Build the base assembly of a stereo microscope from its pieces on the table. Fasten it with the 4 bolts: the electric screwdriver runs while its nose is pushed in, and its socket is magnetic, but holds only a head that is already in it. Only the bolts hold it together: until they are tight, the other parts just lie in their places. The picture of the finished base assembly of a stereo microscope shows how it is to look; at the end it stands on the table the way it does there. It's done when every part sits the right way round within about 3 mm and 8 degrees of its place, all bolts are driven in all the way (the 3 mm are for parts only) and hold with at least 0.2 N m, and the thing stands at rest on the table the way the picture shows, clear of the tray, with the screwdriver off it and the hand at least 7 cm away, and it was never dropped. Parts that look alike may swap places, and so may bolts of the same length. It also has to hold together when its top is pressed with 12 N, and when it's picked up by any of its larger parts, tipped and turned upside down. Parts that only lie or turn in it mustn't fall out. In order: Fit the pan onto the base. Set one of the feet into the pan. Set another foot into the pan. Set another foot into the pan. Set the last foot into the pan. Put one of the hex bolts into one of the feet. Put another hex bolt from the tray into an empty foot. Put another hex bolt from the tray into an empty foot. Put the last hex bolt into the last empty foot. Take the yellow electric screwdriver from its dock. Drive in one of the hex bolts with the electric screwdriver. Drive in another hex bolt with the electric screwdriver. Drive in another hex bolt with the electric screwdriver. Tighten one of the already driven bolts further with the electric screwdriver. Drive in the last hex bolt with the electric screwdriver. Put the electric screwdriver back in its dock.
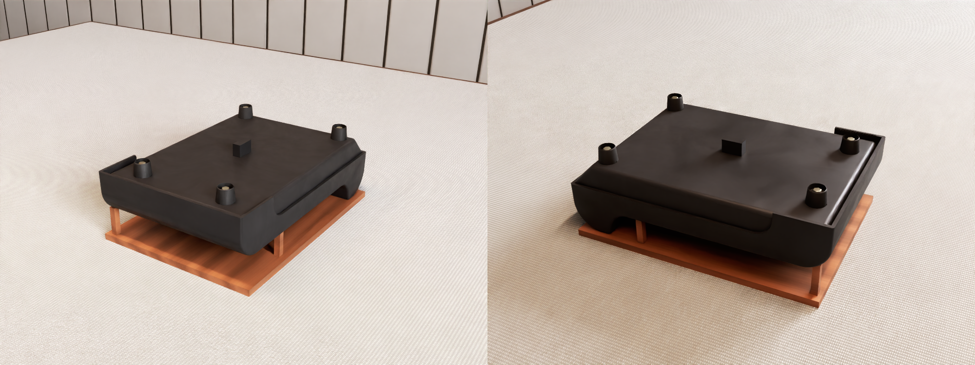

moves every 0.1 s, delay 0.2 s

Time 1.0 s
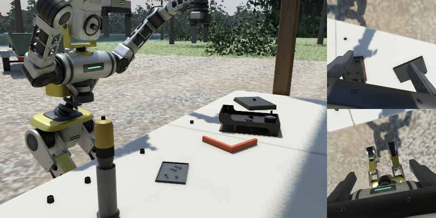C515 R460509536500600500446500416110e420488486 L544516599500600500554500584110e494488643

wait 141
R500499500 L500499500
R500494500e500494500 L500494500e500494500
R500486500e500486500 L500486500e500486500
R500479500e500478499 L500479500e500478501
R500475500e500474499 L500475500e500474501
R500471500e500469499 L500471500e500469501
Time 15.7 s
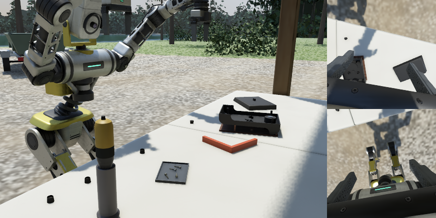C515 R460504536500600500446500416110e420482486 L544512599500600500554500584110e494483643

R500468500e501466498 L500468500e501466502
R500468500e502464497 L500467500e502464503
R500470500e503464494 L500469500e504464506
R500473500e505466492 L501473500e505465508
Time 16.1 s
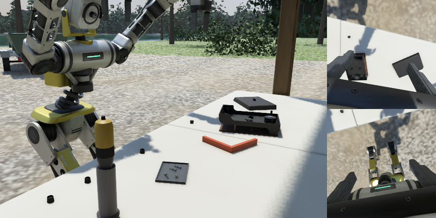C515 R460491536500600500446500416110e419470488 L544499599501600500554500584110e493471641

R500478500e507471491 L501479499e505468509
R500485500e508477490 L501486499e506474510
R500492500e507485490 L500493500e506483510
hold
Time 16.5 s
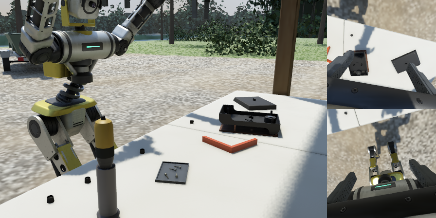C515 R460481536500600500446500416110e419460488 L544488599501600500554500584110e493461641

hold
hold
hold
hold
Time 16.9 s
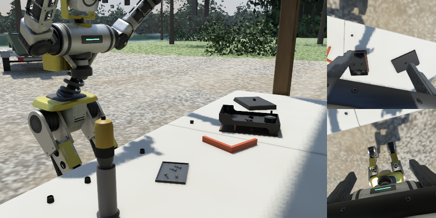C515 R460480536500600500446500416110e420459486 L544488599500600500554500584110e494459643

hold
R500500500
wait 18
B500500503
R502500502500499500500 L500500504500499500500 B500500511
R504500505500497500500 L499500512500497500500 B500500523
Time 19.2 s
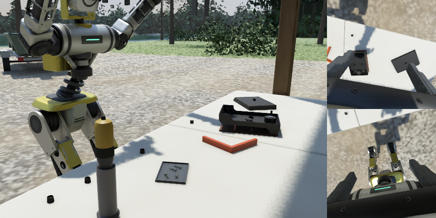C515 R460480536500600500446500416110e420459487 L544487599500600500553500585110e493459643

R506500509500496500500 L497500521500496500500 B500500536
R507500511500495500500 L495500525500495500500 B500500548
R507500511500495500500 L494500525500495500500 B500500557
R506500510500496500500 L493500522500496500500 B500500564
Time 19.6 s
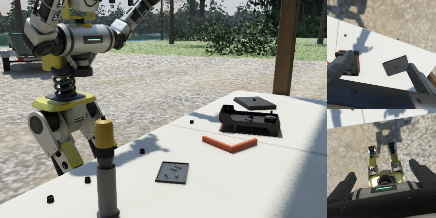C515 R466480545500600500460500408110e432459491 L540487620500600500540500592110e484460657

R504500509500496500500 L492500518500496500500 B500500570
R502500508500496500500 L493500514500496500500 B500500575
R502500506 L494499511500497500500 B500500577
R501500504500499500500 L495499507 B500500577
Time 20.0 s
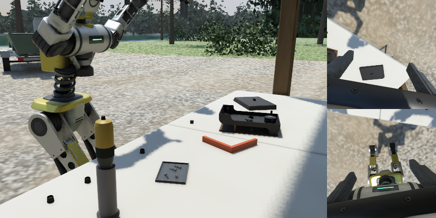C515 R473480563500600500486500401110e452459503 L524487655501600500514500599110e462463678

B500500574
R500500499 L501500499 B500500569
R500500496500501500500 L505500495500501500500 B500500563
R500500493500502500500 L508500491500502500500 B500500555
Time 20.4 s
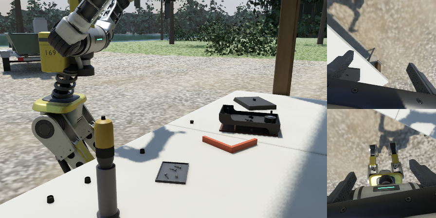C515 R475480579500600500510500400110e468459516 L503487681501600500490500599110e438463688

R500500492500503500500 L511500489500503501500 B500500545
R500500490500504500500 L515500487500504500500 B500500534
R501500488500505500500 L518500485500505500500 B500500522
R501500487500505500500 L519499484501506500500 B500500510
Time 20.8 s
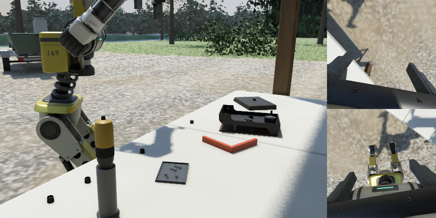C515 R475480586500600500520500402110e476459522 L493487689500600500480500598110e427461689

R501500487500505500500 L519500484501505500500 B505500502
R501500490500504500500 L516500486500504500500 B515500500
R502500494500503500500 L511501492 B527500502
B538500504
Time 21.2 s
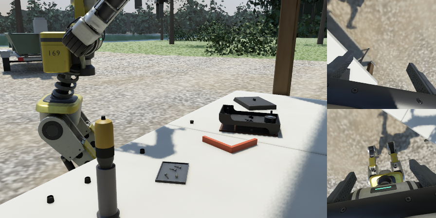C515 R477479582500600500514500401110e480459519 L500487685500600501486499599110e434459686

R501501501 L501501501 B548500505
L499500502 B556501506
R502500501500499500500 B561501507
R502500502 B564500507
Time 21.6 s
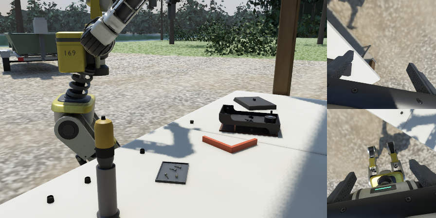C515 R497480585500600500515500401110e500459522 L519487688500600500485500599110e453459688

R500500501 L499500500 B565500506
R500500499 B565500506
B562501506
B557501506
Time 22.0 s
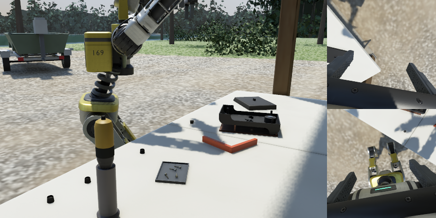C515 R525480591500600500517500402110e529459528 L545487694500600500483500598110e478459693

B549500505
L500500499 B540500504
L500499498 B530500503
R498500499500501500500 L500499499 B519500502
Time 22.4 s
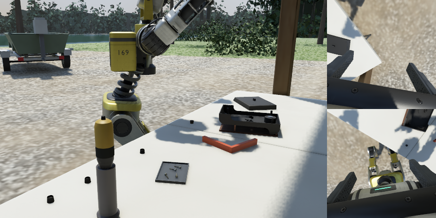C515 R547480596500600500519500402110e552459533 L566487700500600500481500598110e498459697

L500499499
R498499497 L501499497500501500500 B501500495
R499499495500502500500e499497493 L505499494500502499500 B499500485
R501500492500503500500 L513500489500504500500 B499500473
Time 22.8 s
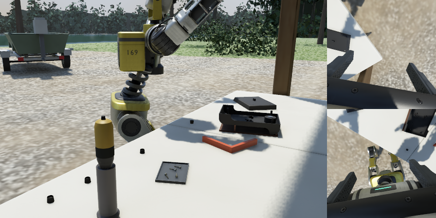C515 R552480596500600500518500402110e557459533 L571487700500600500482500598110e504459698

R501501489500504500500 L517501485500505500500 B499500463
R500500488501505500500 L517500484500505500500 B499500453
R499499489500505500500 L515499484500504500500 B499500444
R499500489500504500500 L513500483500504500500 B498500437
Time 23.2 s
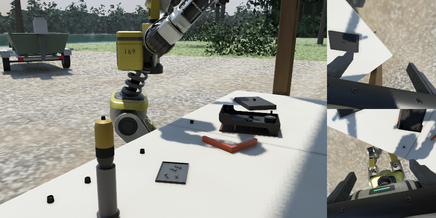C515 R551480585500600500501500400110e548459521 L587487684500600500499500600110e520458691

R498500491500503500500 L511500485500504500500e514506495 B498500431
R498500493500503500500 L508500487500503499500e515511499 B498500426
R498500494500503500500e494498494 L506501490500502499500e513510500 B498501423
R498500495500502500500 L504500492500502500500e510508498 B497501421
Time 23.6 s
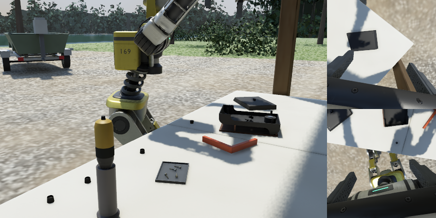C515 R546480567500600500476500403110e530459506 L606487653500600500525500597110e544460677

R498499497500501500500 L502499494 B497500421
R499500498 L501500496 B497500423
R500500500 L500500500 B498500426
R501500503 L499500505 B498500430
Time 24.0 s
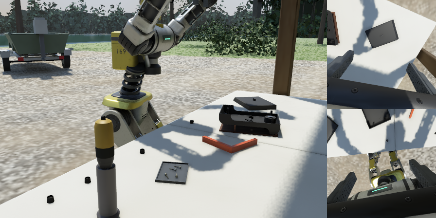C515 R536480551500600500452500413110e505459496 L617487619500600500548500587110e564462658

R502500504500499500500 L499500509500499499500e494495507 B498500436
R504500504500498500500 L499500511500498500500e491492508 B498500444
R505500505500497500500 L499500514500497500500e491492510 B499500453
R507500507500496500500 L500500518500496500500 B499500462
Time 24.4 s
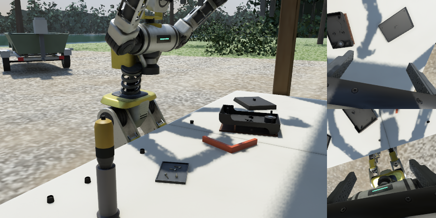C515 R527480542500600500437500423110e486458494 L618487595500600500563500577110e573460643

R508500507500496500500 L500500520500496500500e493498516 B499500472
R508500508500496500500 L500500522500495500500 B499500483
R508500508500495500500 L500500523500495500500
R508500508499495500500 L500500523500496500500e495500518
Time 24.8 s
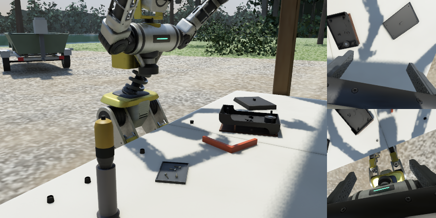C515 R526480541500600500434500425110e481458496 L618487591500600500565500576110e574459642

R506500506499496500500 L500500518500497500500
R503500504500498500500 L499500510500498500500
hold
hold
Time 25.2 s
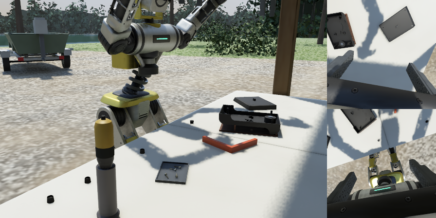C515 R528480544500600500439500421110e484458498 L618487599500600500562500579110e572459648

L500500500
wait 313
R499502498500500500497 L500502502500501500500
R497507495e493501495 L500507506500502500500
R494514489500500500490 L500515512500505500500
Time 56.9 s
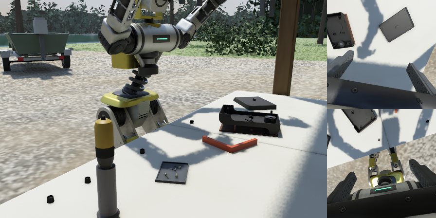C515 R528480544500600500439500421110e483458498 L618487599500600500562500579110e573459648

R490521482500499500500 L501524518500508500500
R487529475500499500489 L502532523500511500500
R485535470 L501539527500513500500
R484538468500499500489e474524470 L500543528500513500500
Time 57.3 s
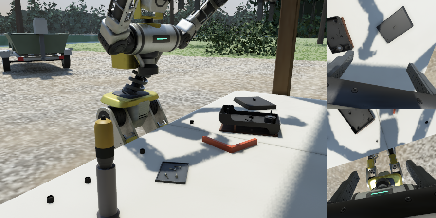C515 R525487538500600500439500421087e478463490 L618495605500600500569499573110e573465658

R483539469 L500544527500513500500
R483539470500499500488 L500544526500514500500
R484539471 L500544526500514501500
R484539472500499501489 L501545526500514501500
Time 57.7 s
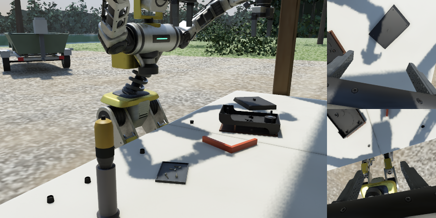C515 R518504524500600500440500420065e466475477 L619514617501600500582499558110e574479672

R484539471 L501545526501514500500
R484539470499499500488 L501545526501513500500
R484539470 L501545525500513500500
R484539471500499500491 L501545525500513500500
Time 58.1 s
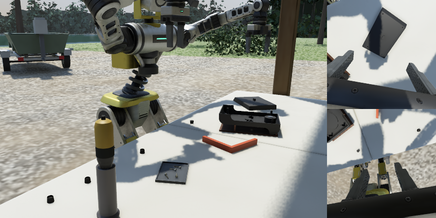C515 R511521512500600500441500419042e453488470 L619534628500600500592500539110e573498682

R484539471 L499543524501513500500e491560507
R483540471500499500496e464523502 L498537520501511500500
R482540472 L499528516501508500500
R483539473499499500500 L501518511500505500500e492511504
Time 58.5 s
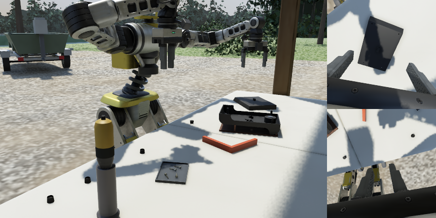C515 R504538499500600500442500418028e438500469 L619553638500600500598500520110e569523686

R485539473499499500500 L501511505500503500500
R486538473500499500500
R485540472500499500500 L500499500
R485542471499499500500
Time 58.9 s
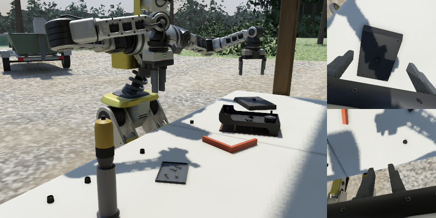C515 R497555487500600500444500417028e426508473 L619560642500600500599500513110e567527687

R485543471499499500500
R486540474500499500500
R489534478500499500500
R492526484
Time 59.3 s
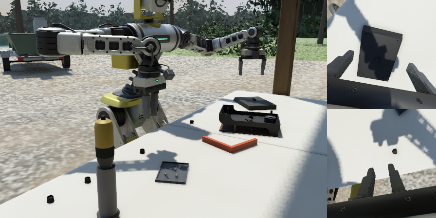C515 R490574475500600500445500416028e418512476 L619560642500600500599500513110e567527687

R495518489
R497510494
R499504498
hold
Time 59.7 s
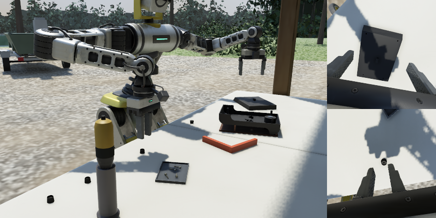C515 R487584468499600500446500416028e418513476 L619560642500600500599500513110e567527687

hold
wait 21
L500503498500500500489
L501509494
L502517487500500500469
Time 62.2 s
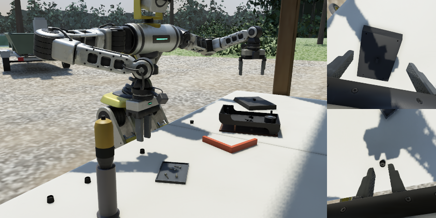C515 R487585468500600500446500416028e418513476 L619560642500600500599500513110e567526687

L502525480e507479498
L502531476500499500470
L502534476e517452490
R499501500 L502534479500499500483e520447481
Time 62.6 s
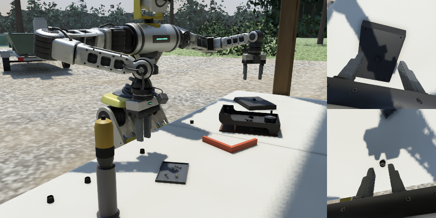C515 R487584468500600500446500416028e418512476 L620568636500600501599500513058e570517686

Re499500501 L502532482
L502530487e517478478
L501526493
L501520499
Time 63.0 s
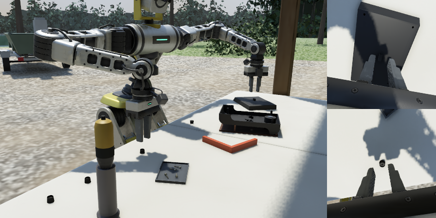C515 R487584468500600500446500416028e418513476 L620582627500600502599500514026e579499676

L501511500
L500506500
hold
hold
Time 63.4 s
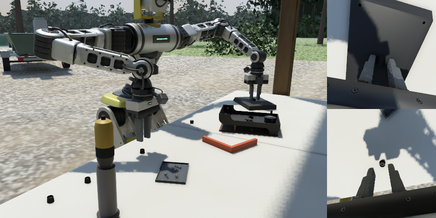C515 R487585468500600500446500416028e418513476 L621590626500600501599500514026e581499674

L500500500500500500474
hold
hold
hold
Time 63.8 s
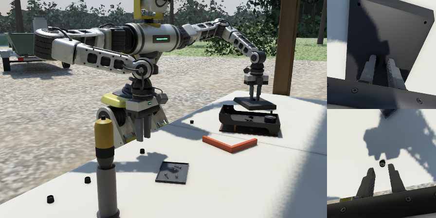C515 R487585468500600500446500416028e418513476 L621590626500600501599500514007e581499674

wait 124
L500499500
L500497500
L500492500
L499487501
L497484503
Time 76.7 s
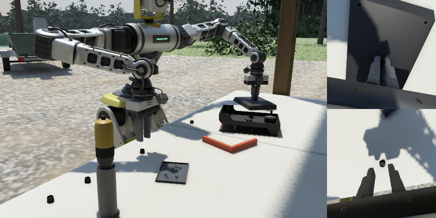C515 R487585468500600500446500416028e418513476 L621589627500600501599500515007e580499675

L491485507
L486489510
L484494510e475560525
L484497510500501500500
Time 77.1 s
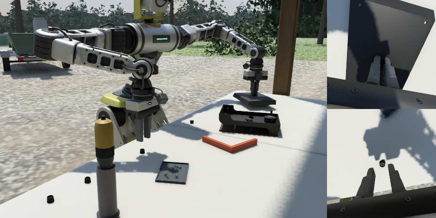C515 R487585468500600500446500416028e418513476 L618583629500600501599500515007e574508683

L486499510
L489499509
L494499505
hold
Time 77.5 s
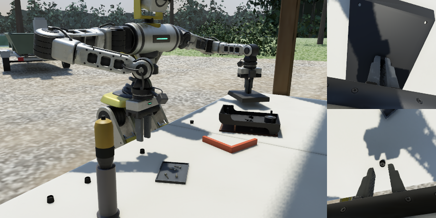C515 R487585468500600500446500416028e418513476 L612582633500600500599500514007e565528688

hold
hold
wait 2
L499500500500499500500e498509499
Le496520496
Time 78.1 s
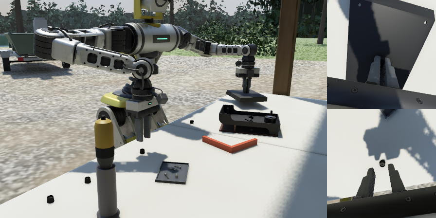C515 R487585468500600500446500416028e418513476 L611582633500600501599500514007e564529688

L500500500e495526493
Le496527491
Le496528490
Le497520492
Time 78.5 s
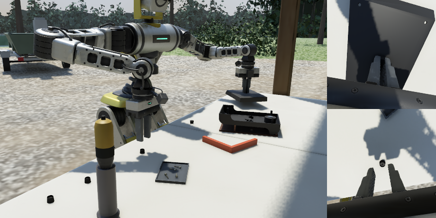C515 R487585468500600500446500416028e418513476 L611582634500600501599500515007e562539686

hold
L500499500
hold
hold
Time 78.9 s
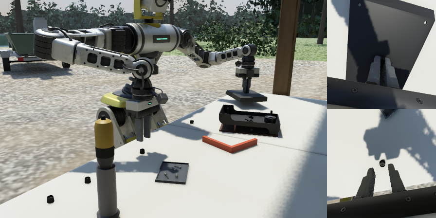C515 R487585468500600500446500416028e418513476 L611582634500600501599500515007e562544683

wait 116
L500499499500501500500
L500497496500505500500
L500494491500509500500e508486502
L499491484500516500500e515470504
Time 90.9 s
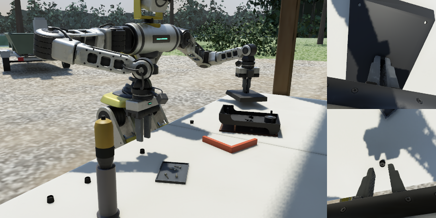C515 R487585468500600500446500416028e418513476 L611581633500600501599500512007e562543683

L499488478499523500500e520460502
L498486474499527500500
L498485472499529500500
L499486470500531500500
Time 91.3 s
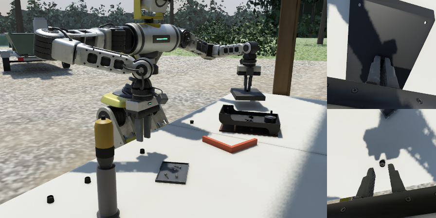C515 R487585468500600500446500416028e418513476 L610577624500600501598500480007e570529683

L499487467500532500500e519513474
L498487464499533500500e521506473
L497487464499533500500e521501473
L497488464500532500500e520498472
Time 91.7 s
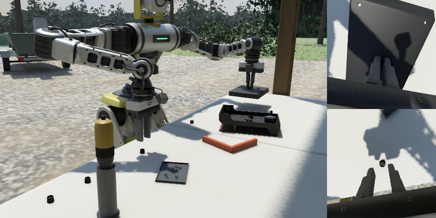C515 R487585468500600500446500416028e418513476 L609571610500600501578500437007e579533673

L498489465499532500500e519494473
Re500498500 L498490465499532500500e517491474
L498490466499532500500e516491472
L498490466499532499500e515490472
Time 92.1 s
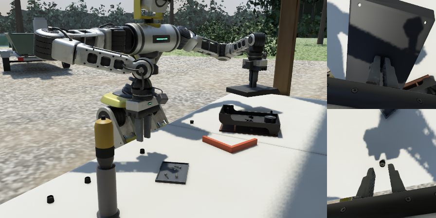C515 R487585468500600500446500416028e418513476 L608567595500600501539501408007e587531661

L498493466500532500500e513491471
L498494468500530500500e511490472
L498495472499527500500
L498496480499519500500
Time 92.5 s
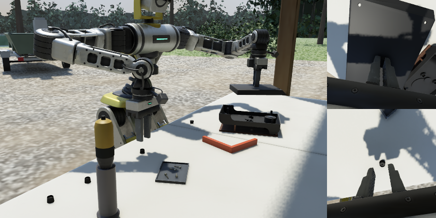C515 R487585468500600500446500416028e418513476 L608564581500600501493501400007e593527649

L498497487500512500500e503495489
L499499494500506500500
L500499498
hold
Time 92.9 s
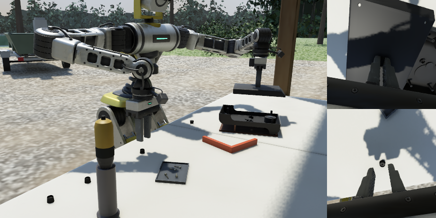C515 R487585468500600500446500416028e418512476 L607562574500600500472500404007e594525643

hold
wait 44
L498499497500500499500
L495498492
L491496483501500498500e504495485
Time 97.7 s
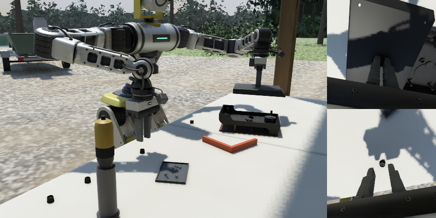C515 R487585468500600500446500416028e418512476 L607562574500600500472500404007e594525643

L488495474501500497500e505490477
L484496466501500496500e505487470
L481498462500500496500e503488464
L480500460501500496500
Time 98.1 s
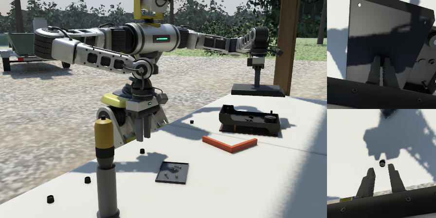C515 R487585468500600500446500416028e418513476 L602561563504600501472502404007e596522633

L481501459501500495500
L480504460501500495500
L479505460500500496500e493492459
L482506465500500496500
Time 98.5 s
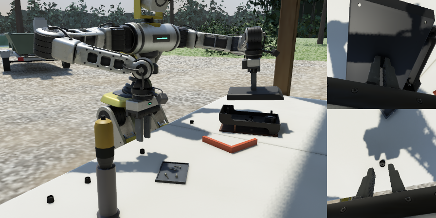C515 R487585468500600500446500416028e418512476 L593562546511599503472506404007e595520615

L486507473500500497500e492494472
L490506483500500498500
L495504491
L498503496
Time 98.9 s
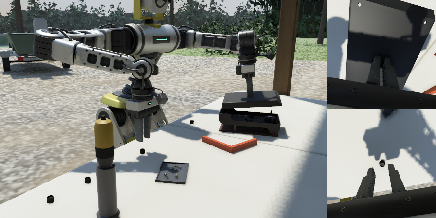C515 R487585468500600500446500416028e417513476 L587565534516599504473508404007e592518602

hold
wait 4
L500501500
L500504500
L499506500
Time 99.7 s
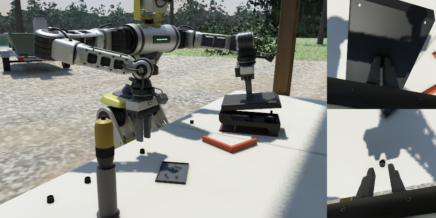C515 R487585468500600500446500416028e417513476 L586566533516599504473508404007e591518601

L499506500
L499505499
L499504499
L499502498
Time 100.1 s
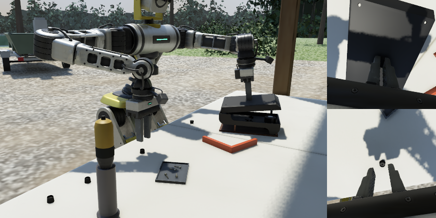C515 R487585468500600500446500416028e417513476 L586568533516599504473508404007e591519601

L499501497
L500500497
L500501498498500500500
L500502499496499501500
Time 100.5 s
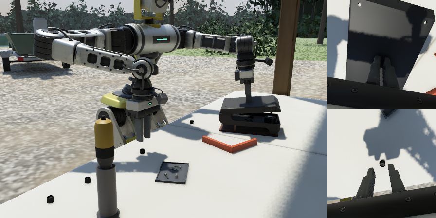C515 R487585468500600500446500416028e417513476 L586569532516599504472508404007e591520600

L500503500496500501500
L501503501496500501500
L500503501497500501500
L499504501498500502500
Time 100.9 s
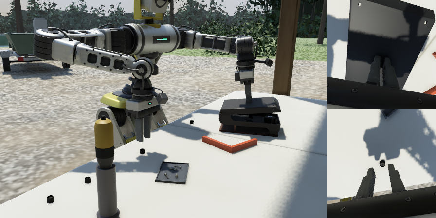C515 R487585468500600500446500416028e417513476 L586570532515599499472504404007e592521603

L499505500499501502500
L499505500500501502500
L499505500
L498505500500500501500
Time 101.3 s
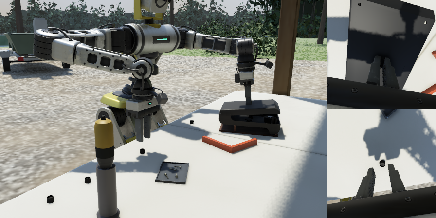C515 R487585468500600500446500416028e417513476 L586572532512599497471500404007e592523605

L499505500500500502500
L499505500
L499506500501501502500
L499505500
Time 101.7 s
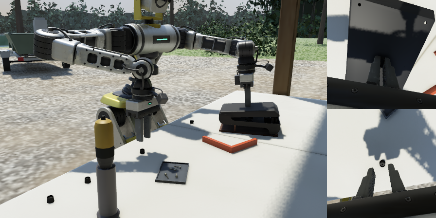C515 R487585468500600500446500416028e417513476 L586575532510599497471500404007e592524605

L499505500501500502500
L499505500
L500504500500501502500
L500503500501501502500
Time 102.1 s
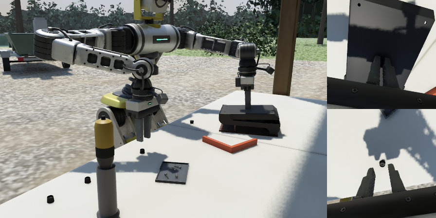C515 R487585468500600500446500416028e417513476 L586577532507600498471500404007e592525605

L500503500501500502500
L500502500501500502500
L500502500501500502500
L500502500501500502500
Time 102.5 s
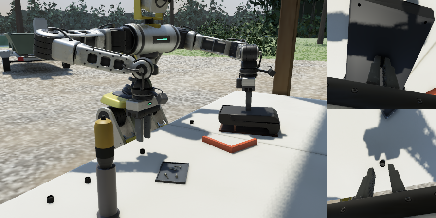C515 R487585468500600500446500416028e417513476 L586578532504600499471500404007e591526604

L501502499500500502500
L501502499500500502500
hold
L501501499
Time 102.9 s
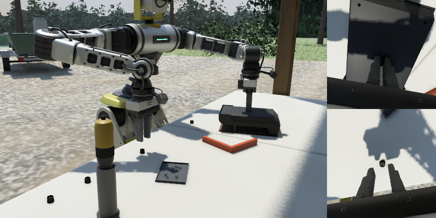C515 R487585468500600500446500416028e417513476 L586579532501600500471500404007e591526604

hold
L501501499
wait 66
R500503500
R500508500
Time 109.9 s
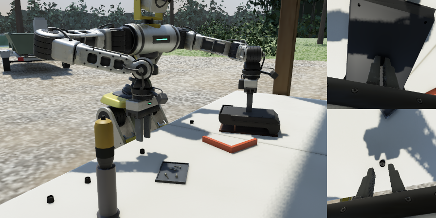C515 R487585468500600500446500416028e417513476 L586579532501600500471500404007e591526604

R499514500
R498518500
R499518500
R500515500
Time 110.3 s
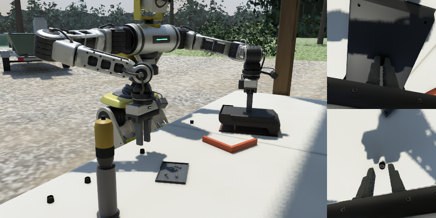C515 R487590468500600500446500416028e418514476 L586579532501600500471500404007e591526604

R499511500
R499508500e502498499
R499505500
hold
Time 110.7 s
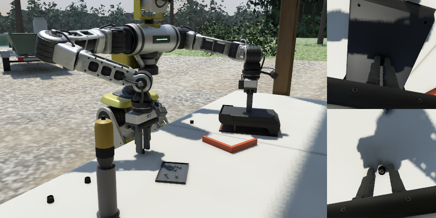C515 R486595468500600500446500416028e420514475 L586579532501600500471500404007e591526604

hold
R501499500500500500482
hold
R500500500
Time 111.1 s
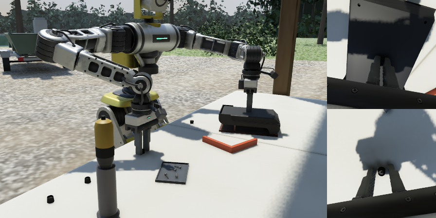C515 R486596468500600500446500416024e420514475 L586579532501600500471500404007e591526604

hold
hold
R500500500500500500495
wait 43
L500501500500501501517
hold
hold
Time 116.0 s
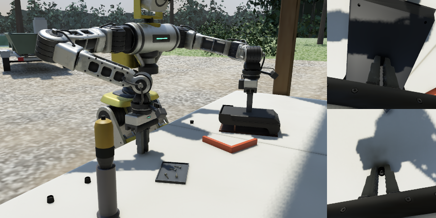C515 R486596468500600500446500416014e420514475 L587579532501600500471500404007e591526604

hold
R500498500 L500498500
R500495500 L500495500
R502489501 L501488501
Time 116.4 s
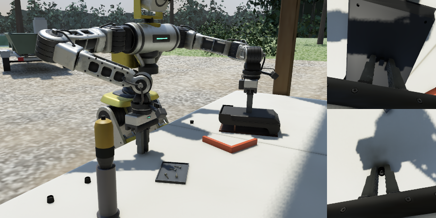C515 R486595468500600500446500416014e420514475 L586579532500600500470500404024e591526604

R506481504 L501481502
R512473508 L502476507
R519469514 L504475516
R527469520 L506476528
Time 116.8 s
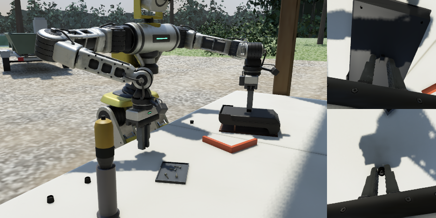C515 R488589470500600500446500416014e420513475 L587573532500600500470500405024e592523605

R534473526e531493486 L508479540
R538477530500501500500 L509483547
R539479532 L509487551
R540482532e548492489 L510491552
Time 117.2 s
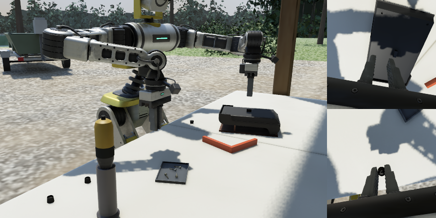C515 R501576479500600500446500416014e432511470 L590563546501600499470500404024e596519620

R543485530 L511492552e499497550
R544489530501501500500e555492497 L510493551
R542492531 L509496549
R542491532500501499500 L508495541
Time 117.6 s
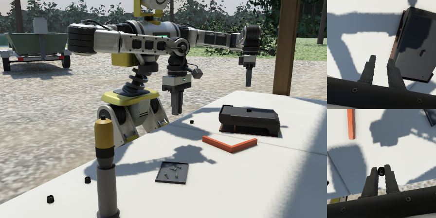C515 R518570493499600500445499417014e455509467 L594559568500600499470500404024e596518642

R542495533 L505498531
R544497532 L504499519
R544498532e552496518 L502500509e497495508
R543502532 L501501503
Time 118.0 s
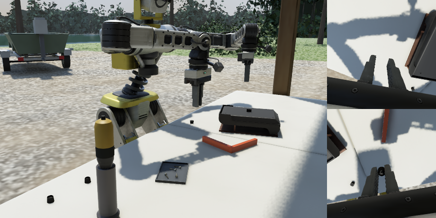C515 R537566507499600500444499417014e478507471 L597558584500600499470500404024e592517656

R542507531500501499500
R539512528
R532514523
R522514516
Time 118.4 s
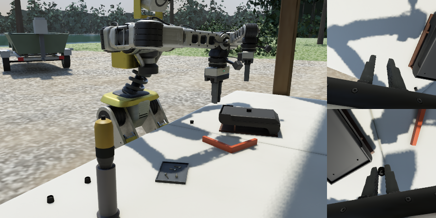C515 R555568520500600500443500418014e498508481 L597558586500600500470500405024e591516657

R512511509
R505507504
hold
R500501499
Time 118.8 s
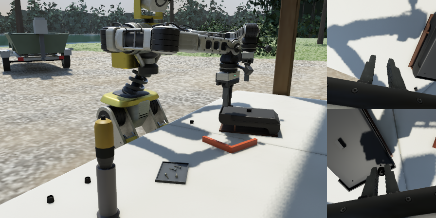C515 R564573527500600500443500418014e505511486 L597558586500600500470500404024e592516657

R500500499
hold
hold
hold
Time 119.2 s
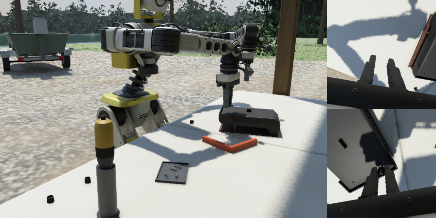C515 R564573527500600500443500418014e505511486 L597558586500600500470500404024e592516657

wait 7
R500501500
R500503500
R499505500
R499505501
R499505501
R499505500
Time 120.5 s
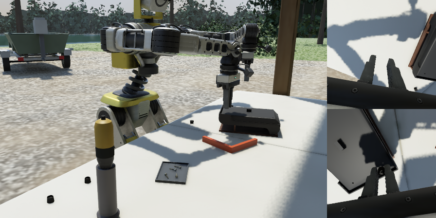C515 R564575527500600500443500418014e505512486 L597558586500600500470500404024e592516657

R499506500
R499506500e500499500
R500505500
R500504500
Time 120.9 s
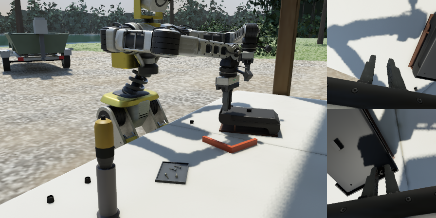C515 R563577527500600500443500418014e505512486 L597558586500600500470500404024e592516657

R500505500
R500504500
R500500500
hold
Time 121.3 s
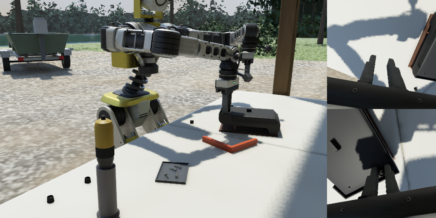C515 R563579527500600500443500418014e505513486 L597558586500600500470500405024e591516657

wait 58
R500500500500500500515
R500500500500500500510
hold
R501498500
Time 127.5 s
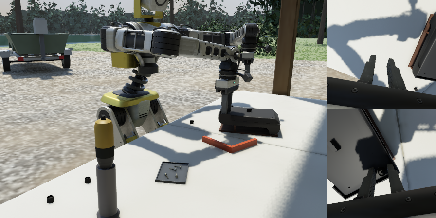C515 R563579527500600500443500418026e505513486 L597558586500600500470500404024e591516657

R501494500
R501488500
R500482499
R495479495
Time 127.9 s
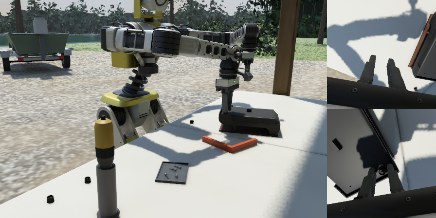C515 R564576527500600500443500418024e505512486 L597558586500600500470500404024e591516657

R488480490
R481486481
R474494473
R468499468e463497477
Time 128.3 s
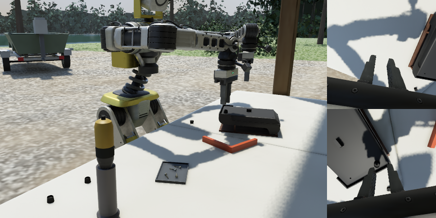C515 R559568522501600500443500418024e499508482 L597558586500600500470500404024e591516657

R464502465 Le500500500
R462502464
R461501464500499501505
R460504464
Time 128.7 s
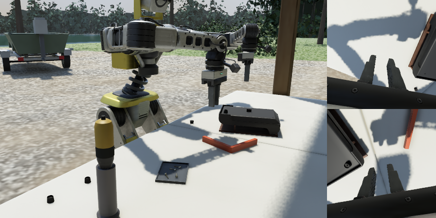C515 R544568508501600500443500418024e481506472 L597558586500600500470500404024e591515657

R461505463500500501497
R462506462500500500500
R463506463
R463505463
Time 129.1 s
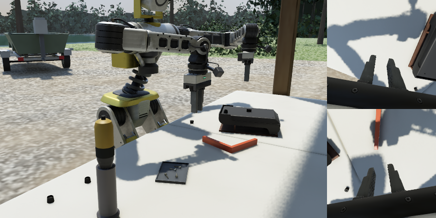C515 R527570491500600500444500417026e459508467 L597558586500600500470500404024e591516657

R463505463
R463506463499499501500
R464505463500499501505
R464505463
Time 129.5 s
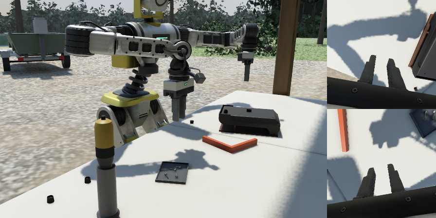C515 R511573475500600500444500417026e439510468 L597558586500600500470500404024e591516657

R463506463
R463507464499500500497
R463507463
R463507462
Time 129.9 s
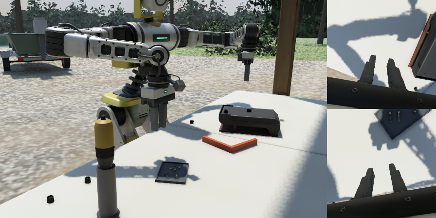C515 R495575459500600500445500417029e425511473 L597558586500600500470500404024e591516657

R463509463
R464510464500499500500
R465510463
R463510463
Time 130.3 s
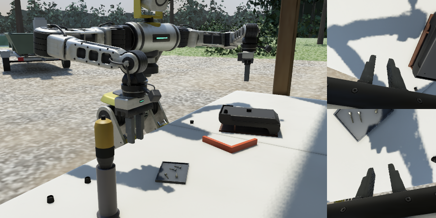C515 R479579443500600500445500416028e416512477 L597558586500600500470500404024e591516657

R462511463
R464511466
R470509470499499501500
R478507478
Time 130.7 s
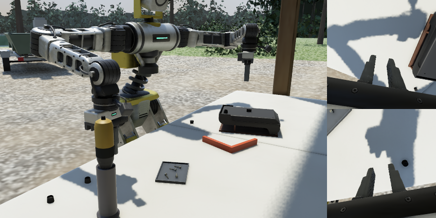C515 R463584427501600501445501416028e414512478 L597558586500600500470500404024e591516657

R486504486
R492502493
R497500497
hold
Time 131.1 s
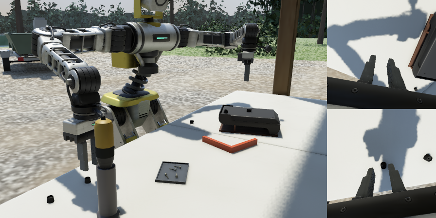C515 R456586421500600500446500416028e416512478 L597558586500600500470500404024e591516657

R500500500
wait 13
R499503501
R499507501
R498513502
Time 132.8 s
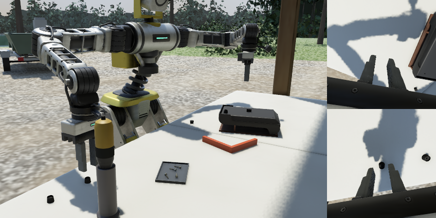C515 R456586420500600500446499416028e416512478 L597558586500600500470500404024e591516657

R498516503
R498516502
R500513500
R500510500
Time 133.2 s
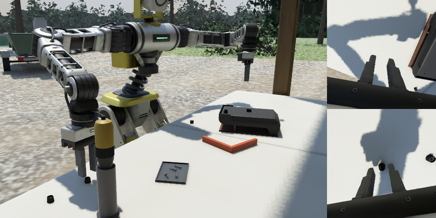C515 R455591421500600500446500416028e416513477 L597558586500600500470500404024e591516657

R500507500
hold
R500501500
R500500500500500500481
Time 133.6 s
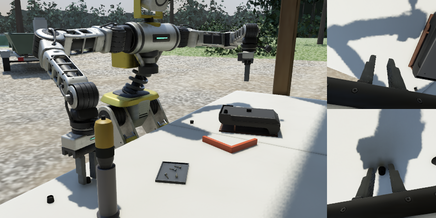C515 R455595421500600500446500416028e417514477 L597558586500600500470500404024e591516657

hold
hold
hold
hold
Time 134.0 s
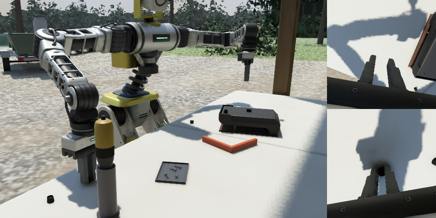C515 R455596421500600500446500416014e417514477 L597558586500600500470500404024e591516657

R500500500500500500495
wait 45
R500499500
R500496500
R500492501
R503486503
R508481508
R514477515
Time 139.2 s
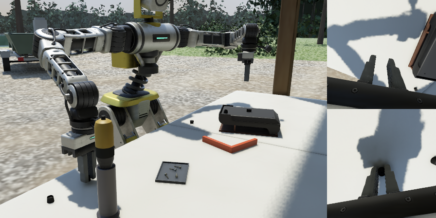C515 R455593422500600500446500416014e416513477 L597558586500600500470500404024e591516657

R520477522
R527479529
R532481533501501500500
R534484535
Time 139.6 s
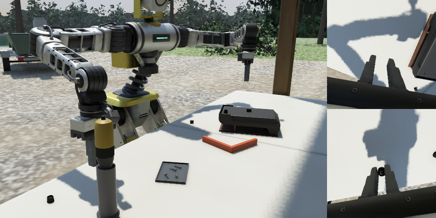C515 R462583429500600499446499416014e413512480 L597558586500600500470500404024e591516657

R533487536
R534489536
R535490536
R534490537
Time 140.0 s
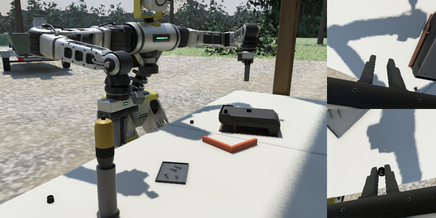C515 R476577444499600500445499416014e414512478 L597558586500600500470500404024e591516657

R533490538500501500500
R534491539e521499489
R535493538
R535494537
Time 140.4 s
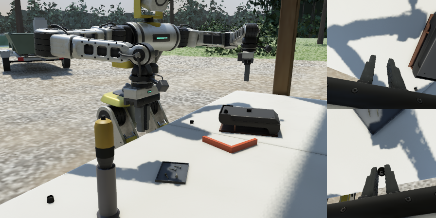C515 R491572461499600499445499417014e422512474 L597558586500600500470500404024e591515657

R535495537e534500488
R536493537 Le500503500
R536493537e541498490
R535495538
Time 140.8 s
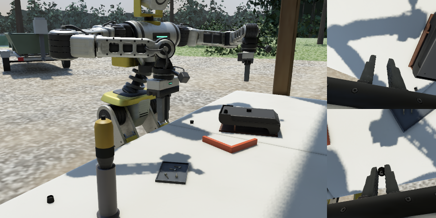C515 R506569477499600500445499417014e437513469 L597558586500600500470500404024e591514657

R534495538501501499500
R533498538e546499499
R535496538
R536497538
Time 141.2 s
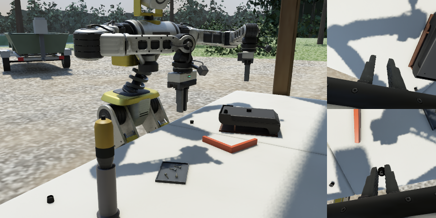C515 R521567494500600500444500417014e457512467 L597558586500600500470500404024e591515657

R536499538
R536500538
R535499539500501499500e549498518
R535500539
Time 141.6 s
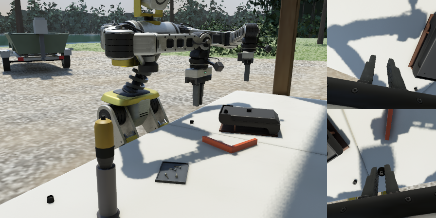C515 R537567510499600500444500417014e480513471 L597558586500600500470500404024e591515657

R536501538
R536502537500500500500
R535504536
R534507536
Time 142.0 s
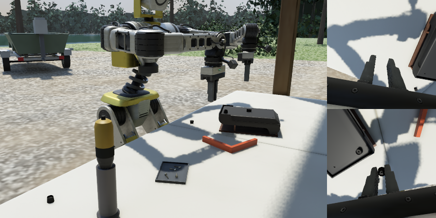C515 R552567527500600500443500418014e500513482 L597558586500600500470500404024e591516657

R531510535e531502532
R526511529
R520510521
R511508512
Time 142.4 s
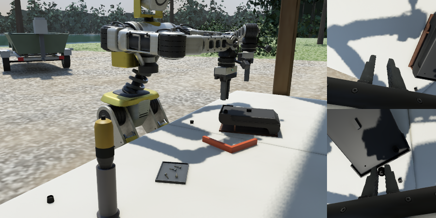C515 R566570542499600500443499418014e514514496 L597558586500600500470500405024e591516657

R505506506
R502503502
hold
hold
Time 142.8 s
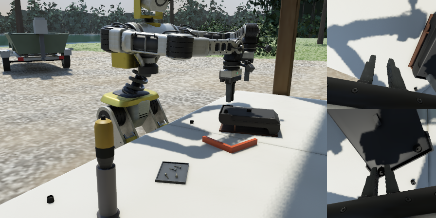C515 R571573547500600500443500418014e516516500 L597558586500600500470500404024e592516657

R500500500500501500500
hold
hold
hold
hold
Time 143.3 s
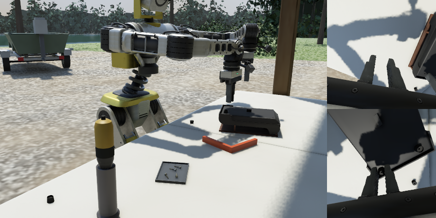C515 R571573547500600500442500418014e516516500 L597558586500600500470500404024e591516657

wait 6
R499502500
R498504501
R498505501
R498505501
R498505501
R499505501
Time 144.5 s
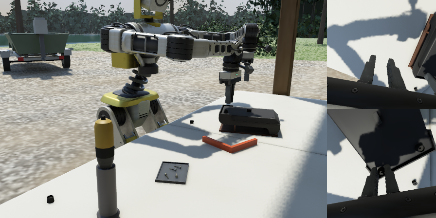C515 R570575548500600500442500418014e516517500 L597558586500600500470500404024e591516657

R499505501
R499506501
R500505500
R500504500
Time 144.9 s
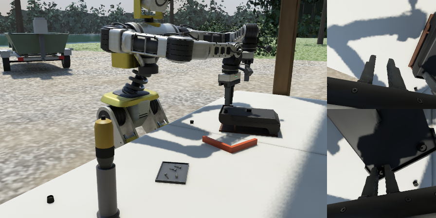C515 R569577548500600500442500418014e516518500 L597558586500600500470500404024e591516657

R500504500
R500503500
R501503500
R500500500
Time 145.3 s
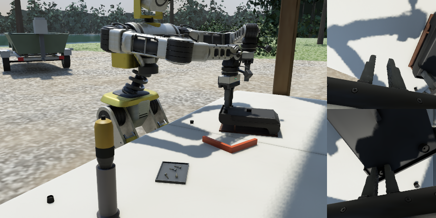C515 R569579548500600500442500418014e516519500 L597558586500600500470500404024e591516657

hold
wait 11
R501500500
R501500499
hold
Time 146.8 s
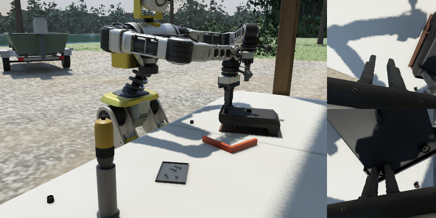C515 R569579548500600500442500418014e516519500 L597558586500600500470500404024e591516657

hold
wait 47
R500500500500500500515
R500500500500500500510
hold
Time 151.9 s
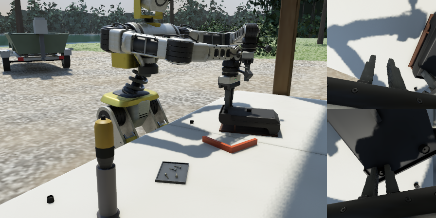C515 R570579548500600500442500418014e516519500 L597558586500600500470500404024e591516657

hold
hold
R500497500
R500493500
R500487499
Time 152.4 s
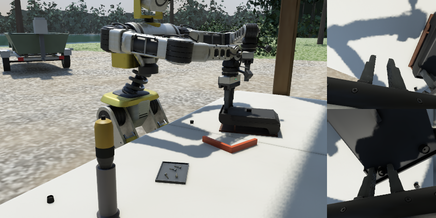C515 R570579548500600500442500418024e516519500 L597558586500600500470500404024e591516657

R499481498500500500503
R495477493
R490476486500500500496
R481479476
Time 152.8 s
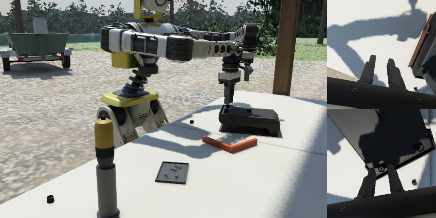C515 R569572547500600500442500418027e515515498 L597558586500600500470500404024e591516657

R474482468
R469486462e466491466
R467489460500500500495 Le500500500
R466493460e459496469
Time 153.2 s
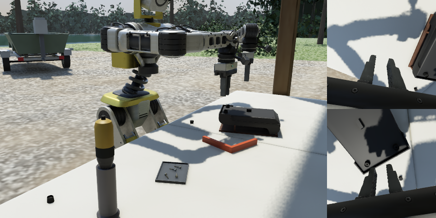C515 R560563536500600500442500418021e504511486 L597558586500600500470500404024e591515657

R466494460
R466491459
R465494458
R465495457
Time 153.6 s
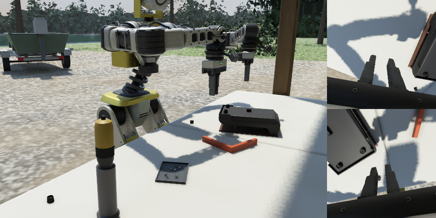C515 R546560518501600500442500418016e485510473 L597558586500600500470500404024e591516657

R465496457500500501503
R465497458
R465498458500500501495
R467499461
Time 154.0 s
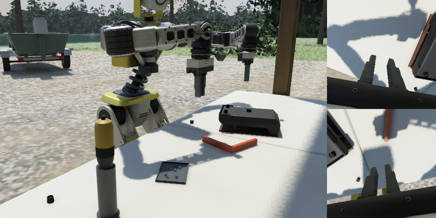C515 R530558500501600500442500418019e463510467 L597558586500600500470500404024e591516657

R471499465
R479500473
R487501482
R494501491
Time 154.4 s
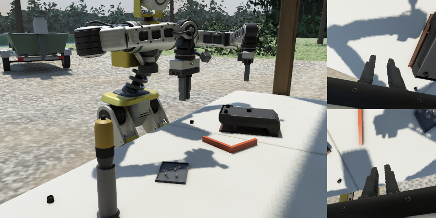C515 R517557484500600500442500418014e446511467 L597558586500600500470500404024e591516657

R498500497
hold
R500500500
hold
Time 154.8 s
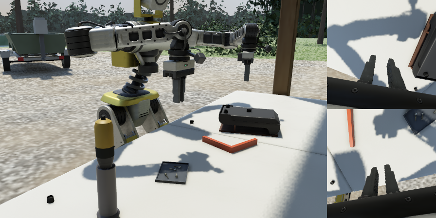C515 R515557480500600500442500418014e444511467 L597558586500600500470500404024e591516657

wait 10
R502500500500499500500 L500500502 B508500508
R508500502500498500500 L500500508500498500500 B523500521
R517501504500496500500 L502501515500496500500 B537501533
R519502506500495500500 L502502517500495501500 B541502537
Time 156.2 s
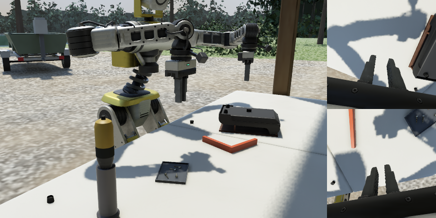C515 R522557479500600500446500416014e452511464 L600557588501600500474500403024e592515659

R512500505500497500500 L500501513 B535501532
R500499501500500500500 L499499502500500500500 B520500519
R488499495500503500500 L500498488500503499500
R481499493500505499500 L500498482500504499500
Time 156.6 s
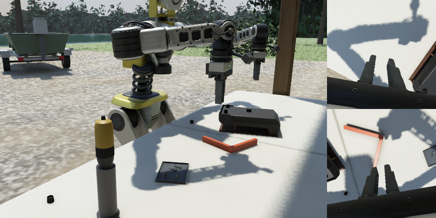C515 R549558477500600500458500409014e481511454 L612558595500600500487500401024e595515665

R485499494500504499500 L501500486500504500500
R493501496 L502501492
R498501499 L501501497
R499500500
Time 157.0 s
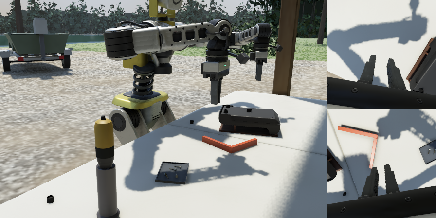C515 R543558475500600500453500412014e474511454 L612558590500600500482500402024e598516660

hold
hold
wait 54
R499501505500499500500
R499502511500498500503
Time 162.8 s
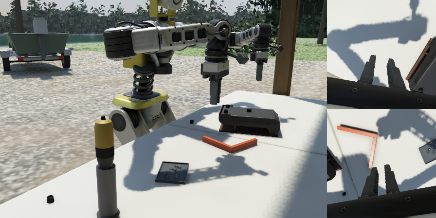C515 R543558475500600500453500412014e474511454 L612558590500600500482500402024e598516659

R498504522500496500500
R497506532500493500503
R496509541500491500500
R495512546500490500504
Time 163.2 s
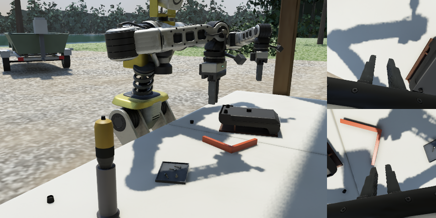C515 R542559484500600500459500409020e476512454 L612558590500600500482500402024e598516659

R494515548500490500500
R494517548501490500500
R494519548501489500500
R493519547500489500504e536510509
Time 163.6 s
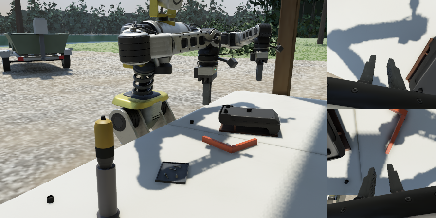C515 R539565504500600500473500404024e486515455 L612558590500600500482500402024e598516659

R493520547500490500500
R494521546501490500500
R494522547501489500500
R495523546500490500500
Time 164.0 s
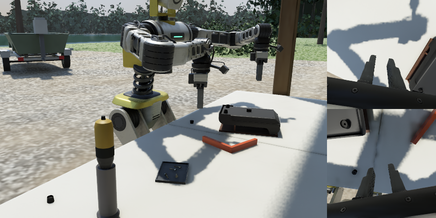C515 R536574524500600500488500401028e503521460 L612558590500600500482500402024e598515660

R496521541500491500500
R498518534500492500500
R498513524501494500500
R498508515501496500500
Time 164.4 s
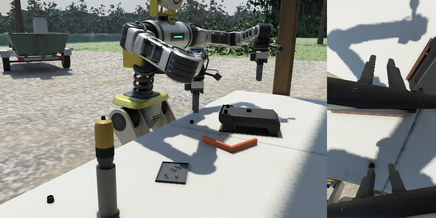C515 R534583542500600500502500400028e519530472 L612558590500600500482500402024e598515660

R499504507
R500501503500499500500
hold
hold
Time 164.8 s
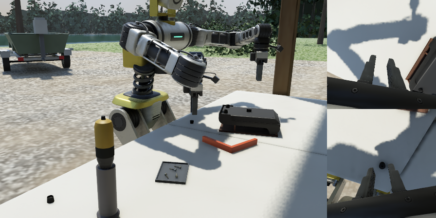C515 R534586547500600500506500400028e522533475 L612558590500600500482500402024e598515660

R500500499
hold
hold
hold
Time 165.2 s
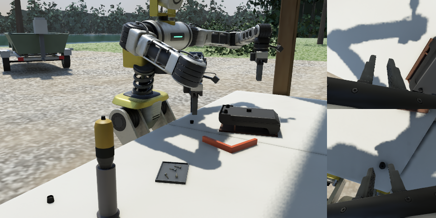C515 R534586546500600500506500400028e522533475 L612558590500600500482500402024e598515660

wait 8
R499503500
R498507500
R498511500
R498514500e498504499
R498514499
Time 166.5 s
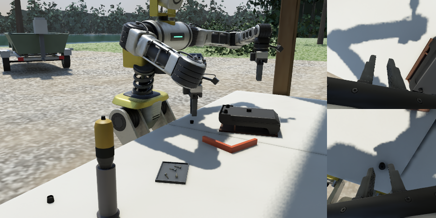C515 R533588546500600500506500400028e521534475 L612558590500600500482500402024e598515660

R499512499
R500510500
R500507501
R500504501
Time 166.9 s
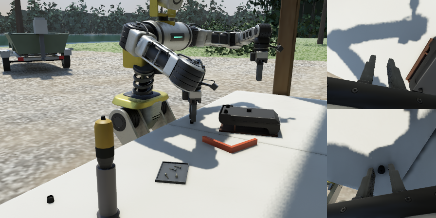C515 R533594546500600500506500400028e520536475 L612558590500600500482500402024e598516660

R500501500
hold
R500500500500500500481
hold
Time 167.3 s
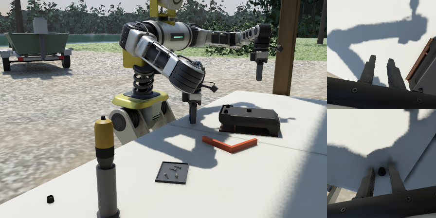C515 R533595546500600500506500400028e520537475 L612558590500600500482500402024e598516660

hold
hold
R500500500500500500494
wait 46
R500499500 L499499498499500501500
R500495500 L496497492496499503500
R500489499501501500500 L492493483492498505500
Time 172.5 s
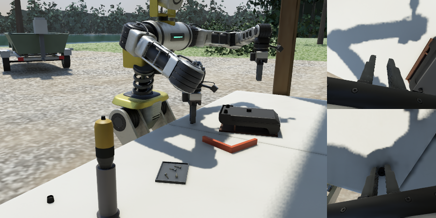C515 R533595546500600500506500400015e520537475 L612558589500600499482499402024e598516659

R501481498503502501500 L486488470486497509500
R503472496507504504500 L480485460480496513500
R507464493513507506500 L475483455475495515500
R510460489519511508500 L471483451473494516500
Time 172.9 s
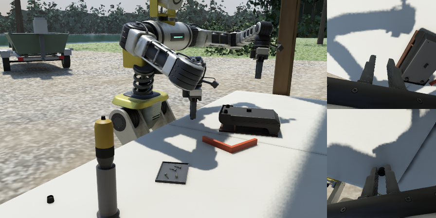C515 R534587545498600505503506400015e518533472 L606553577487597479488478403024e599517658

R513458484523513509500 L471483449472494516500
R517457481526514508500 L472484447472495515500e499514497
R520456478528515507500 L472486447471495514500
R522458475528515506500 L472487446471494514500
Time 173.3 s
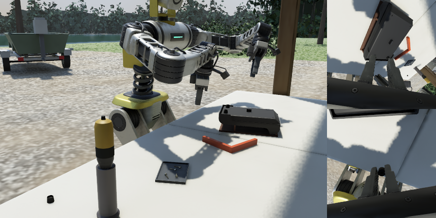C515 R539568539490592538483536408015e502527461 L594546556471576442505440420024e598522657

R525460472528515504500 L473487447471494514500
R528462470528515502500 L474486448470494513500e498532482
R529464469529515501500 L474487451470494512500
R530466467529515500500 L475488454471494511500
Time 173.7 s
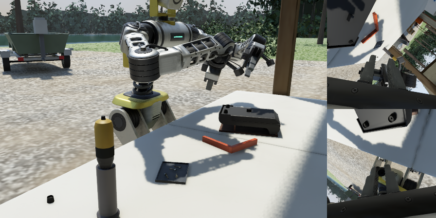C515 R549551527497568573462567436015e487526457 L583541533465538414525415453024e598534651

R532469465528516498500e488507501 L478488456473495509500
R531475465526515496500 L482490462477495507500
R528482467524513495500 L486493471484496505500
R523489473519511496500 L490497481491498503500
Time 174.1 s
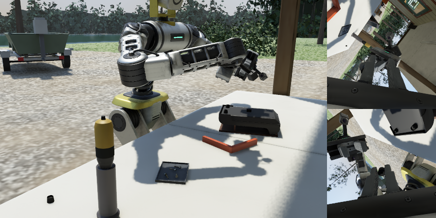C515 R562537513517533593455586478015e482530457 L573536514469498405539409490024e592552637

R516496482513508497500 L495498490496499501500
R508499490507504498500
R503501496
R501500499 L500501500
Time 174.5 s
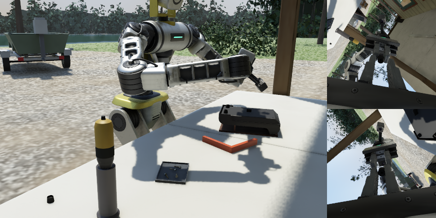C515 R570534504529512595458591502015e482535459 L571535509471489405542409498024e589558631

R500500500500500500500
R500500500
hold
hold
hold
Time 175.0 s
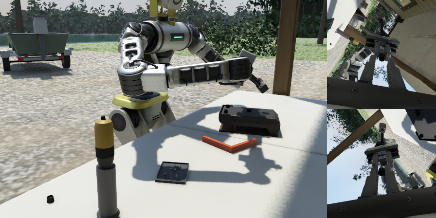C515 R570534504529511595458591502015e482535459 L571535509471489405542409498024e589558631

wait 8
L499499498
L497498497
L497498496
L497499496e504496496
L497499496
L497499496
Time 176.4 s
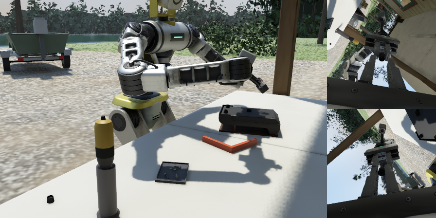C515 R570534504529511595458591502015e482535459 L570534507471489405542409498024e590557630

L498499495
L499499495
L499499496
L499500496
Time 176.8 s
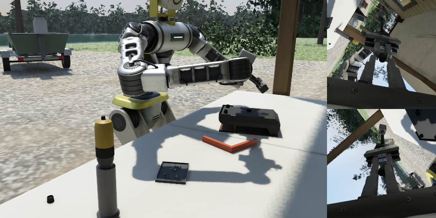C515 R570534504529511595458591502015e482535459 L569534505471489405542409498024e591556628

L500500497
L500500500
hold
hold
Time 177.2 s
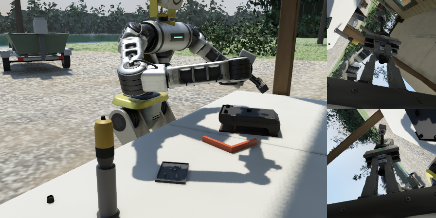C515 R570534504530511595458591502015e482535459 L568534504471489405542409498024e592555627

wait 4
L501500500
L501501500500500500485
hold
hold
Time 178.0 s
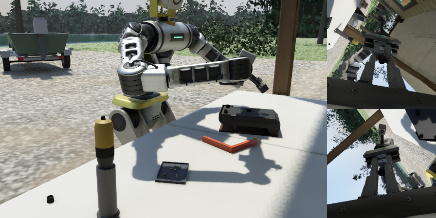C515 R570534504529511595458591502015e482535459 L569534504471489405542409498024e591555627

hold
hold
L499500500500500500495
hold
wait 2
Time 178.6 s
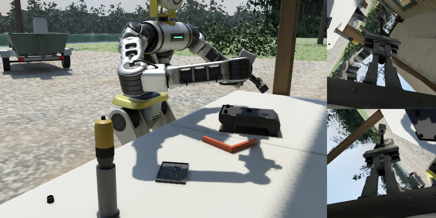C515 R570534504529511595458591502015e482535459 L569534504472489405542409498014e592555627

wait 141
R501500500500500500515
R501500500500500500507
R500500500
hold
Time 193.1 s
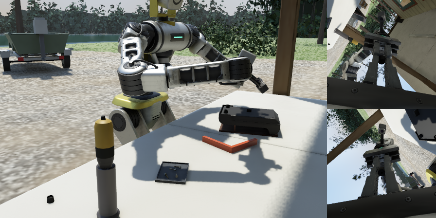C515 R570534504529511595458591502030e482535459 L568534504471489405542409498014e592555627

hold
R499500497 L502500503
R497499493e498503501 L503501507
R493499486499500500500 L507505512505500499500
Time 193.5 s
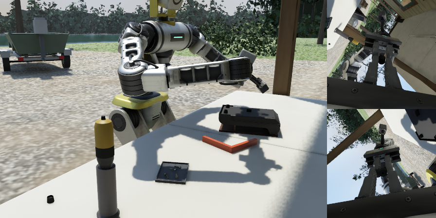C515 R570534503529511595458591502022e482535459 L569534505471489405542409498014e591556627

R489501481498500501500 L512508517511500497500
R482503475495501502500 L519514519519500494500
R474506471492502502504 L525521520527499491500
R466509468490502503500 L531526520534498490500
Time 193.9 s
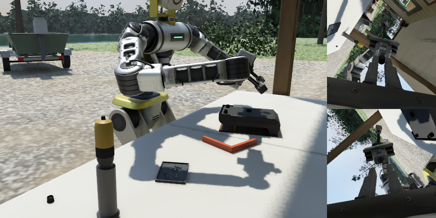C515 R565534495530515594457590499022e478534458 L574538511472505404538409484014e597546635

R460513468488502504500 L534530522538497490500
R457515468487502505500 L535532523539497490500
R455516468487502505500 L533533523539497490500
R455516468487502505500 L532533523540498490500e510468472
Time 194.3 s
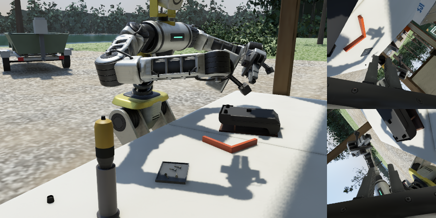C515 R548540481532533589452587485026e463527457 L588550521480557420527425440014e604529636

R456516468487502505500 L531531524540498490500
R458517468487503506500 L529530524539498491500
R459518468487503506500 L527530522537498492500
R459518467487502506500 L521526518530499493500
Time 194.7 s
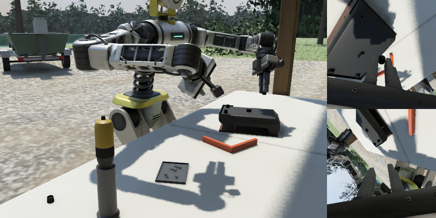C515 R529547467532552579445578472026e449516459 L602563532492593465522467408014e607518623

R457517467487502506504 L515520514522500495500
R457518467487502506500 L508514509513500497500
R457519467487502506500 L504507503
R458519467487502506500e487487508 L501503500501500499500
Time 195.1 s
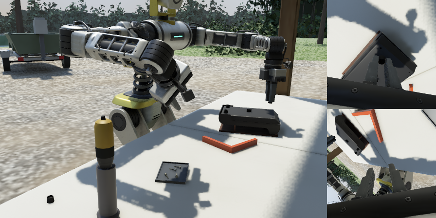C515 R511554453530569566437567460030e440508463 L609572538500600499522499402014e606515611

R458518467487503506500
R458518467487503506500
R458518467487502507503
R457519467488502507500
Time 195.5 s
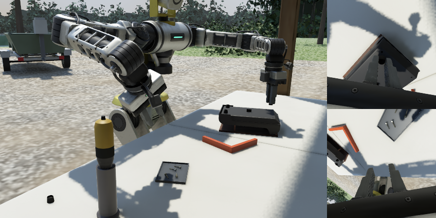C515 R493562438526582551430552451030e435502466 L609572538501600500522500403014e606516610

R456519467488503507495 L500501500
R456518467487503507500
R457518467487502507500
R457519467487502507500
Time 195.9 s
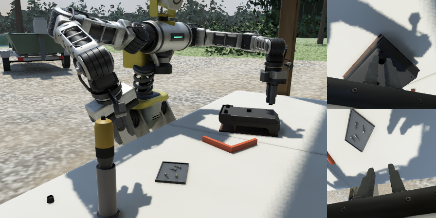C515 R474570424518592534424535445028e433499468 L609573538500600500522500402014e606516610

R457520467488503507500
R457519469488503507500
R458518471488503508500
R462517473488502507500
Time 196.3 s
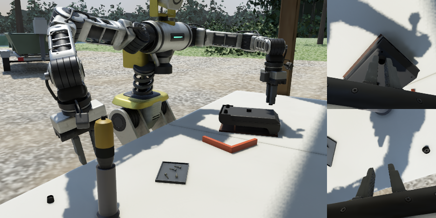C515 R455579410510598516419517444028e434500467 L609573538500600500522499402014e606516611

R467515475490502506500
R477511482493502505500
R487507488496501503500
R494504495498500501500
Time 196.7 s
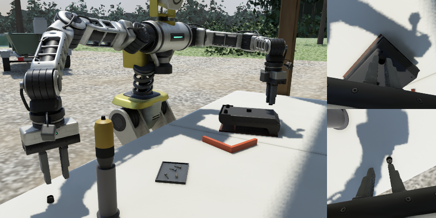C515 R441585400501600502417502445028e435503466 L609573538500600500522500402014e606516610

R498501498
hold
hold
hold
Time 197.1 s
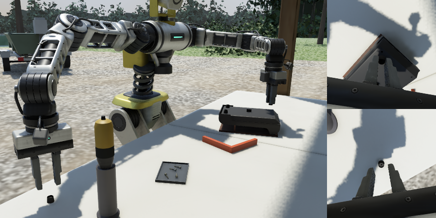C515 R439586398500600500417500445028e436504465 L609573538500600500522500402014e606516610

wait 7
L501502501
L503504501
L504505501
L503505501
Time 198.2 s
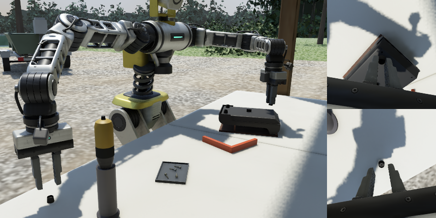C515 R439586398500600500417500445028e436504465 L610573538500600500522500402014e606516611

L503505501e500499500
L502505501
L501505500
L500506500
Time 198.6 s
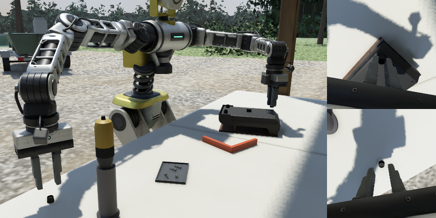C515 R439586398500600500417500445028e436504465 L611575539500600500522500402014e606516611

L500505500
L500504500
L500504500
L500504500
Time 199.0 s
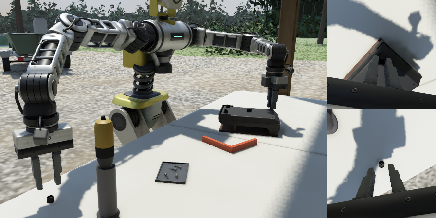C515 R439586398500600500417500445028e436504465 L611578539500600500522500402014e606518611

L500503500
L500500500
hold
hold
hold
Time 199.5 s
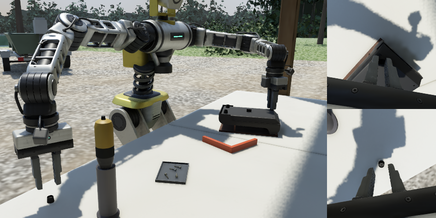C515 R439586398500600500417500445028e436504465 L611578539500600500522500402014e606518611

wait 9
L499500500
hold
L499499500
hold
hold
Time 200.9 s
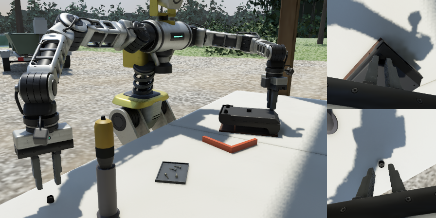C515 R439586398500600500417500445028e436504465 L611578539500600500522500402014e606518611

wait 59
R500501500
R500504500
R499508501
R499513502
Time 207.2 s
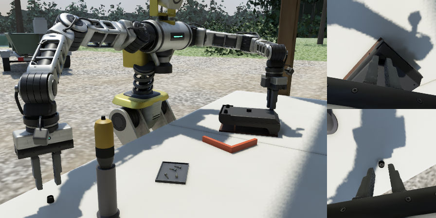C515 R439586398500600500417500445028e436504465 L611578539500600500522500402014e606518611

R499516501
R500515501
R500513501
R500510501
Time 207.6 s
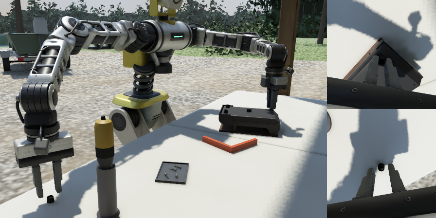C515 R439592399500600500417500445028e437507464 L610578539500600500522500402014e606518611

R500507500
hold
R500501500
hold
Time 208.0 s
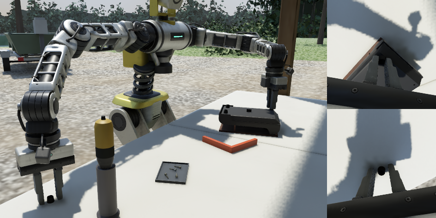C515 R439596399500600500417500445028e438509464 L611578539500600500522500402014e606518611

R500500500500500500482
hold
hold
hold
hold
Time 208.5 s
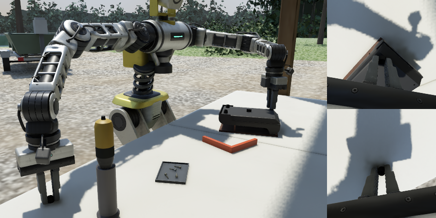C515 R439596399500600500417500445015e438509464 L611578539500600500522500402014e606518611

R500500500500500500494
R500500500500500500504
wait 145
L500500500500500500514
L500500500500500500510
hold
hold
hold
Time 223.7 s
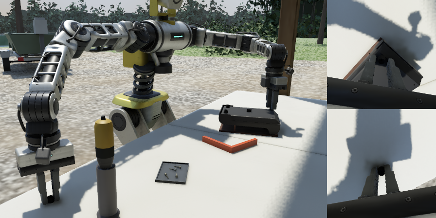C515 R439596399500600500417500445015e438509464 L611578539500600500522500402024e606518611

R500497500 L500497500
R500493501 L500493500
R503486503 L500486500
R508481505 L500480501
R516477510 L504477507
R524477516 L508476514
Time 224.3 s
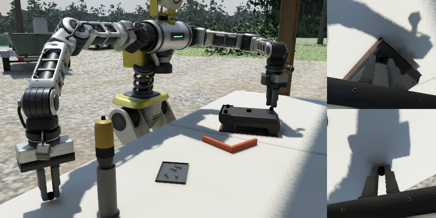C515 R440591400500600500417500445015e436504465 L610574539501600500522499402024e606515611

R533478522500501500500 L513477525
R538481526 L518480535
R540484528 L523484541501500501500
R541486528501501499500 L526487543e499492537
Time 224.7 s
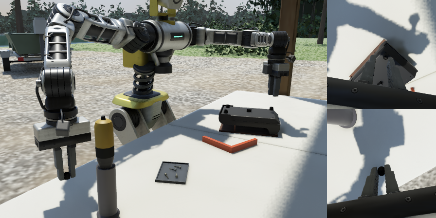C515 R451582408500600500416500446015e432493470 L615563547501600499522499402024e607511621

R542489528e499491504 L526490544
R543490529501501500500 L525493546e495495537
R544491530e502499500 L524496545
R544490529500501500500 L522497542e492497532
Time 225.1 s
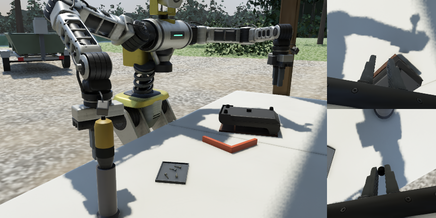C515 R469576420500600500416500446015e431488472 L625559566500600500522500402024e606509637

R543493530e504509496 L517500534
R543492528500501499500 L513499524e495497516
R543495529e507520490 L507502514
R544494529 L504499506
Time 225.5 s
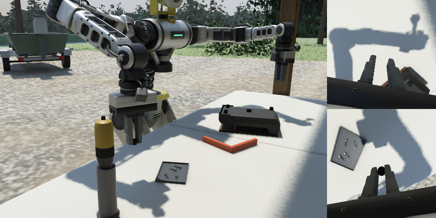C515 R488572433500600500415500447015e433490470 L634558582500600500522500402024e603509648

R544497530501501500500
R545496530
R545496530500501500500
R544496528
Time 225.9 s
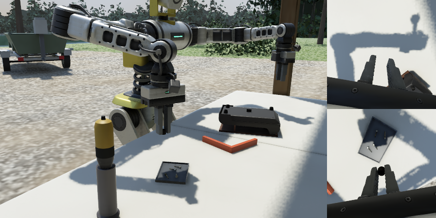C515 R507570445500600500414500449015e440506463 L635557585500600500522500402024e603509649

R544496528500501500500
R544497530
R543498530500501500500e549524495 L500501500
R543499529e546507495
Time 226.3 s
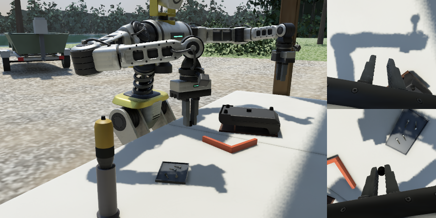C515 R526568458500600500414500450015e459529459 L635557585500600500522500402024e603509649

R543500529e546499496
R543500531e546495498
R542499530500501499500e546492500
R542498529e546494504
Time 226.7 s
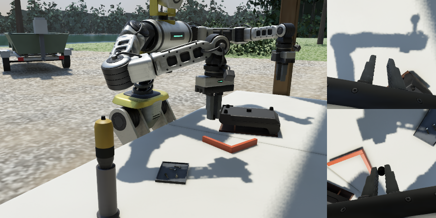C515 R545568471500600500413500450015e479530457 L635558585500600500522500402024e603509649

R543499529501501499500e547493508
R544499530
R544500530500501500500
R544502530e547499521
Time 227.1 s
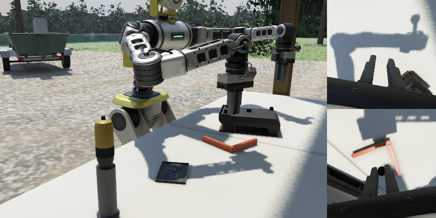C515 R564567484500600500412500452015e500528461 L635557585500600500522500402024e603509649

R543503530
R543503530500501499500
R543505530
R542509529
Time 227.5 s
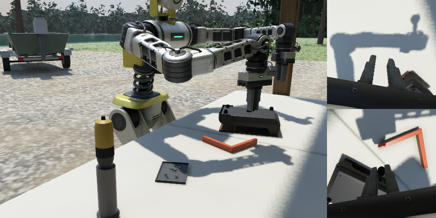C515 R583568497499600500412499453015e520527471 L635558585500600500522500402024e603509649

R536511525
R530511521500501499500
R520509513
R510507506
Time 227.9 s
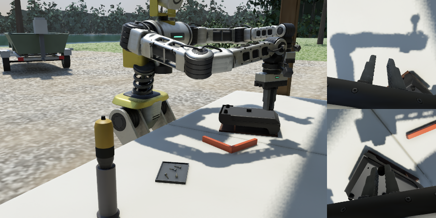C515 R599572509499600500411500453015e534527485 L635558585500600500522500402024e603509649

R504504501
hold
hold
hold
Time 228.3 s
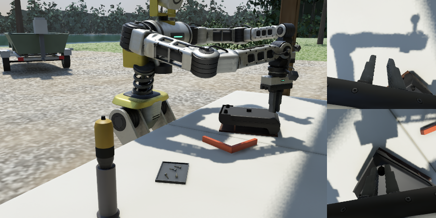C515 R604574511500600500411500454015e536527488 L635558585500600500522500402024e603509649

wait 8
R499502501
R499503502
R499504502
R500505502
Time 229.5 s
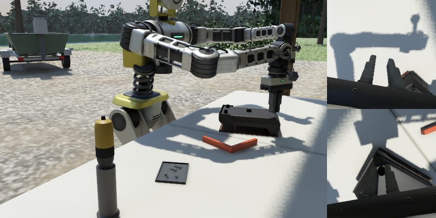C515 R603575512500600500411500454015e535528488 L635558585500600500522500402024e603509649

R500505502
R500505501
R500505500
R500506500
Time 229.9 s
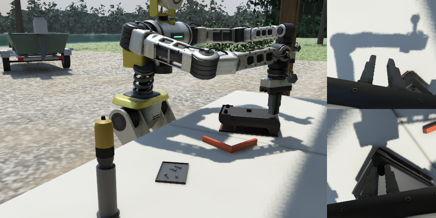C515 R603577512500600500411500454015e535529489 L635558585500600500522500402024e603509649

R500505500
R500504500
R500503499
R500503499
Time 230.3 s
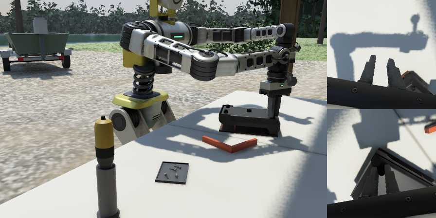C515 R603579512500600500411500454015e535530489 L635558585500600500522500402024e603509649

R500504499
R500500500
hold
hold
hold
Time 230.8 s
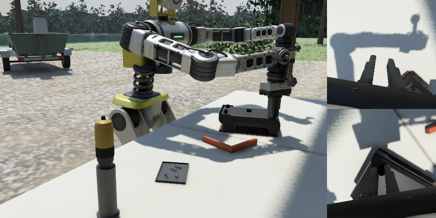C515 R603579512500600500411500454015e535530489 L635558585500600500522500402024e603509649

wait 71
R500500499500500500514
R500500499500500500509
hold
hold
hold
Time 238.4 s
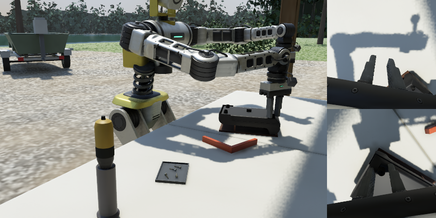C515 R603579512500600500411500454024e535530489 L635558585500600500522500402024e603509649

R500497500
R500493500
R500486500
R499481499
R494479494500498500500
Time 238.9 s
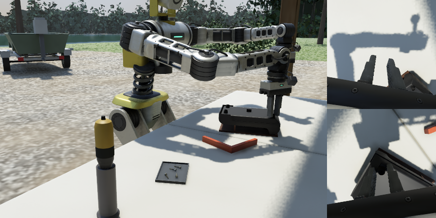C515 R603577512500600500411500454024e535529488 L635558585500600500522500402024e603509649

R486479489500495500503
R478483482500492500500
R472488475500489500492
R467494470500488501500
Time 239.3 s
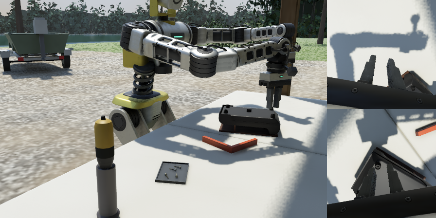C515 R599568509501600500414501450027e531526482 L635558585500600500522500402024e603509649

R465497467500487501491
R463499466500486501500e462499470
R462500465500485501500
R462499466500486501500
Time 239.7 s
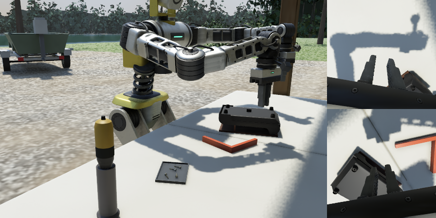C515 R585565496501600500425500434016e517527469 L635558585500600500522500402024e603509649

R461499467501486500495
R461500467501486500500
R461501466500486501500
R461502466500486501500
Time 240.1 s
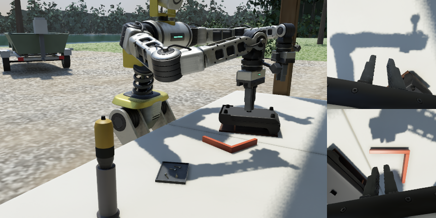C515 R568565481501600500441501420011e498526459 L635558585500600500522500402024e603509649

R461502466500486500500
R461502465500486500500
R462502465500486501503e457487497
R462502466500486501500
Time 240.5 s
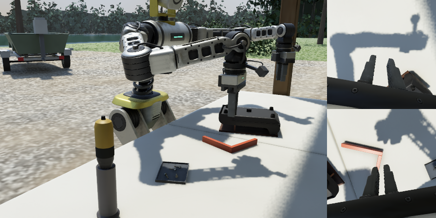C515 R551566466501600501459501409011e478524455 L635558585500600500522500402024e603509649

R462503467499486500495
R462503468499486500500
R463503468500486500500
R464503466500486500500
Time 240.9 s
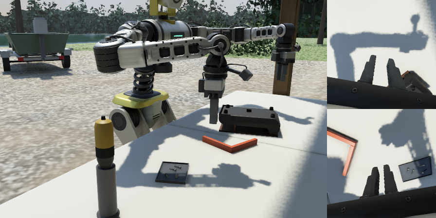C515 R534567451500600500479500402008e461518456 L635558585500600500522500402024e603509649

R464503466500486500500
R467504469500487501500
R471504474500489501500
R480504482500492500500
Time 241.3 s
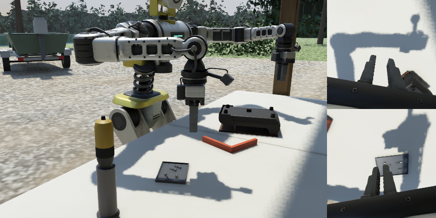C515 R519568437500600500499500400008e449513459 L635558585500600500522500402024e603509649

R488502488499495500500
R495501494
hold
hold
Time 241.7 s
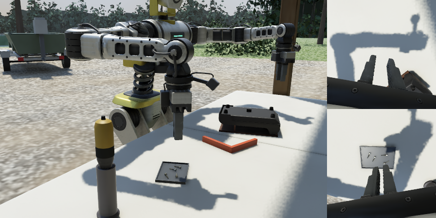C515 R511570429500600500510500401008e446512460 L635558585500600500522500402024e603509649

hold
hold
R500500500
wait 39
R500501501500501500500
R501504502500505500500
R502508504500510500500
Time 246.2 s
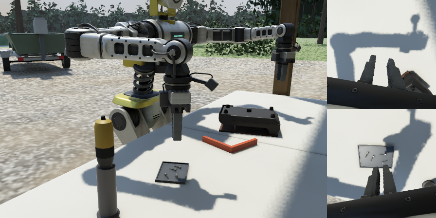C515 R511570430500600500509500400008e446512460 L635558585500600500522500402024e603509649

R504515508500517500500
R505521511500524500500
R505525513500531500500
R505527513500533500500
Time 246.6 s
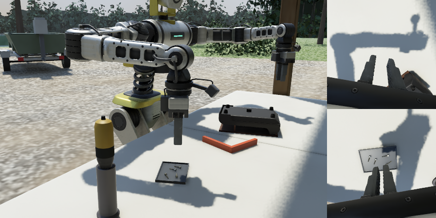C515 R512576433500600500485500401008e446513460 L635558585500600500522500402024e603509649

R505526512500530499500
R504521510500525499500
R502513507500517500500
R501508504501510500500
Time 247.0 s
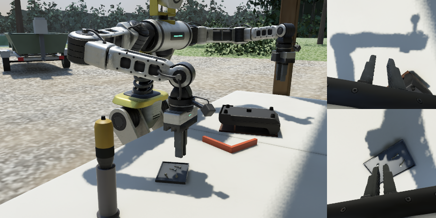C515 R514587438500600500444500417008e448515460 L635558585500600500522500402024e603509649

hold
R500501500500501500500
hold
hold
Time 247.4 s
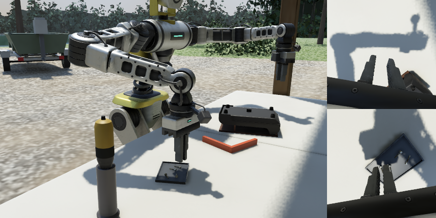C515 R515589439500600500437500423008e448516460 L635558585500600500522500402024e603509649

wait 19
R499501502500499500500
R498502503
R497503503500499500500
R497504502500498500500
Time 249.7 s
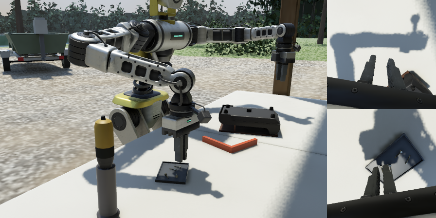C515 R514589439500600500437500422008e448515460 L635558585500600500522500402024e603509649

R496504502
R496504503500499500500
R497504503500499500500
R498503503500498500500
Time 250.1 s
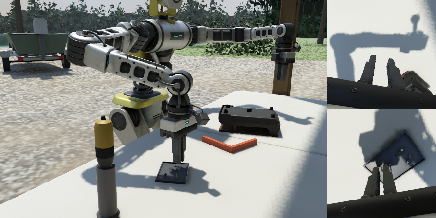C515 R513591440500600500439500421008e447515460 L635558585500600500522500402024e603509649

R497503503
R497503503500499500500
R498504502500499500500
R499505501
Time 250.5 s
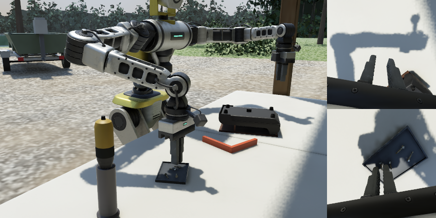C515 R512592442500600500441500419008e446514460 L635558585500600500522500402024e603509649

R499505500
R500505500
R500504500
R500504501
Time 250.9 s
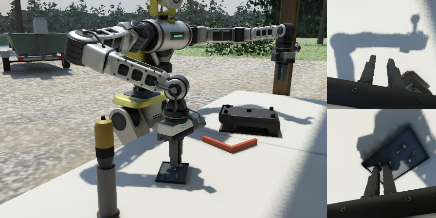C515 R511594442500600500441500419008e446515460 L635558585500600500522500402024e603509649

R500503501
R500503500
R500503500
R500500500
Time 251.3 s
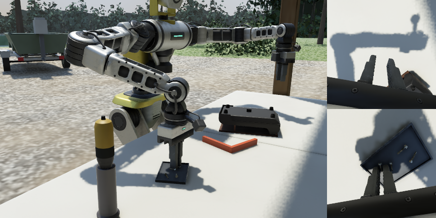C515 R511596442500600500441500419008e446515460 L635558585500600500522500402024e603509649

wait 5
R500500500500500500492
hold
hold
hold
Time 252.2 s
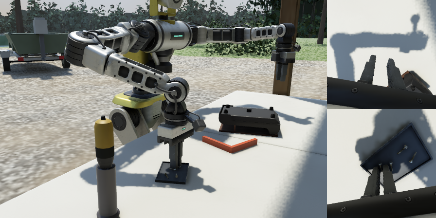C515 R511596442500600500441500419002e446515460 L635558585500600500522500402024e603509649

hold
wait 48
R500498500 L498499496500500501500
R500494500 L495498491499500502503
R502488502499499499500 L489496481498499503500
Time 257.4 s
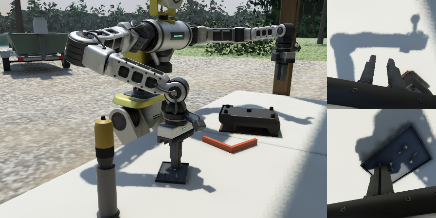C515 R511595442500600500441500419002e446515460 L635557584499600500522500403024e603509648

R506483505499497498500 L483493471498498505495
R514480510497494496500 L478493463498498507500
R523478515495490494500 L474494458497498509500
R531478521494487491500 L473495455496498509500e506500468
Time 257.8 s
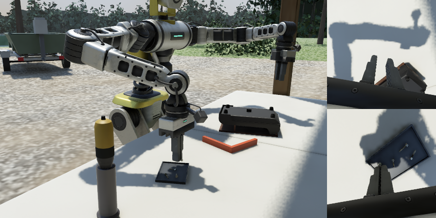C515 R514589444503600498445500416002e445513461 L628555573492600497524499403020e605509641

R538479525493484489500 L474495455496498509496
R541481527493483487500 L473496454496498509500
R543482529494482486500 L472497454496498509500
R542484531495482486500 L472498454496498509500e499503466
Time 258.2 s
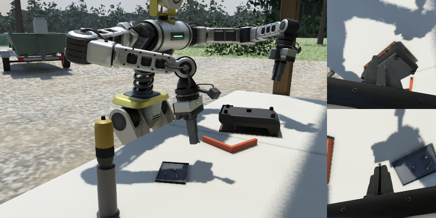C515 R530579455520597490465498406002e447515460 L617553553479597491527497404016e607510626

R541486532495482486500 L472499454496498509500
R541485532496483486500 L473500453496498508500
R542484532498483486500 L473500453495498508503
R542485533499482485500e521510497 L474500453495498509500e491505464
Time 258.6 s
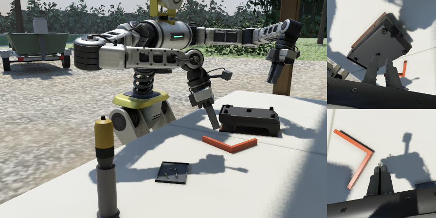C515 R548573468542590492490495401002e454520458 L605552533467593485531496405016e606512610

R542486534500482485500 L474500454495498509495
R541488535500483485500 L474502455496498508500
R541489535501483485500 L476504456496498508500
R538490532502484486500 L479505461496498507500
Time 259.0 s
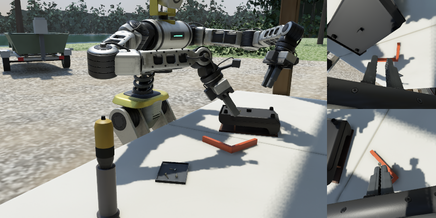C515 R566567483561579505516494401002e464526457 L593553513455587478534494406014e601514594

R532492528503486489500 L482506470497498505500
R523495521502490492500 L487506481497499503500
R514498513501494495500 L493505490
R507499506501497497500 L497503496
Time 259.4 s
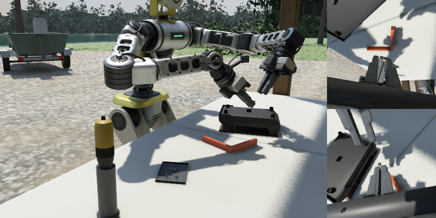C515 R580563495571567521534492406002e474532458 L586555499449582474537493407014e595517583

R502500502 Le501497500
hold
hold
hold
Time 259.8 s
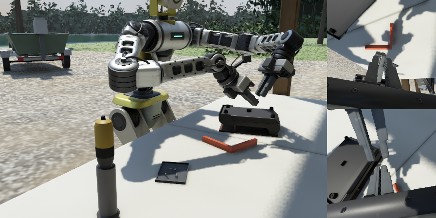C515 R581563497572565523537492407002e475533458 L585556498449582473537492407014e595517583

hold
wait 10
L498502500
L496503500
L496504500
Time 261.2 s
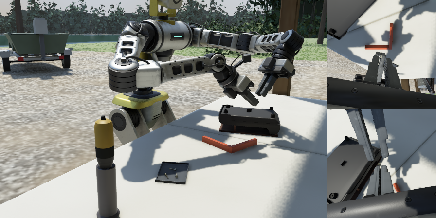C515 R581563497572565523537492407002e475533458 L584556498449582473537492407014e595517583

L496504500
L496505500
L497505499
L497505498
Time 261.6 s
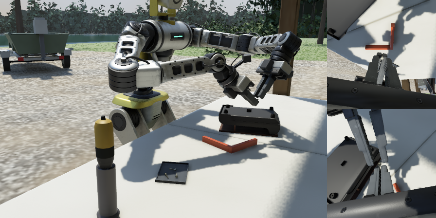C515 R581563497572565523537492407002e475533458 L583558498449582473537492407014e595518583

L497504498
L497504499
L498503499
L498503499
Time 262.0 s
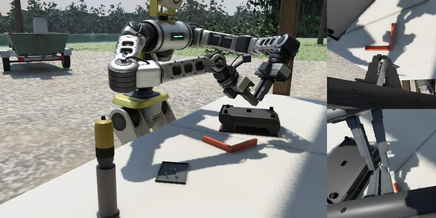C515 R581563497572565523537492407002e475533458 L581560498449582473537492407014e595519583

R500500500 L500500500
hold
hold
hold
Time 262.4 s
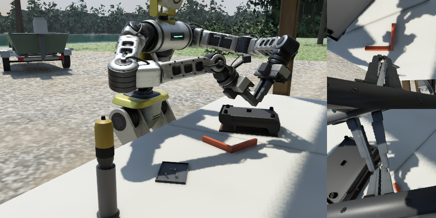C515 R581563497572565523537492407002e475533458 L581560498449582473537492407014e594520583

hold
hold
hold
L501499500
L501498500500500500486
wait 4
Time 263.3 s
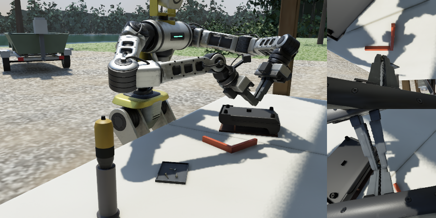C515 R581563497572565523537492407002e475533458 L582560497449582473537492407006e594519583

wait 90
R500500500500500500515
R500500500500500500509
R500500500 L501500501
R498498499 L503499502501500499500
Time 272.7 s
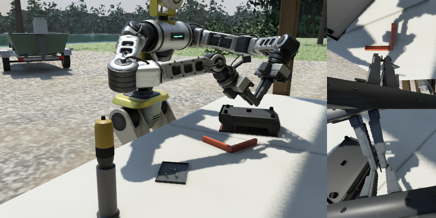C515 R581563497572565523537492407011e475533458 L582560498449582473537492407006e594519583

R495496498 L507498504502500497500
R489493495499498502500 L515500509505502490500
R482493490499496503500 L523505516508504483500
R475496483498492506500 L530512521511506477500
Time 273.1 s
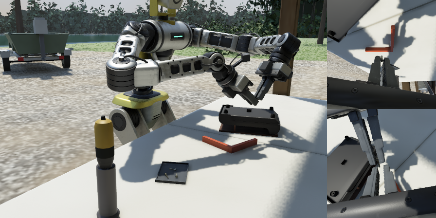C515 R579562496571566524538492408011e472531457 L585559500454586477535493407006e595517583

R469501477496489509500 L535518525513506472500
R465507471495486511500 L532519522511506474500
R462512468494483512500 L525517517508505479500
R461514465493482512500 L515512510505503487500e501494501
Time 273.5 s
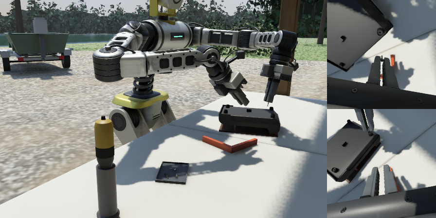C515 R566562486559575530552493415011e463524457 L598566509487599495525498403006e596512584

R461515464492482512500 L506507505503501494500
R462516464491481511500 L501503502501500498500
R463517464490481511500
R463518463489482510500
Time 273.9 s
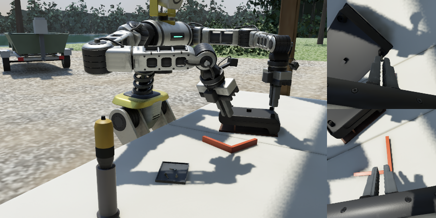C515 R549568471536587533574495433011e457520457 L602569512500600500522500403006e596511584

R463518462488483509500
R462519463488482509500
R461520463487482508500
R461522462487482507500
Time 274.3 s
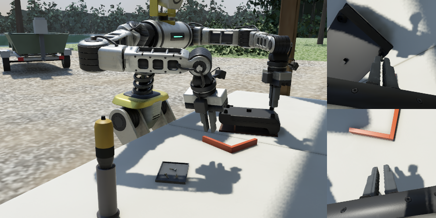C515 R533576455516596525590497456011e454519458 L602569512500600500522500403006e596511584

R463522463487483506500 L500500500
R467520467487484505500
R472517471488486504500
R480513479492490502500
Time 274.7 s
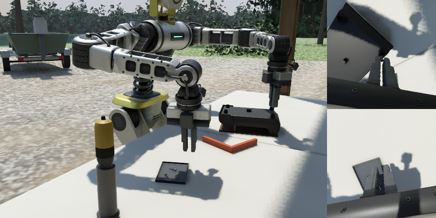C515 R517585439503600508598499481011e449517459 L602569512500600500522500403006e596511584

R488507486495494501500
R494503493497497501500
hold
hold
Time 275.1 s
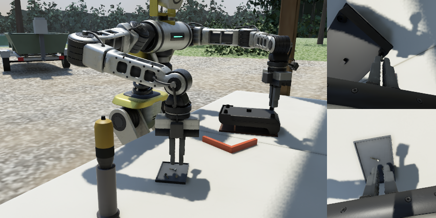C515 R511589432500600500600500491011e447516460 L602569512500600500522500403006e596511584

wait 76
L500501500
L500504500
L500506501
L500506501
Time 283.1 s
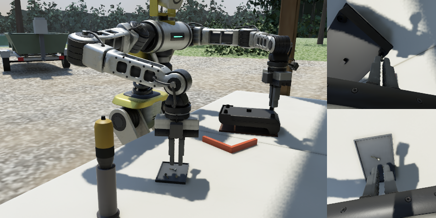C515 R511589432499600500600500491011e447516460 L602570512500600500522500403006e596511584

L500505500
L500505500
L500504500
L500503500
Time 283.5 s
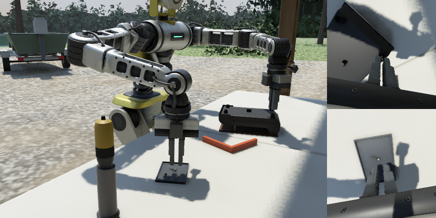C515 R511589432499600500600500491011e447516460 L602572512500600500522500403006e596512584

L500503500
L500503500
L500503500
L500503500
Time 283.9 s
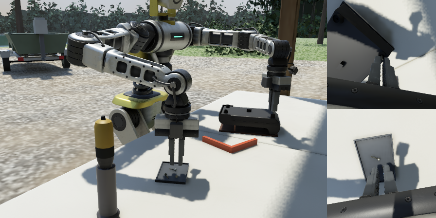C515 R511589432499600500600500491011e447516460 L602574512500600500522500403006e596513584

L500505500
L500500500
hold
hold
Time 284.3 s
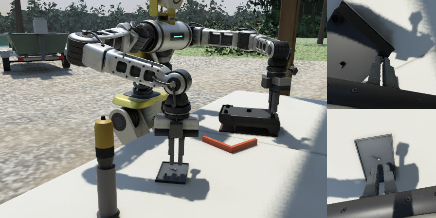C515 R511589432500600500600500491011e447516460 L602574512500600500522500403006e596513584

hold
hold
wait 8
L499501499
L499502499
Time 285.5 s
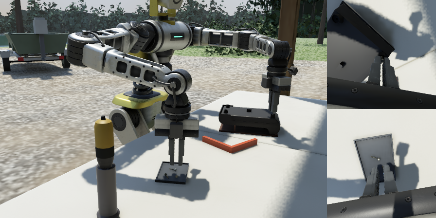C515 R511589432499600500600500491011e447516460 L602574512500600500522500403006e596513584

hold
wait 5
L499501499
L500501499
hold
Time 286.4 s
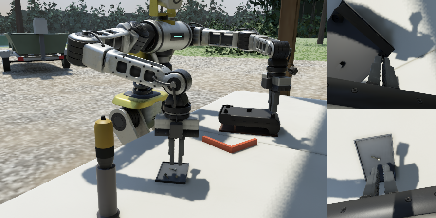C515 R511589432499600500600500491011e447516460 L602574512500600500523500403006e596513584

L501502500
L501502501
L500501501
L500501501
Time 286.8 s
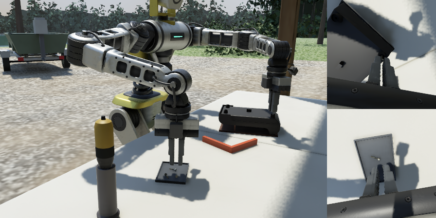C515 R511589432500600500600500491011e447516460 L602574512500600500522500403006e596513584

hold
L499501500
L499501499
L500501499
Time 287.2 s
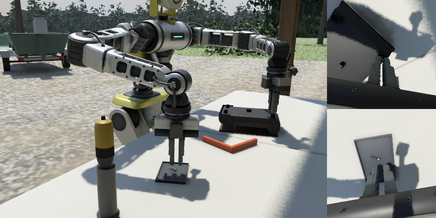C515 R511589432499600500600500491011e447516460 L602574512500600500522500403006e596513584

L501501500
hold
hold
hold
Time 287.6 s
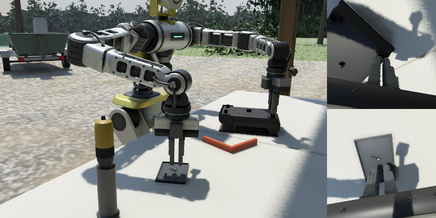C515 R511589432499600500600500491011e447516460 L602575512500600500522500403006e596514584

hold
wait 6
L500501500
hold
L500502500
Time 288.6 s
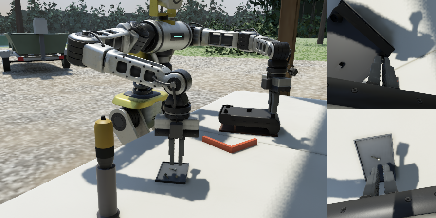C515 R511589432499600500600500491011e447516460 L602575512500600500522500403006e596514584

hold
L500502500
hold
L499501500
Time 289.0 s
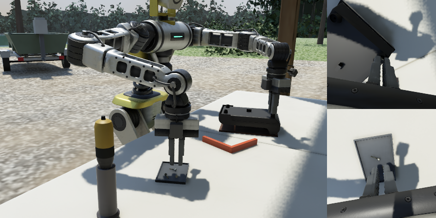C515 R511589432499600500600500491011e447516460 L602575512500600500522500403006e596514584

L499501499
L500502499
hold
L501502500
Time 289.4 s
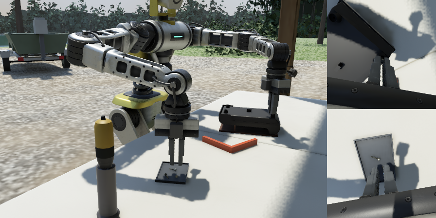C515 R511589432499600500600500491011e447516460 L602576512500600500522500403006e596514584

hold
hold
L500500501
hold
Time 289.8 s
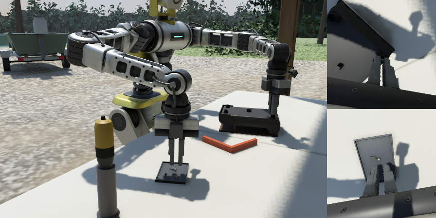C515 R511589432499600500600500491011e447516460 L602576512500600500522500403006e596515584

hold
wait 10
L500501500
L500502500
hold
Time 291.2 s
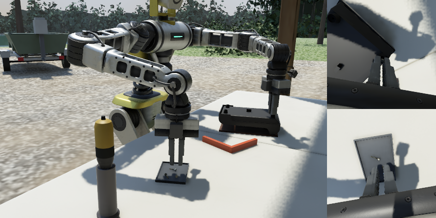C515 R511589432499600500600500491011e447516460 L602576512500600500522500403006e596515584

L500502500
L499502500
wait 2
L500502500
L500501499
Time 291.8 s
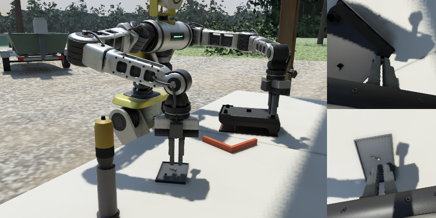C515 R511589432500600500600500491011e447516460 L602576512500600500522500403006e596515584

L500501500
L500501500
hold
hold
hold
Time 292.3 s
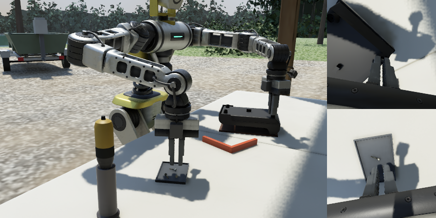C515 R511589432499600500600500491011e447516460 L602577512500600500522500403006e596515584

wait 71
R500501499
R500503498500499500500
R500505498
R500505498500499500500
R500505498500498500500
R500505498
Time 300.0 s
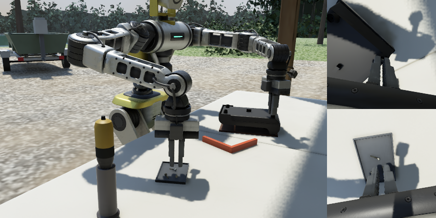C515 R511590432500600500600500492011e448516460 L602577512500600500522500403006e596515584

R500505498500499500500
R500505498500499500500
R500506499
R500506499500499500500
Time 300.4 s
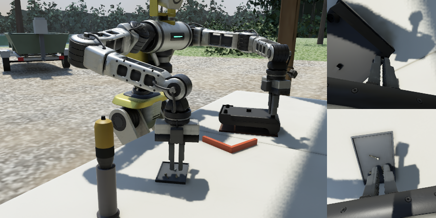C515 R511592431500600500600500495011e448517460 L602577512500600500522500403006e596515584

R500505499
R500505500
R500505500
R500504500
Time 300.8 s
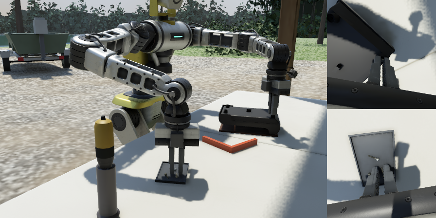C515 R511594430500600500600500496011e449518459 L602577512500600500522500403006e596515584

R501503500
R500500500 L500500500
hold
hold
hold
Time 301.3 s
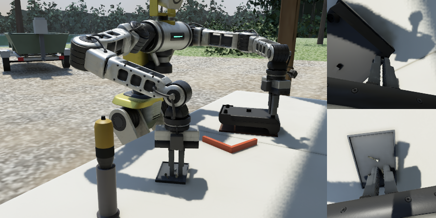C515 R511596430500600500600500496011e449518459 L602577512500600500522500403006e596515584

hold
hold
hold
hold
R500500500500500500489
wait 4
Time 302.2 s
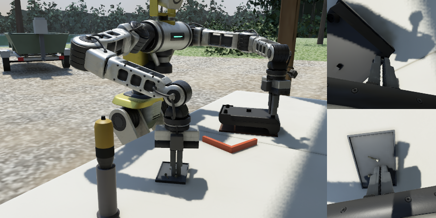C515 R511596430500600500600500496002e449518459 L602577512500600500522500403006e596515584

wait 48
L500500500500500500514
L500500500500500500513
hold
hold
R500498500 L500498500
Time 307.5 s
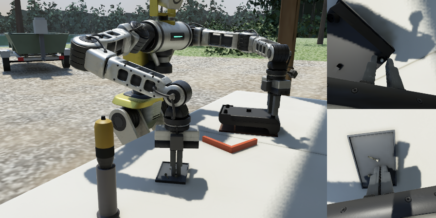C515 R511596430500600500600500496002e449518459 L602577512500600500522500403019e596515584

R500494501 L500494500
R502489502499498500500 L500488500
R506483505497495501500 L500481499500501500500
R512479511493490501500 L498477497498505501503
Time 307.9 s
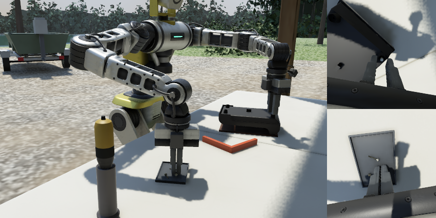C515 R511593431500600499600500497002e448518460 L602574512500600500522500403019e596514584

R520477519489483500500 L493475494496511502500
R529478525485478498500 L488475489494519503493
R535481530483474497500 L480477483492528505500
R538484533482471495500 L475480479491534508500
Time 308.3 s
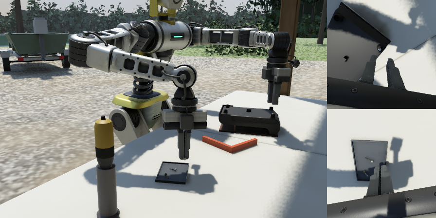C515 R520584438502599483598501520002e449517459 L599563509497600495506495400015e596510584

R540485534483470493500 L473483478491536510500e490499486
R541486534484470491500 L474488480492533510500
R543486534484470489500 L477494484494528509500
R544487535486471487500 L482499489497520506503
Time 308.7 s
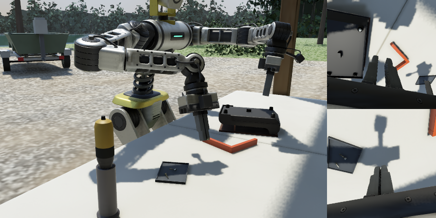C515 R537577453524590464580503560002e453520458 L588556500479597488459480411015e592509578

R544488537487471486500 L489502494498511503500
R544489538489470484500 L495503497499504501497
R544489540491470483500 L499502499500501501500
R542489541493470482500 L500501500
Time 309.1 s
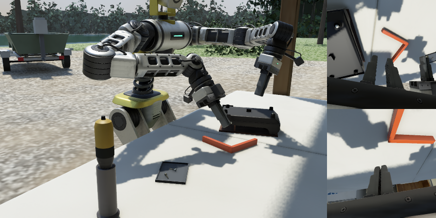C515 R556571469557574465548505588002e459525458 L583556497471595490444474422015e588511574

R541489542494471481500
R539489540496472482500
R535491537499475484500
R526493529500480487500
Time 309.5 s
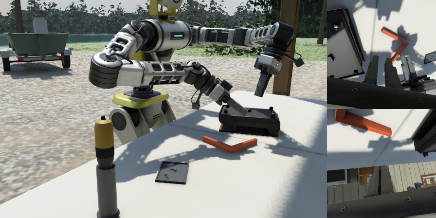C515 R574566487585552490508506600002e463531459 L583557497470595490444474422014e588511574

R516497519501487491500
R508499510501493496500
hold
R501500499500500500500
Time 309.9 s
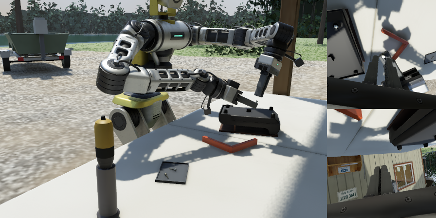C515 R582564496591540510487506599002e467534459 L583557497470595490444474422014e588511574

hold
R500500499
hold
hold
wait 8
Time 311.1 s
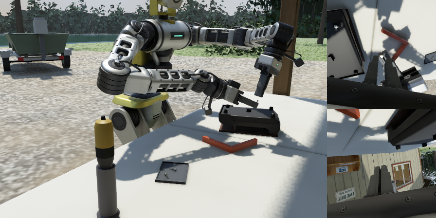C515 R582564496591540510487506599002e467534459 L583557497470595490444474422014e588511574

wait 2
L499502500
L498504500
L498505500
L498505500
L499505500
L499505499
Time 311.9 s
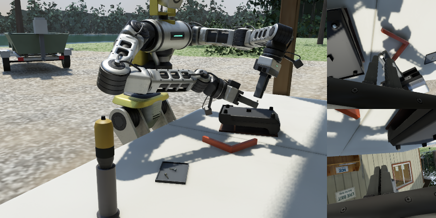C515 R582564496591540510487506599002e467534459 L582558497470595490444474422014e588512574

L499504499
L498504500
L498504500
L499504500
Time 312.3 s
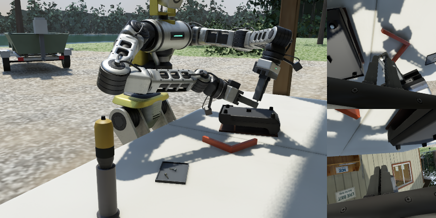C515 R582564496591540510487506599002e467534459 L582560497470595490444474422014e588513574

L499503500
L499503500
L500499500
R500499500
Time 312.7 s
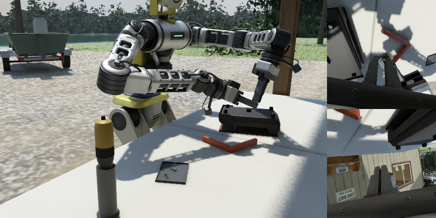C515 R582565496591540510487506599002e467534459 L581561497470595490444474422014e588514574

hold
hold
hold
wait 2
L500499501
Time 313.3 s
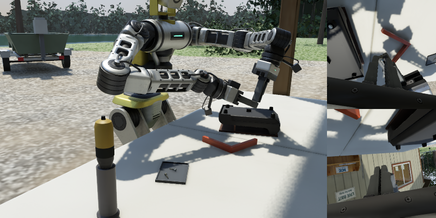C515 R582564496591540510487506599002e467534459 L581561497470595490444474422014e588513574

L500499501500500500486
hold
hold
hold
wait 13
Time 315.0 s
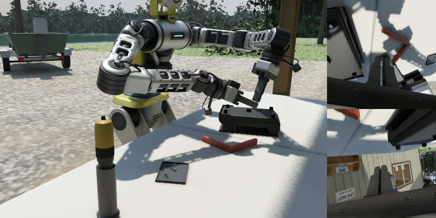C515 R582564496591540510487506599002e467534459 L581561497470595490444474422006e588513574

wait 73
R500500500500500500514
R500500500500500500509
hold
R498499499 L500498501
R495498499 L499497504500500499500
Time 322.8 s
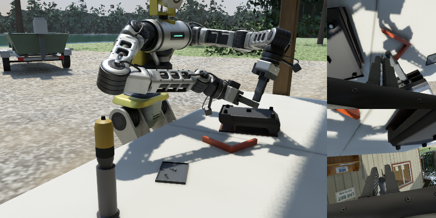C515 R582564496591540510487506599011e467534459 L581561497470595490444474422006e588513574

R488496497500501502500 L495496511501499497500
R481496493500503504500 L490497519502499495500
R473498485499506507500 L483501528502498492500
R466502478499508511500 L478506535503497491500
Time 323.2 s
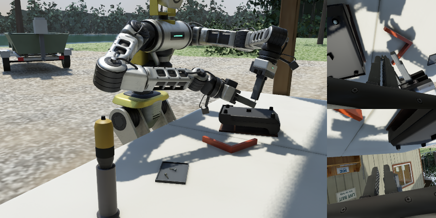C515 R577563494590543508489506599011e463531458 L579559502474596491443478421006e592513579

R462507471500510516500 L475510539505497490500
R461511465501512518500 L475514539505497490500e510497516
R460513463502513519500e477476504 L477516536505497490500
R459513465502513520500 L479516531504498492500
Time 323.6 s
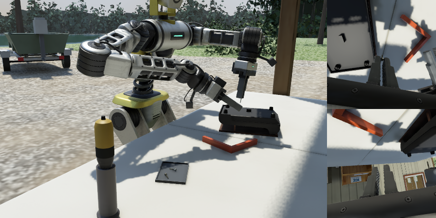C515 R561566482579561495502505600011e451520459 L569564517490599495445490417006e598513588

R459513465503514520500 L484514523503498494500
R459516466504514520500 L490513515502499496500
R459516467505514519500 L495507507502500498500
R459516469506513518500
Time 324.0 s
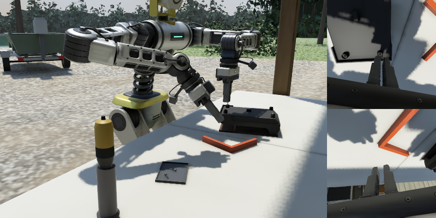C515 R543572467556581485521504598011e443512461 L562570528500600499447499415006e599513590

R459517470507513518500
R459518471508514518500
R459518471509514518500
R460518472510513517500
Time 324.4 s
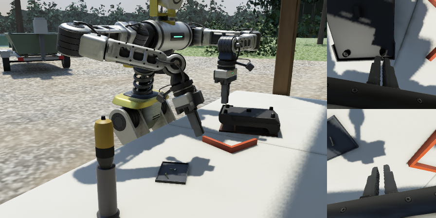C515 R525579454529594485540502592011e439509463 L562570528500600500446500416006e599513590

R464517475509512515500
R469515478508510513500
R477511484506508509500
R485507490504505506500
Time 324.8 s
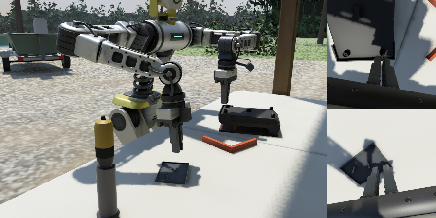C515 R510586443505600496555500583011e440510463 L562570528500600500446500416006e599513590

R493503495502502503500
hold
hold
hold
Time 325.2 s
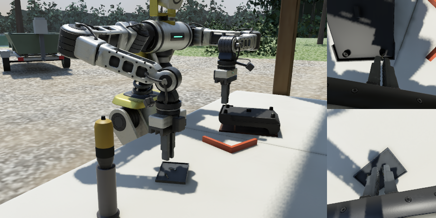C515 R506588440500600500559500581011e441510462 L562570528500600500446500416006e599513590

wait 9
L500502500
L500504500
L500504499
L500504499
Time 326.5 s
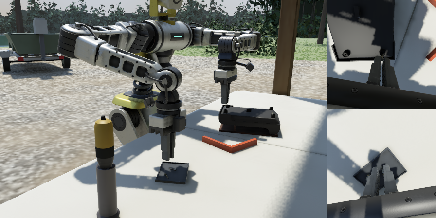C515 R506588440500600500559500581011e441510462 L562571528500600500446500416006e599514590

L500505499
L500505500
L499504500
L499503500
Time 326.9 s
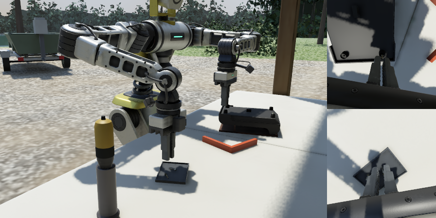C515 R506588440500600500559500581011e441510462 L562573528500600500446500416006e599515590

L500503500
L500503500
L500504500
L500504500
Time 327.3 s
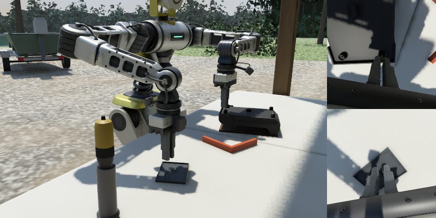C515 R506588440500600500559500581011e441510462 L561574528500600500446500416006e599516590

L500504500
L500503500
L500503500
L500503500
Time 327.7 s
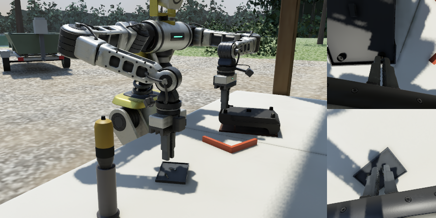C515 R506588440500600500559500581011e441510462 L561576528500600500446500416006e599516590

L500503500
L500504500
L500500500
hold
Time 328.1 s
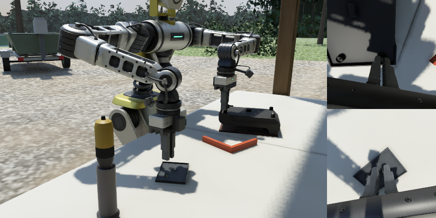C515 R506588440500600500559500581011e441510462 L561576528500600500446500416006e599517590

hold
hold
hold
hold
hold
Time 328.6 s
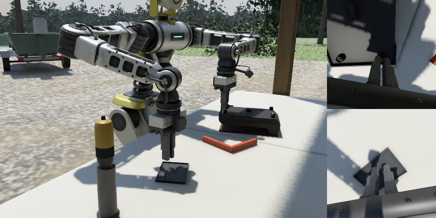C515 R506588440500600500559500581011e441510462 L561576528500600500446500416006e599517590

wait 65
R501501500
R501503499
R502505499
R502506498500499500500
R502505498
R502505499
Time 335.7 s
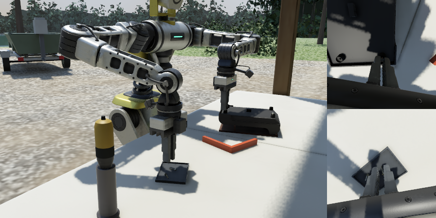C515 R507590439500600500559500581011e442511462 L561576528500600500446500416006e599517590

R502505499
R501505499
R501505499
R501505499
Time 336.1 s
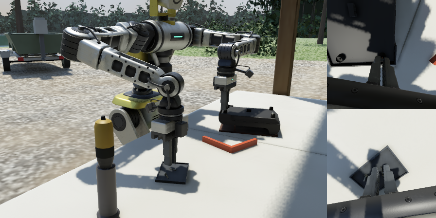C515 R507592439500600500558500581011e443512461 L561576528500600500446500416006e599517590

R501505499
R500505500
R500505500
R500504500
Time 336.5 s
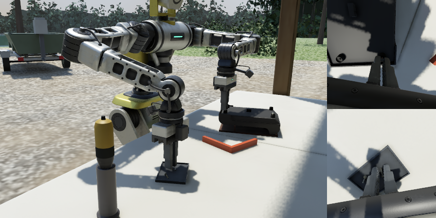C515 R508594439500600500558500581011e444513461 L561576528500600500446500416006e599517590

R500503500
R500503500
hold
R500500500
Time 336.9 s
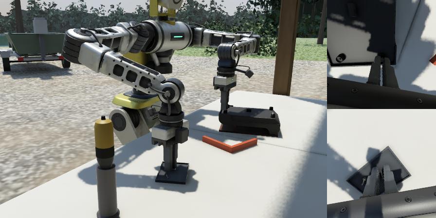C515 R508596439500600500558500581011e444514461 L561576528500600500446500416006e599517590

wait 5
R500500499500500500489
hold
hold
hold
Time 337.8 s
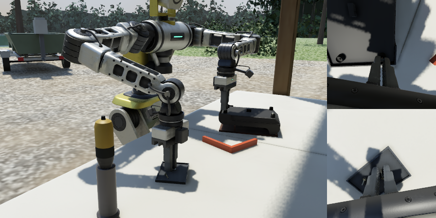C515 R507596438500600500559500581002e444514461 L561576528500600500446500416006e599517590

hold
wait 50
L500500500500500500514
L500500500500500500513
hold
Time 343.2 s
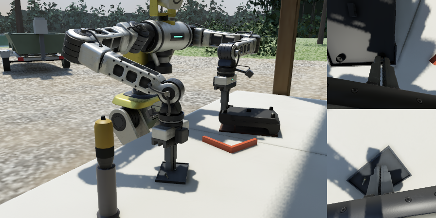C515 R507596438500600500558500581002e444514461 L561576528500600500446500416008e599517590

R500498500 L500498500
R500494500 L500494500
R503487503499499499500 L500487500
R508481506498497498500 L501480499500500500503
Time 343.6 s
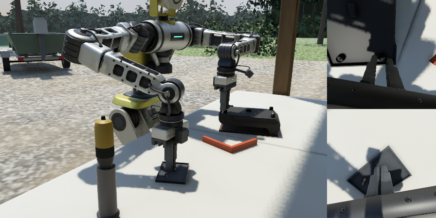C515 R507595438500600500558500581002e444513461 L561576528500600500446500416019e599516590

R516477512496495495500 L504475495499501502500
R525477519494492492500 L510472488498501505493
R533478525492489489500 L517472479496502509500
R539480530491488486500 L524475471495503512500
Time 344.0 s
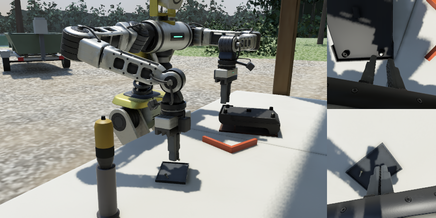C515 R513587442506600495554501584002e442511462 L563567526498600499446498416022e599512590

R542481532491487485500 L530479467494503513500
R542483533492486484500 L533483465494503514500
R544484534493486484500 L531488465494503513500
R544485535493487483500 L526493468495503512503
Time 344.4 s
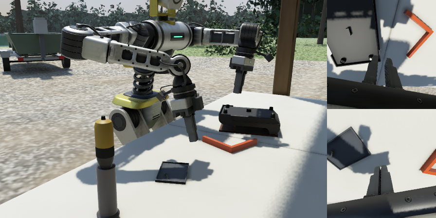C515 R529578455527595485538504593002e444512461 L574556514480598492444482419015e598512588

R545485536494487483500 L519499475496503509500
R544485536495487483500 L511503484497502505500
R544485536496486483500 L505504493499500502496
R543486536497486482500 L501503498
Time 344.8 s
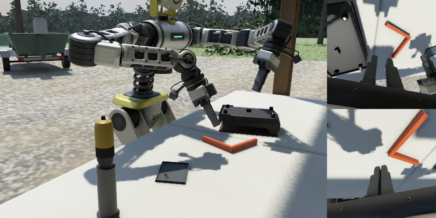C515 R549571471553583484519506598002e452519458 L584554502464592487445468423018e593513579

R543488536498487482500e526517497
R543490537499487482500
R541490535499487483500
R536491532500489485500
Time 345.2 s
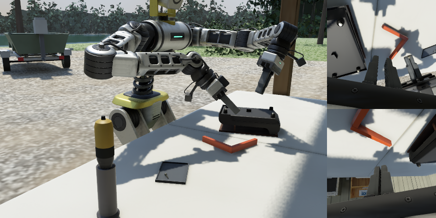C515 R567565486575566494501508600002e464527457 L584555501463592487445467423014e592513579

R528493524500492488500
R519496516500494492500
R510498508501497496500
hold
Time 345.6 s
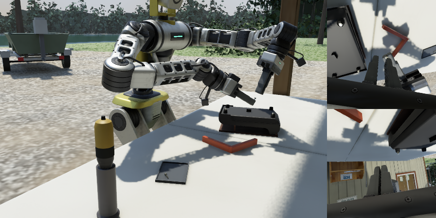C515 R582562499587549506488509599002e473534458 L585555501463592487445467423014e592513579

R500500500500500500500
hold
hold
hold
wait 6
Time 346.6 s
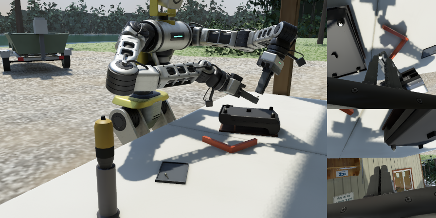C515 R583562500588548508487509599002e473535459 L585555501463592487445467423014e592513579

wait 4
L499501501
L498503502
L498505502
L498505502
L498504501
L498504500
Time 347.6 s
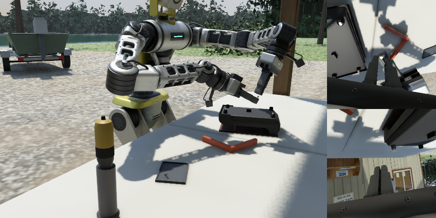C515 R583562500588548508487509599002e473535459 L584556502463592487445467423014e593515580

L498505499
L498504500
L498503500
L499503500
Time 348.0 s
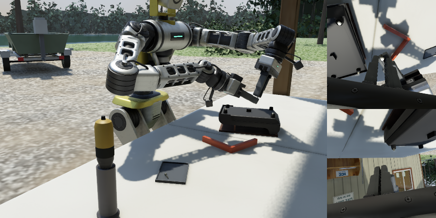C515 R583562500588548508487509599002e473535459 L583558502463592487445467423014e593516580

R500500500 L500500500
hold
hold
hold
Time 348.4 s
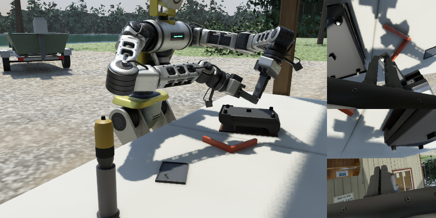C515 R583562500588547508487509599002e473535459 L583558502463592487445467423014e593516580

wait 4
L501499500500500500486
L501498500
hold
L500499500
hold
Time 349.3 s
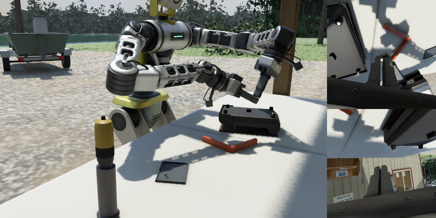C515 R583561500588547508486509599002e473535459 L583558502463592487445467423006e593516580

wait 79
R500501500500500501514
R500501500500500501509
hold
hold
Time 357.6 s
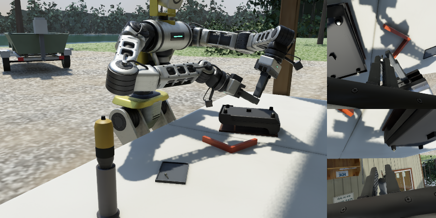C515 R583562500587548508487509599013e473535459 L583558502463592487445467423006e593515580

R499499500 L501500501
R496497499 L502498503
R493495497500501500500 L506496507500500498500
R491494493500505501500 L513497516501499495500
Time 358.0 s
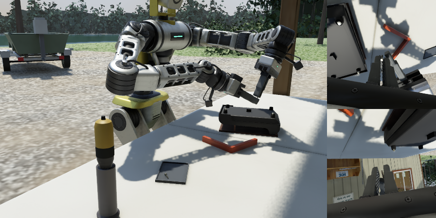C515 R582561500587548508486509599011e473534458 L583558502463592487445467423006e593515580

R490495488500511502500 L519500526503498493500
R492497478500520504500 L526504535504498491500
R495498469501527506500 L529508540505498489500
R497501463502533508500 L529512543505497488500e516497536
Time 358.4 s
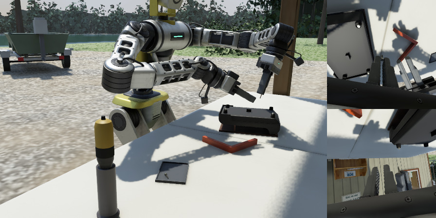C515 R578559494586551493503508600011e471534458 L591557513473596489444475421006e599515590

R497502460503537509500 L528516543506497488500
R494503459504539508500 L528517541506497488500
R491504460505539507503 L525518537505497490500
R488505461506539507500 L519517528504498492500
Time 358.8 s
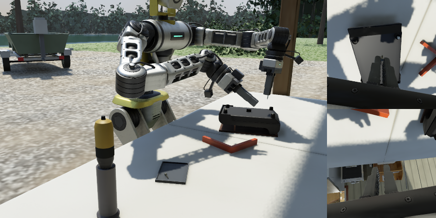C515 R577560478565561456551507586011e483538460 L604564531491600496445492417006e605515605

R485506463507539506496 L513514518503499495500
R482506465508539505500 L507509508501499497500
R481506467508538504500 L503505503
R480508471509538503500e515490499
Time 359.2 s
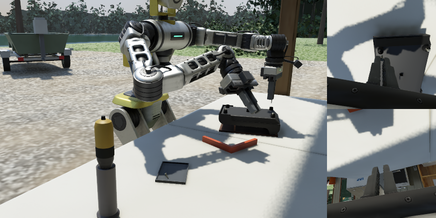C515 R570562461527571436589506544010e494540464 L610569540500600500447500415006e606516612

R478508473509538501500e510471490 Le500497499
R476506473508538500500e504465488
R476506474508538498500e501472491
R477509477509538497500e499482494
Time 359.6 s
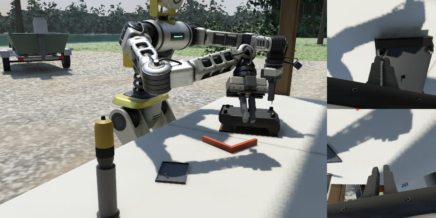C515 R561566449489580441599506490010e498531461 L610570540500600500447500415006e606516612

R477510479508538496500e497489496
R476509480507538494500e492489495
R475510482506537493500e488485493
R475510483505537493500e486482492
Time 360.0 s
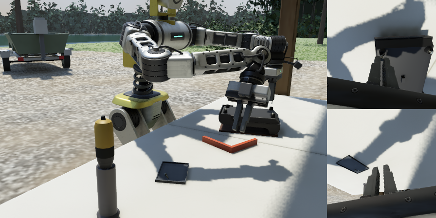C515 R551570440467587465578505438010e497525459 L610570540500600500447500415006e606516612

R475511484505538492500e483487493
R475510485504538491500
R474510486502538491500
R475512487500538491500
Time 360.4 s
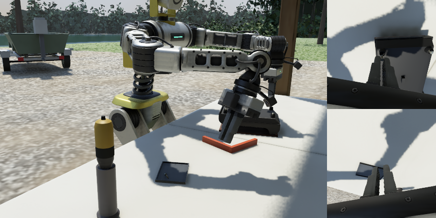C515 R540574432465593491533504406010e489520456 L610570540500600500447500415006e606516612

R475512488499537491500
R473511489498537491500
R472511490497538492500
R471511492496538492500
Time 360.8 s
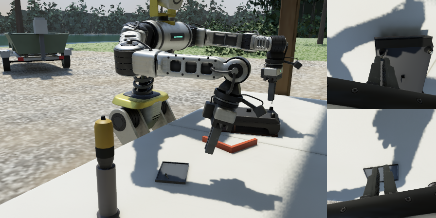C515 R528579427478597507477502403010e476522455 L610570540500600500447500415006e606516612

R471512494495537492500
R471512496494538494500
R473512497494537495500
R476510499493533496500
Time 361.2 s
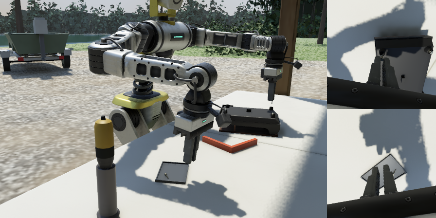C515 R516584424493599508428501430010e458520457 L610570540500600500447500415006e606516612

R479507500494527497500
R485505501496518498500
R491503501498510499500
R496502501499505500500
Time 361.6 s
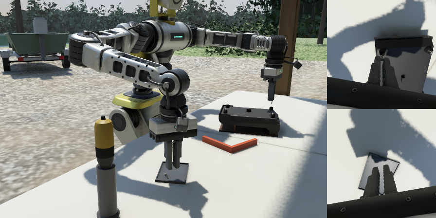C515 R507588424500600500407500464010e447515460 L610570540500600500447500415006e606516612

hold
hold
hold
hold
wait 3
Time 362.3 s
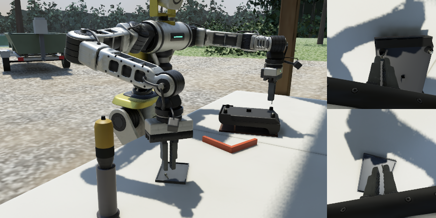C515 R506588424500600500405500468010e446514460 L610570540500600500447500415006e606516612

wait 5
L500503500
L500505500
L500506500
L500505500
L500505500
L500505500
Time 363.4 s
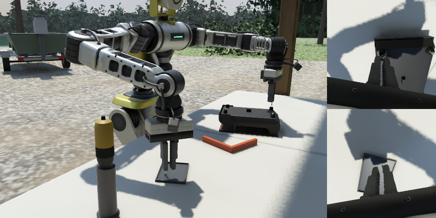C515 R506588424500600500405500468010e446514460 L610572540500600500447500415006e606517612

L500504500
L500503499
L500503499
L500503500
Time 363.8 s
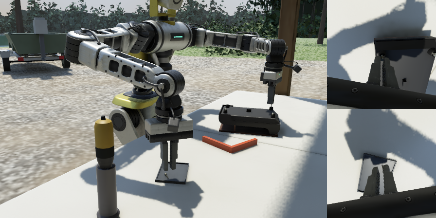C515 R506588424500600500405500468010e446514460 L610574540500600500447500415006e606518612

L500504501
L500500500
hold
hold
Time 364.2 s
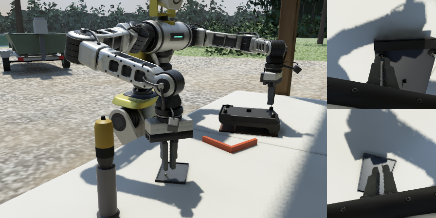C515 R506588424500600499405500468010e446514460 L610574540500600499447500415006e606518612

hold
hold
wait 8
L499501501
L499501502
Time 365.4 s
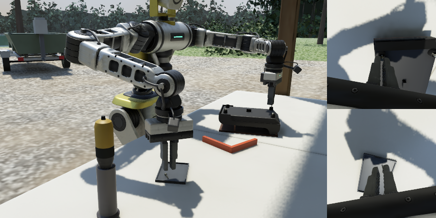C515 R506588424500600500405500468010e446514460 L610574540500600500447500415006e606518612

L499502502
hold
L500501500
L500501500
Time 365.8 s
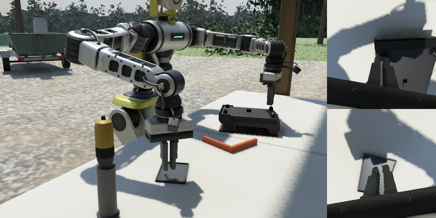C515 R506588424500600500405500468010e446514460 L609575540500600500447500415006e606518612

L500502500
hold
L499501499
L500501499
L501502500
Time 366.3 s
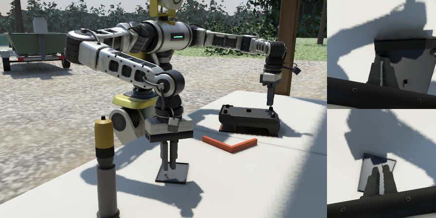C515 R506588424500600500405500468010e446514460 L609575540500600500447500415006e606519612

L501502500
L501502501
hold
L500501501
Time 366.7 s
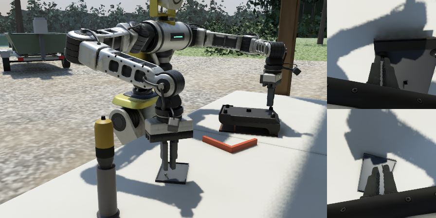C515 R506588424500600500405500468010e446514460 L610576540500600500447500415006e606519612

L499502501
hold
L499502500
hold
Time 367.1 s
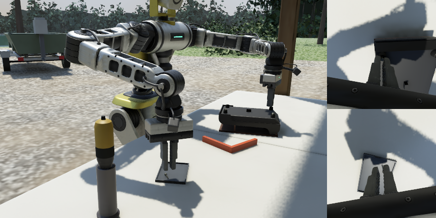C515 R506588424500600500405500468010e446514460 L610576540500600500447500415006e606519613

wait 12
L500501500
hold
L500500499
L501500498
hold
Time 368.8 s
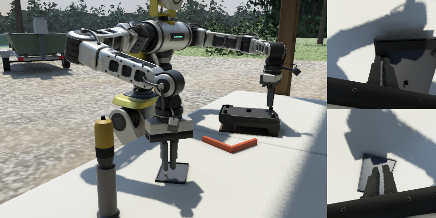C515 R506588424500600500405500468010e446514460 L610576540500600500447500415006e606519612

L501500499
hold
hold
hold
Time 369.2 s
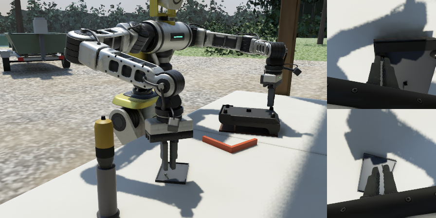C515 R506588424500600500405500468010e446514460 L610576540500600500447500415006e606519612

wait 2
L500501500
hold
L500502500
hold
L500502500
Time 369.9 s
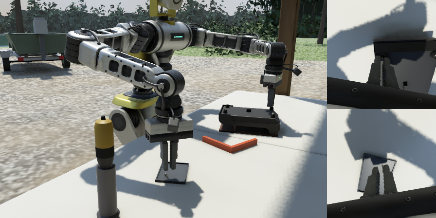C515 R506588424500600500405500468010e446514460 L610576540500600500447500415006e606519612

hold
L499502500
hold
L500502499
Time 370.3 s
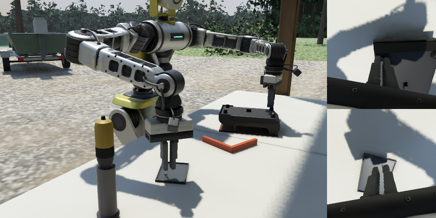C515 R506588424500600500405500468010e446514460 L610577540500600500447500415006e606519612

hold
L501501500
hold
hold
L500501501
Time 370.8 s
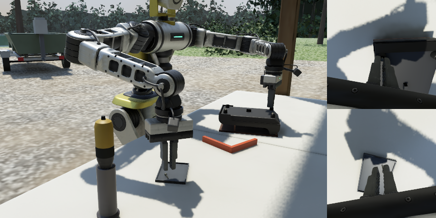C515 R506588424500600500405500468010e446514460 L610577540500600500447500415006e606519612

hold
hold
L499501500
hold
L500502500
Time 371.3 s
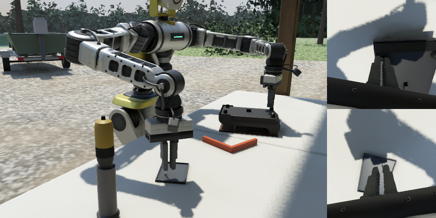C515 R506588424500600500405500468010e446514460 L610577540500600500447500415006e606519612

hold
hold
hold
hold
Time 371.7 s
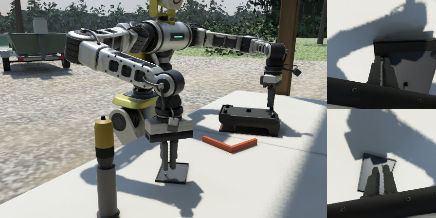C515 R506588424500600500405500468010e446514460 L610577540500600500447500415006e606520612

Le493532498
hold
hold
L500502500
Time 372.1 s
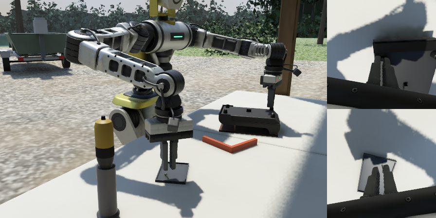C515 R506588424500600500405500468010e446514460 L610577540500600500447500415006e604527612

hold
hold
hold
hold
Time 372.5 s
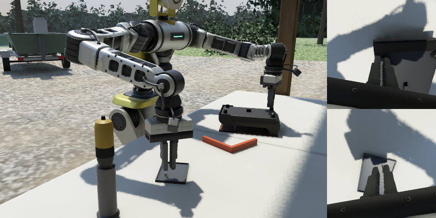C515 R506588424500600500405500468010e446514460 L610577540500600500447500415006e604527612

hold
hold
hold
hold
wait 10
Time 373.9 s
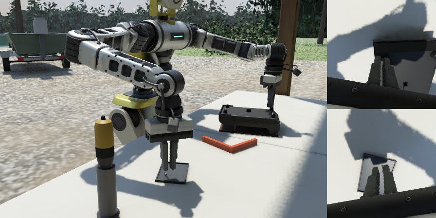C515 R506588424500600500405500468010e446514460 L610577540500600500447500415006e604527611

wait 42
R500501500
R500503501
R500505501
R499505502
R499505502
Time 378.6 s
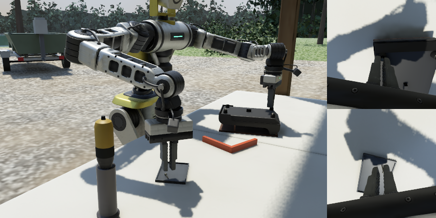C515 R506589425500600500405500468010e446514460 L610577540500600500447500415006e604527611

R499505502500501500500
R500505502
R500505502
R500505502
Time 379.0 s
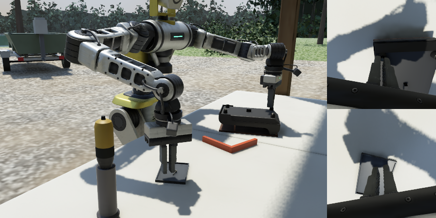C515 R505591426500600500405500469010e446514460 L610577540500600500447500415006e604527611

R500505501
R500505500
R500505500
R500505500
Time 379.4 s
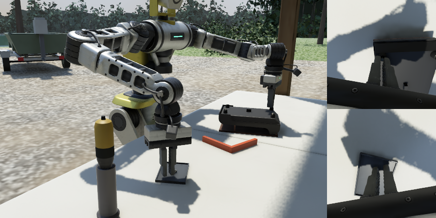C515 R505593426500600500405500469010e446515460 L610577540500600500447500415006e604527611

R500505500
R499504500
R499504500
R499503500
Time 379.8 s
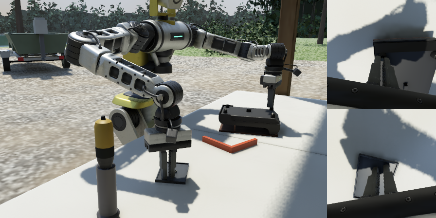C515 R505595426500600500405500469010e446515460 L610577540500600500447500415006e604527611

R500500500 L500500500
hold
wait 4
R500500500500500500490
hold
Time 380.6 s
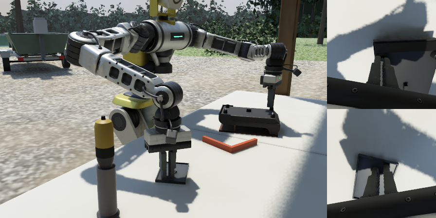C515 R505596426500600500405500469010e446515460 L610577540500600500447500415006e604527611

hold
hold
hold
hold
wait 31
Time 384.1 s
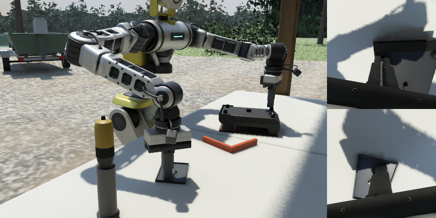C515 R505596426500600500405500469000e446515460 L610577540500600500447500415006e604527611

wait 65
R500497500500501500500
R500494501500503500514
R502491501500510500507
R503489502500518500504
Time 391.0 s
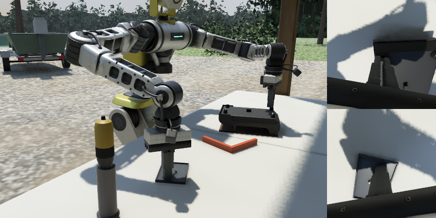C515 R505594426500600500404500471005e446515460 L610577540500600500447500415006e604527611

R504489503500527500500
R505491503500533500500
R505493503500533500500
R505495504500530500500
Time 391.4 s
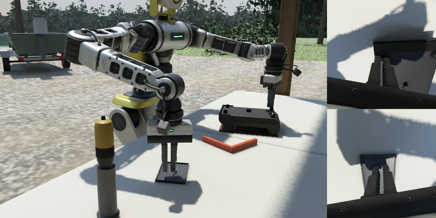C515 R507590427500600499400500508009e446514460 L610577540500600500447500415006e604527611

R504496503500522500500
R502498502500514500500
hold
hold
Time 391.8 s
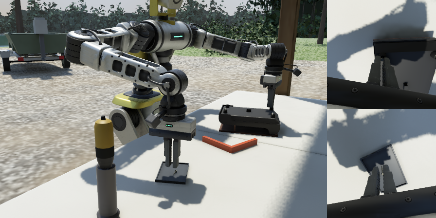C515 R508588429500600499409500541009e446514460 L610577540500600500447500415006e604527611

R500500500500500500500
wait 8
R501501500
R501503501500501500500
R501505502
R501505503500501500500
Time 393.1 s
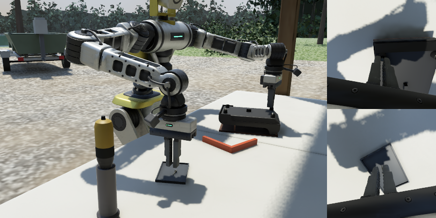C515 R509589429500600499409500542009e446515460 L610577540500600500447500415006e604527611

R501505503500501500500
R501505502500501500500
R501505502500501500500
R501505502500501500500
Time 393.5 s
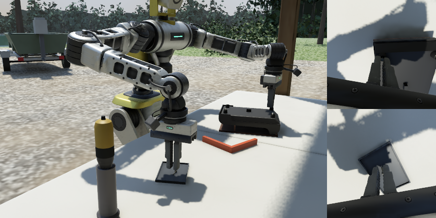C515 R509591430500600499410500544009e447515460 L610577540500600500447500415006e604527611

R501505502
R500505501
R500506500
R500506500
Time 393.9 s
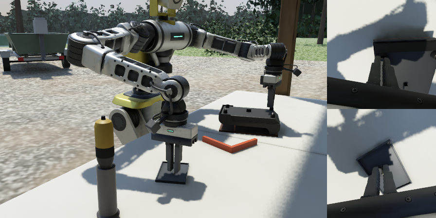C515 R509593431500600499410500544009e447516460 L610577540500600500447500415006e604527611

R500505500
R500504499
R500503500
R500503500
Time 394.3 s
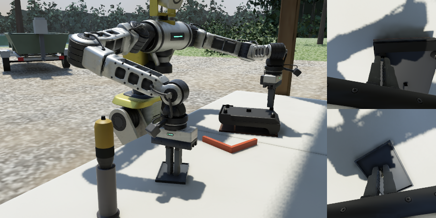C515 R509595431500600499410500544009e448517460 L610577540500600500447500415006e604527611

R500500500
hold
hold
hold
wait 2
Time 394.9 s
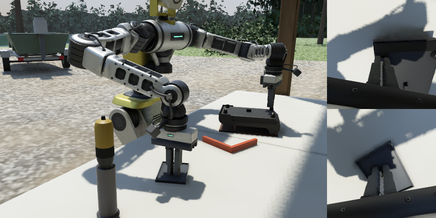C515 R509596431500600499410500544009e448517460 L610577540500600500447500415006e604527611

R500500500500500500491
hold
hold
R500500500500501500500
hold
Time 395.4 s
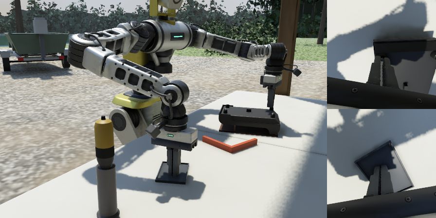C515 R509596430500600499410500544002e448517460 L610577540500600500447500415006e604527611

hold
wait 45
L500500500500500500515
L500500500500500500513
hold
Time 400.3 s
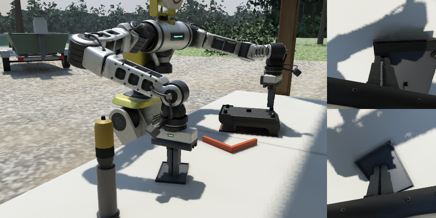C515 R509596431500600499411500545002e448517460 L610577540500600500447500415017e604527611

hold
R500498500 L500498500
R501494500 L500495500
R503488502 L499488499
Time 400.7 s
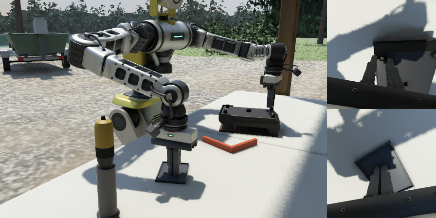C515 R509595431500600499411500545002e448517460 L610576540500600500447500415019e604527611

R506483506502500500500 L499482499
R512478513506500499500 L495478494498499502500
R520475520509500498500 L489476487496498505500
R529474528512501498500 L480478478494498507503
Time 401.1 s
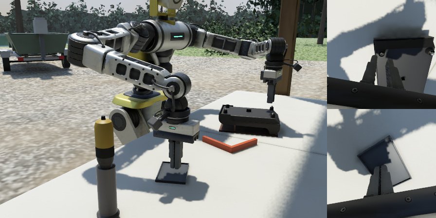C515 R512588433500600503411499545002e448516460 L609569538499600498447498415019e605524611

R535475535514501498500 L471482468490497510500
R538476537516501498500 L465487461488496512493
R538478538516501498500 L462490458487495513500
R538481538516501497500 L461492457486495513500
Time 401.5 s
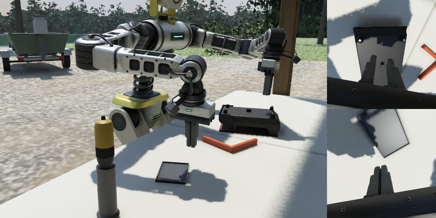C515 R526577447504597523411493546002e456520457 L597561526486598485453480414016e603525604

R538483538516501497500 L461494457486495513500
R537484538515501497500 L461496457486496512500e489514484
R537486539515501497500e528508499 L461497458485496512500
R534488535514501497500 L461498458485495512500
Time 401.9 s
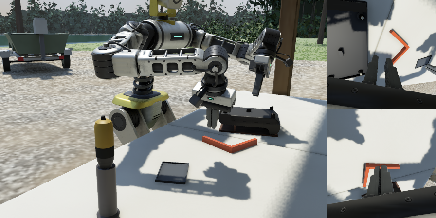C515 R543569464508589545412485544002e468525456 L581559507470588464465455418015e598531596

R528491528511501498500 L463500459485495512503
R519495519508501498500 L466502462487496510500
R511497510 L471503467489496508496
R505499504 L478504474492497505500
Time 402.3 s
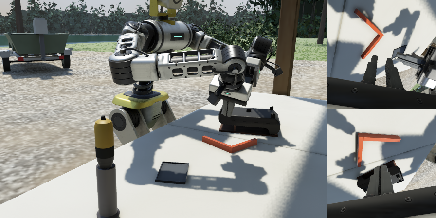C515 R555565476511580559412481542002e478528456 L565558489459573445480434428018e591539589

R501499501501500500500 L487505485495499502500
R500500500 L494503493
R500500500500500500500
R500500500
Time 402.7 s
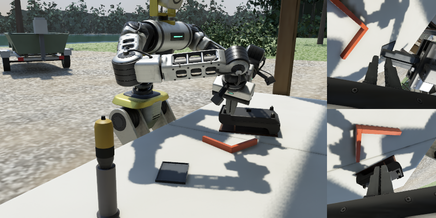C515 R556565477511579560412480542002e479528457 L558560481457566438484427433014e587543585

hold
hold
L500501500
hold
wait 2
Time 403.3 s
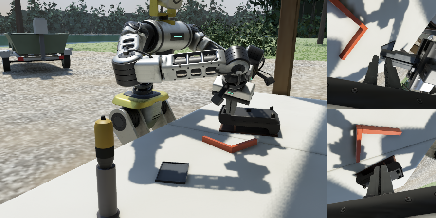C515 R556565477511579560412480542002e479528457 L558560481457566438484427433014e587543585

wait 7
L499500500
L497501499
L497502498
L498502498
L498502498
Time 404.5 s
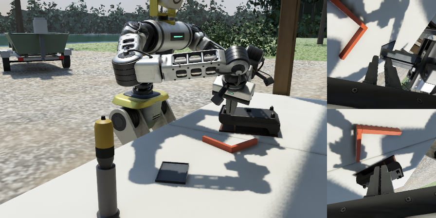C515 R556565477511579560412480542002e479528457 L557561481457566438484427433014e586543584

L497503498
L498503498
L498502498
L499502498
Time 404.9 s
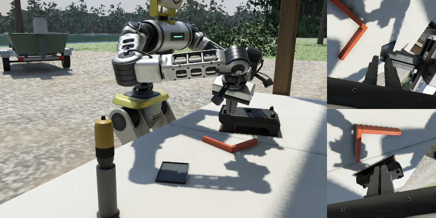C515 R556565477511579560412480542002e479528457 L556562480457566439484427433014e586543584

L499502498
L499502498
L498502498
L500500501
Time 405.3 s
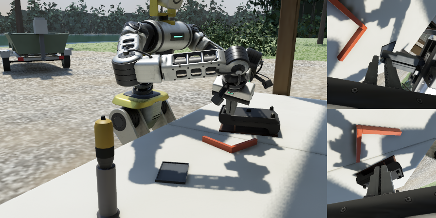C515 R556565477511579560412480542002e479528457 L556562479457566438484427433014e585543583

hold
hold
hold
hold
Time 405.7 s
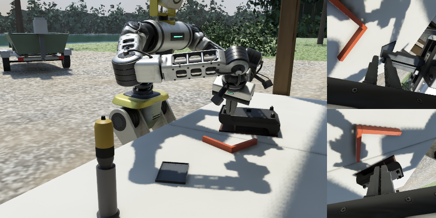C515 R556565477511579560411480542002e479528457 L556562480457566438484427433014e585543583

R500500500
hold
hold
L500499500500500501486
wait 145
R500500500500500500515
R500500500500500500509
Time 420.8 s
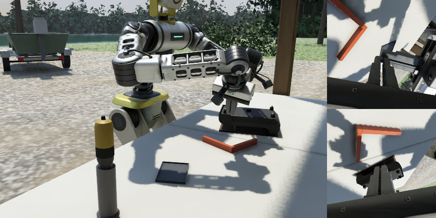C515 R556565477511579560412480542002e479528457 L556562480456566438485427433006e585544583

hold
hold
hold
R500498498 L501499502500500499500
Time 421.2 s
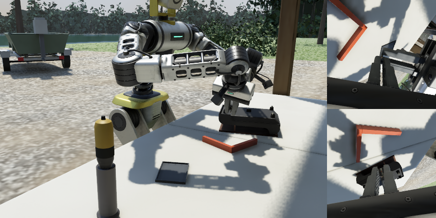C515 R556565477511579560412480542011e479528457 L556562480456566438485427433006e585544583

R499495496 L502498506501500499500
R496491492499500500500 L504496516504501497500
R492487487498501500508 L505495527507502495500
R485484480497502501500 L507496538510503493500
R477483474496502501508 L509497546513504491500
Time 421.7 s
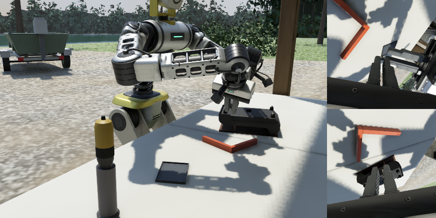C515 R555562475511580559412481543012e478527456 L557561484458569441482430431006e589542587

R472483468494503501500 L510499551515505489500
R468485465492503502508 L509503554516506488500
R466487465492504503500 L508506555516506487500
R465487465492504502508 L508507556516505487500
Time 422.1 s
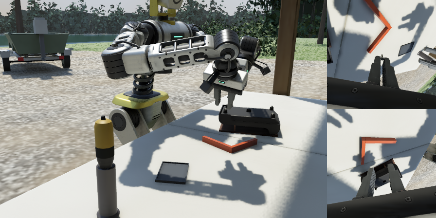C515 R544555463513584553414483548035e469521455 L561560505467584458469448420006e596536595

R465487464492504502500 L509508555516505487500
R466489464492504503508 L510508554515505487500
R465490463492504503500 L509510551514505487500
R464490463492504503507 L508512547513505488500e508488516
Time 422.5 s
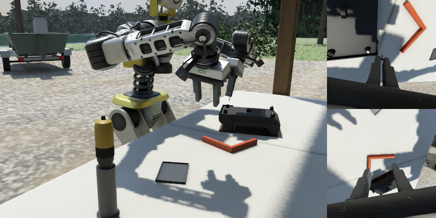C515 R529549447513590541417486555051e459516456 L564563528482596480455474414006e601531604

R464489462492504503500 L506513537511504490500e508483513
R465490462492504503503 L504512527508502493500e506482510
R466491462492504503500 L502508516504501496500
R466492463492504503500 L501505507
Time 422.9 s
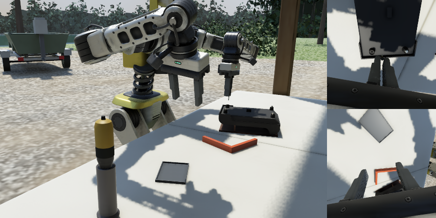C515 R514545431511595530422490561061e453512457 L567568546498600497448496415006e604525610

R465492463493504504500 L500503502501500500500
R464492462492504504500
R463493462492503504500
R463494461492503504500
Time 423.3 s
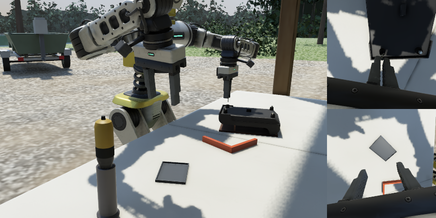C515 R499541414508598519426493567061e452510458 L568570549500600500447500415006e604525611

R464495461492504504500
R465495462492504504500
R469496468493503504500
R475498473494503503500
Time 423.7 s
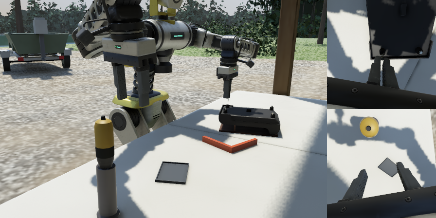C515 R483538398504600507430497571061e456508456 L568570549500600500447500415006e604525611

R483500481496502502500
R491501489497501502500
R497501495
hold
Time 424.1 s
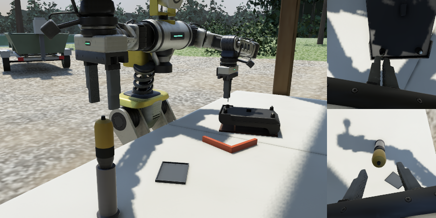C515 R473538388501600501433500574061e461505455 L568570549500600500447500415006e604525611

R500500499
hold
hold
hold
hold
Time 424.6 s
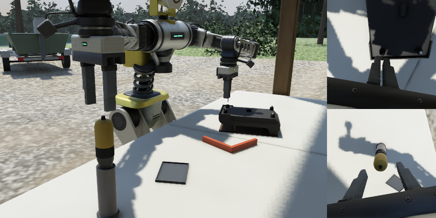C515 R472538387500600500433500574061e461505455 L568570549500600500447500415006e604525611

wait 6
L500501500
L500503499
L500505499
L499505500
L499505501
L500505501
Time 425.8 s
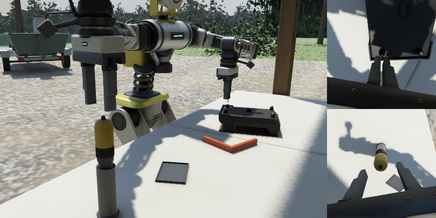C515 R472538387500600500433500574061e461505455 L568571549500600500447500415006e604526611

L500505500
L500504500
L500504500
L500504500
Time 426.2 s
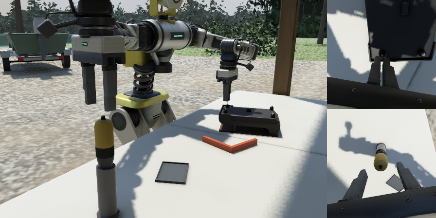C515 R472538387500600500433500574061e461505455 L568573549500600500447500415006e604527611

L500500500
hold
hold
hold
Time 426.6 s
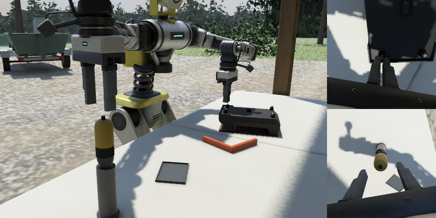C515 R472538387500600500433500574061e461505455 L568574549500600500447500415006e604527611

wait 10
L500501500
hold
L499502500
hold
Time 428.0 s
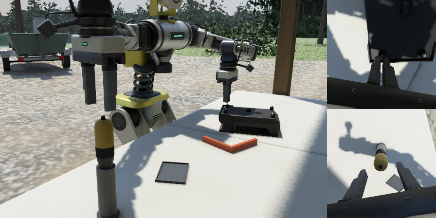C515 R472538387500600500433500574061e461505455 L567574549500600500447500415006e604527611

L500501500
L500501500
hold
L500501500
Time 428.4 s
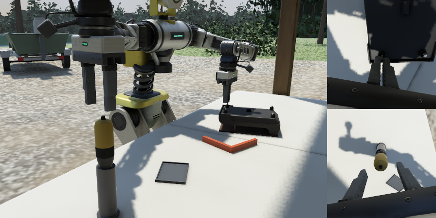C515 R472538387500600500433500574061e461505455 L567575549500600500447500415006e604527611

L500502499
hold
L501501500
L501501500
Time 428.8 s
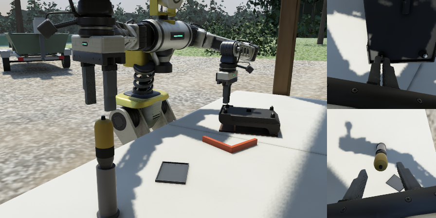C515 R472538387500600500433500574061e461505455 L567575549500600500447500415006e604528611

L501501501
L500501501
L499501501
L499502500
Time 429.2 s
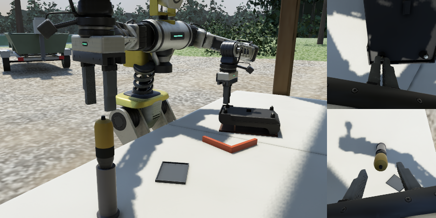C515 R472538387500600500433500574061e461505455 L568576549500600500447500415006e604528612

hold
L500501499
L500501500
L500501500
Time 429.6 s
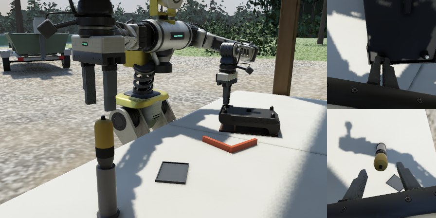C515 R472538387500600500433500574061e461505455 L567576549500600500447500415006e604528611

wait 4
Le498508500
hold
hold
hold
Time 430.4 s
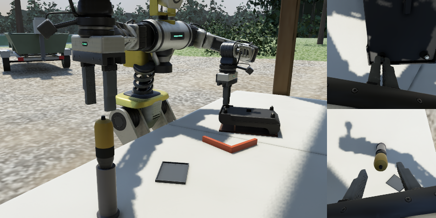C515 R472538387500600500433500574061e461505455 L567576549500600500447500415006e603530611

hold
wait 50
R500502500
R501506500
R501512500
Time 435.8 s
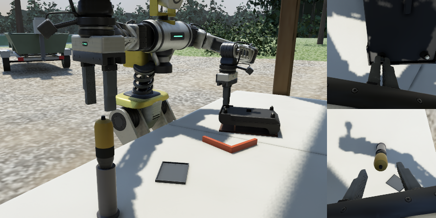C515 R472538387500600500433500574061e461506455 L567577549500600500447500415006e603530611

R501519499
R501524500
R502527500
R501527500
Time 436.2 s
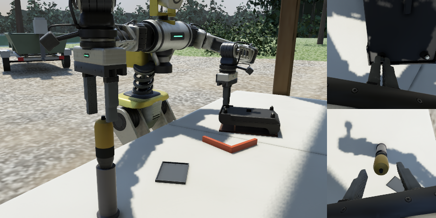C515 R473546387500600500433500574061e459509456 L567577549500600500447500415006e603530611

R501527501
R500524501
R500519500
R500513500
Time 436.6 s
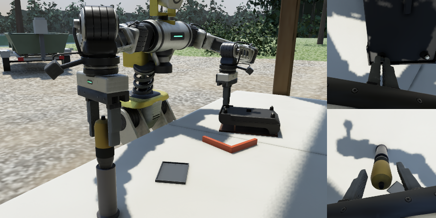C515 R473557387500600500433500574061e455513457 L567577549500600500447500415006e603530611

R500507500
R500503500
hold
hold
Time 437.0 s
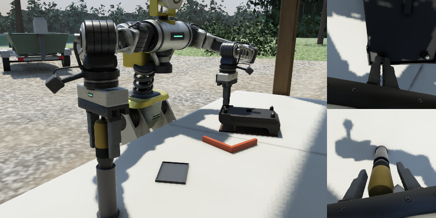C515 R473561387500600500433500574061e455514457 L567577549500600500447500415006e603530611

R500500500500500500460
R500500500500500500460
R500500500500500500460
R500500500500500500490
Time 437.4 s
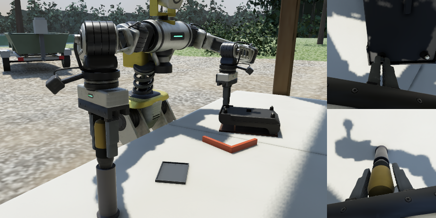C515 R473561387500600500433500574037e455514457 L567577549500600500447500415006e603530611

R500500500500500500490
R500500500500500500490
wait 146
L500500500500500500514
L500500500500500500513
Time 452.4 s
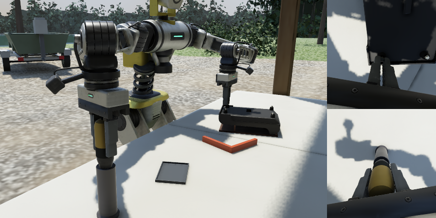C515 R473561387500600499433500574037e455514457 L567577549500600500447500415006e603530611

hold
hold
R499498500 L500499500
R499494500 L500495500
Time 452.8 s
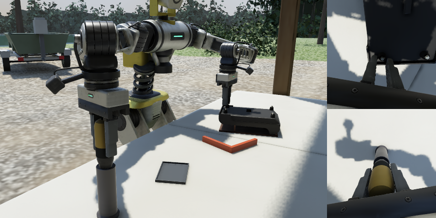C515 R473561387500600499433500574037e455514457 L567577549500600500447500415019e603530611

R499486500 L501489500
R499478500 L501482500499500500500
R500471500 L504477499496500502495
R500466501 L509476496491499506500
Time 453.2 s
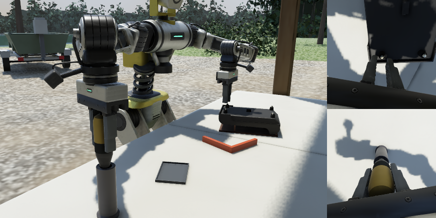C515 R473556387500600500433500574037e456513457 L568572549500600500447500415019e604528611

R500463501 L515479491484498511494
R501463500 L522485486476497515500
R502465500 L528493483470495518492
R503466501 L531502482466495519500
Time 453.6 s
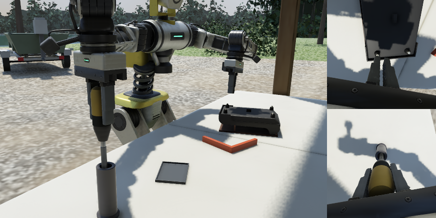C515 R473541387500600500433500574037e461507455 L574563545486596476452472417008e605528624

R505469504 L528509484467495517500
R509476508e496490501 L521514489472496514500
R512482512e484492503 L515517492476496512500e479522526
R518488518500499500500e477494506 L510519494482497508500
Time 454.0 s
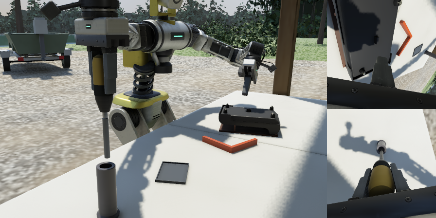C515 R475528389500600499433500574037e464501455 L585566539467569436469428438000e597539645

R525493526500498500500e475499506 L506521497488498506500
R532497531501497499500e479500506 L503515498492499504500
R536500535501498499500 L501512499496499502500
R540500538501498499500 L500506499
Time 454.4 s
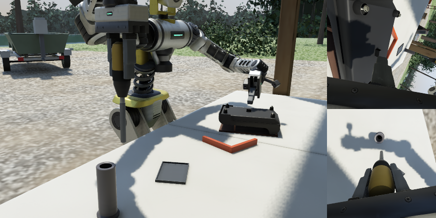C515 R485525399499600499431500572037e454500457 L588574537463551422479414453000e591547650

R540501539501498500500e496501501 L500503500
R539502538501498500500 Le501502500
R540502537501497499500e505498499
R540501536
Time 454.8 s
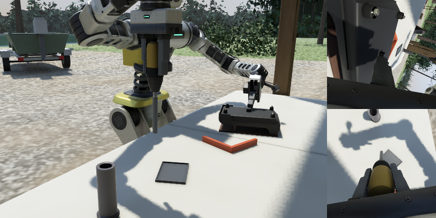C515 R502526415499600499429500570037e453502458 L589575537464550421479413454000e590548650

R539499537500498499500 L500499500
R538501537500498500500
R539502537500497500500
R539502538e521493497
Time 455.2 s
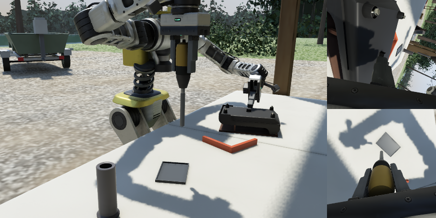C515 R518527431499600499427500568037e457500456 L589576537464550422479414454000e590547650

R538502537501498499500
R539501536501497499500
R540502537
R540503537500498500500
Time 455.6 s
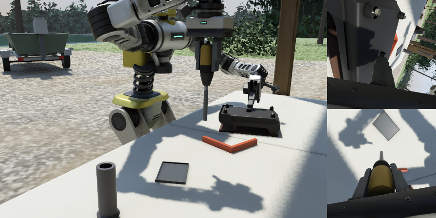C515 R535528447500600500424500565037e468497455 L589575537464550421479414454000e590548650

R539503536500498500500e534491501
R539503535500497499500
R539503536500497499500
R539504536500498500500
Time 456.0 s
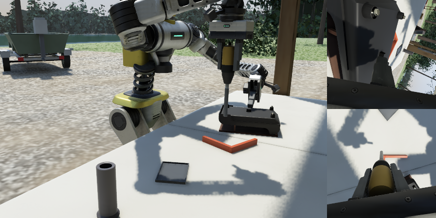C515 R552530462500600499422500562037e483494456 L589575537464550422479414454000e590548650

R540505537500498500500e541494512
R539504538500498499500
R537502538500498499500
R536503538500497500500
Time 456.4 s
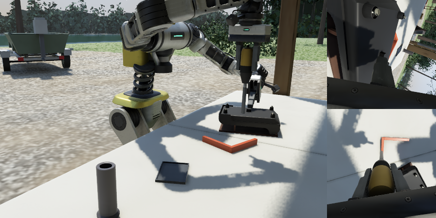C515 R569532478500600499420500560037e501492460 L589576537464550422480414454000e590548650

R537505538500497500500
R539505538e540497526
R539505537500498499500
R536505534500498499500
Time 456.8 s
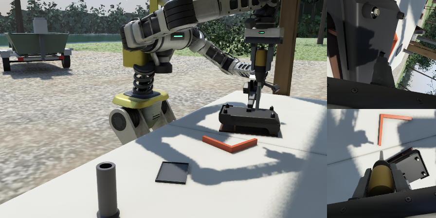C515 R585534495499600500418500557037e519491470 L589575537464550422479414454000e590548650

R531506529500498500500
R524505521
R514504513500499499500
R506503506
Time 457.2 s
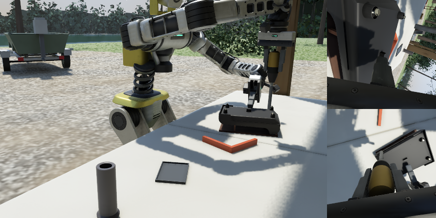C515 R599537508499600500416499555037e533492483 L589576537464550422480414454000e590548650

hold
R501499500
hold
hold
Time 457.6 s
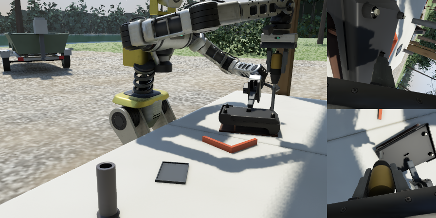C515 R601538509500600500416500554037e534493484 L589575537464550422479414454000e590548650

hold
L500501500
L500504500
L499505500
L499504500
L500503499
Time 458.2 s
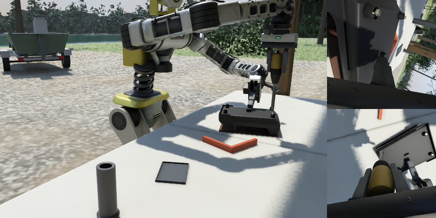C515 R601538509500600500416500554037e534493484 L589577537464550422479414454000e590548650

L500503499
L499503500
L500500500
hold
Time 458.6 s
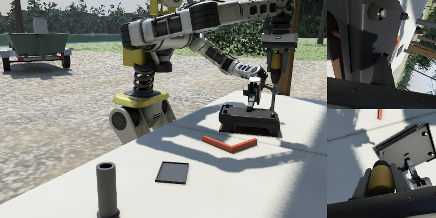C515 R601538509500600500416500554037e534493484 L589578537464550421479414454000e589549649

hold
hold
hold
hold
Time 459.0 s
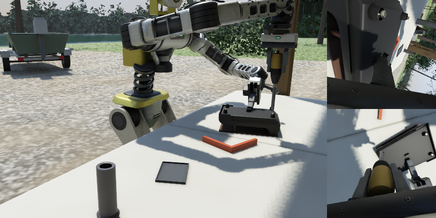C515 R601538509500600500416500554037e534493484 L589578537464550421480414454000e589549649

L499500500
L499501500
L499503500
hold
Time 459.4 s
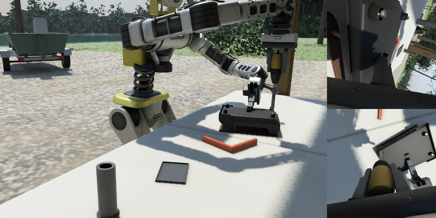C515 R601538509500600500416500554037e534493484 L588578537464550421479414454000e589549649

hold
hold
hold
hold
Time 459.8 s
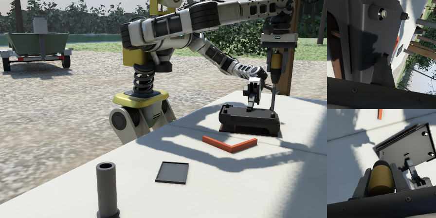C515 R601538509500600500416500554037e534493484 L588578537464550421479413454000e589549649

hold
hold
hold
hold
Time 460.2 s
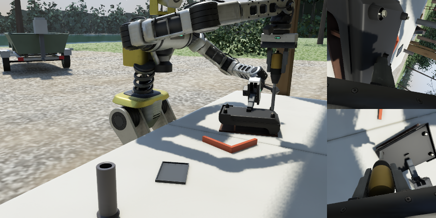C515 R601538509500600500416500554037e534493484 L588578537464550421479413454000e589549649

hold
hold
hold
hold
hold
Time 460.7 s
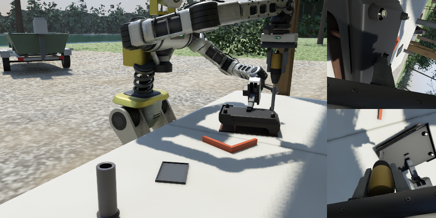C515 R601538509500600500416500554037e534493484 L588578537464550421480413454000e589549649

hold
hold
hold
hold
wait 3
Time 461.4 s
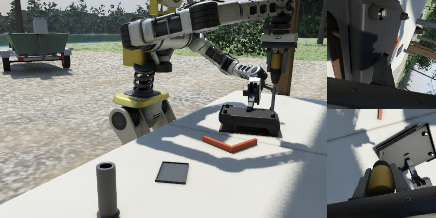C515 R601538509500600500416500554037e534493484 L588578537464550421480413454000e589549649

hold
hold
hold
hold
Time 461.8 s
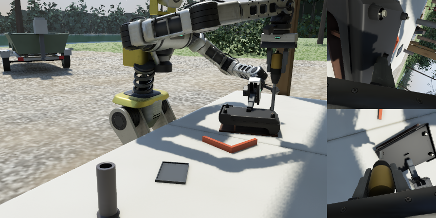C515 R601538509500600500416500554037e534493484 L588578537464550421480413454000e589549649

hold
hold
hold
hold
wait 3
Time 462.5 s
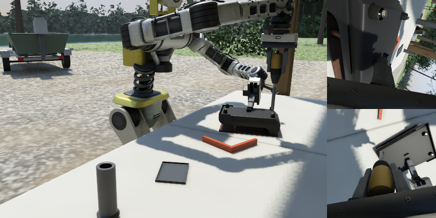C515 R601538509500600500416500554037e534493484 L588578537464550421480413454000e589549649

hold
hold
hold
hold
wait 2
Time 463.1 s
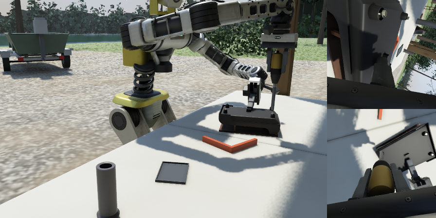C515 R601538509500600500416500554037e534493484 L588578536464550421480413454000e589549649

hold
hold
hold
hold
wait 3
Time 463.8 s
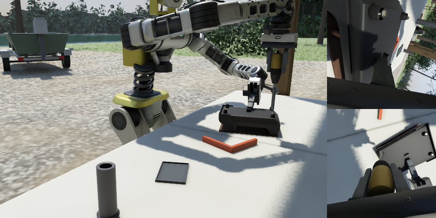C515 R601538509500600500416500554037e534493484 L588578536464550421480413454000e589549649

hold
hold
hold
hold
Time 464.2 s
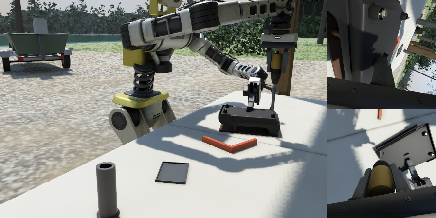C515 R601538509500600500416500554037e534493484 L588578536464550421480413454000e589549649

hold
hold
hold
hold
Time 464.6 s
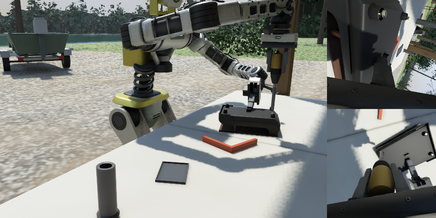C515 R601538509500600500416500554037e534493484 L588578536464550421480413454000e589549649

hold
hold
hold
R501500501
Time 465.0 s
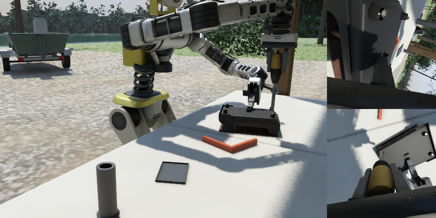C515 R601538509500600500416500554037e534493484 L588578536464550421480413454000e589549649

R502501503
R502502504
R502502505
R502502505
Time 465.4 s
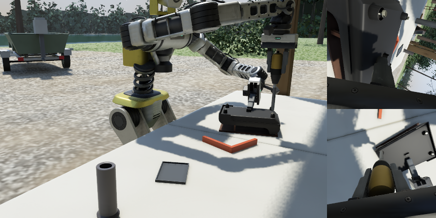C515 R601539510500600500416500554037e534493485 L588578536464550421480413454000e589549649

R502502504
R501502502
hold
hold
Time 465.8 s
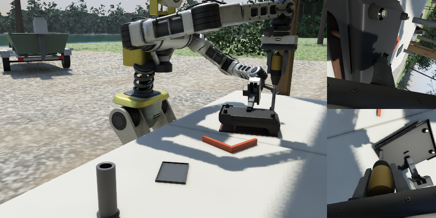C515 R602540512500600500416500554037e535494486 L588578536464550421480413455000e589549649

R500499500
hold
hold
hold
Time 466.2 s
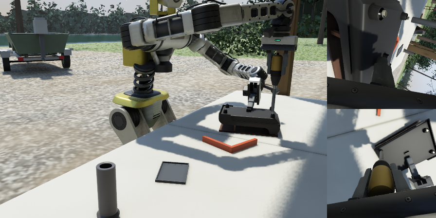C515 R602540512500600500416500554037e535494486 L588578536464550421480413454000e589549649

hold
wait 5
R501499501
R502499501
hold
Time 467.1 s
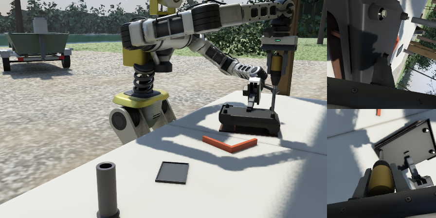C515 R602540512500600500416500554037e536494486 L588578536464550421480413454000e589549649

hold
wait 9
R500500500
R500502500
R500504500
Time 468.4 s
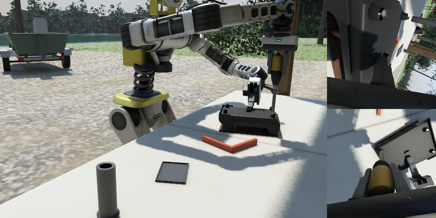C515 R603540513500600500416500554037e536494487 L588578536464550421480413454000e589549649

R500505500
R501504500
R501504500
R501505500
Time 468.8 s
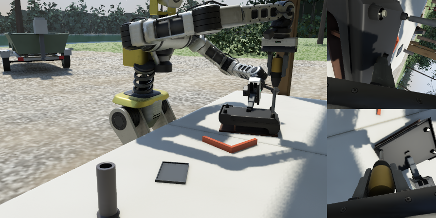C515 R603542512500600500416500554037e536495487 L588578536464550421480413454000e589549649

hold
hold
R501504501
hold
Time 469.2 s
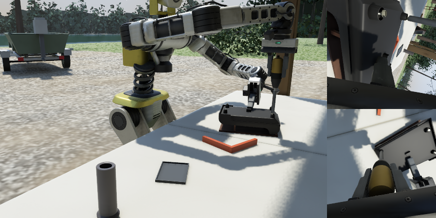C515 R603542512500600499416500554037e536495487 L588578536464550421479413455000e589549649

hold
R501504500
hold
hold
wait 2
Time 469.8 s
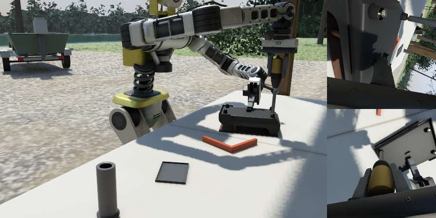C515 R603542512500600499416500554037e536495487 L588578536464550421479413455000e589549649

R501504501
hold
R501505501
hold
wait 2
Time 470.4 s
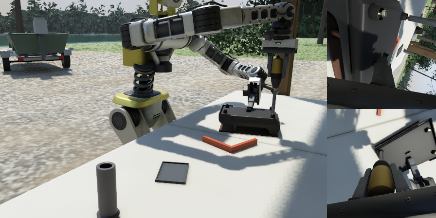C515 R603543512500600499416500554037e536495487 L588578536464550421479413455000e589549649

hold
hold
hold
hold
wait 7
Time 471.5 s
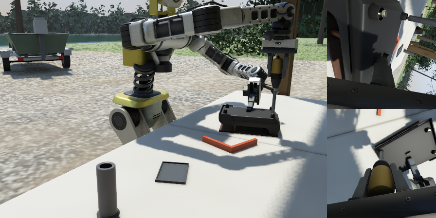C515 R603543512500600499416500554037e536495487 L588578536464550421479413455000e589549649

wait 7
R500503501
R500501501
R501501501
R501501501
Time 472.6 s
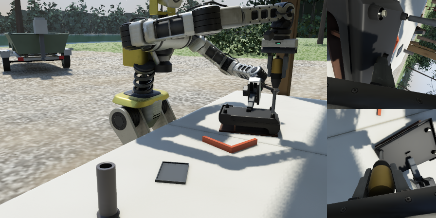C515 R603542512500600499416501554037e536495487 L588578536464550421479413454000e589549649

hold
hold
hold
hold
hold
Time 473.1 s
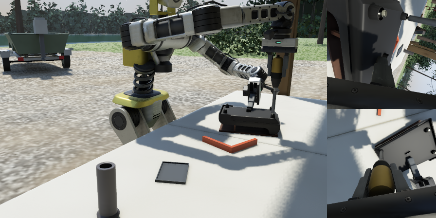C515 R603542512500600499416500554037e536495487 L588578536464550421479413454000e589549649

hold
R500501501
R500500501
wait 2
R500500501
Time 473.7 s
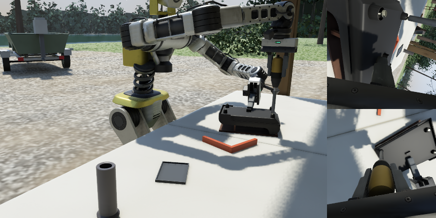C515 R603542513500600499416500554037e536495487 L588578536464550421480413454000e589549649

hold
R500499501
R501499501
R502499501
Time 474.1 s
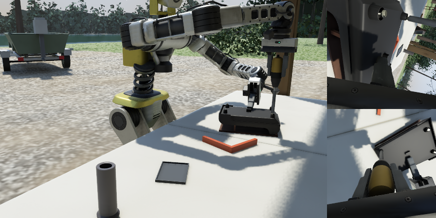C515 R603542513500600499416500554037e536495487 L588578536464550421480413454000e589549649

R502500500
R501500498
hold
R499500498
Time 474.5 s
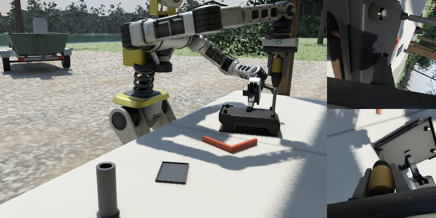C515 R603542513500600500416500554037e536495487 L588578536464550421480413455000e589549649

R498499499
R498499500
R499499501
R500500502
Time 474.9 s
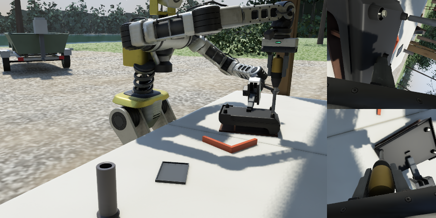C515 R603542512500600500416500554037e536495486 L588578536464550421480413454000e589549649

R501500501
hold
R501500499
hold
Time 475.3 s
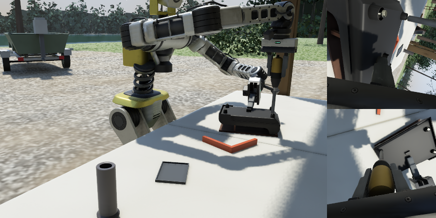C515 R603542513500600500416500554037e536495487 L588578536464550421480413454000e589549649

hold
hold
hold
hold
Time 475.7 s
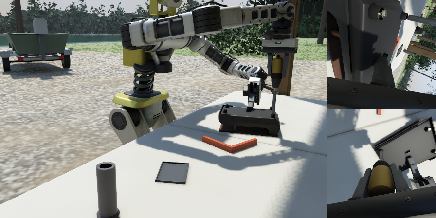C515 R603542513500600500416500554037e536495487 L588578536464550421480413454000e589549649

hold
hold
R500501500
R500503500
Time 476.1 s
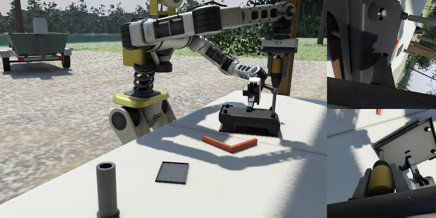C515 R603542513500600500416500554037e536495487 L588578536464550421480413454000e589549649

R500505500
hold
R500504500
R500504500
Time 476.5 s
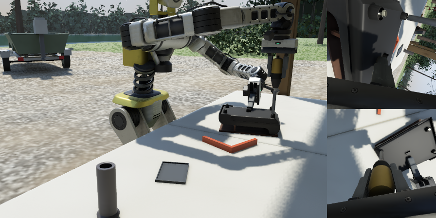C515 R603543513500600500416500554037e536496487 L588578536464550421479413455000e589549649

hold
R500505500
hold
hold
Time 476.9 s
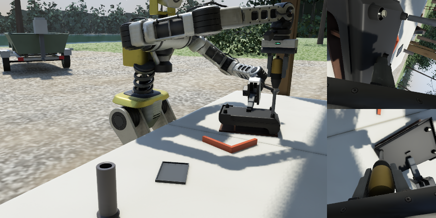C515 R603543513500600499416501554037e536496487 L588578536464550421479413455000e589549649

hold
hold
hold
hold
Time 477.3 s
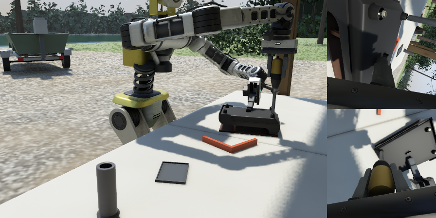C515 R603543513500600499416501554037e536496487 L588578536464550421479413455000e589549649

hold
R501505500
hold
hold
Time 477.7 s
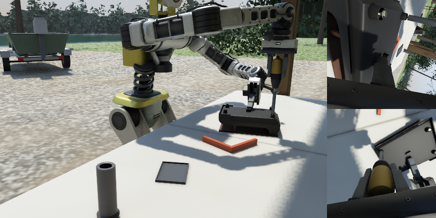C515 R603543513500600499416500554037e536496487 L588578536464550421479413455000e589549649

hold
hold
hold
hold
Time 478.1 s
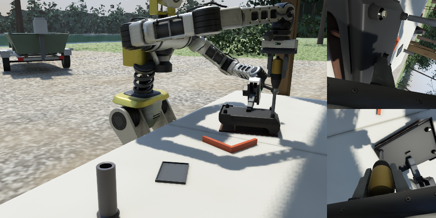C515 R603543513500600499416500554037e536496487 L588578536464550421479413455000e589549649

hold
hold
hold
hold
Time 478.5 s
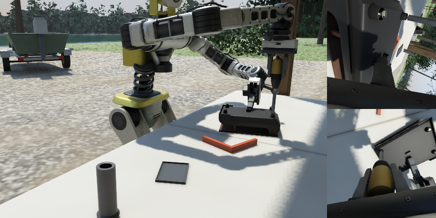C515 R603543513500600500416500554037e536496487 L588578536464550421479413455000e589549649

hold
hold
hold
hold
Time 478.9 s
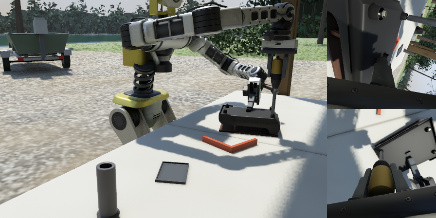C515 R603543513500600499416500554037e536496487 L588578536464550421479413455000e589549649

hold
hold
hold
hold
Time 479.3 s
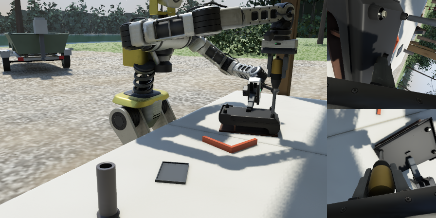C515 R603543513500600500416500554037e536496487 L588578536464550421479413455000e589549649

hold
hold
hold
hold
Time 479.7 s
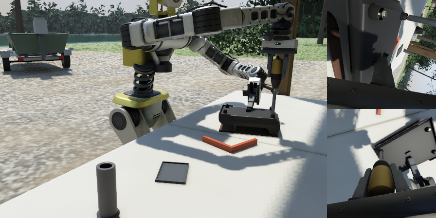C515 R603543513500600499416500554037e536496487 L588578536464550421479413455000e589549649

hold
hold
R500504500
R500503500
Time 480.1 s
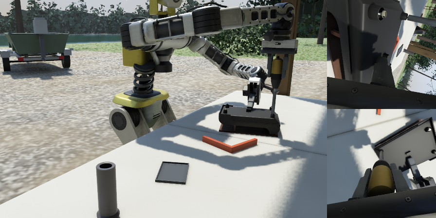C515 R603543513500600499416500554037e536496487 L588578536464550421479413455000e589549649

R501502500
R501502501
R501501501
hold
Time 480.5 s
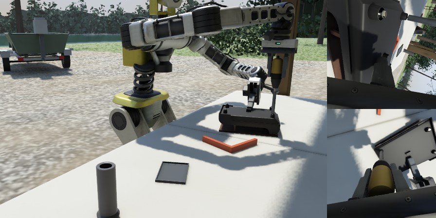C515 R603542513500600499416500554037e536496487 L588578536464550421479413454000e589549649

hold
hold
hold
hold
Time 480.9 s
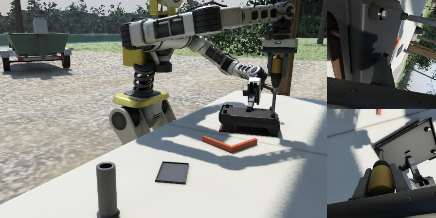C515 R603542513500600499416500554037e536496487 L588578536464550421480413454000e589549649

hold
R500501500
hold
R500500500
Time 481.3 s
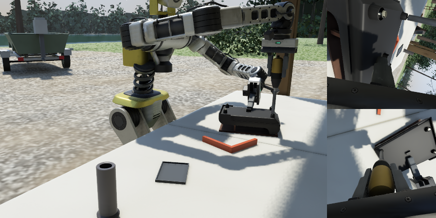C515 R603542513500600499416500554037e536495487 L588578536464550421480413454000e589549649

hold
hold
R499500501
R500500502
R501499502
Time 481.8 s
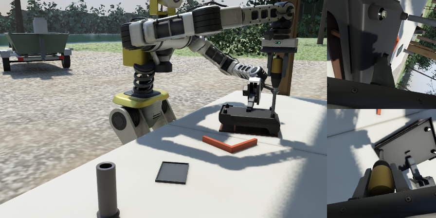C515 R603542513500600499416501554037e536495487 L588578536464550421480413454000e589549649

R502500501
R502500499
R502499498
R500499497
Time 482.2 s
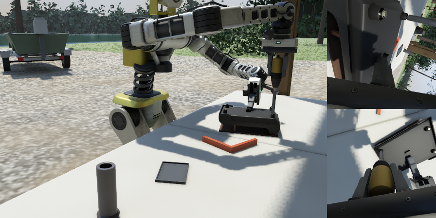C515 R603542513500600499416500554037e537495487 L588578536464550421480413454000e589549649

R498499498
R498500499
R498500501
R499500502
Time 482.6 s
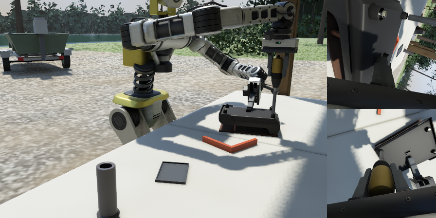C515 R603542512500600500416500554037e536496486 L588578536464550421480413454000e589549649

R500500502
R501500502
R502500500
hold
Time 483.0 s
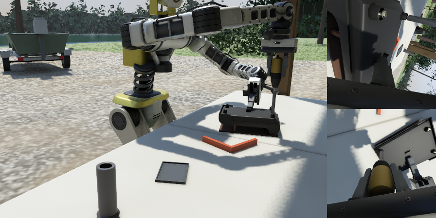C515 R603542513500600499416501554037e536496487 L588578536464550421480413454000e589549649

hold
hold
R500500500
hold
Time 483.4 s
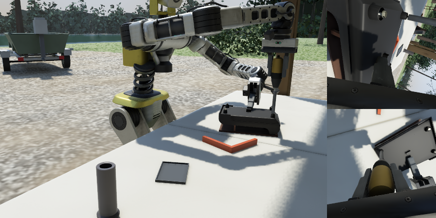C515 R603542513500600499416500554037e536496487 L588578536464550421480413454000e589549649

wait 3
R500501500
R500503500
hold
R500504500
hold
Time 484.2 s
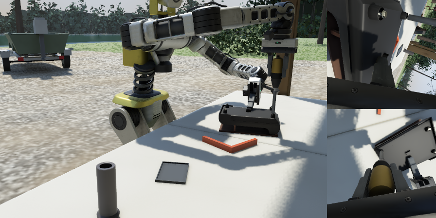C515 R603542513500600499416501554037e536496487 L588578536464550421479413455000e589549649

R500504500
hold
hold
R501504500
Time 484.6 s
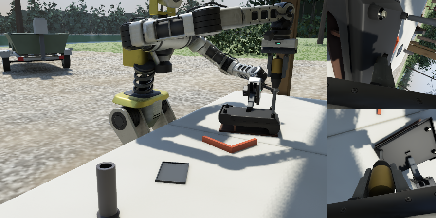C515 R603543513500600499416500554037e536496487 L588578536464550421479413455000e589549649

hold
hold
R500504500
hold
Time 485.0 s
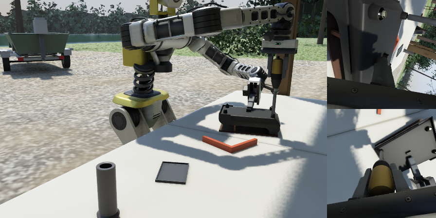C515 R603543513501600499416501554037e536496487 L588578536464550421479413455000e589549649

hold
hold
R500504500
hold
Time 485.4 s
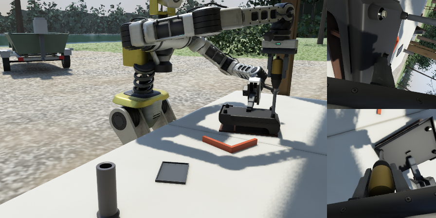C515 R603543513500600499416501554037e536496487 L588578536464550421479413455000e589549649

hold
R500505500
hold
R500504500
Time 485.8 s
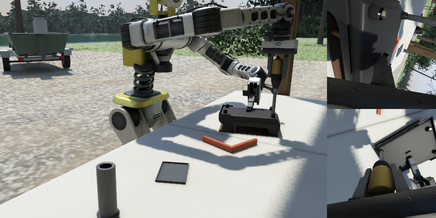C515 R603543513501600499416501554037e536496487 L588578536464550421479413455000e589549649

hold
hold
R500504500
hold
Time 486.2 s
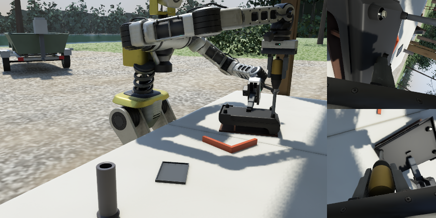C515 R603543513501600499416501554037e536496487 L588578536464550421479413455000e589549649

hold
R500505500
hold
R500504500
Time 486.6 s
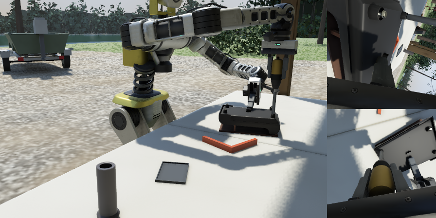C515 R603543513501600499416501554037e536496487 L588578536464550421479413455000e589549649

hold
hold
hold
hold
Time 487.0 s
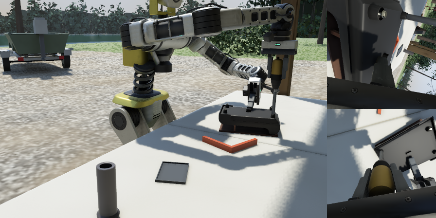C515 R603544513501600499416501554037e536497487 L588578536464550421479413455000e589549649

hold
Re511567512
hold
R500504498
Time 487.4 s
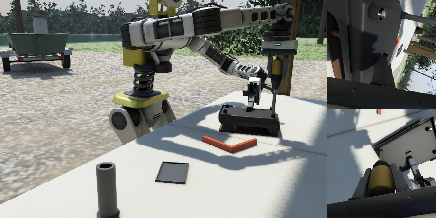C515 R603544513501600498415502553037e537502487 L588578536464550421479413455000e590550650

R499505497
hold
hold
R500505500
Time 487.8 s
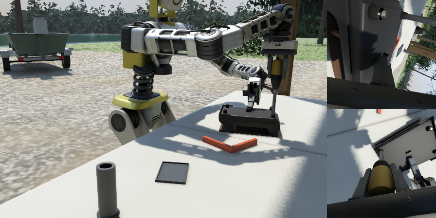C515 R603544513501600500416501554037e539513489 L588578536464550421479413454000e590550650

hold
R500506500
hold
hold
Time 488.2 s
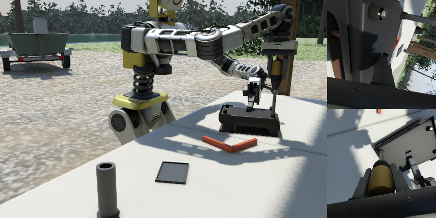C515 R603544513501600499416501554037e539513489 L588578536464550421479413455000e590550650

hold
hold
hold
hold
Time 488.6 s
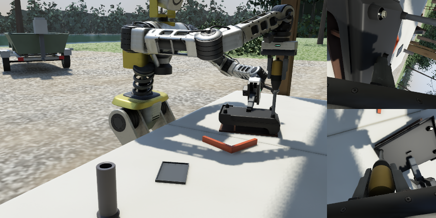C515 R603544513501600499416501554037e539513489 L588578536464550421479413455000e590550650

R500506499
hold
hold
hold
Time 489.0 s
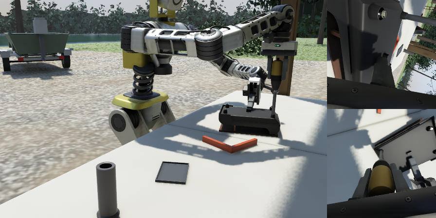C515 R603545513501600500416501554037e539513489 L588578536464550421479413455000e590550650

hold
hold
hold
hold
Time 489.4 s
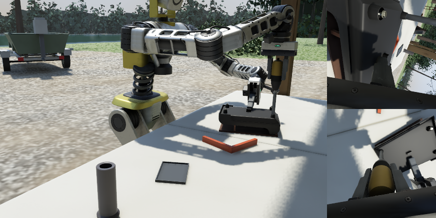C515 R603545513501600500416501554037e539514489 L588578536464550421479413455000e590550650

R499506500
hold
R500505500
R500505499
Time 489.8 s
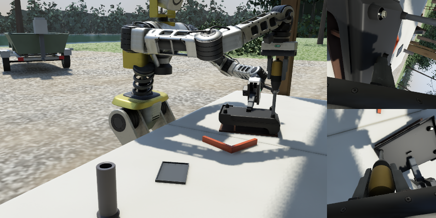C515 R603545513501600499416501554037e539514489 L588578536464550421479413455000e590550650

hold
hold
R500506500
hold
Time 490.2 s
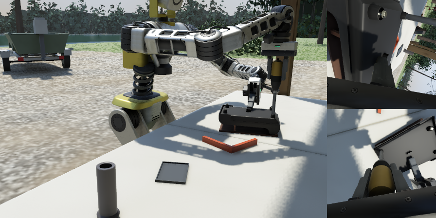C515 R603545513501600500416501554037e539514489 L588578536464550421479413455000e590550650

hold
hold
hold
hold
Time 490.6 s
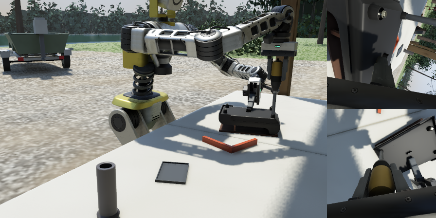C515 R603545513501600499416501554037e539514489 L588578536464550421479413455000e590550650

hold
Re504525512
hold
hold
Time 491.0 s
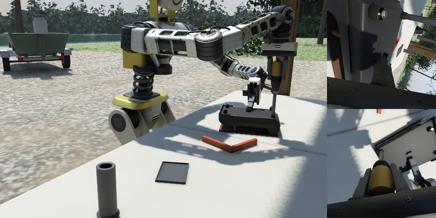C515 R603545513501600499415501553037e540517491 L588578536464550421479413455000e590550650

hold
hold
hold
R500506500
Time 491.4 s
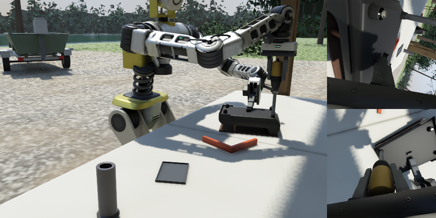C515 R603545513501600499416501554037e540519492 L588578536464550421479413455000e590550650

hold
hold
hold
hold
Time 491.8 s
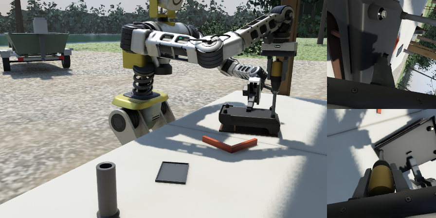C515 R603545513501600499416501554037e540519492 L588578536464550421479413455000e590550650

hold
hold
hold
hold
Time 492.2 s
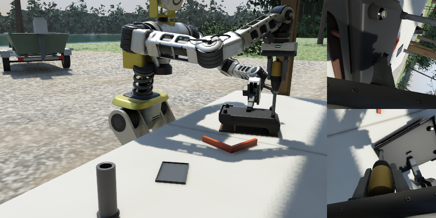C515 R603545513501600499416501554037e540519492 L588578536464550421479413455000e590550650

hold
hold
hold
hold
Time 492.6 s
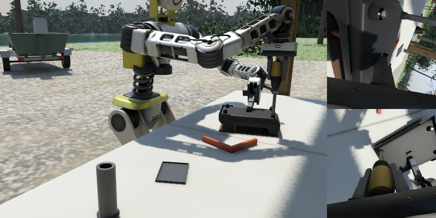C515 R603545513501600499416501554037e540519492 L588578536464550421479413455000e590550650

hold
hold
hold
hold
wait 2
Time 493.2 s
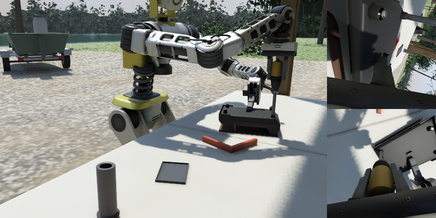C515 R603545513501600499416501554037e540519492 L588578536464550421479413455000e590550650

hold
hold
hold
hold
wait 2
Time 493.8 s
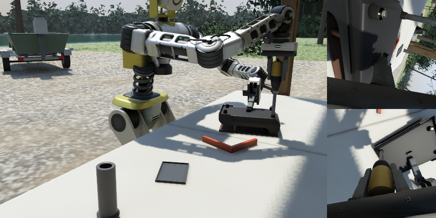C515 R603545513501600499416501554037e540519492 L588578536464550421479413455000e590550650

hold
hold
hold
hold
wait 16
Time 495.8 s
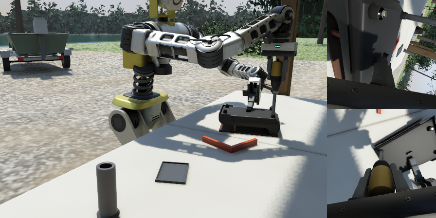C515 R603545513501600499416501554037e540519492 L588578536464550421479413455000e590550650

hold
hold
hold
hold
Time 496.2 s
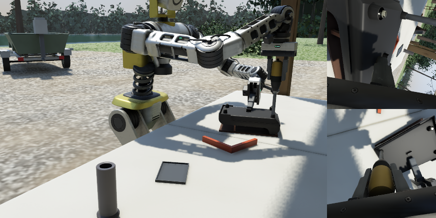C515 R603545513501600499416501554037e540519492 L588578537464550421479413455000e590550650

hold
R500505499 L500503500
R500504499 L500504500
R500502499e499497497 L500506500
R500501499 L500507500
R500501499e498494497 L500508500
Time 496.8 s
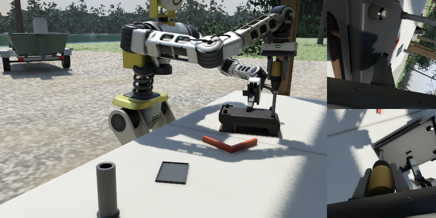C515 R603545513501600499416501554037e540519492 L588578537464550421479413455000e590551650

R500500499 L500508499
hold
hold
R500501499
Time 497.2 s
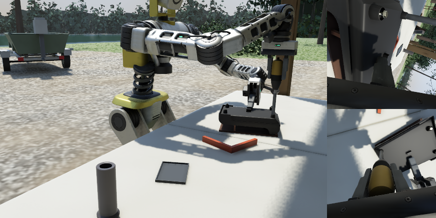C515 R603544513501600500416501554037e540517491 L588578537464549421480413455000e589550650

L500508499
hold
hold
hold
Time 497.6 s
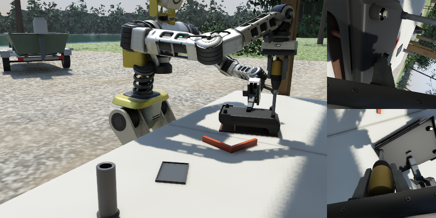C515 R603544513501600500416501554037e540517491 L588578537464549421480413455000e589550650

hold
hold
R500500499
R500499499e500495498
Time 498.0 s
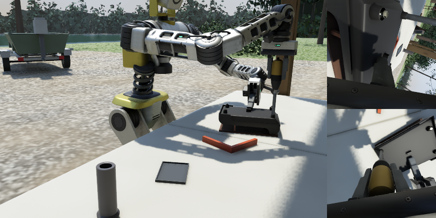C515 R603544513501600500416501554037e540517491 L588578537464549421480413455000e589550650

R500498500 Le499501499
R500497500
R499495500
R499496500e500494498
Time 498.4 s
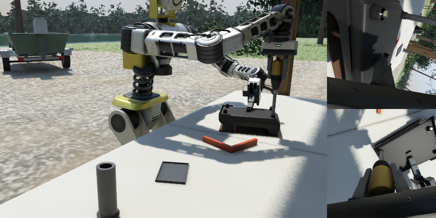C515 R603544513501600500416501554037e539514490 L588578537463549421480413455000e589550649

Le500502499
hold
hold
hold
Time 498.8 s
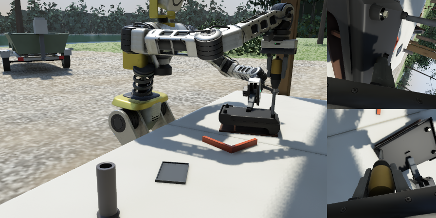C515 R603542513500600500416500554037e539512489 L588578537463549421480413455000e589550649

hold
hold
hold
hold
hold
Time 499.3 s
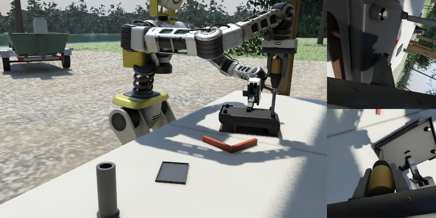C515 R603543513500600500416500554037e539512489 L588578536464549421480413455000e589550649

hold
hold
hold
hold
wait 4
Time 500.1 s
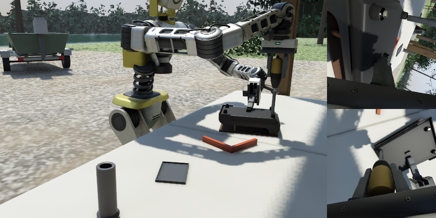C515 R603543513500600500416500554037e539512489 L588578536464549421480413455000e589550649

hold
hold
hold
hold
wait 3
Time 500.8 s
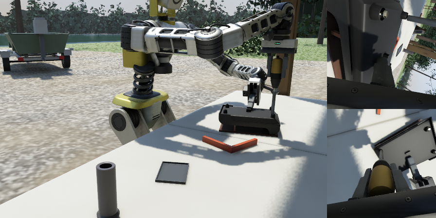C515 R603543513500600500416500554037e539512489 L588578536464549421480413455000e589550649

hold
hold
hold
hold
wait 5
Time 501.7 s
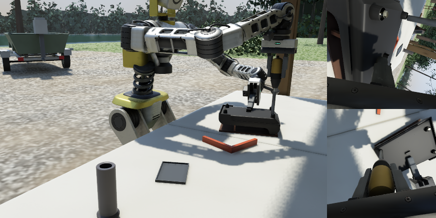C515 R603543513500600500416500554037e539512489 L588578536464549421480413455000e589550649

hold
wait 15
R501499499
R501496499 L500506500
R500491501500499500500 L500504500
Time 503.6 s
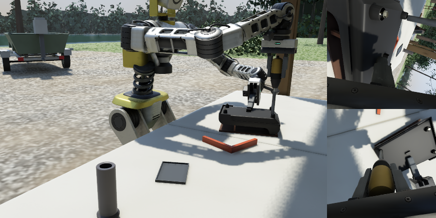C515 R603543513500600500416500554037e539512489 L588578536464549421480413455000e589550649

R496486505500497500500e499488498 L500501500
R490482511500493500500e496483494 L501498500
R481483519500487500500e493480490 L500496500e502499500
R473487528500481500500e490479487 L500496500
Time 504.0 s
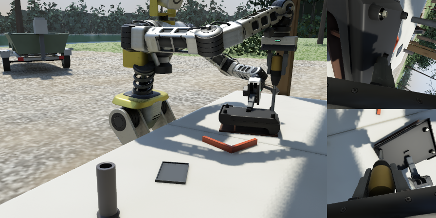C515 R602538514500600500414500551037e538508489 L588578536464550421480413454000e589548649

R466494535500477501500e489479488 L500497500
R463498539501474500500e490477491
R460504539501473501500e491478494
R461505538500474501500e495482498
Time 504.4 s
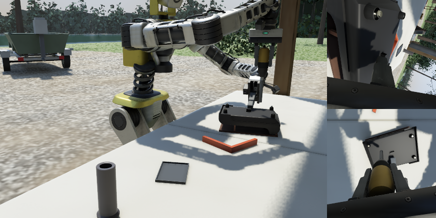C515 R589534527501600499403501524037e534499484 L588576536464550421479414454000e590549649

R465507534500477501500
R472508528501481501500
R483507518501487501500
R491504510500493500500
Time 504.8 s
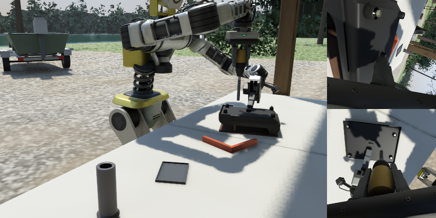C515 R573537542500600499401500488037e534495484 L588576536464550421479414454000e590549649

hold
R499500501
hold
hold
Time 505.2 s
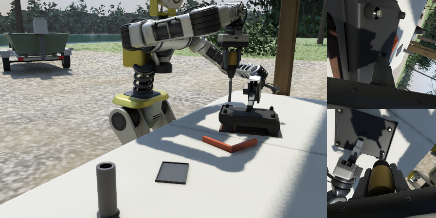C515 R570539546500600500402500479037e534496484 L588576536464550422479414454000e590549649

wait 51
R499499502
R498500503
R498501505
R498502506
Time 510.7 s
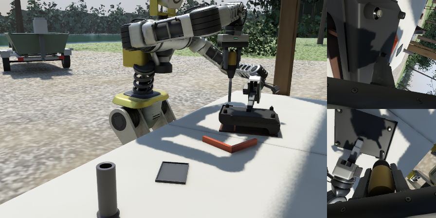C515 R570539547500600500402500479037e535496485 L588576536464550422479414454000e590549649

R498502506
R498502504
R499501502
R500501501
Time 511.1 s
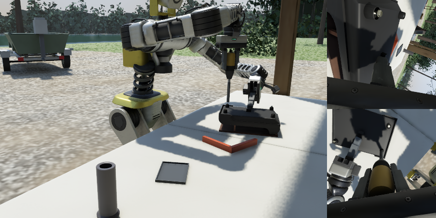C515 R569541549500600500402500479037e535496486 L588576536464550422479414454000e590549649

hold
R500499500
hold
hold
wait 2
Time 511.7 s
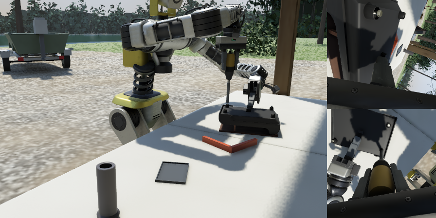C515 R569541549500600500402500479037e536497486 L588576536464550422479414454000e590549649

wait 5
R499500500
R499502500
R499504500
R500504500
R500504500
hold
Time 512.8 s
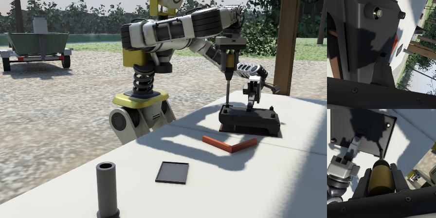C515 R568542549500600500402500479037e536497486 L588576536464550422479414454000e590549649

hold
hold
R500503500
hold
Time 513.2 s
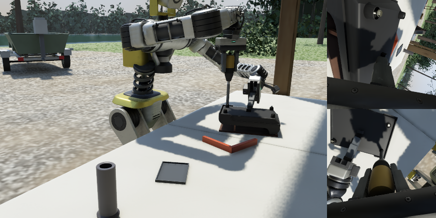C515 R569543549500600500402500479037e536497486 L588576536464550422479414454000e590549649

hold
hold
R499503500
hold
R500504500
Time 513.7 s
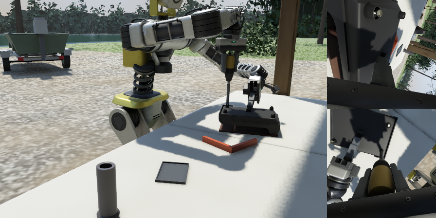C515 R569543549500600500402500479037e536498486 L588576536464550422479414454000e590549649

hold
R500503500
hold
hold
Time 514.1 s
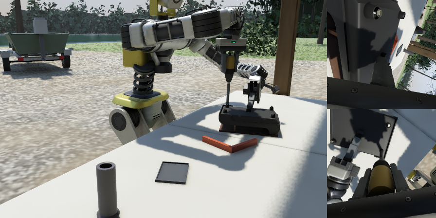C515 R569543549500600500402500479037e536498486 L588576536464550422479414454000e590549649

hold
R500504500
hold
R499503500
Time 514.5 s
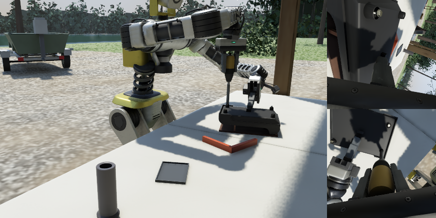C515 R569543549500600500402500479037e536498486 L588576536464550422479414454000e590549649

hold
R500503500
hold
hold
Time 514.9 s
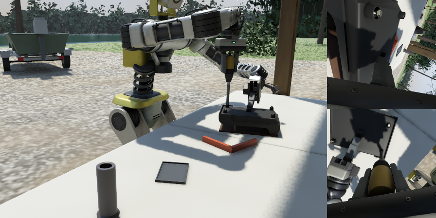C515 R569543549500600500402500479037e536498486 L588576536464550422479414454000e590549649

hold
R499504500
hold
hold
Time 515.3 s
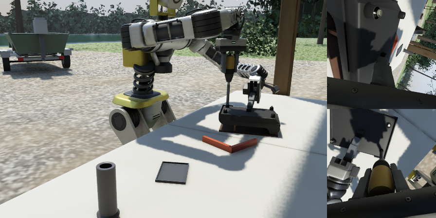C515 R569543549500600500402500479037e536498486 L588576536464550422479414454000e590549649

R500503500
hold
hold
hold
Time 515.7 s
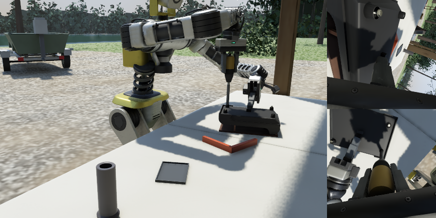C515 R569543549500600500402500479037e536498486 L588576536464550422479414454000e590549649

hold
hold
R500504500
hold
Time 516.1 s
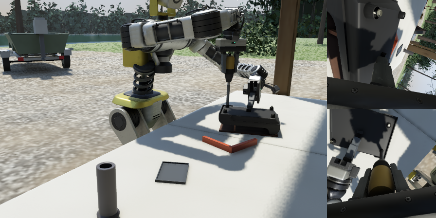C515 R569544549500600500402500479037e536498486 L588576536464550422479414454000e590549649

R500504500
R499504500
hold
R500505500
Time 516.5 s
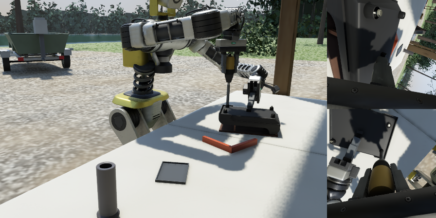C515 R569544549500600500402500479037e536498486 L588576536464550422479414454000e590549649

hold
hold
hold
R499504500
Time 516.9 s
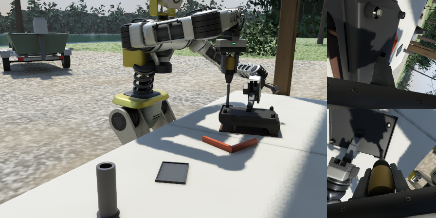C515 R569544549500600500402500479037e536498486 L588576536464550422479414454000e590549649

hold
hold
R500505500
hold
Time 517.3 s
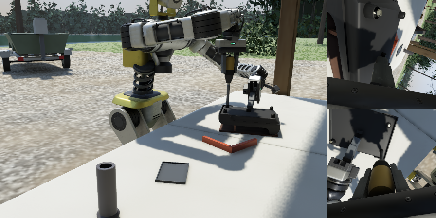C515 R569544549500600500402500479037e536498485 L588576536464550422479414454000e590549649

hold
hold
hold
hold
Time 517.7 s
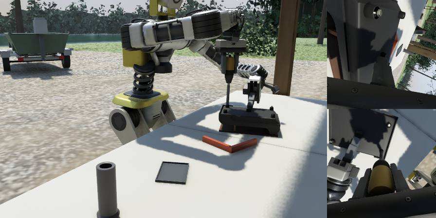C515 R569545549500600500402500479037e536499486 L588576536464550422479414454000e590549649

hold
hold
R500505500
hold
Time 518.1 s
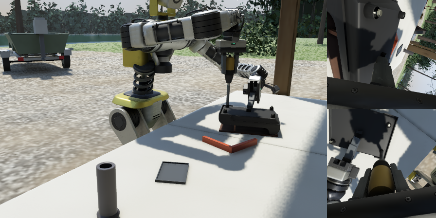C515 R569545549500600500402500479037e536499486 L588576536464550422479414454000e590549649

hold
hold
hold
hold
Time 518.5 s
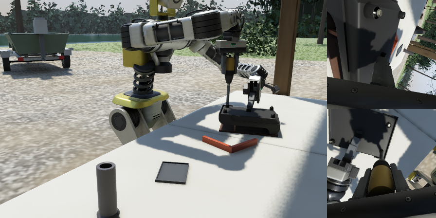C515 R569545549500600500402500479037e536499486 L588576536464550422479414454000e590549649

hold
R499505500
hold
hold
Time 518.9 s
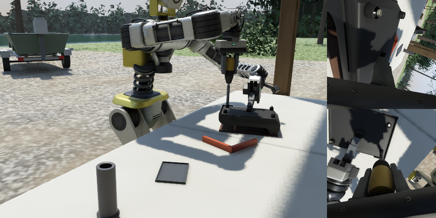C515 R569545549500600500402500479037e536499486 L588576536464550422479414454000e590549649

R500504500
hold
hold
hold
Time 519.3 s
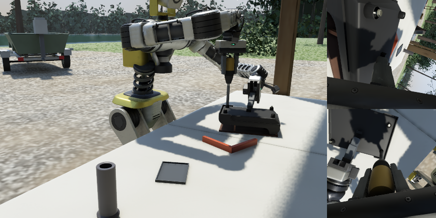C515 R569545549500600500402500479037e536499485 L588576536464550422479414454000e590549649

hold
hold
hold
hold
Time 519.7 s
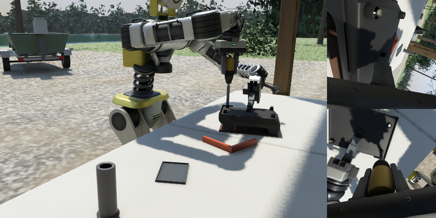C515 R569545549500600500403500478037e536499485 L588576536464550422479414454000e590549649

hold
R500505500
hold
hold
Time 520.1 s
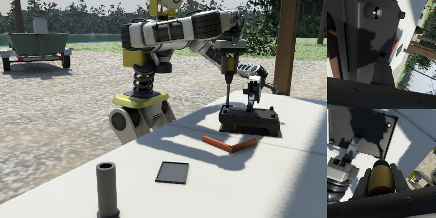C515 R569545549500600500402500479037e536499485 L588576536464550422479414454000e590549649

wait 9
Re501514500
hold
hold
hold
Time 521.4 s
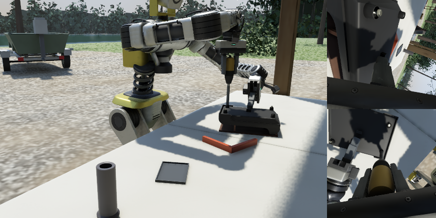C515 R569545549500600500402500479037e536502486 L588577536464550422479414454000e590550649

hold
hold
hold
hold
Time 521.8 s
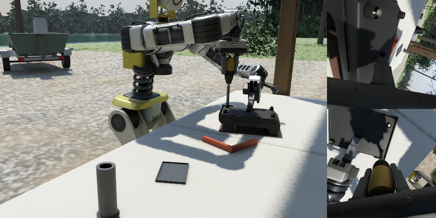C515 R569545549500600500402500479037e536502486 L588576536464550421479414454000e590550649

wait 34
R500504500 L500501500
R500503500 L500504500
R500502500 L500506500
R500500500 L500507500
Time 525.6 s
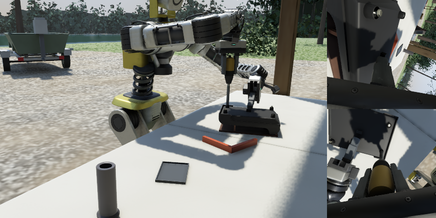C515 R569545549500600500402500479037e536502486 L588577536464550421479414454000e590550649

R500500500 L500507500
R500500500 L500508500
R500500500 L500509500
L500509500
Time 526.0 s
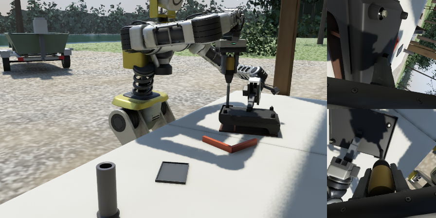C515 R569544549500600500402500479037e536501486 L588578536464550421479413455000e590551650

hold
hold
hold
hold
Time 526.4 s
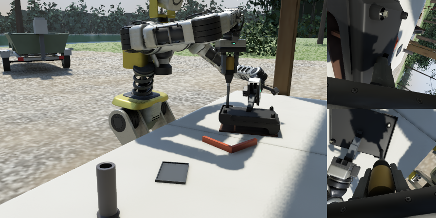C515 R569544549500600500402500479037e536501486 L588578536464549421480413456000e589551650

hold
hold
hold
R500500500
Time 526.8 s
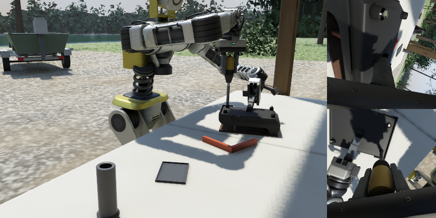C515 R569544549500600499402500479037e536501486 L588578536464549421480413456000e589551650

R500499500
R500497500
R500496499
R500495499
R500494500
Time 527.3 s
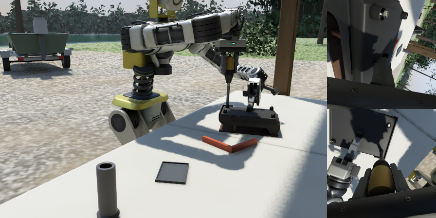C515 R569544549501600499402500479037e536501486 L588578536464549421480413456000e589551650

hold
hold
hold
hold
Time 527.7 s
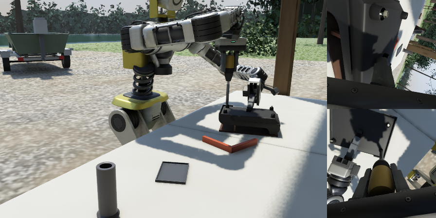C515 R568543549500600500402500479037e536500486 L588578536464549421480413456000e589551650

hold
hold
hold
hold
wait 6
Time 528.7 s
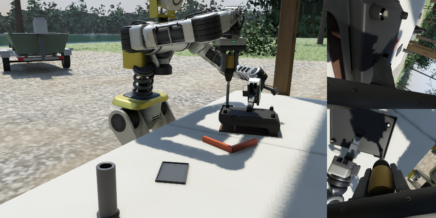C515 R568543549500600500402500479037e536501486 L588578536464549421480413456000e589551650

hold
R501497499 L500508500
R501494499e498492499 L500506500
R500489496e495485497 L500503500
R498485490e491483493 L500501500
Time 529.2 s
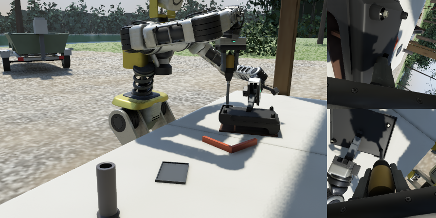C515 R568541549500600500402500479037e536499486 L588578536464549421480413455000e589551650

R495485480 L500498500
R491491468 L500497500
R489498459501499500500 L500497500
R489504458
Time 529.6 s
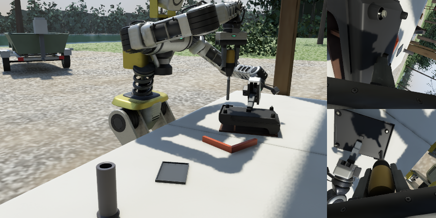C515 R566536540500600500402500479037e530495480 L588577536464550421480413454000e590551650

R492507465
R496506478
R498503489
L500500500
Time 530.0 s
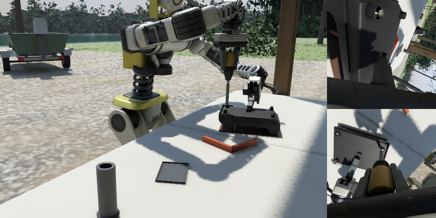C515 R563539526500600501402500478037e520499470 L588577536464550422479414454000e590550650

hold
hold
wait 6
R500500500
hold
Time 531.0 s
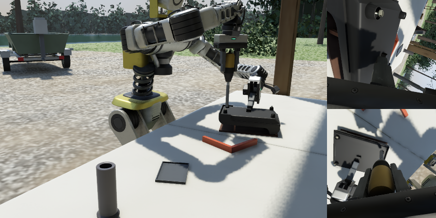C515 R563539525500600501402500478037e519499469 L588577536464550422479414454000e590550650

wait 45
R500499501
R500500503
R499501505
R499502507
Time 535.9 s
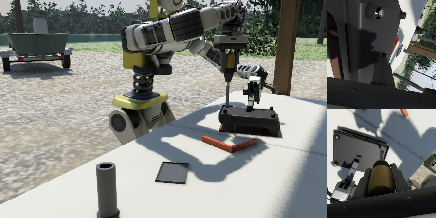C515 R563539525500600501402500478037e519499469 L588577536464550422479414454000e590550650

R499502506
R500502504
hold
hold
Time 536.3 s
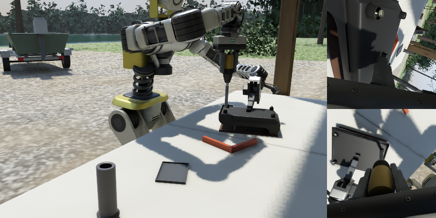C515 R563541528500600501402500478037e521500470 L588577536464550422479414454000e590550650

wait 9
R499499500
hold
R498499499
hold
hold
hold
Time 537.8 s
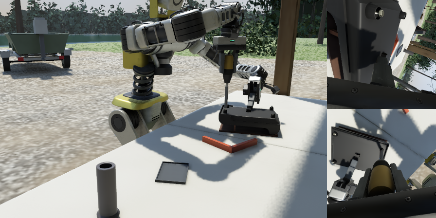C515 R562541527500600501402500478037e520500470 L588577536464550422479414454000e590550650

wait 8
R500501501
R500503501
R500504500
R500504500
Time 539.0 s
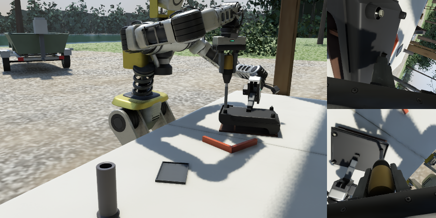C515 R562541528500600501402500478037e521500470 L588577536464550422479414454000e590550650

hold
hold
R499503500
hold
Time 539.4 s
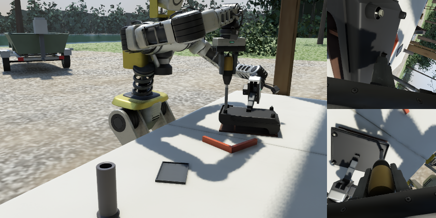C515 R562542527501600500402501478037e521500470 L588577536464550422479414454000e590550650

hold
R500503501
R500503500
hold
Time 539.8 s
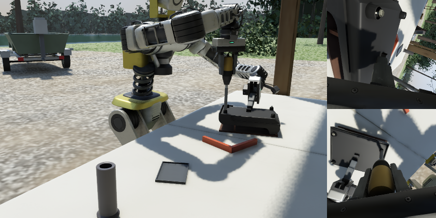C515 R562542528500600500402501478037e520501470 L588577536464550422479414454000e590550650

R500503500
hold
R500503500
hold
R500504500
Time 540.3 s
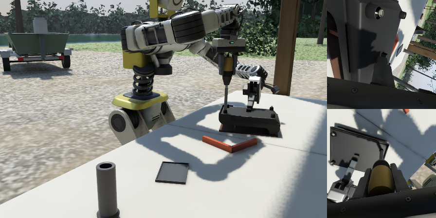C515 R562543528500600500402500478037e521501470 L588577536464550421479414454000e590550650

hold
R500503500
hold
hold
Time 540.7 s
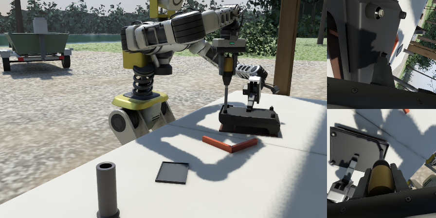C515 R562543528500600500402500478037e521501470 L588577536464550421479414454000e590550650

hold
hold
hold
R500504500
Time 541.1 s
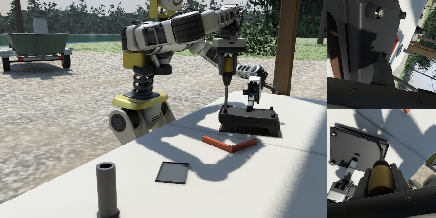C515 R562543528501600501402501478037e520501470 L588577536464550421479414454000e590550650

hold
hold
hold
hold
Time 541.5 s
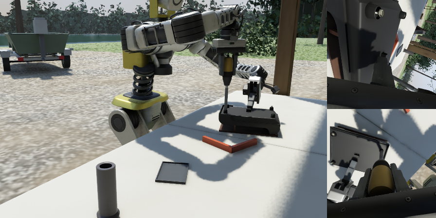C515 R562543528501600501402501478037e521501470 L588577536464550421479414454000e590550650

hold
hold
hold
hold
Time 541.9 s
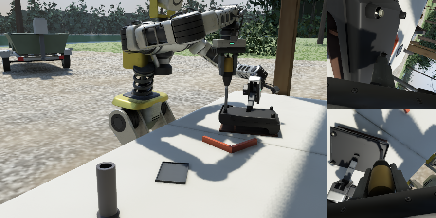C515 R562543528500600501402501478037e521501470 L588577536464550421479414454000e590550650

hold
Re507531503
hold
R500503499
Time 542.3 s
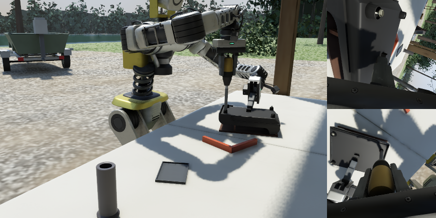C515 R562543528501600500402501478037e522506470 L588577536464550421479414454000e590551650

hold
hold
hold
hold
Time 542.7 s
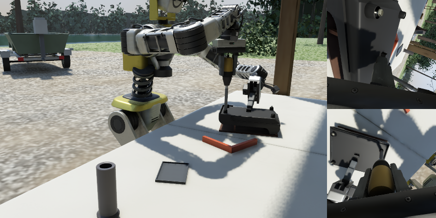C515 R562543528501600501402501478037e522508471 L588577536464550422479414454000e591552650

R499504500
hold
hold
R500504499
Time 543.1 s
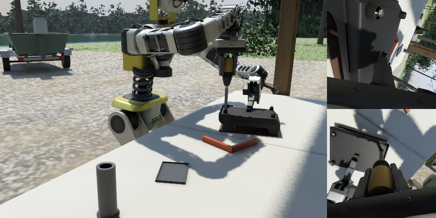C515 R562543528501600501402501478037e522509471 L588577536464550421479414454000e591552650

hold
R499504499
R499504500
R499505500
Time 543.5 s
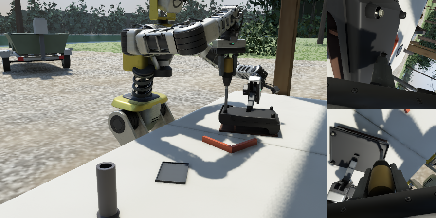C515 R562544528501600501402501478037e522509470 L588577536464550421479414454000e591552650

hold
hold
hold
hold
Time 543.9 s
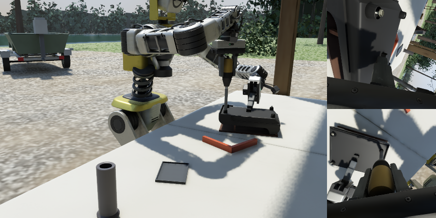C515 R562544528501600501402501478037e522509470 L588577536464550421479414454000e591552650

R500505499
hold
hold
hold
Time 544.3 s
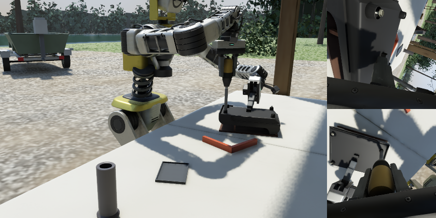C515 R562544528501600501402501478037e522509470 L588577536464550421479414454000e591552650

hold
hold
R499505500
hold
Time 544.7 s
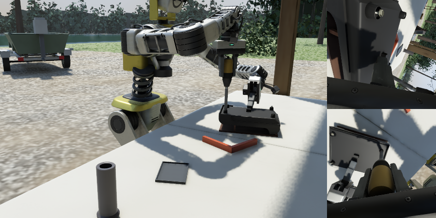C515 R562544528501600501402501478037e522509470 L588577536464550421479414454000e591552650

hold
hold
hold
hold
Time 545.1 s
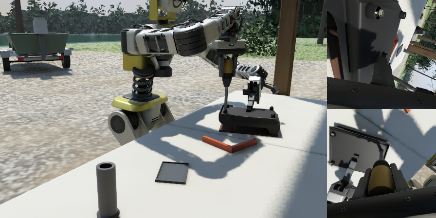C515 R562544528501600501402501478037e522509470 L588577536464550421479414454000e591552650

hold
hold
R500505499
hold
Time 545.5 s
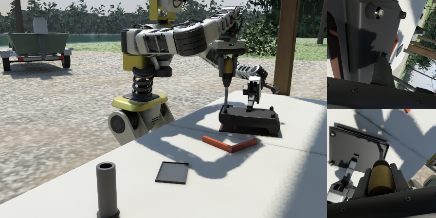C515 R562545528501600501402501478037e522509470 L588577536464550421479414454000e591552650

hold
hold
hold
hold
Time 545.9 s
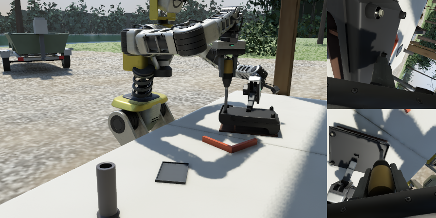C515 R562545528501600501402501478037e522509470 L588577536464550421479414454000e591552650

hold
R499505500
hold
hold
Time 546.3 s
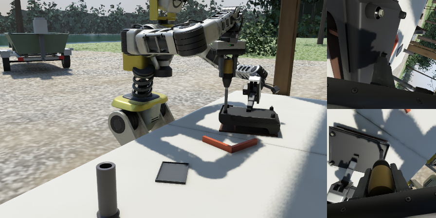C515 R562545528501600501402501478037e522510470 L588577536464550421479414454000e591552650

hold
hold
hold
hold
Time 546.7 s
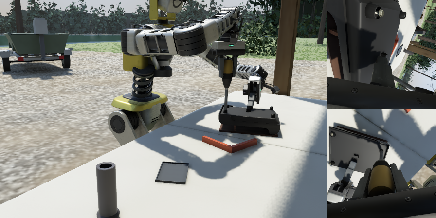C515 R562545528501600501402501478037e522510470 L588577536464550421479414454000e591552650

hold
hold
R500505500
hold
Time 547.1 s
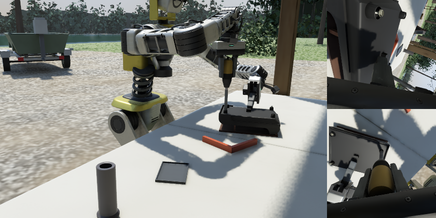C515 R562545528501600501402501478037e522510470 L588577536464550421479414454000e591552650

hold
hold
hold
hold
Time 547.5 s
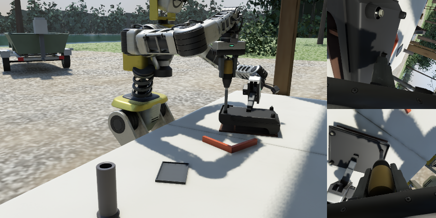C515 R562545528501600500403501477037e522510470 L588577536464550421479414454000e591552650

hold
hold
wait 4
Re507532506
hold
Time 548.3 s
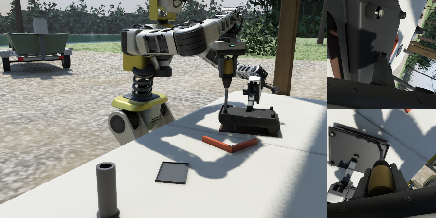C515 R562545528501600500402501478037e522510470 L588577536464550421479414454000e591552650

hold
hold
hold
hold
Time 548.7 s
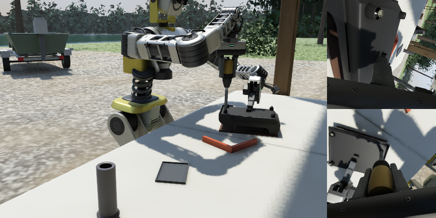C515 R562545528501600501402501478037e524517472 L588577536464550421479414454000e591553650

hold
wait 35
L500501500
R499503500e498498499 L501503500
R499502500e498494498 L501505500e499502500
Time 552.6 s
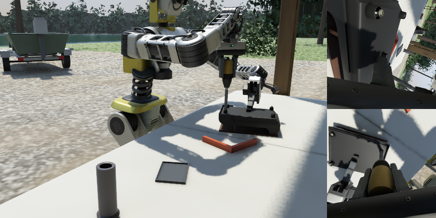C515 R562545528501600501402501478037e524517472 L588577536464550421479414454000e591553650

R500502500e498492498 L500506500
R500501500 L500506500
R500499500e498491498 L500507500
L500508500e499503500
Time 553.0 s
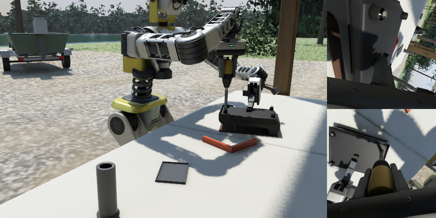C515 R562545528501600500402501478037e524514471 L588578537464550421479413455000e591554650

Re498495499
R500501499
hold
hold
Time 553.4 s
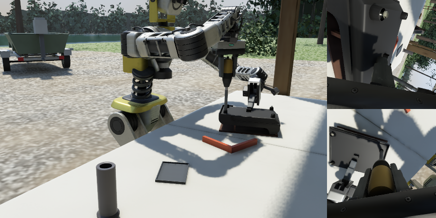C515 R562544528501600500402501478037e523511471 L588578537464549421480413456000e591555650

hold
hold
hold
hold
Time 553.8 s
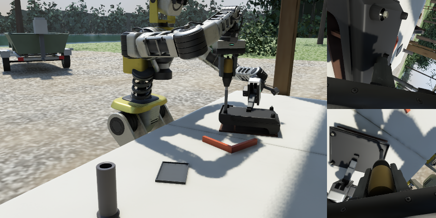C515 R562544528501600501402501478037e523511471 L588578537464549421480413456000e591555650

R500500500
R500499500e499493500
R500497500
R500496499e498489499
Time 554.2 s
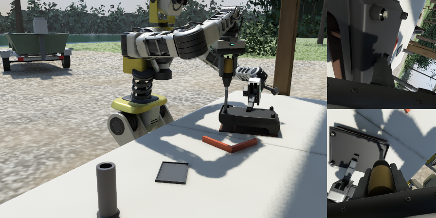C515 R562544528501600500402501478037e522510471 L588578537464549421480413456000e591555650

R499495499
R499495499e497488500
hold
hold
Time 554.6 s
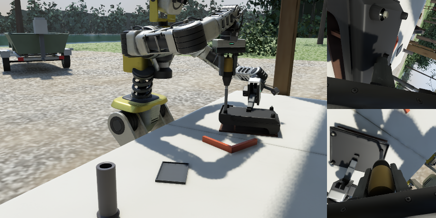C515 R562543528500600501402500478037e521506470 L588578537464549421480413456000e590554650

R501498500
hold
hold
hold
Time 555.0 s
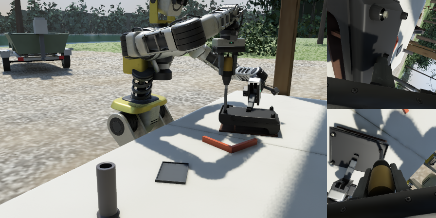C515 R562543528500600501402500478037e521506470 L588578537464549421480413455000e591555650

hold
hold
hold
hold
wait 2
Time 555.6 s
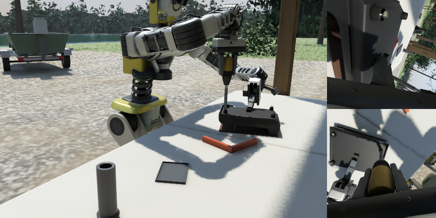C515 R562543528500600501402500478037e521506470 L588578537464549421480413456000e591555650

hold
hold
hold
hold
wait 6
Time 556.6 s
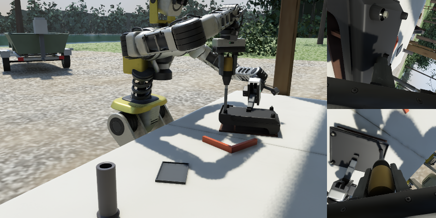C515 R562543528500600501402500478037e521506470 L588578537464549421480413456000e591555650

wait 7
R500498499 L500507500
R501494500e499491500 L500505500
R503489499500501500500e498483501 L499502500
R506484498500503500500e497478503 L500500500
R512481496500507500500e497475505 L500498500
R520480492500512500500 L500497500
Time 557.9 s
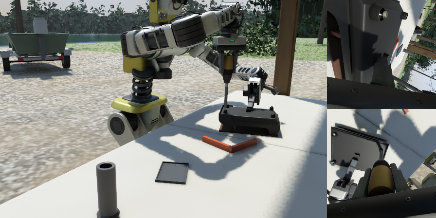C515 R563540527500600501402500479037e520500471 L588578536464550421480413455000e591554650

R530483488500517500500 L500497500
R539489486500520500500e512491514
R545495484499523500500 L500499500
R546500483499524499500
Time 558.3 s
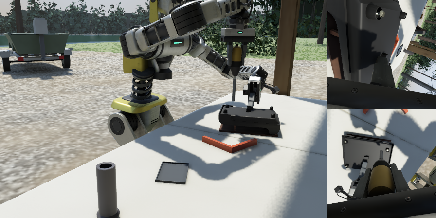C515 R573532523500600501400500500037e523493475 L588577536464550421480414454000e591554650

R545506483499523499500
R542512484500523499500
R536516487500521499500
R527518490499516500500
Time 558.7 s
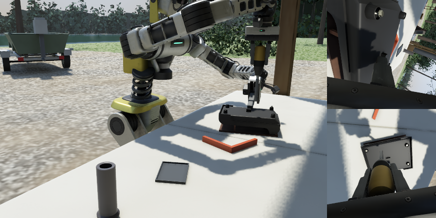C515 R593533516500600500406499534037e532494484 L588577536464550422479414454000e591554650

R518516494499511500500
R509512498500506499500
R503507500500503499500
hold
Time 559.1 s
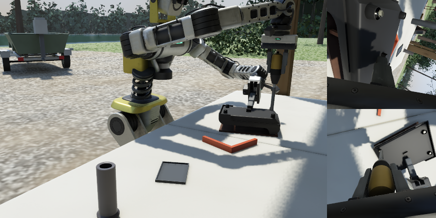C515 R603540513500600500416500554037e536498489 L589577536464550422479414454000e591554650

R500500500
hold
hold
hold
hold
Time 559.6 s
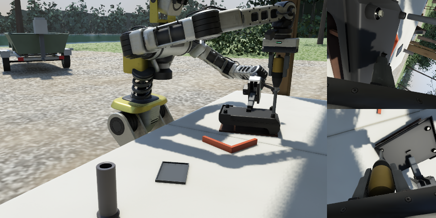C515 R603542512500600500416500555037e536498489 L588577536464550422480414454000e591554650

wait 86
R500501501
R500503501
hold
hold
hold
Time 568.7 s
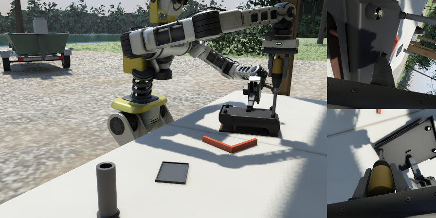C515 R604543513500600500416500555037e536499489 L588577536464550422480414454000e591554650

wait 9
R499499501
hold
hold
hold
hold
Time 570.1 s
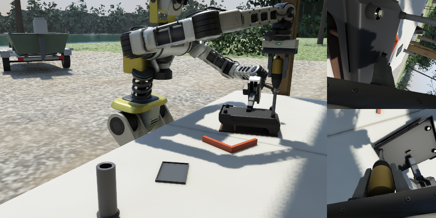C515 R603543513500600500416500555037e536499488 L588577536464550422480414454000e591554650

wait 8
R500500500
R500503500
R500505500
R500505500
R500506500
R500505500
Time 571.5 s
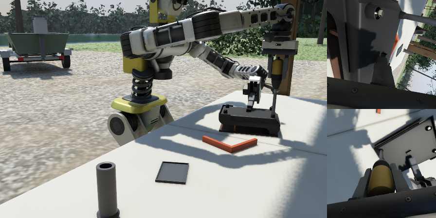C515 R603544513500600500416500555037e536500488 L588577536464550421479414454000e591554650

R500505500
hold
R500505501
hold
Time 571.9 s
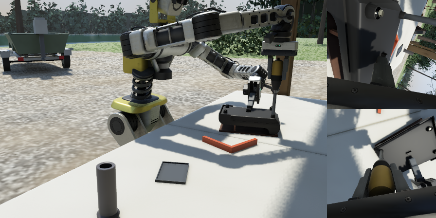C515 R603545513500600500416500554037e536500488 L588577536464550421479414454000e591554650

hold
R500504500
R500505500
hold
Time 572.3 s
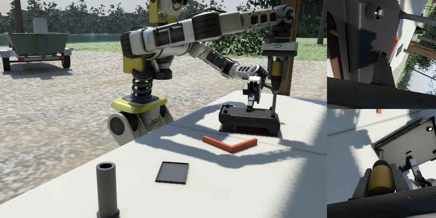C515 R603545513501600500416501554037e536500488 L588577536464550421479414454000e591554650

R500505500
hold
hold
hold
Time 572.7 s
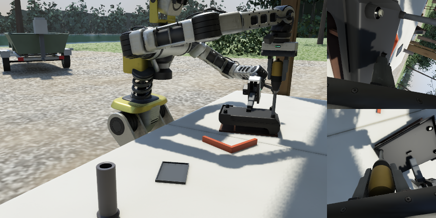C515 R603545513501600500416501555037e536500488 L588577536464550421479414454000e591554650

hold
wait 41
L500501500
R500504501 L500503500
R500503500 L500505500
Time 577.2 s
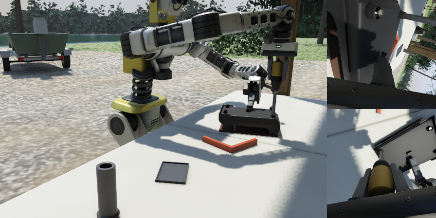C515 R603545513501600500416500555037e536500488 L588577537464550421479414454000e591554650

R500502500 L501506500
R500501500 L501507499
R501500500 L500508499
L500509499
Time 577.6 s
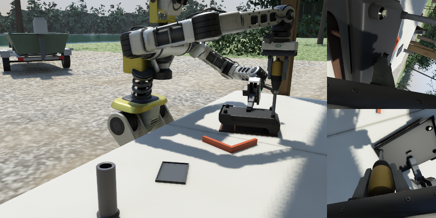C515 R603544513501600500416501555037e536500488 L588578537464550421479413455000e591554650

R500501501
hold
hold
hold
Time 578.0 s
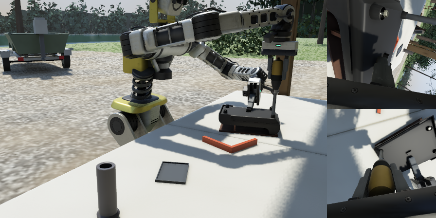C515 R603544513501600500416501555037e536500488 L588578537464549421480413455000e590555650

R501501500
hold
hold
hold
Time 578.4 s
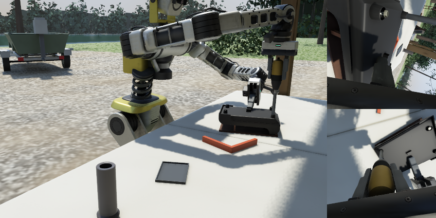C515 R603544513500600500416500555037e536500488 L588578537464549421480413455000e590555650

hold
R500499500
R500498500
R500497500
R500495500
R500493500
hold
R500492501
R501493501
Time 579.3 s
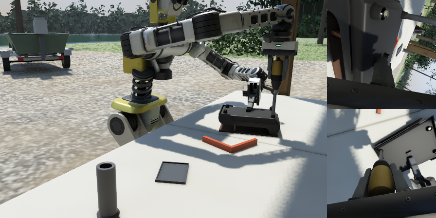C515 R603544513500600499416500555037e536500488 L588578536463549421480413456000e590555650

hold
hold
hold
R500494499502500499500 L500510500
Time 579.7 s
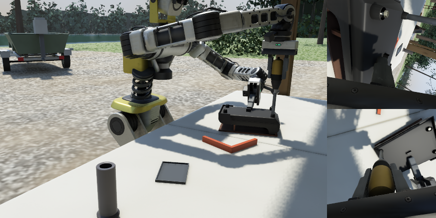C515 R603544513500600499416500555037e537500489 L588578536463549421480413456000e590555650

R498495497504500498500 L501511500
R500495496504500499500 L501512500
R504494497504500503500 L501512500
R507494501501500504500 L501513501
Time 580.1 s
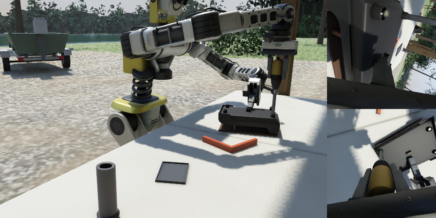C515 R603544512500600502416499555037e536500487 L588578536463548421480412456000e590555650

R505494506497500503500
R502495509495500500500 L501514500
R497496508495500496500
R493499503498500494500
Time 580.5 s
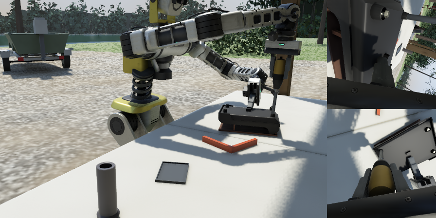C515 R605543514496600498416498555037e539499493 L588578536463548420480412457000e590555650

R492502496502500494500
R496502494505500496500
R500501492507500500500
R504501494505500504500
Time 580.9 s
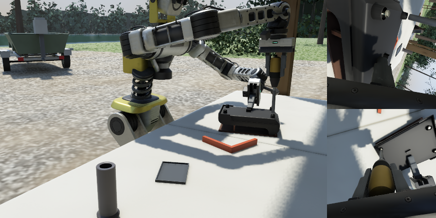C515 R602542514505600499416505555037e534499485 L588578536463548420480412457000e590555650

R507501498501500506500
R506501503498499504500
R501499503497500501500
R499499501497500499500
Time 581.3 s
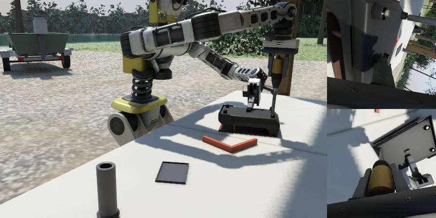C515 R604543513499600503416498554037e537500489 L588578536463548420480412457000e590555650

hold
hold
hold
hold
hold
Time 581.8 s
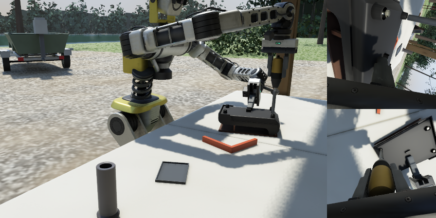C515 R603542513500600500416500554037e537500489 L588578536463548420480412457000e590555650

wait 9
R501498499 L501512501
R501495499 L501510501
R502491502 L501507501
R503486508500498500500 L501503501
R506485516500494500500 L501499501
R509489528500490500500e510492523 L501497501
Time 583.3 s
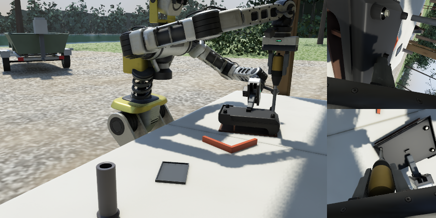C515 R604539515500600500416500554037e537498491 L588578536463549421480413455000e590555650

R511496538500487500500 L501496501
R511503540500487500500
R510507534500488500500
R507506523500492499500
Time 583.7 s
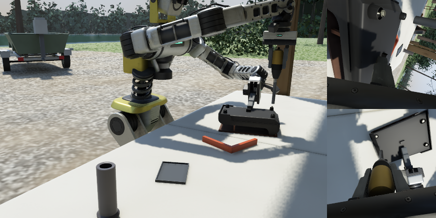C515 R608537529499600500408499538037e543496502 L589577537464550421480413454000e591554650

R503504513500496499500
hold
R500500501
hold
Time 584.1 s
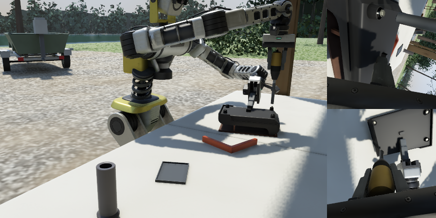C515 R610539536500600500405500531037e545498507 L588577536464550422479414454000e591554650

hold
hold
hold
hold
hold
hold
hold
hold
hold
hold
hold
hold
hold
hold
R500499500
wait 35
R501499501
R502500503
R502501505
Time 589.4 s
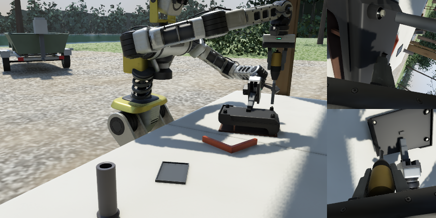C515 R610539536500600500405500531037e545498508 L588577536464550422479414454000e591554650

R503502506
R503503505
R502502503
hold
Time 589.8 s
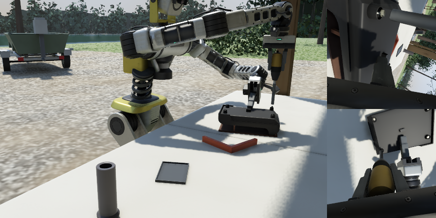C515 R611540538500600500405500531037e546498511 L588577537464550421480414454000e591554650

hold
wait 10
R499500501
R498500501
hold
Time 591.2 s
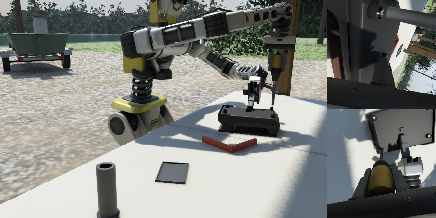C515 R611541538500600500405500531037e546499511 L588577537464550422480414454000e591554650

hold
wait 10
R500501500
R499503500
R499504500
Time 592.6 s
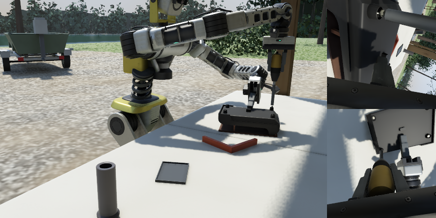C515 R611541539500600500405500531037e546499510 L588577537464550421479414454000e591554650

R499504500
R499504500
R499504500
hold
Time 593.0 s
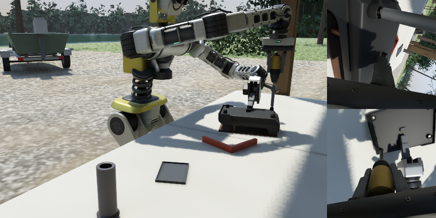C515 R611542539501600500405501531037e546499509 L588577537464550421479414454000e591554650

hold
R499504501
hold
hold
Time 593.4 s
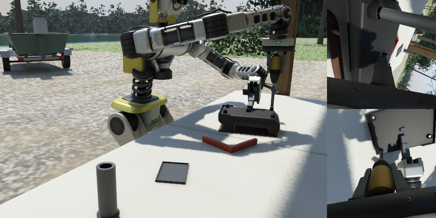C515 R611543539501600500405501531037e546500509 L588577537464550421479414454000e591554650

R500503500
hold
hold
R500504499
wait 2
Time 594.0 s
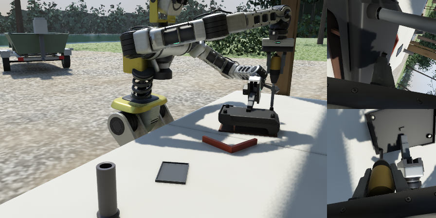C515 R611543539501600500405501531037e546500509 L588577537464550421479414454000e591554650

R500503500
hold
hold
hold
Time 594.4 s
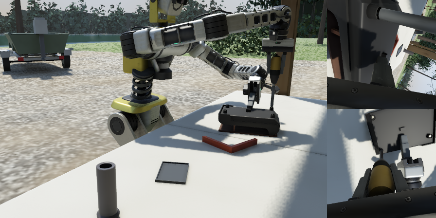C515 R611543539501600500405500531037e546500509 L588577537464550421479414454000e591554650

R500504500
hold
hold
hold
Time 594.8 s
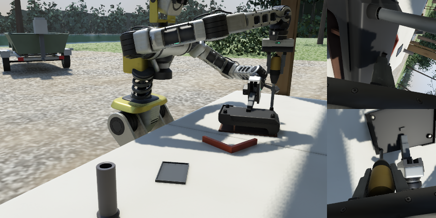C515 R611543539501600500405501531037e546500509 L588577537464550421479414454000e591554650

hold
hold
hold
R500504499
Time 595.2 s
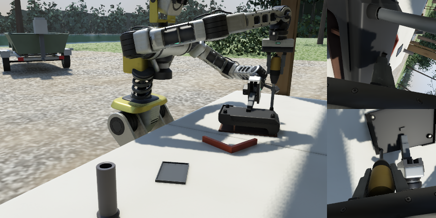C515 R611543539501600500405500531037e546500509 L588577537464550421479414454000e591554650

hold
hold
hold
hold
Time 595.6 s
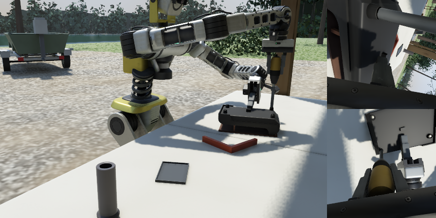C515 R611543539501600500405500531037e546500509 L588577537464550421479414454000e591554650

hold
Re509554512
hold
hold
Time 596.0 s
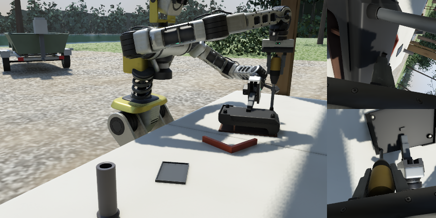C515 R611543539501600500405501530037e547504510 L588577537464550421479414454000e591554650

hold
hold
hold
R500504500
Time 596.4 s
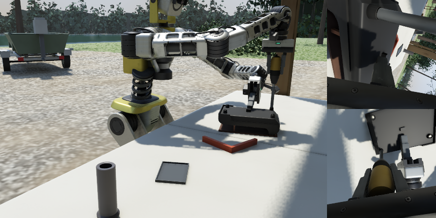C515 R611543539501600500405501531037e548513512 L588577537464550421479414454000e591554650

hold
R500505499
hold
hold
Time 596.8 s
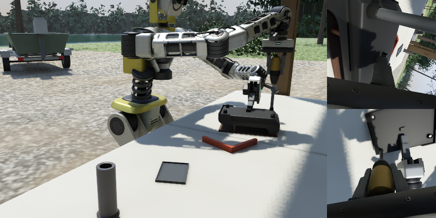C515 R611544539501600500405501531037e548514512 L588577537464550421479414454000e591554650

R500505500
hold
hold
hold
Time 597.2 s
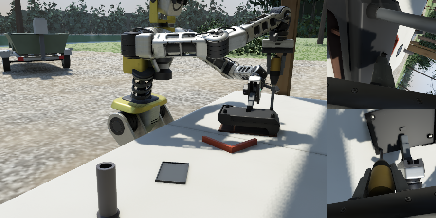C515 R611544539501600500405501531037e548514512 L588577537464550421479414454000e591554650

R500505499
hold
hold
R500505499
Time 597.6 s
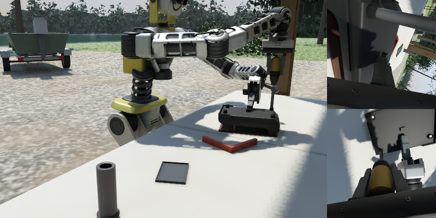C515 R611544539501600500405501531037e548514512 L588577537464550421479414454000e591554650

hold
hold
R500505499
hold
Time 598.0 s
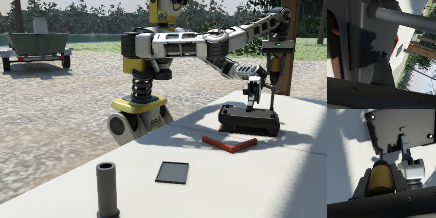C515 R611544539501600500405501531037e548514512 L588577537464550421479414454000e591554650

hold
R500506500
hold
R500505499
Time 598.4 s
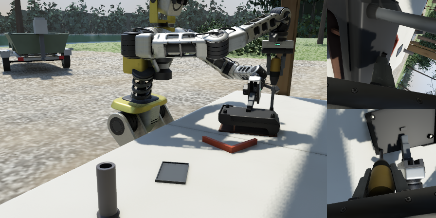C515 R611545539501600500405501531037e548514512 L588577537464550421479414454000e591554650

hold
R500505499
hold
hold
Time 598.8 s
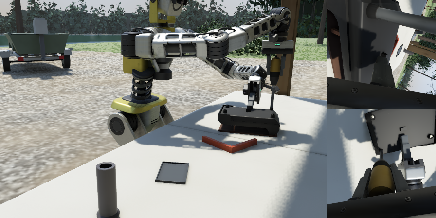C515 R611545539501600500405501531037e548514512 L588577537464550421479414454000e591554650

hold
R500506500
hold
R500505499
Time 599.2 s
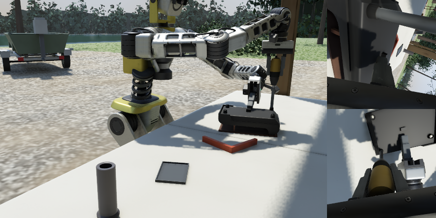C515 R611545539501600500405501531037e548514512 L588577537464550421479414454000e591554650

hold
R500505499
hold
R500506500
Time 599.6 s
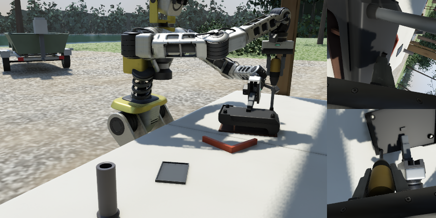C515 R611545539501600500405501531037e548514512 L588577537464550421479414454000e591554650

hold
hold
R500505499
hold
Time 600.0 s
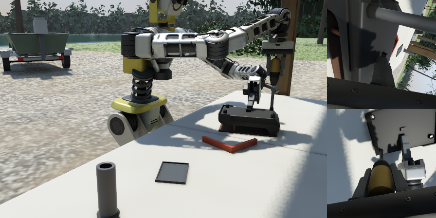C515 R611545539501600500405501531037e548515512 L588577537464550421479414454000e591554650

R500505499500500501500
hold
R500506500
hold
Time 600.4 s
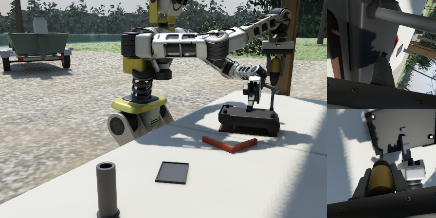C515 R611545539501600500404501529037e548515512 L588577537464550421479414454000e591554650

hold
R500505499
hold
hold
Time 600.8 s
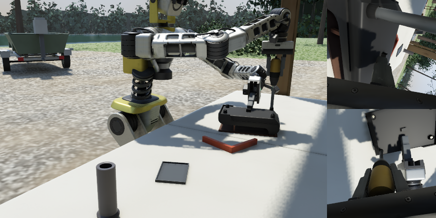C515 R611545539501600500405501530037e548515512 L588577537464550421479414454000e591554650

hold
R500506500
hold
hold
hold
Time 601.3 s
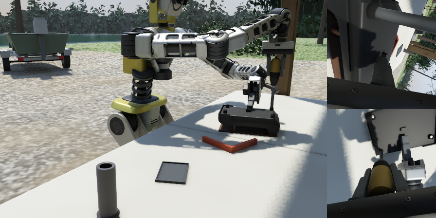C515 R611545539501600500405501530037e548515512 L588577537464550421479414454000e591554650

hold
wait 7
R500506499
hold
hold
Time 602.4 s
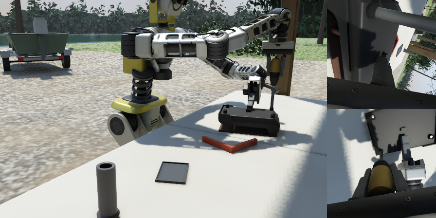C515 R611545539501600500405501530037e548515512 L588577537464550421479414454000e591554650

hold
hold
hold
hold
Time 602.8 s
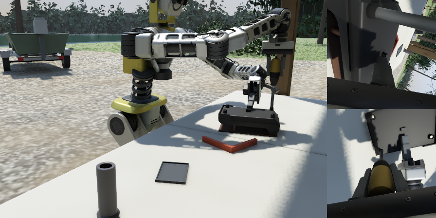C515 R611545539501600500405501530037e548515512 L588577537464550421479414454000e591554650

hold
hold
hold
hold
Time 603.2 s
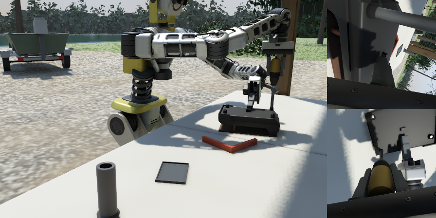C515 R611545539501600500405501530037e548515512 L588577537464550421479414454000e591554650

hold
hold
hold
hold
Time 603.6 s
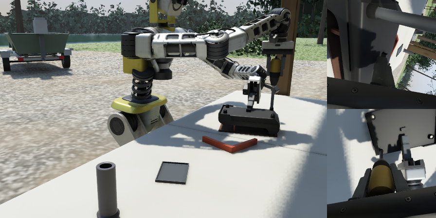C515 R611545539501600500405501530037e548515512 L588577537464550421479414454000e591554650

hold
hold
hold
hold
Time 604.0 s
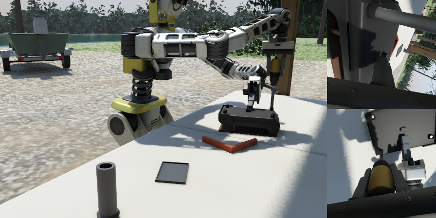C515 R611545539501600500405501530037e548515512 L588577537464550421479414454000e591554650

hold
hold
hold
hold
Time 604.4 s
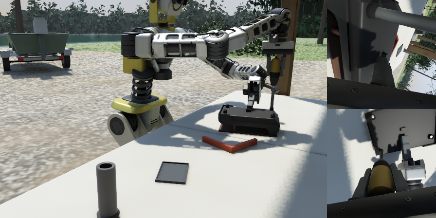C515 R611545539501600500405501530037e548515512 L588577537464550421479414454000e591554650

hold
hold
hold
hold
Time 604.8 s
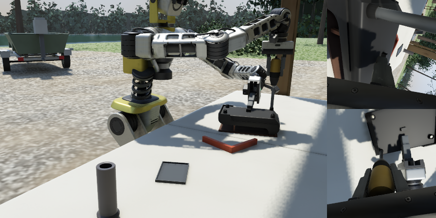C515 R611545539501600500405501530037e548515512 L588577537464550421479414454000e591554650

hold
hold
hold
hold
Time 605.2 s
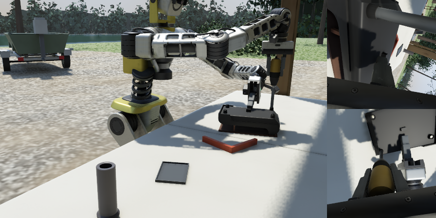C515 R611545539501600500405501530037e548515512 L588577537464550421479414454000e591554650

hold
hold
hold
hold
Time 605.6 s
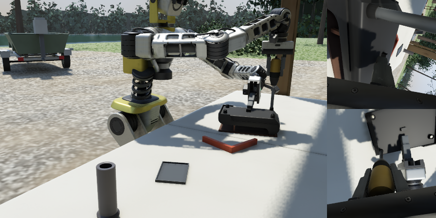C515 R611545539501600500405501530037e548515512 L588577537464550421479414454000e591554650

R500505500 L500502500
R500503500 L500504500
R500502500e499497498 L501506500
R500501499 L501506500
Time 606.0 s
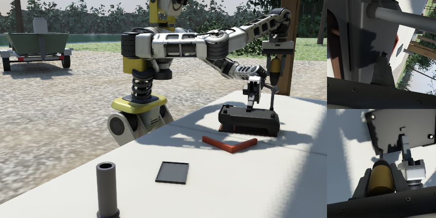C515 R611545539501600500405501530037e548514512 L588577537464550421479414454000e591554650

R500501499e499496497 L500507500
R500502499 L500508500e500506500
Re499497499
hold
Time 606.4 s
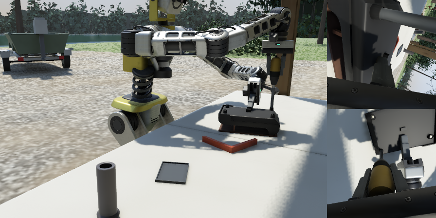C515 R611544539501600500405500530037e548513511 L588578537464549421479413455000e590554650

hold
hold
hold
hold
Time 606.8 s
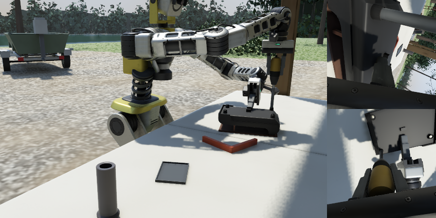C515 R611544539501600500405501530037e548512511 L588578537464549421480413455000e590555650

hold
hold
hold
hold
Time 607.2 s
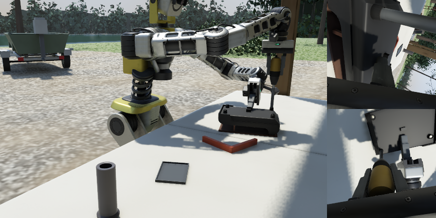C515 R611544539501600500405501530037e548512511 L588578537464549421480413455000e590555650

hold
R500501500
R500500500
R500499499e499495498
R499497499 Le500499500
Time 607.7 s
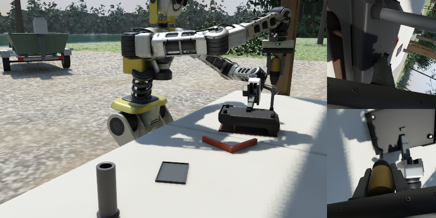C515 R611544539501600500405501530037e548512511 L588578537464549421480413455000e590555650

R499496499e499492499
R499494500
hold
hold
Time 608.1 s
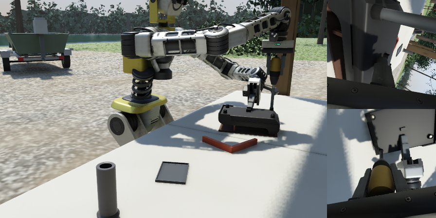C515 R611544539501600500405501530037e547509510 L588578537464549421480413455000e590555650

hold
R501499499
hold
hold
hold
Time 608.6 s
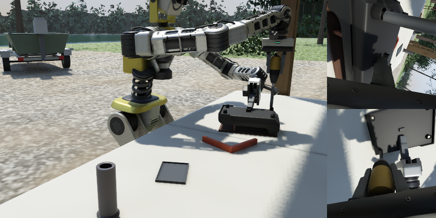C515 R611543539500600500405500530037e548509511 L588578537464549421480413455000e590555650

hold
hold
hold
hold
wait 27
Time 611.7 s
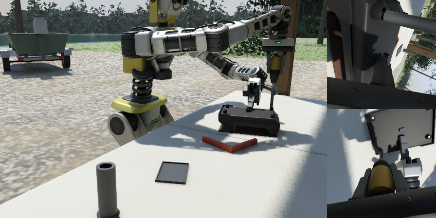C515 R611543539500600500405500530037e548509511 L588578537464549421480413455000e590555650

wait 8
R500495500e499492499 L500502500
R500486500e499484499 L500494500e500489499
R500478499e500478499 L500484500e499480500
R500477500e500477500 L500478500e500477500
R500481500 L500481500e500480500
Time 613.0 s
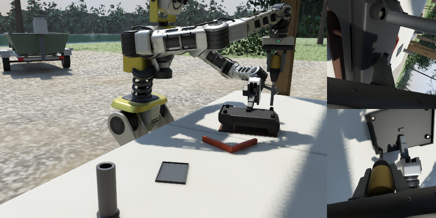C515 R611539538500600500405500530037e547503510 L588576537464550421480413454000e590550650

R500488500 L500489500
hold
R500499500
hold
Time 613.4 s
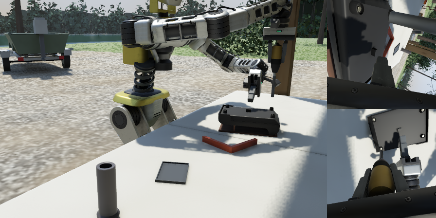C515 R611532538500600500405500530037e547498510 L588570537464550422480414454000e590545650

hold
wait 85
R499498499 L501498501
R497496496 L501495502
R491494489500501500500e494494481 L503491506502500499500
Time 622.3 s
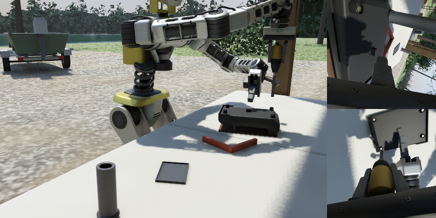C515 R611532538500600500405500530037e547498510 L588569537464550422480414454000e591545650

R483492481500502500500e488490467 L506486513506500497500
R475492472500503500500e481487457 L511484523512500494514
R469495466500504500500e473485452 L516485534518500491508
R465495462500504501500e468484452 L520486544523500489497
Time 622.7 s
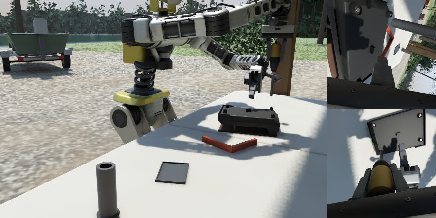C515 R605530532500600500405501532037e543494498 L590565541466556425477417449002e593538653

R464493461501504501500e465483456 L522489550527500488500
R464493461501504501500 L522493554529500487503
R464495460500504500500e462495464 L523496556529500487500
R463496461500504500500e459490468 L524497555529501487500
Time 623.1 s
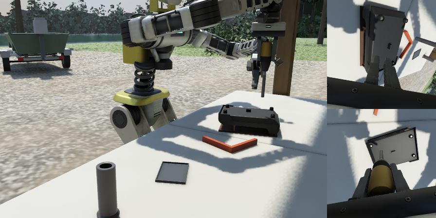C515 R591528516500600500407500538037e528489478 L599559560478583449466445424014e596525658

R462496462500504501500 L524497551527501488500
R463497461500504501500 L521497542523500490500
R464497461500504500500e457502477 L515499531517500493500
R464497461500504500500 L508500519511500495500
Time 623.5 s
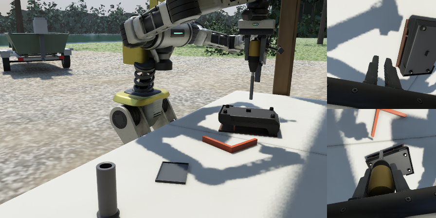C515 R575527499500600500410500543037e510487465 L609557583495599486459485410013e597519659

R464496461500504500500 L503500509
R464497460500504501500
R464498459500504501500
R465498460499504500500
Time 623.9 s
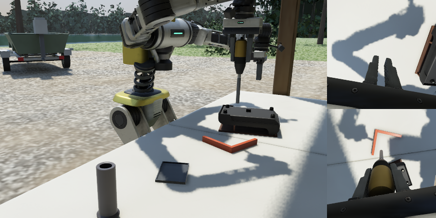C515 R559526482501600500413500549037e491490457 L612557590500600500459500409013e597518659

R465497462499504500500e460505496
R465496462500504501500
R465496461500504500500
R465498460500504500500
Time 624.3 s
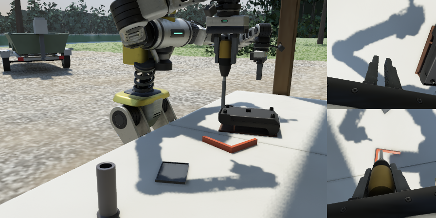C515 R544525465500600500416500554037e474493455 L612557590500600500459500409013e597518659

R463500460500504500500
R463501460499504501500
R463500460499504500500e473505505
R463498461500504500500
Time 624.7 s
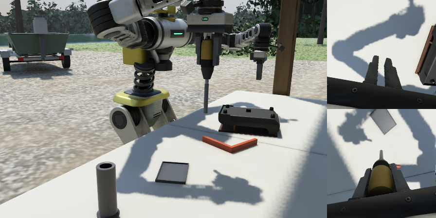C515 R528525447500600500419500559037e460497456 L612557590500600500459500409013e597518659

R463498462500504500500
R464500461500504501500
R465501461499504501500
R465501461499504500500
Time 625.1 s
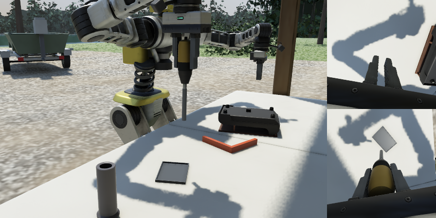C515 R512525430500600500423500564037e451499458 L612557590500600500459500409013e597518659

R465501460499504500500
R466501460500504500500
R467500461500504500500
R468499461499503500500
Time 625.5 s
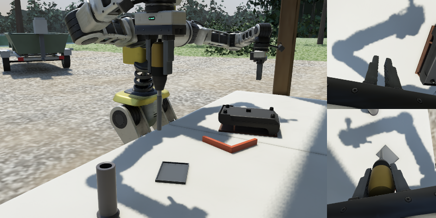C515 R497526413500600500427500568037e449500459 L612557590500600500459500409013e597518659

R467499461499503501500
R469503465499504501500e516490496
R474509471499503500500
R481515478499502500500
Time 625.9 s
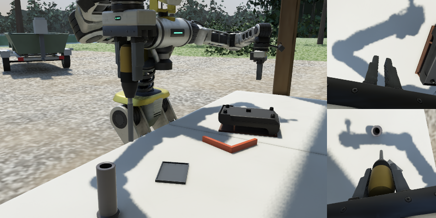C515 R482527396500600501431500572037e455497457 L612557590500600500459500409013e597517659

R489522486
R496526493
R499529498
R501530500499500500500
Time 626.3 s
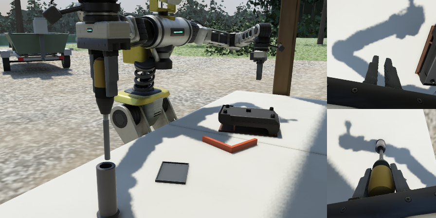C515 R474535388500600500433500574037e457498456 L612557590500600500459500409013e597517659

R500530501
R500527501
R500524501
R500519500
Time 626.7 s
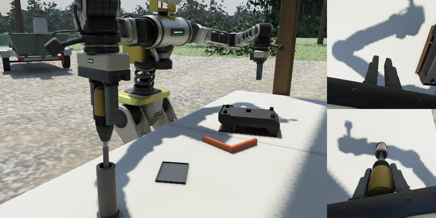C515 R474549388500600500433500574037e453503457 L612557590500600500459500409013e597517659

R499512500
R500505500
hold
hold
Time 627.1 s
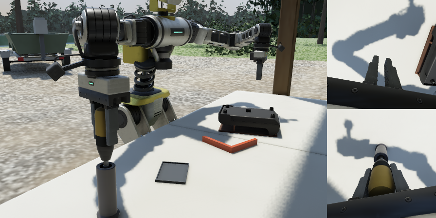C515 R474556388500600500433500574037e453504457 L612557590500600500459500409013e597517659

R500499500
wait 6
R500500500
R500502500
R500504500
R500504501
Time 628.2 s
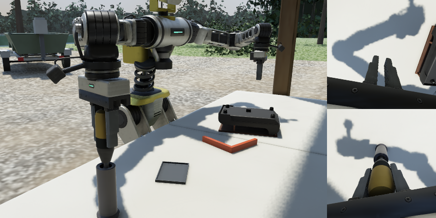C515 R474557388500600499433500574037e453504457 L612557590500600500459500409013e597517659

R500504501
R500503500
R501504499
R501504500
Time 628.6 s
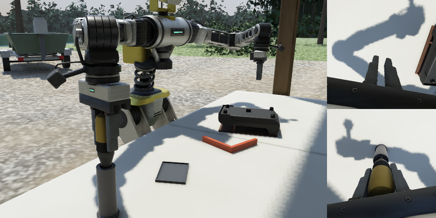C515 R474559388500600500433500574037e453505457 L612557590500600500459500409013e597517659

R500504500
R500504501
R501503501
R500499500500500500500
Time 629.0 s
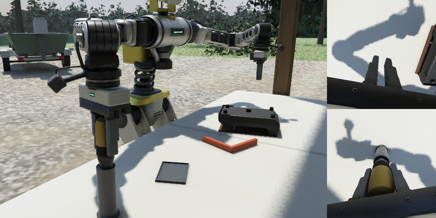C515 R474561388500600499433500574037e453505457 L612557590500600500459500409013e597517659

R501499501
hold
hold
hold
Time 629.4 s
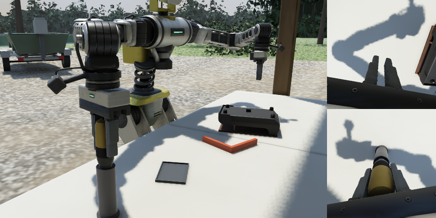C515 R474561388499600499433501574037e453505457 L612557590500600500459500409013e597517659

hold
hold
R502500501501500499525
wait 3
R499499500
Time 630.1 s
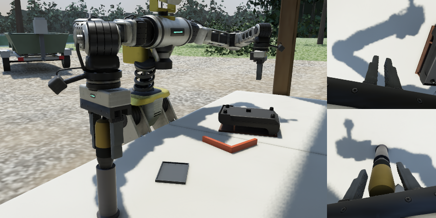C515 R474561388500600499433501574062e453505457 L612557590500600500459500409013e597517659

R500494500
R500488500
R500479501
R499472501
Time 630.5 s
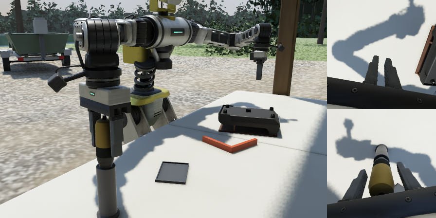C515 R474559388500600499433501574062e453505457 L612557590500600500459500409013e597517659

R499468501
R500467500
R500468500
R500471500
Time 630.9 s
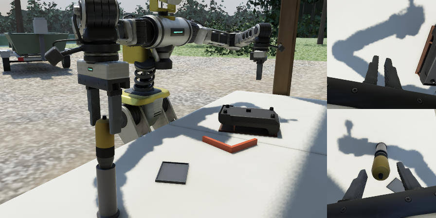C515 R474545388500600499433501574062e454502457 L612557590500600500459500409013e597517659

R500478499
R501486499
R501494500
hold
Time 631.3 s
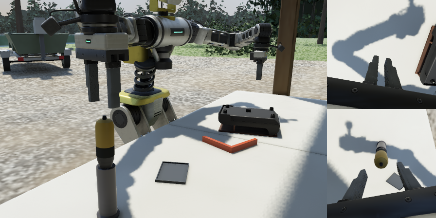C515 R474536388500600499433501574062e457499456 L612557590500600500459500409013e597517659

hold
hold
hold
hold
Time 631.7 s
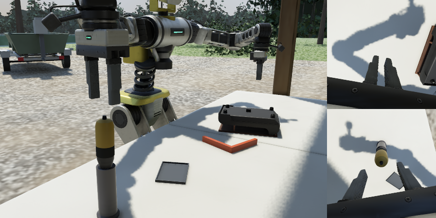C515 R474535388500600499433501574062e457499456 L612557590500600500459500409013e597517659

hold
hold
hold
hold
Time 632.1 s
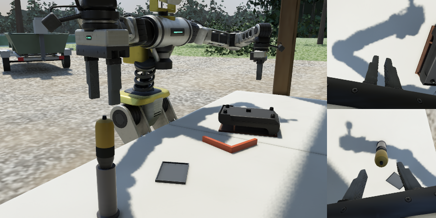C515 R474535388500600499433501574062e457499456 L612557590500600500459500409013e597517659

hold
hold
hold
hold
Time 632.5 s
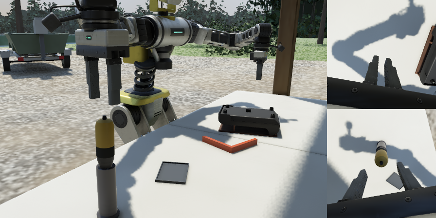C515 R474535388500600499433501574062e457499456 L612557590500600500459500409013e597517659

done
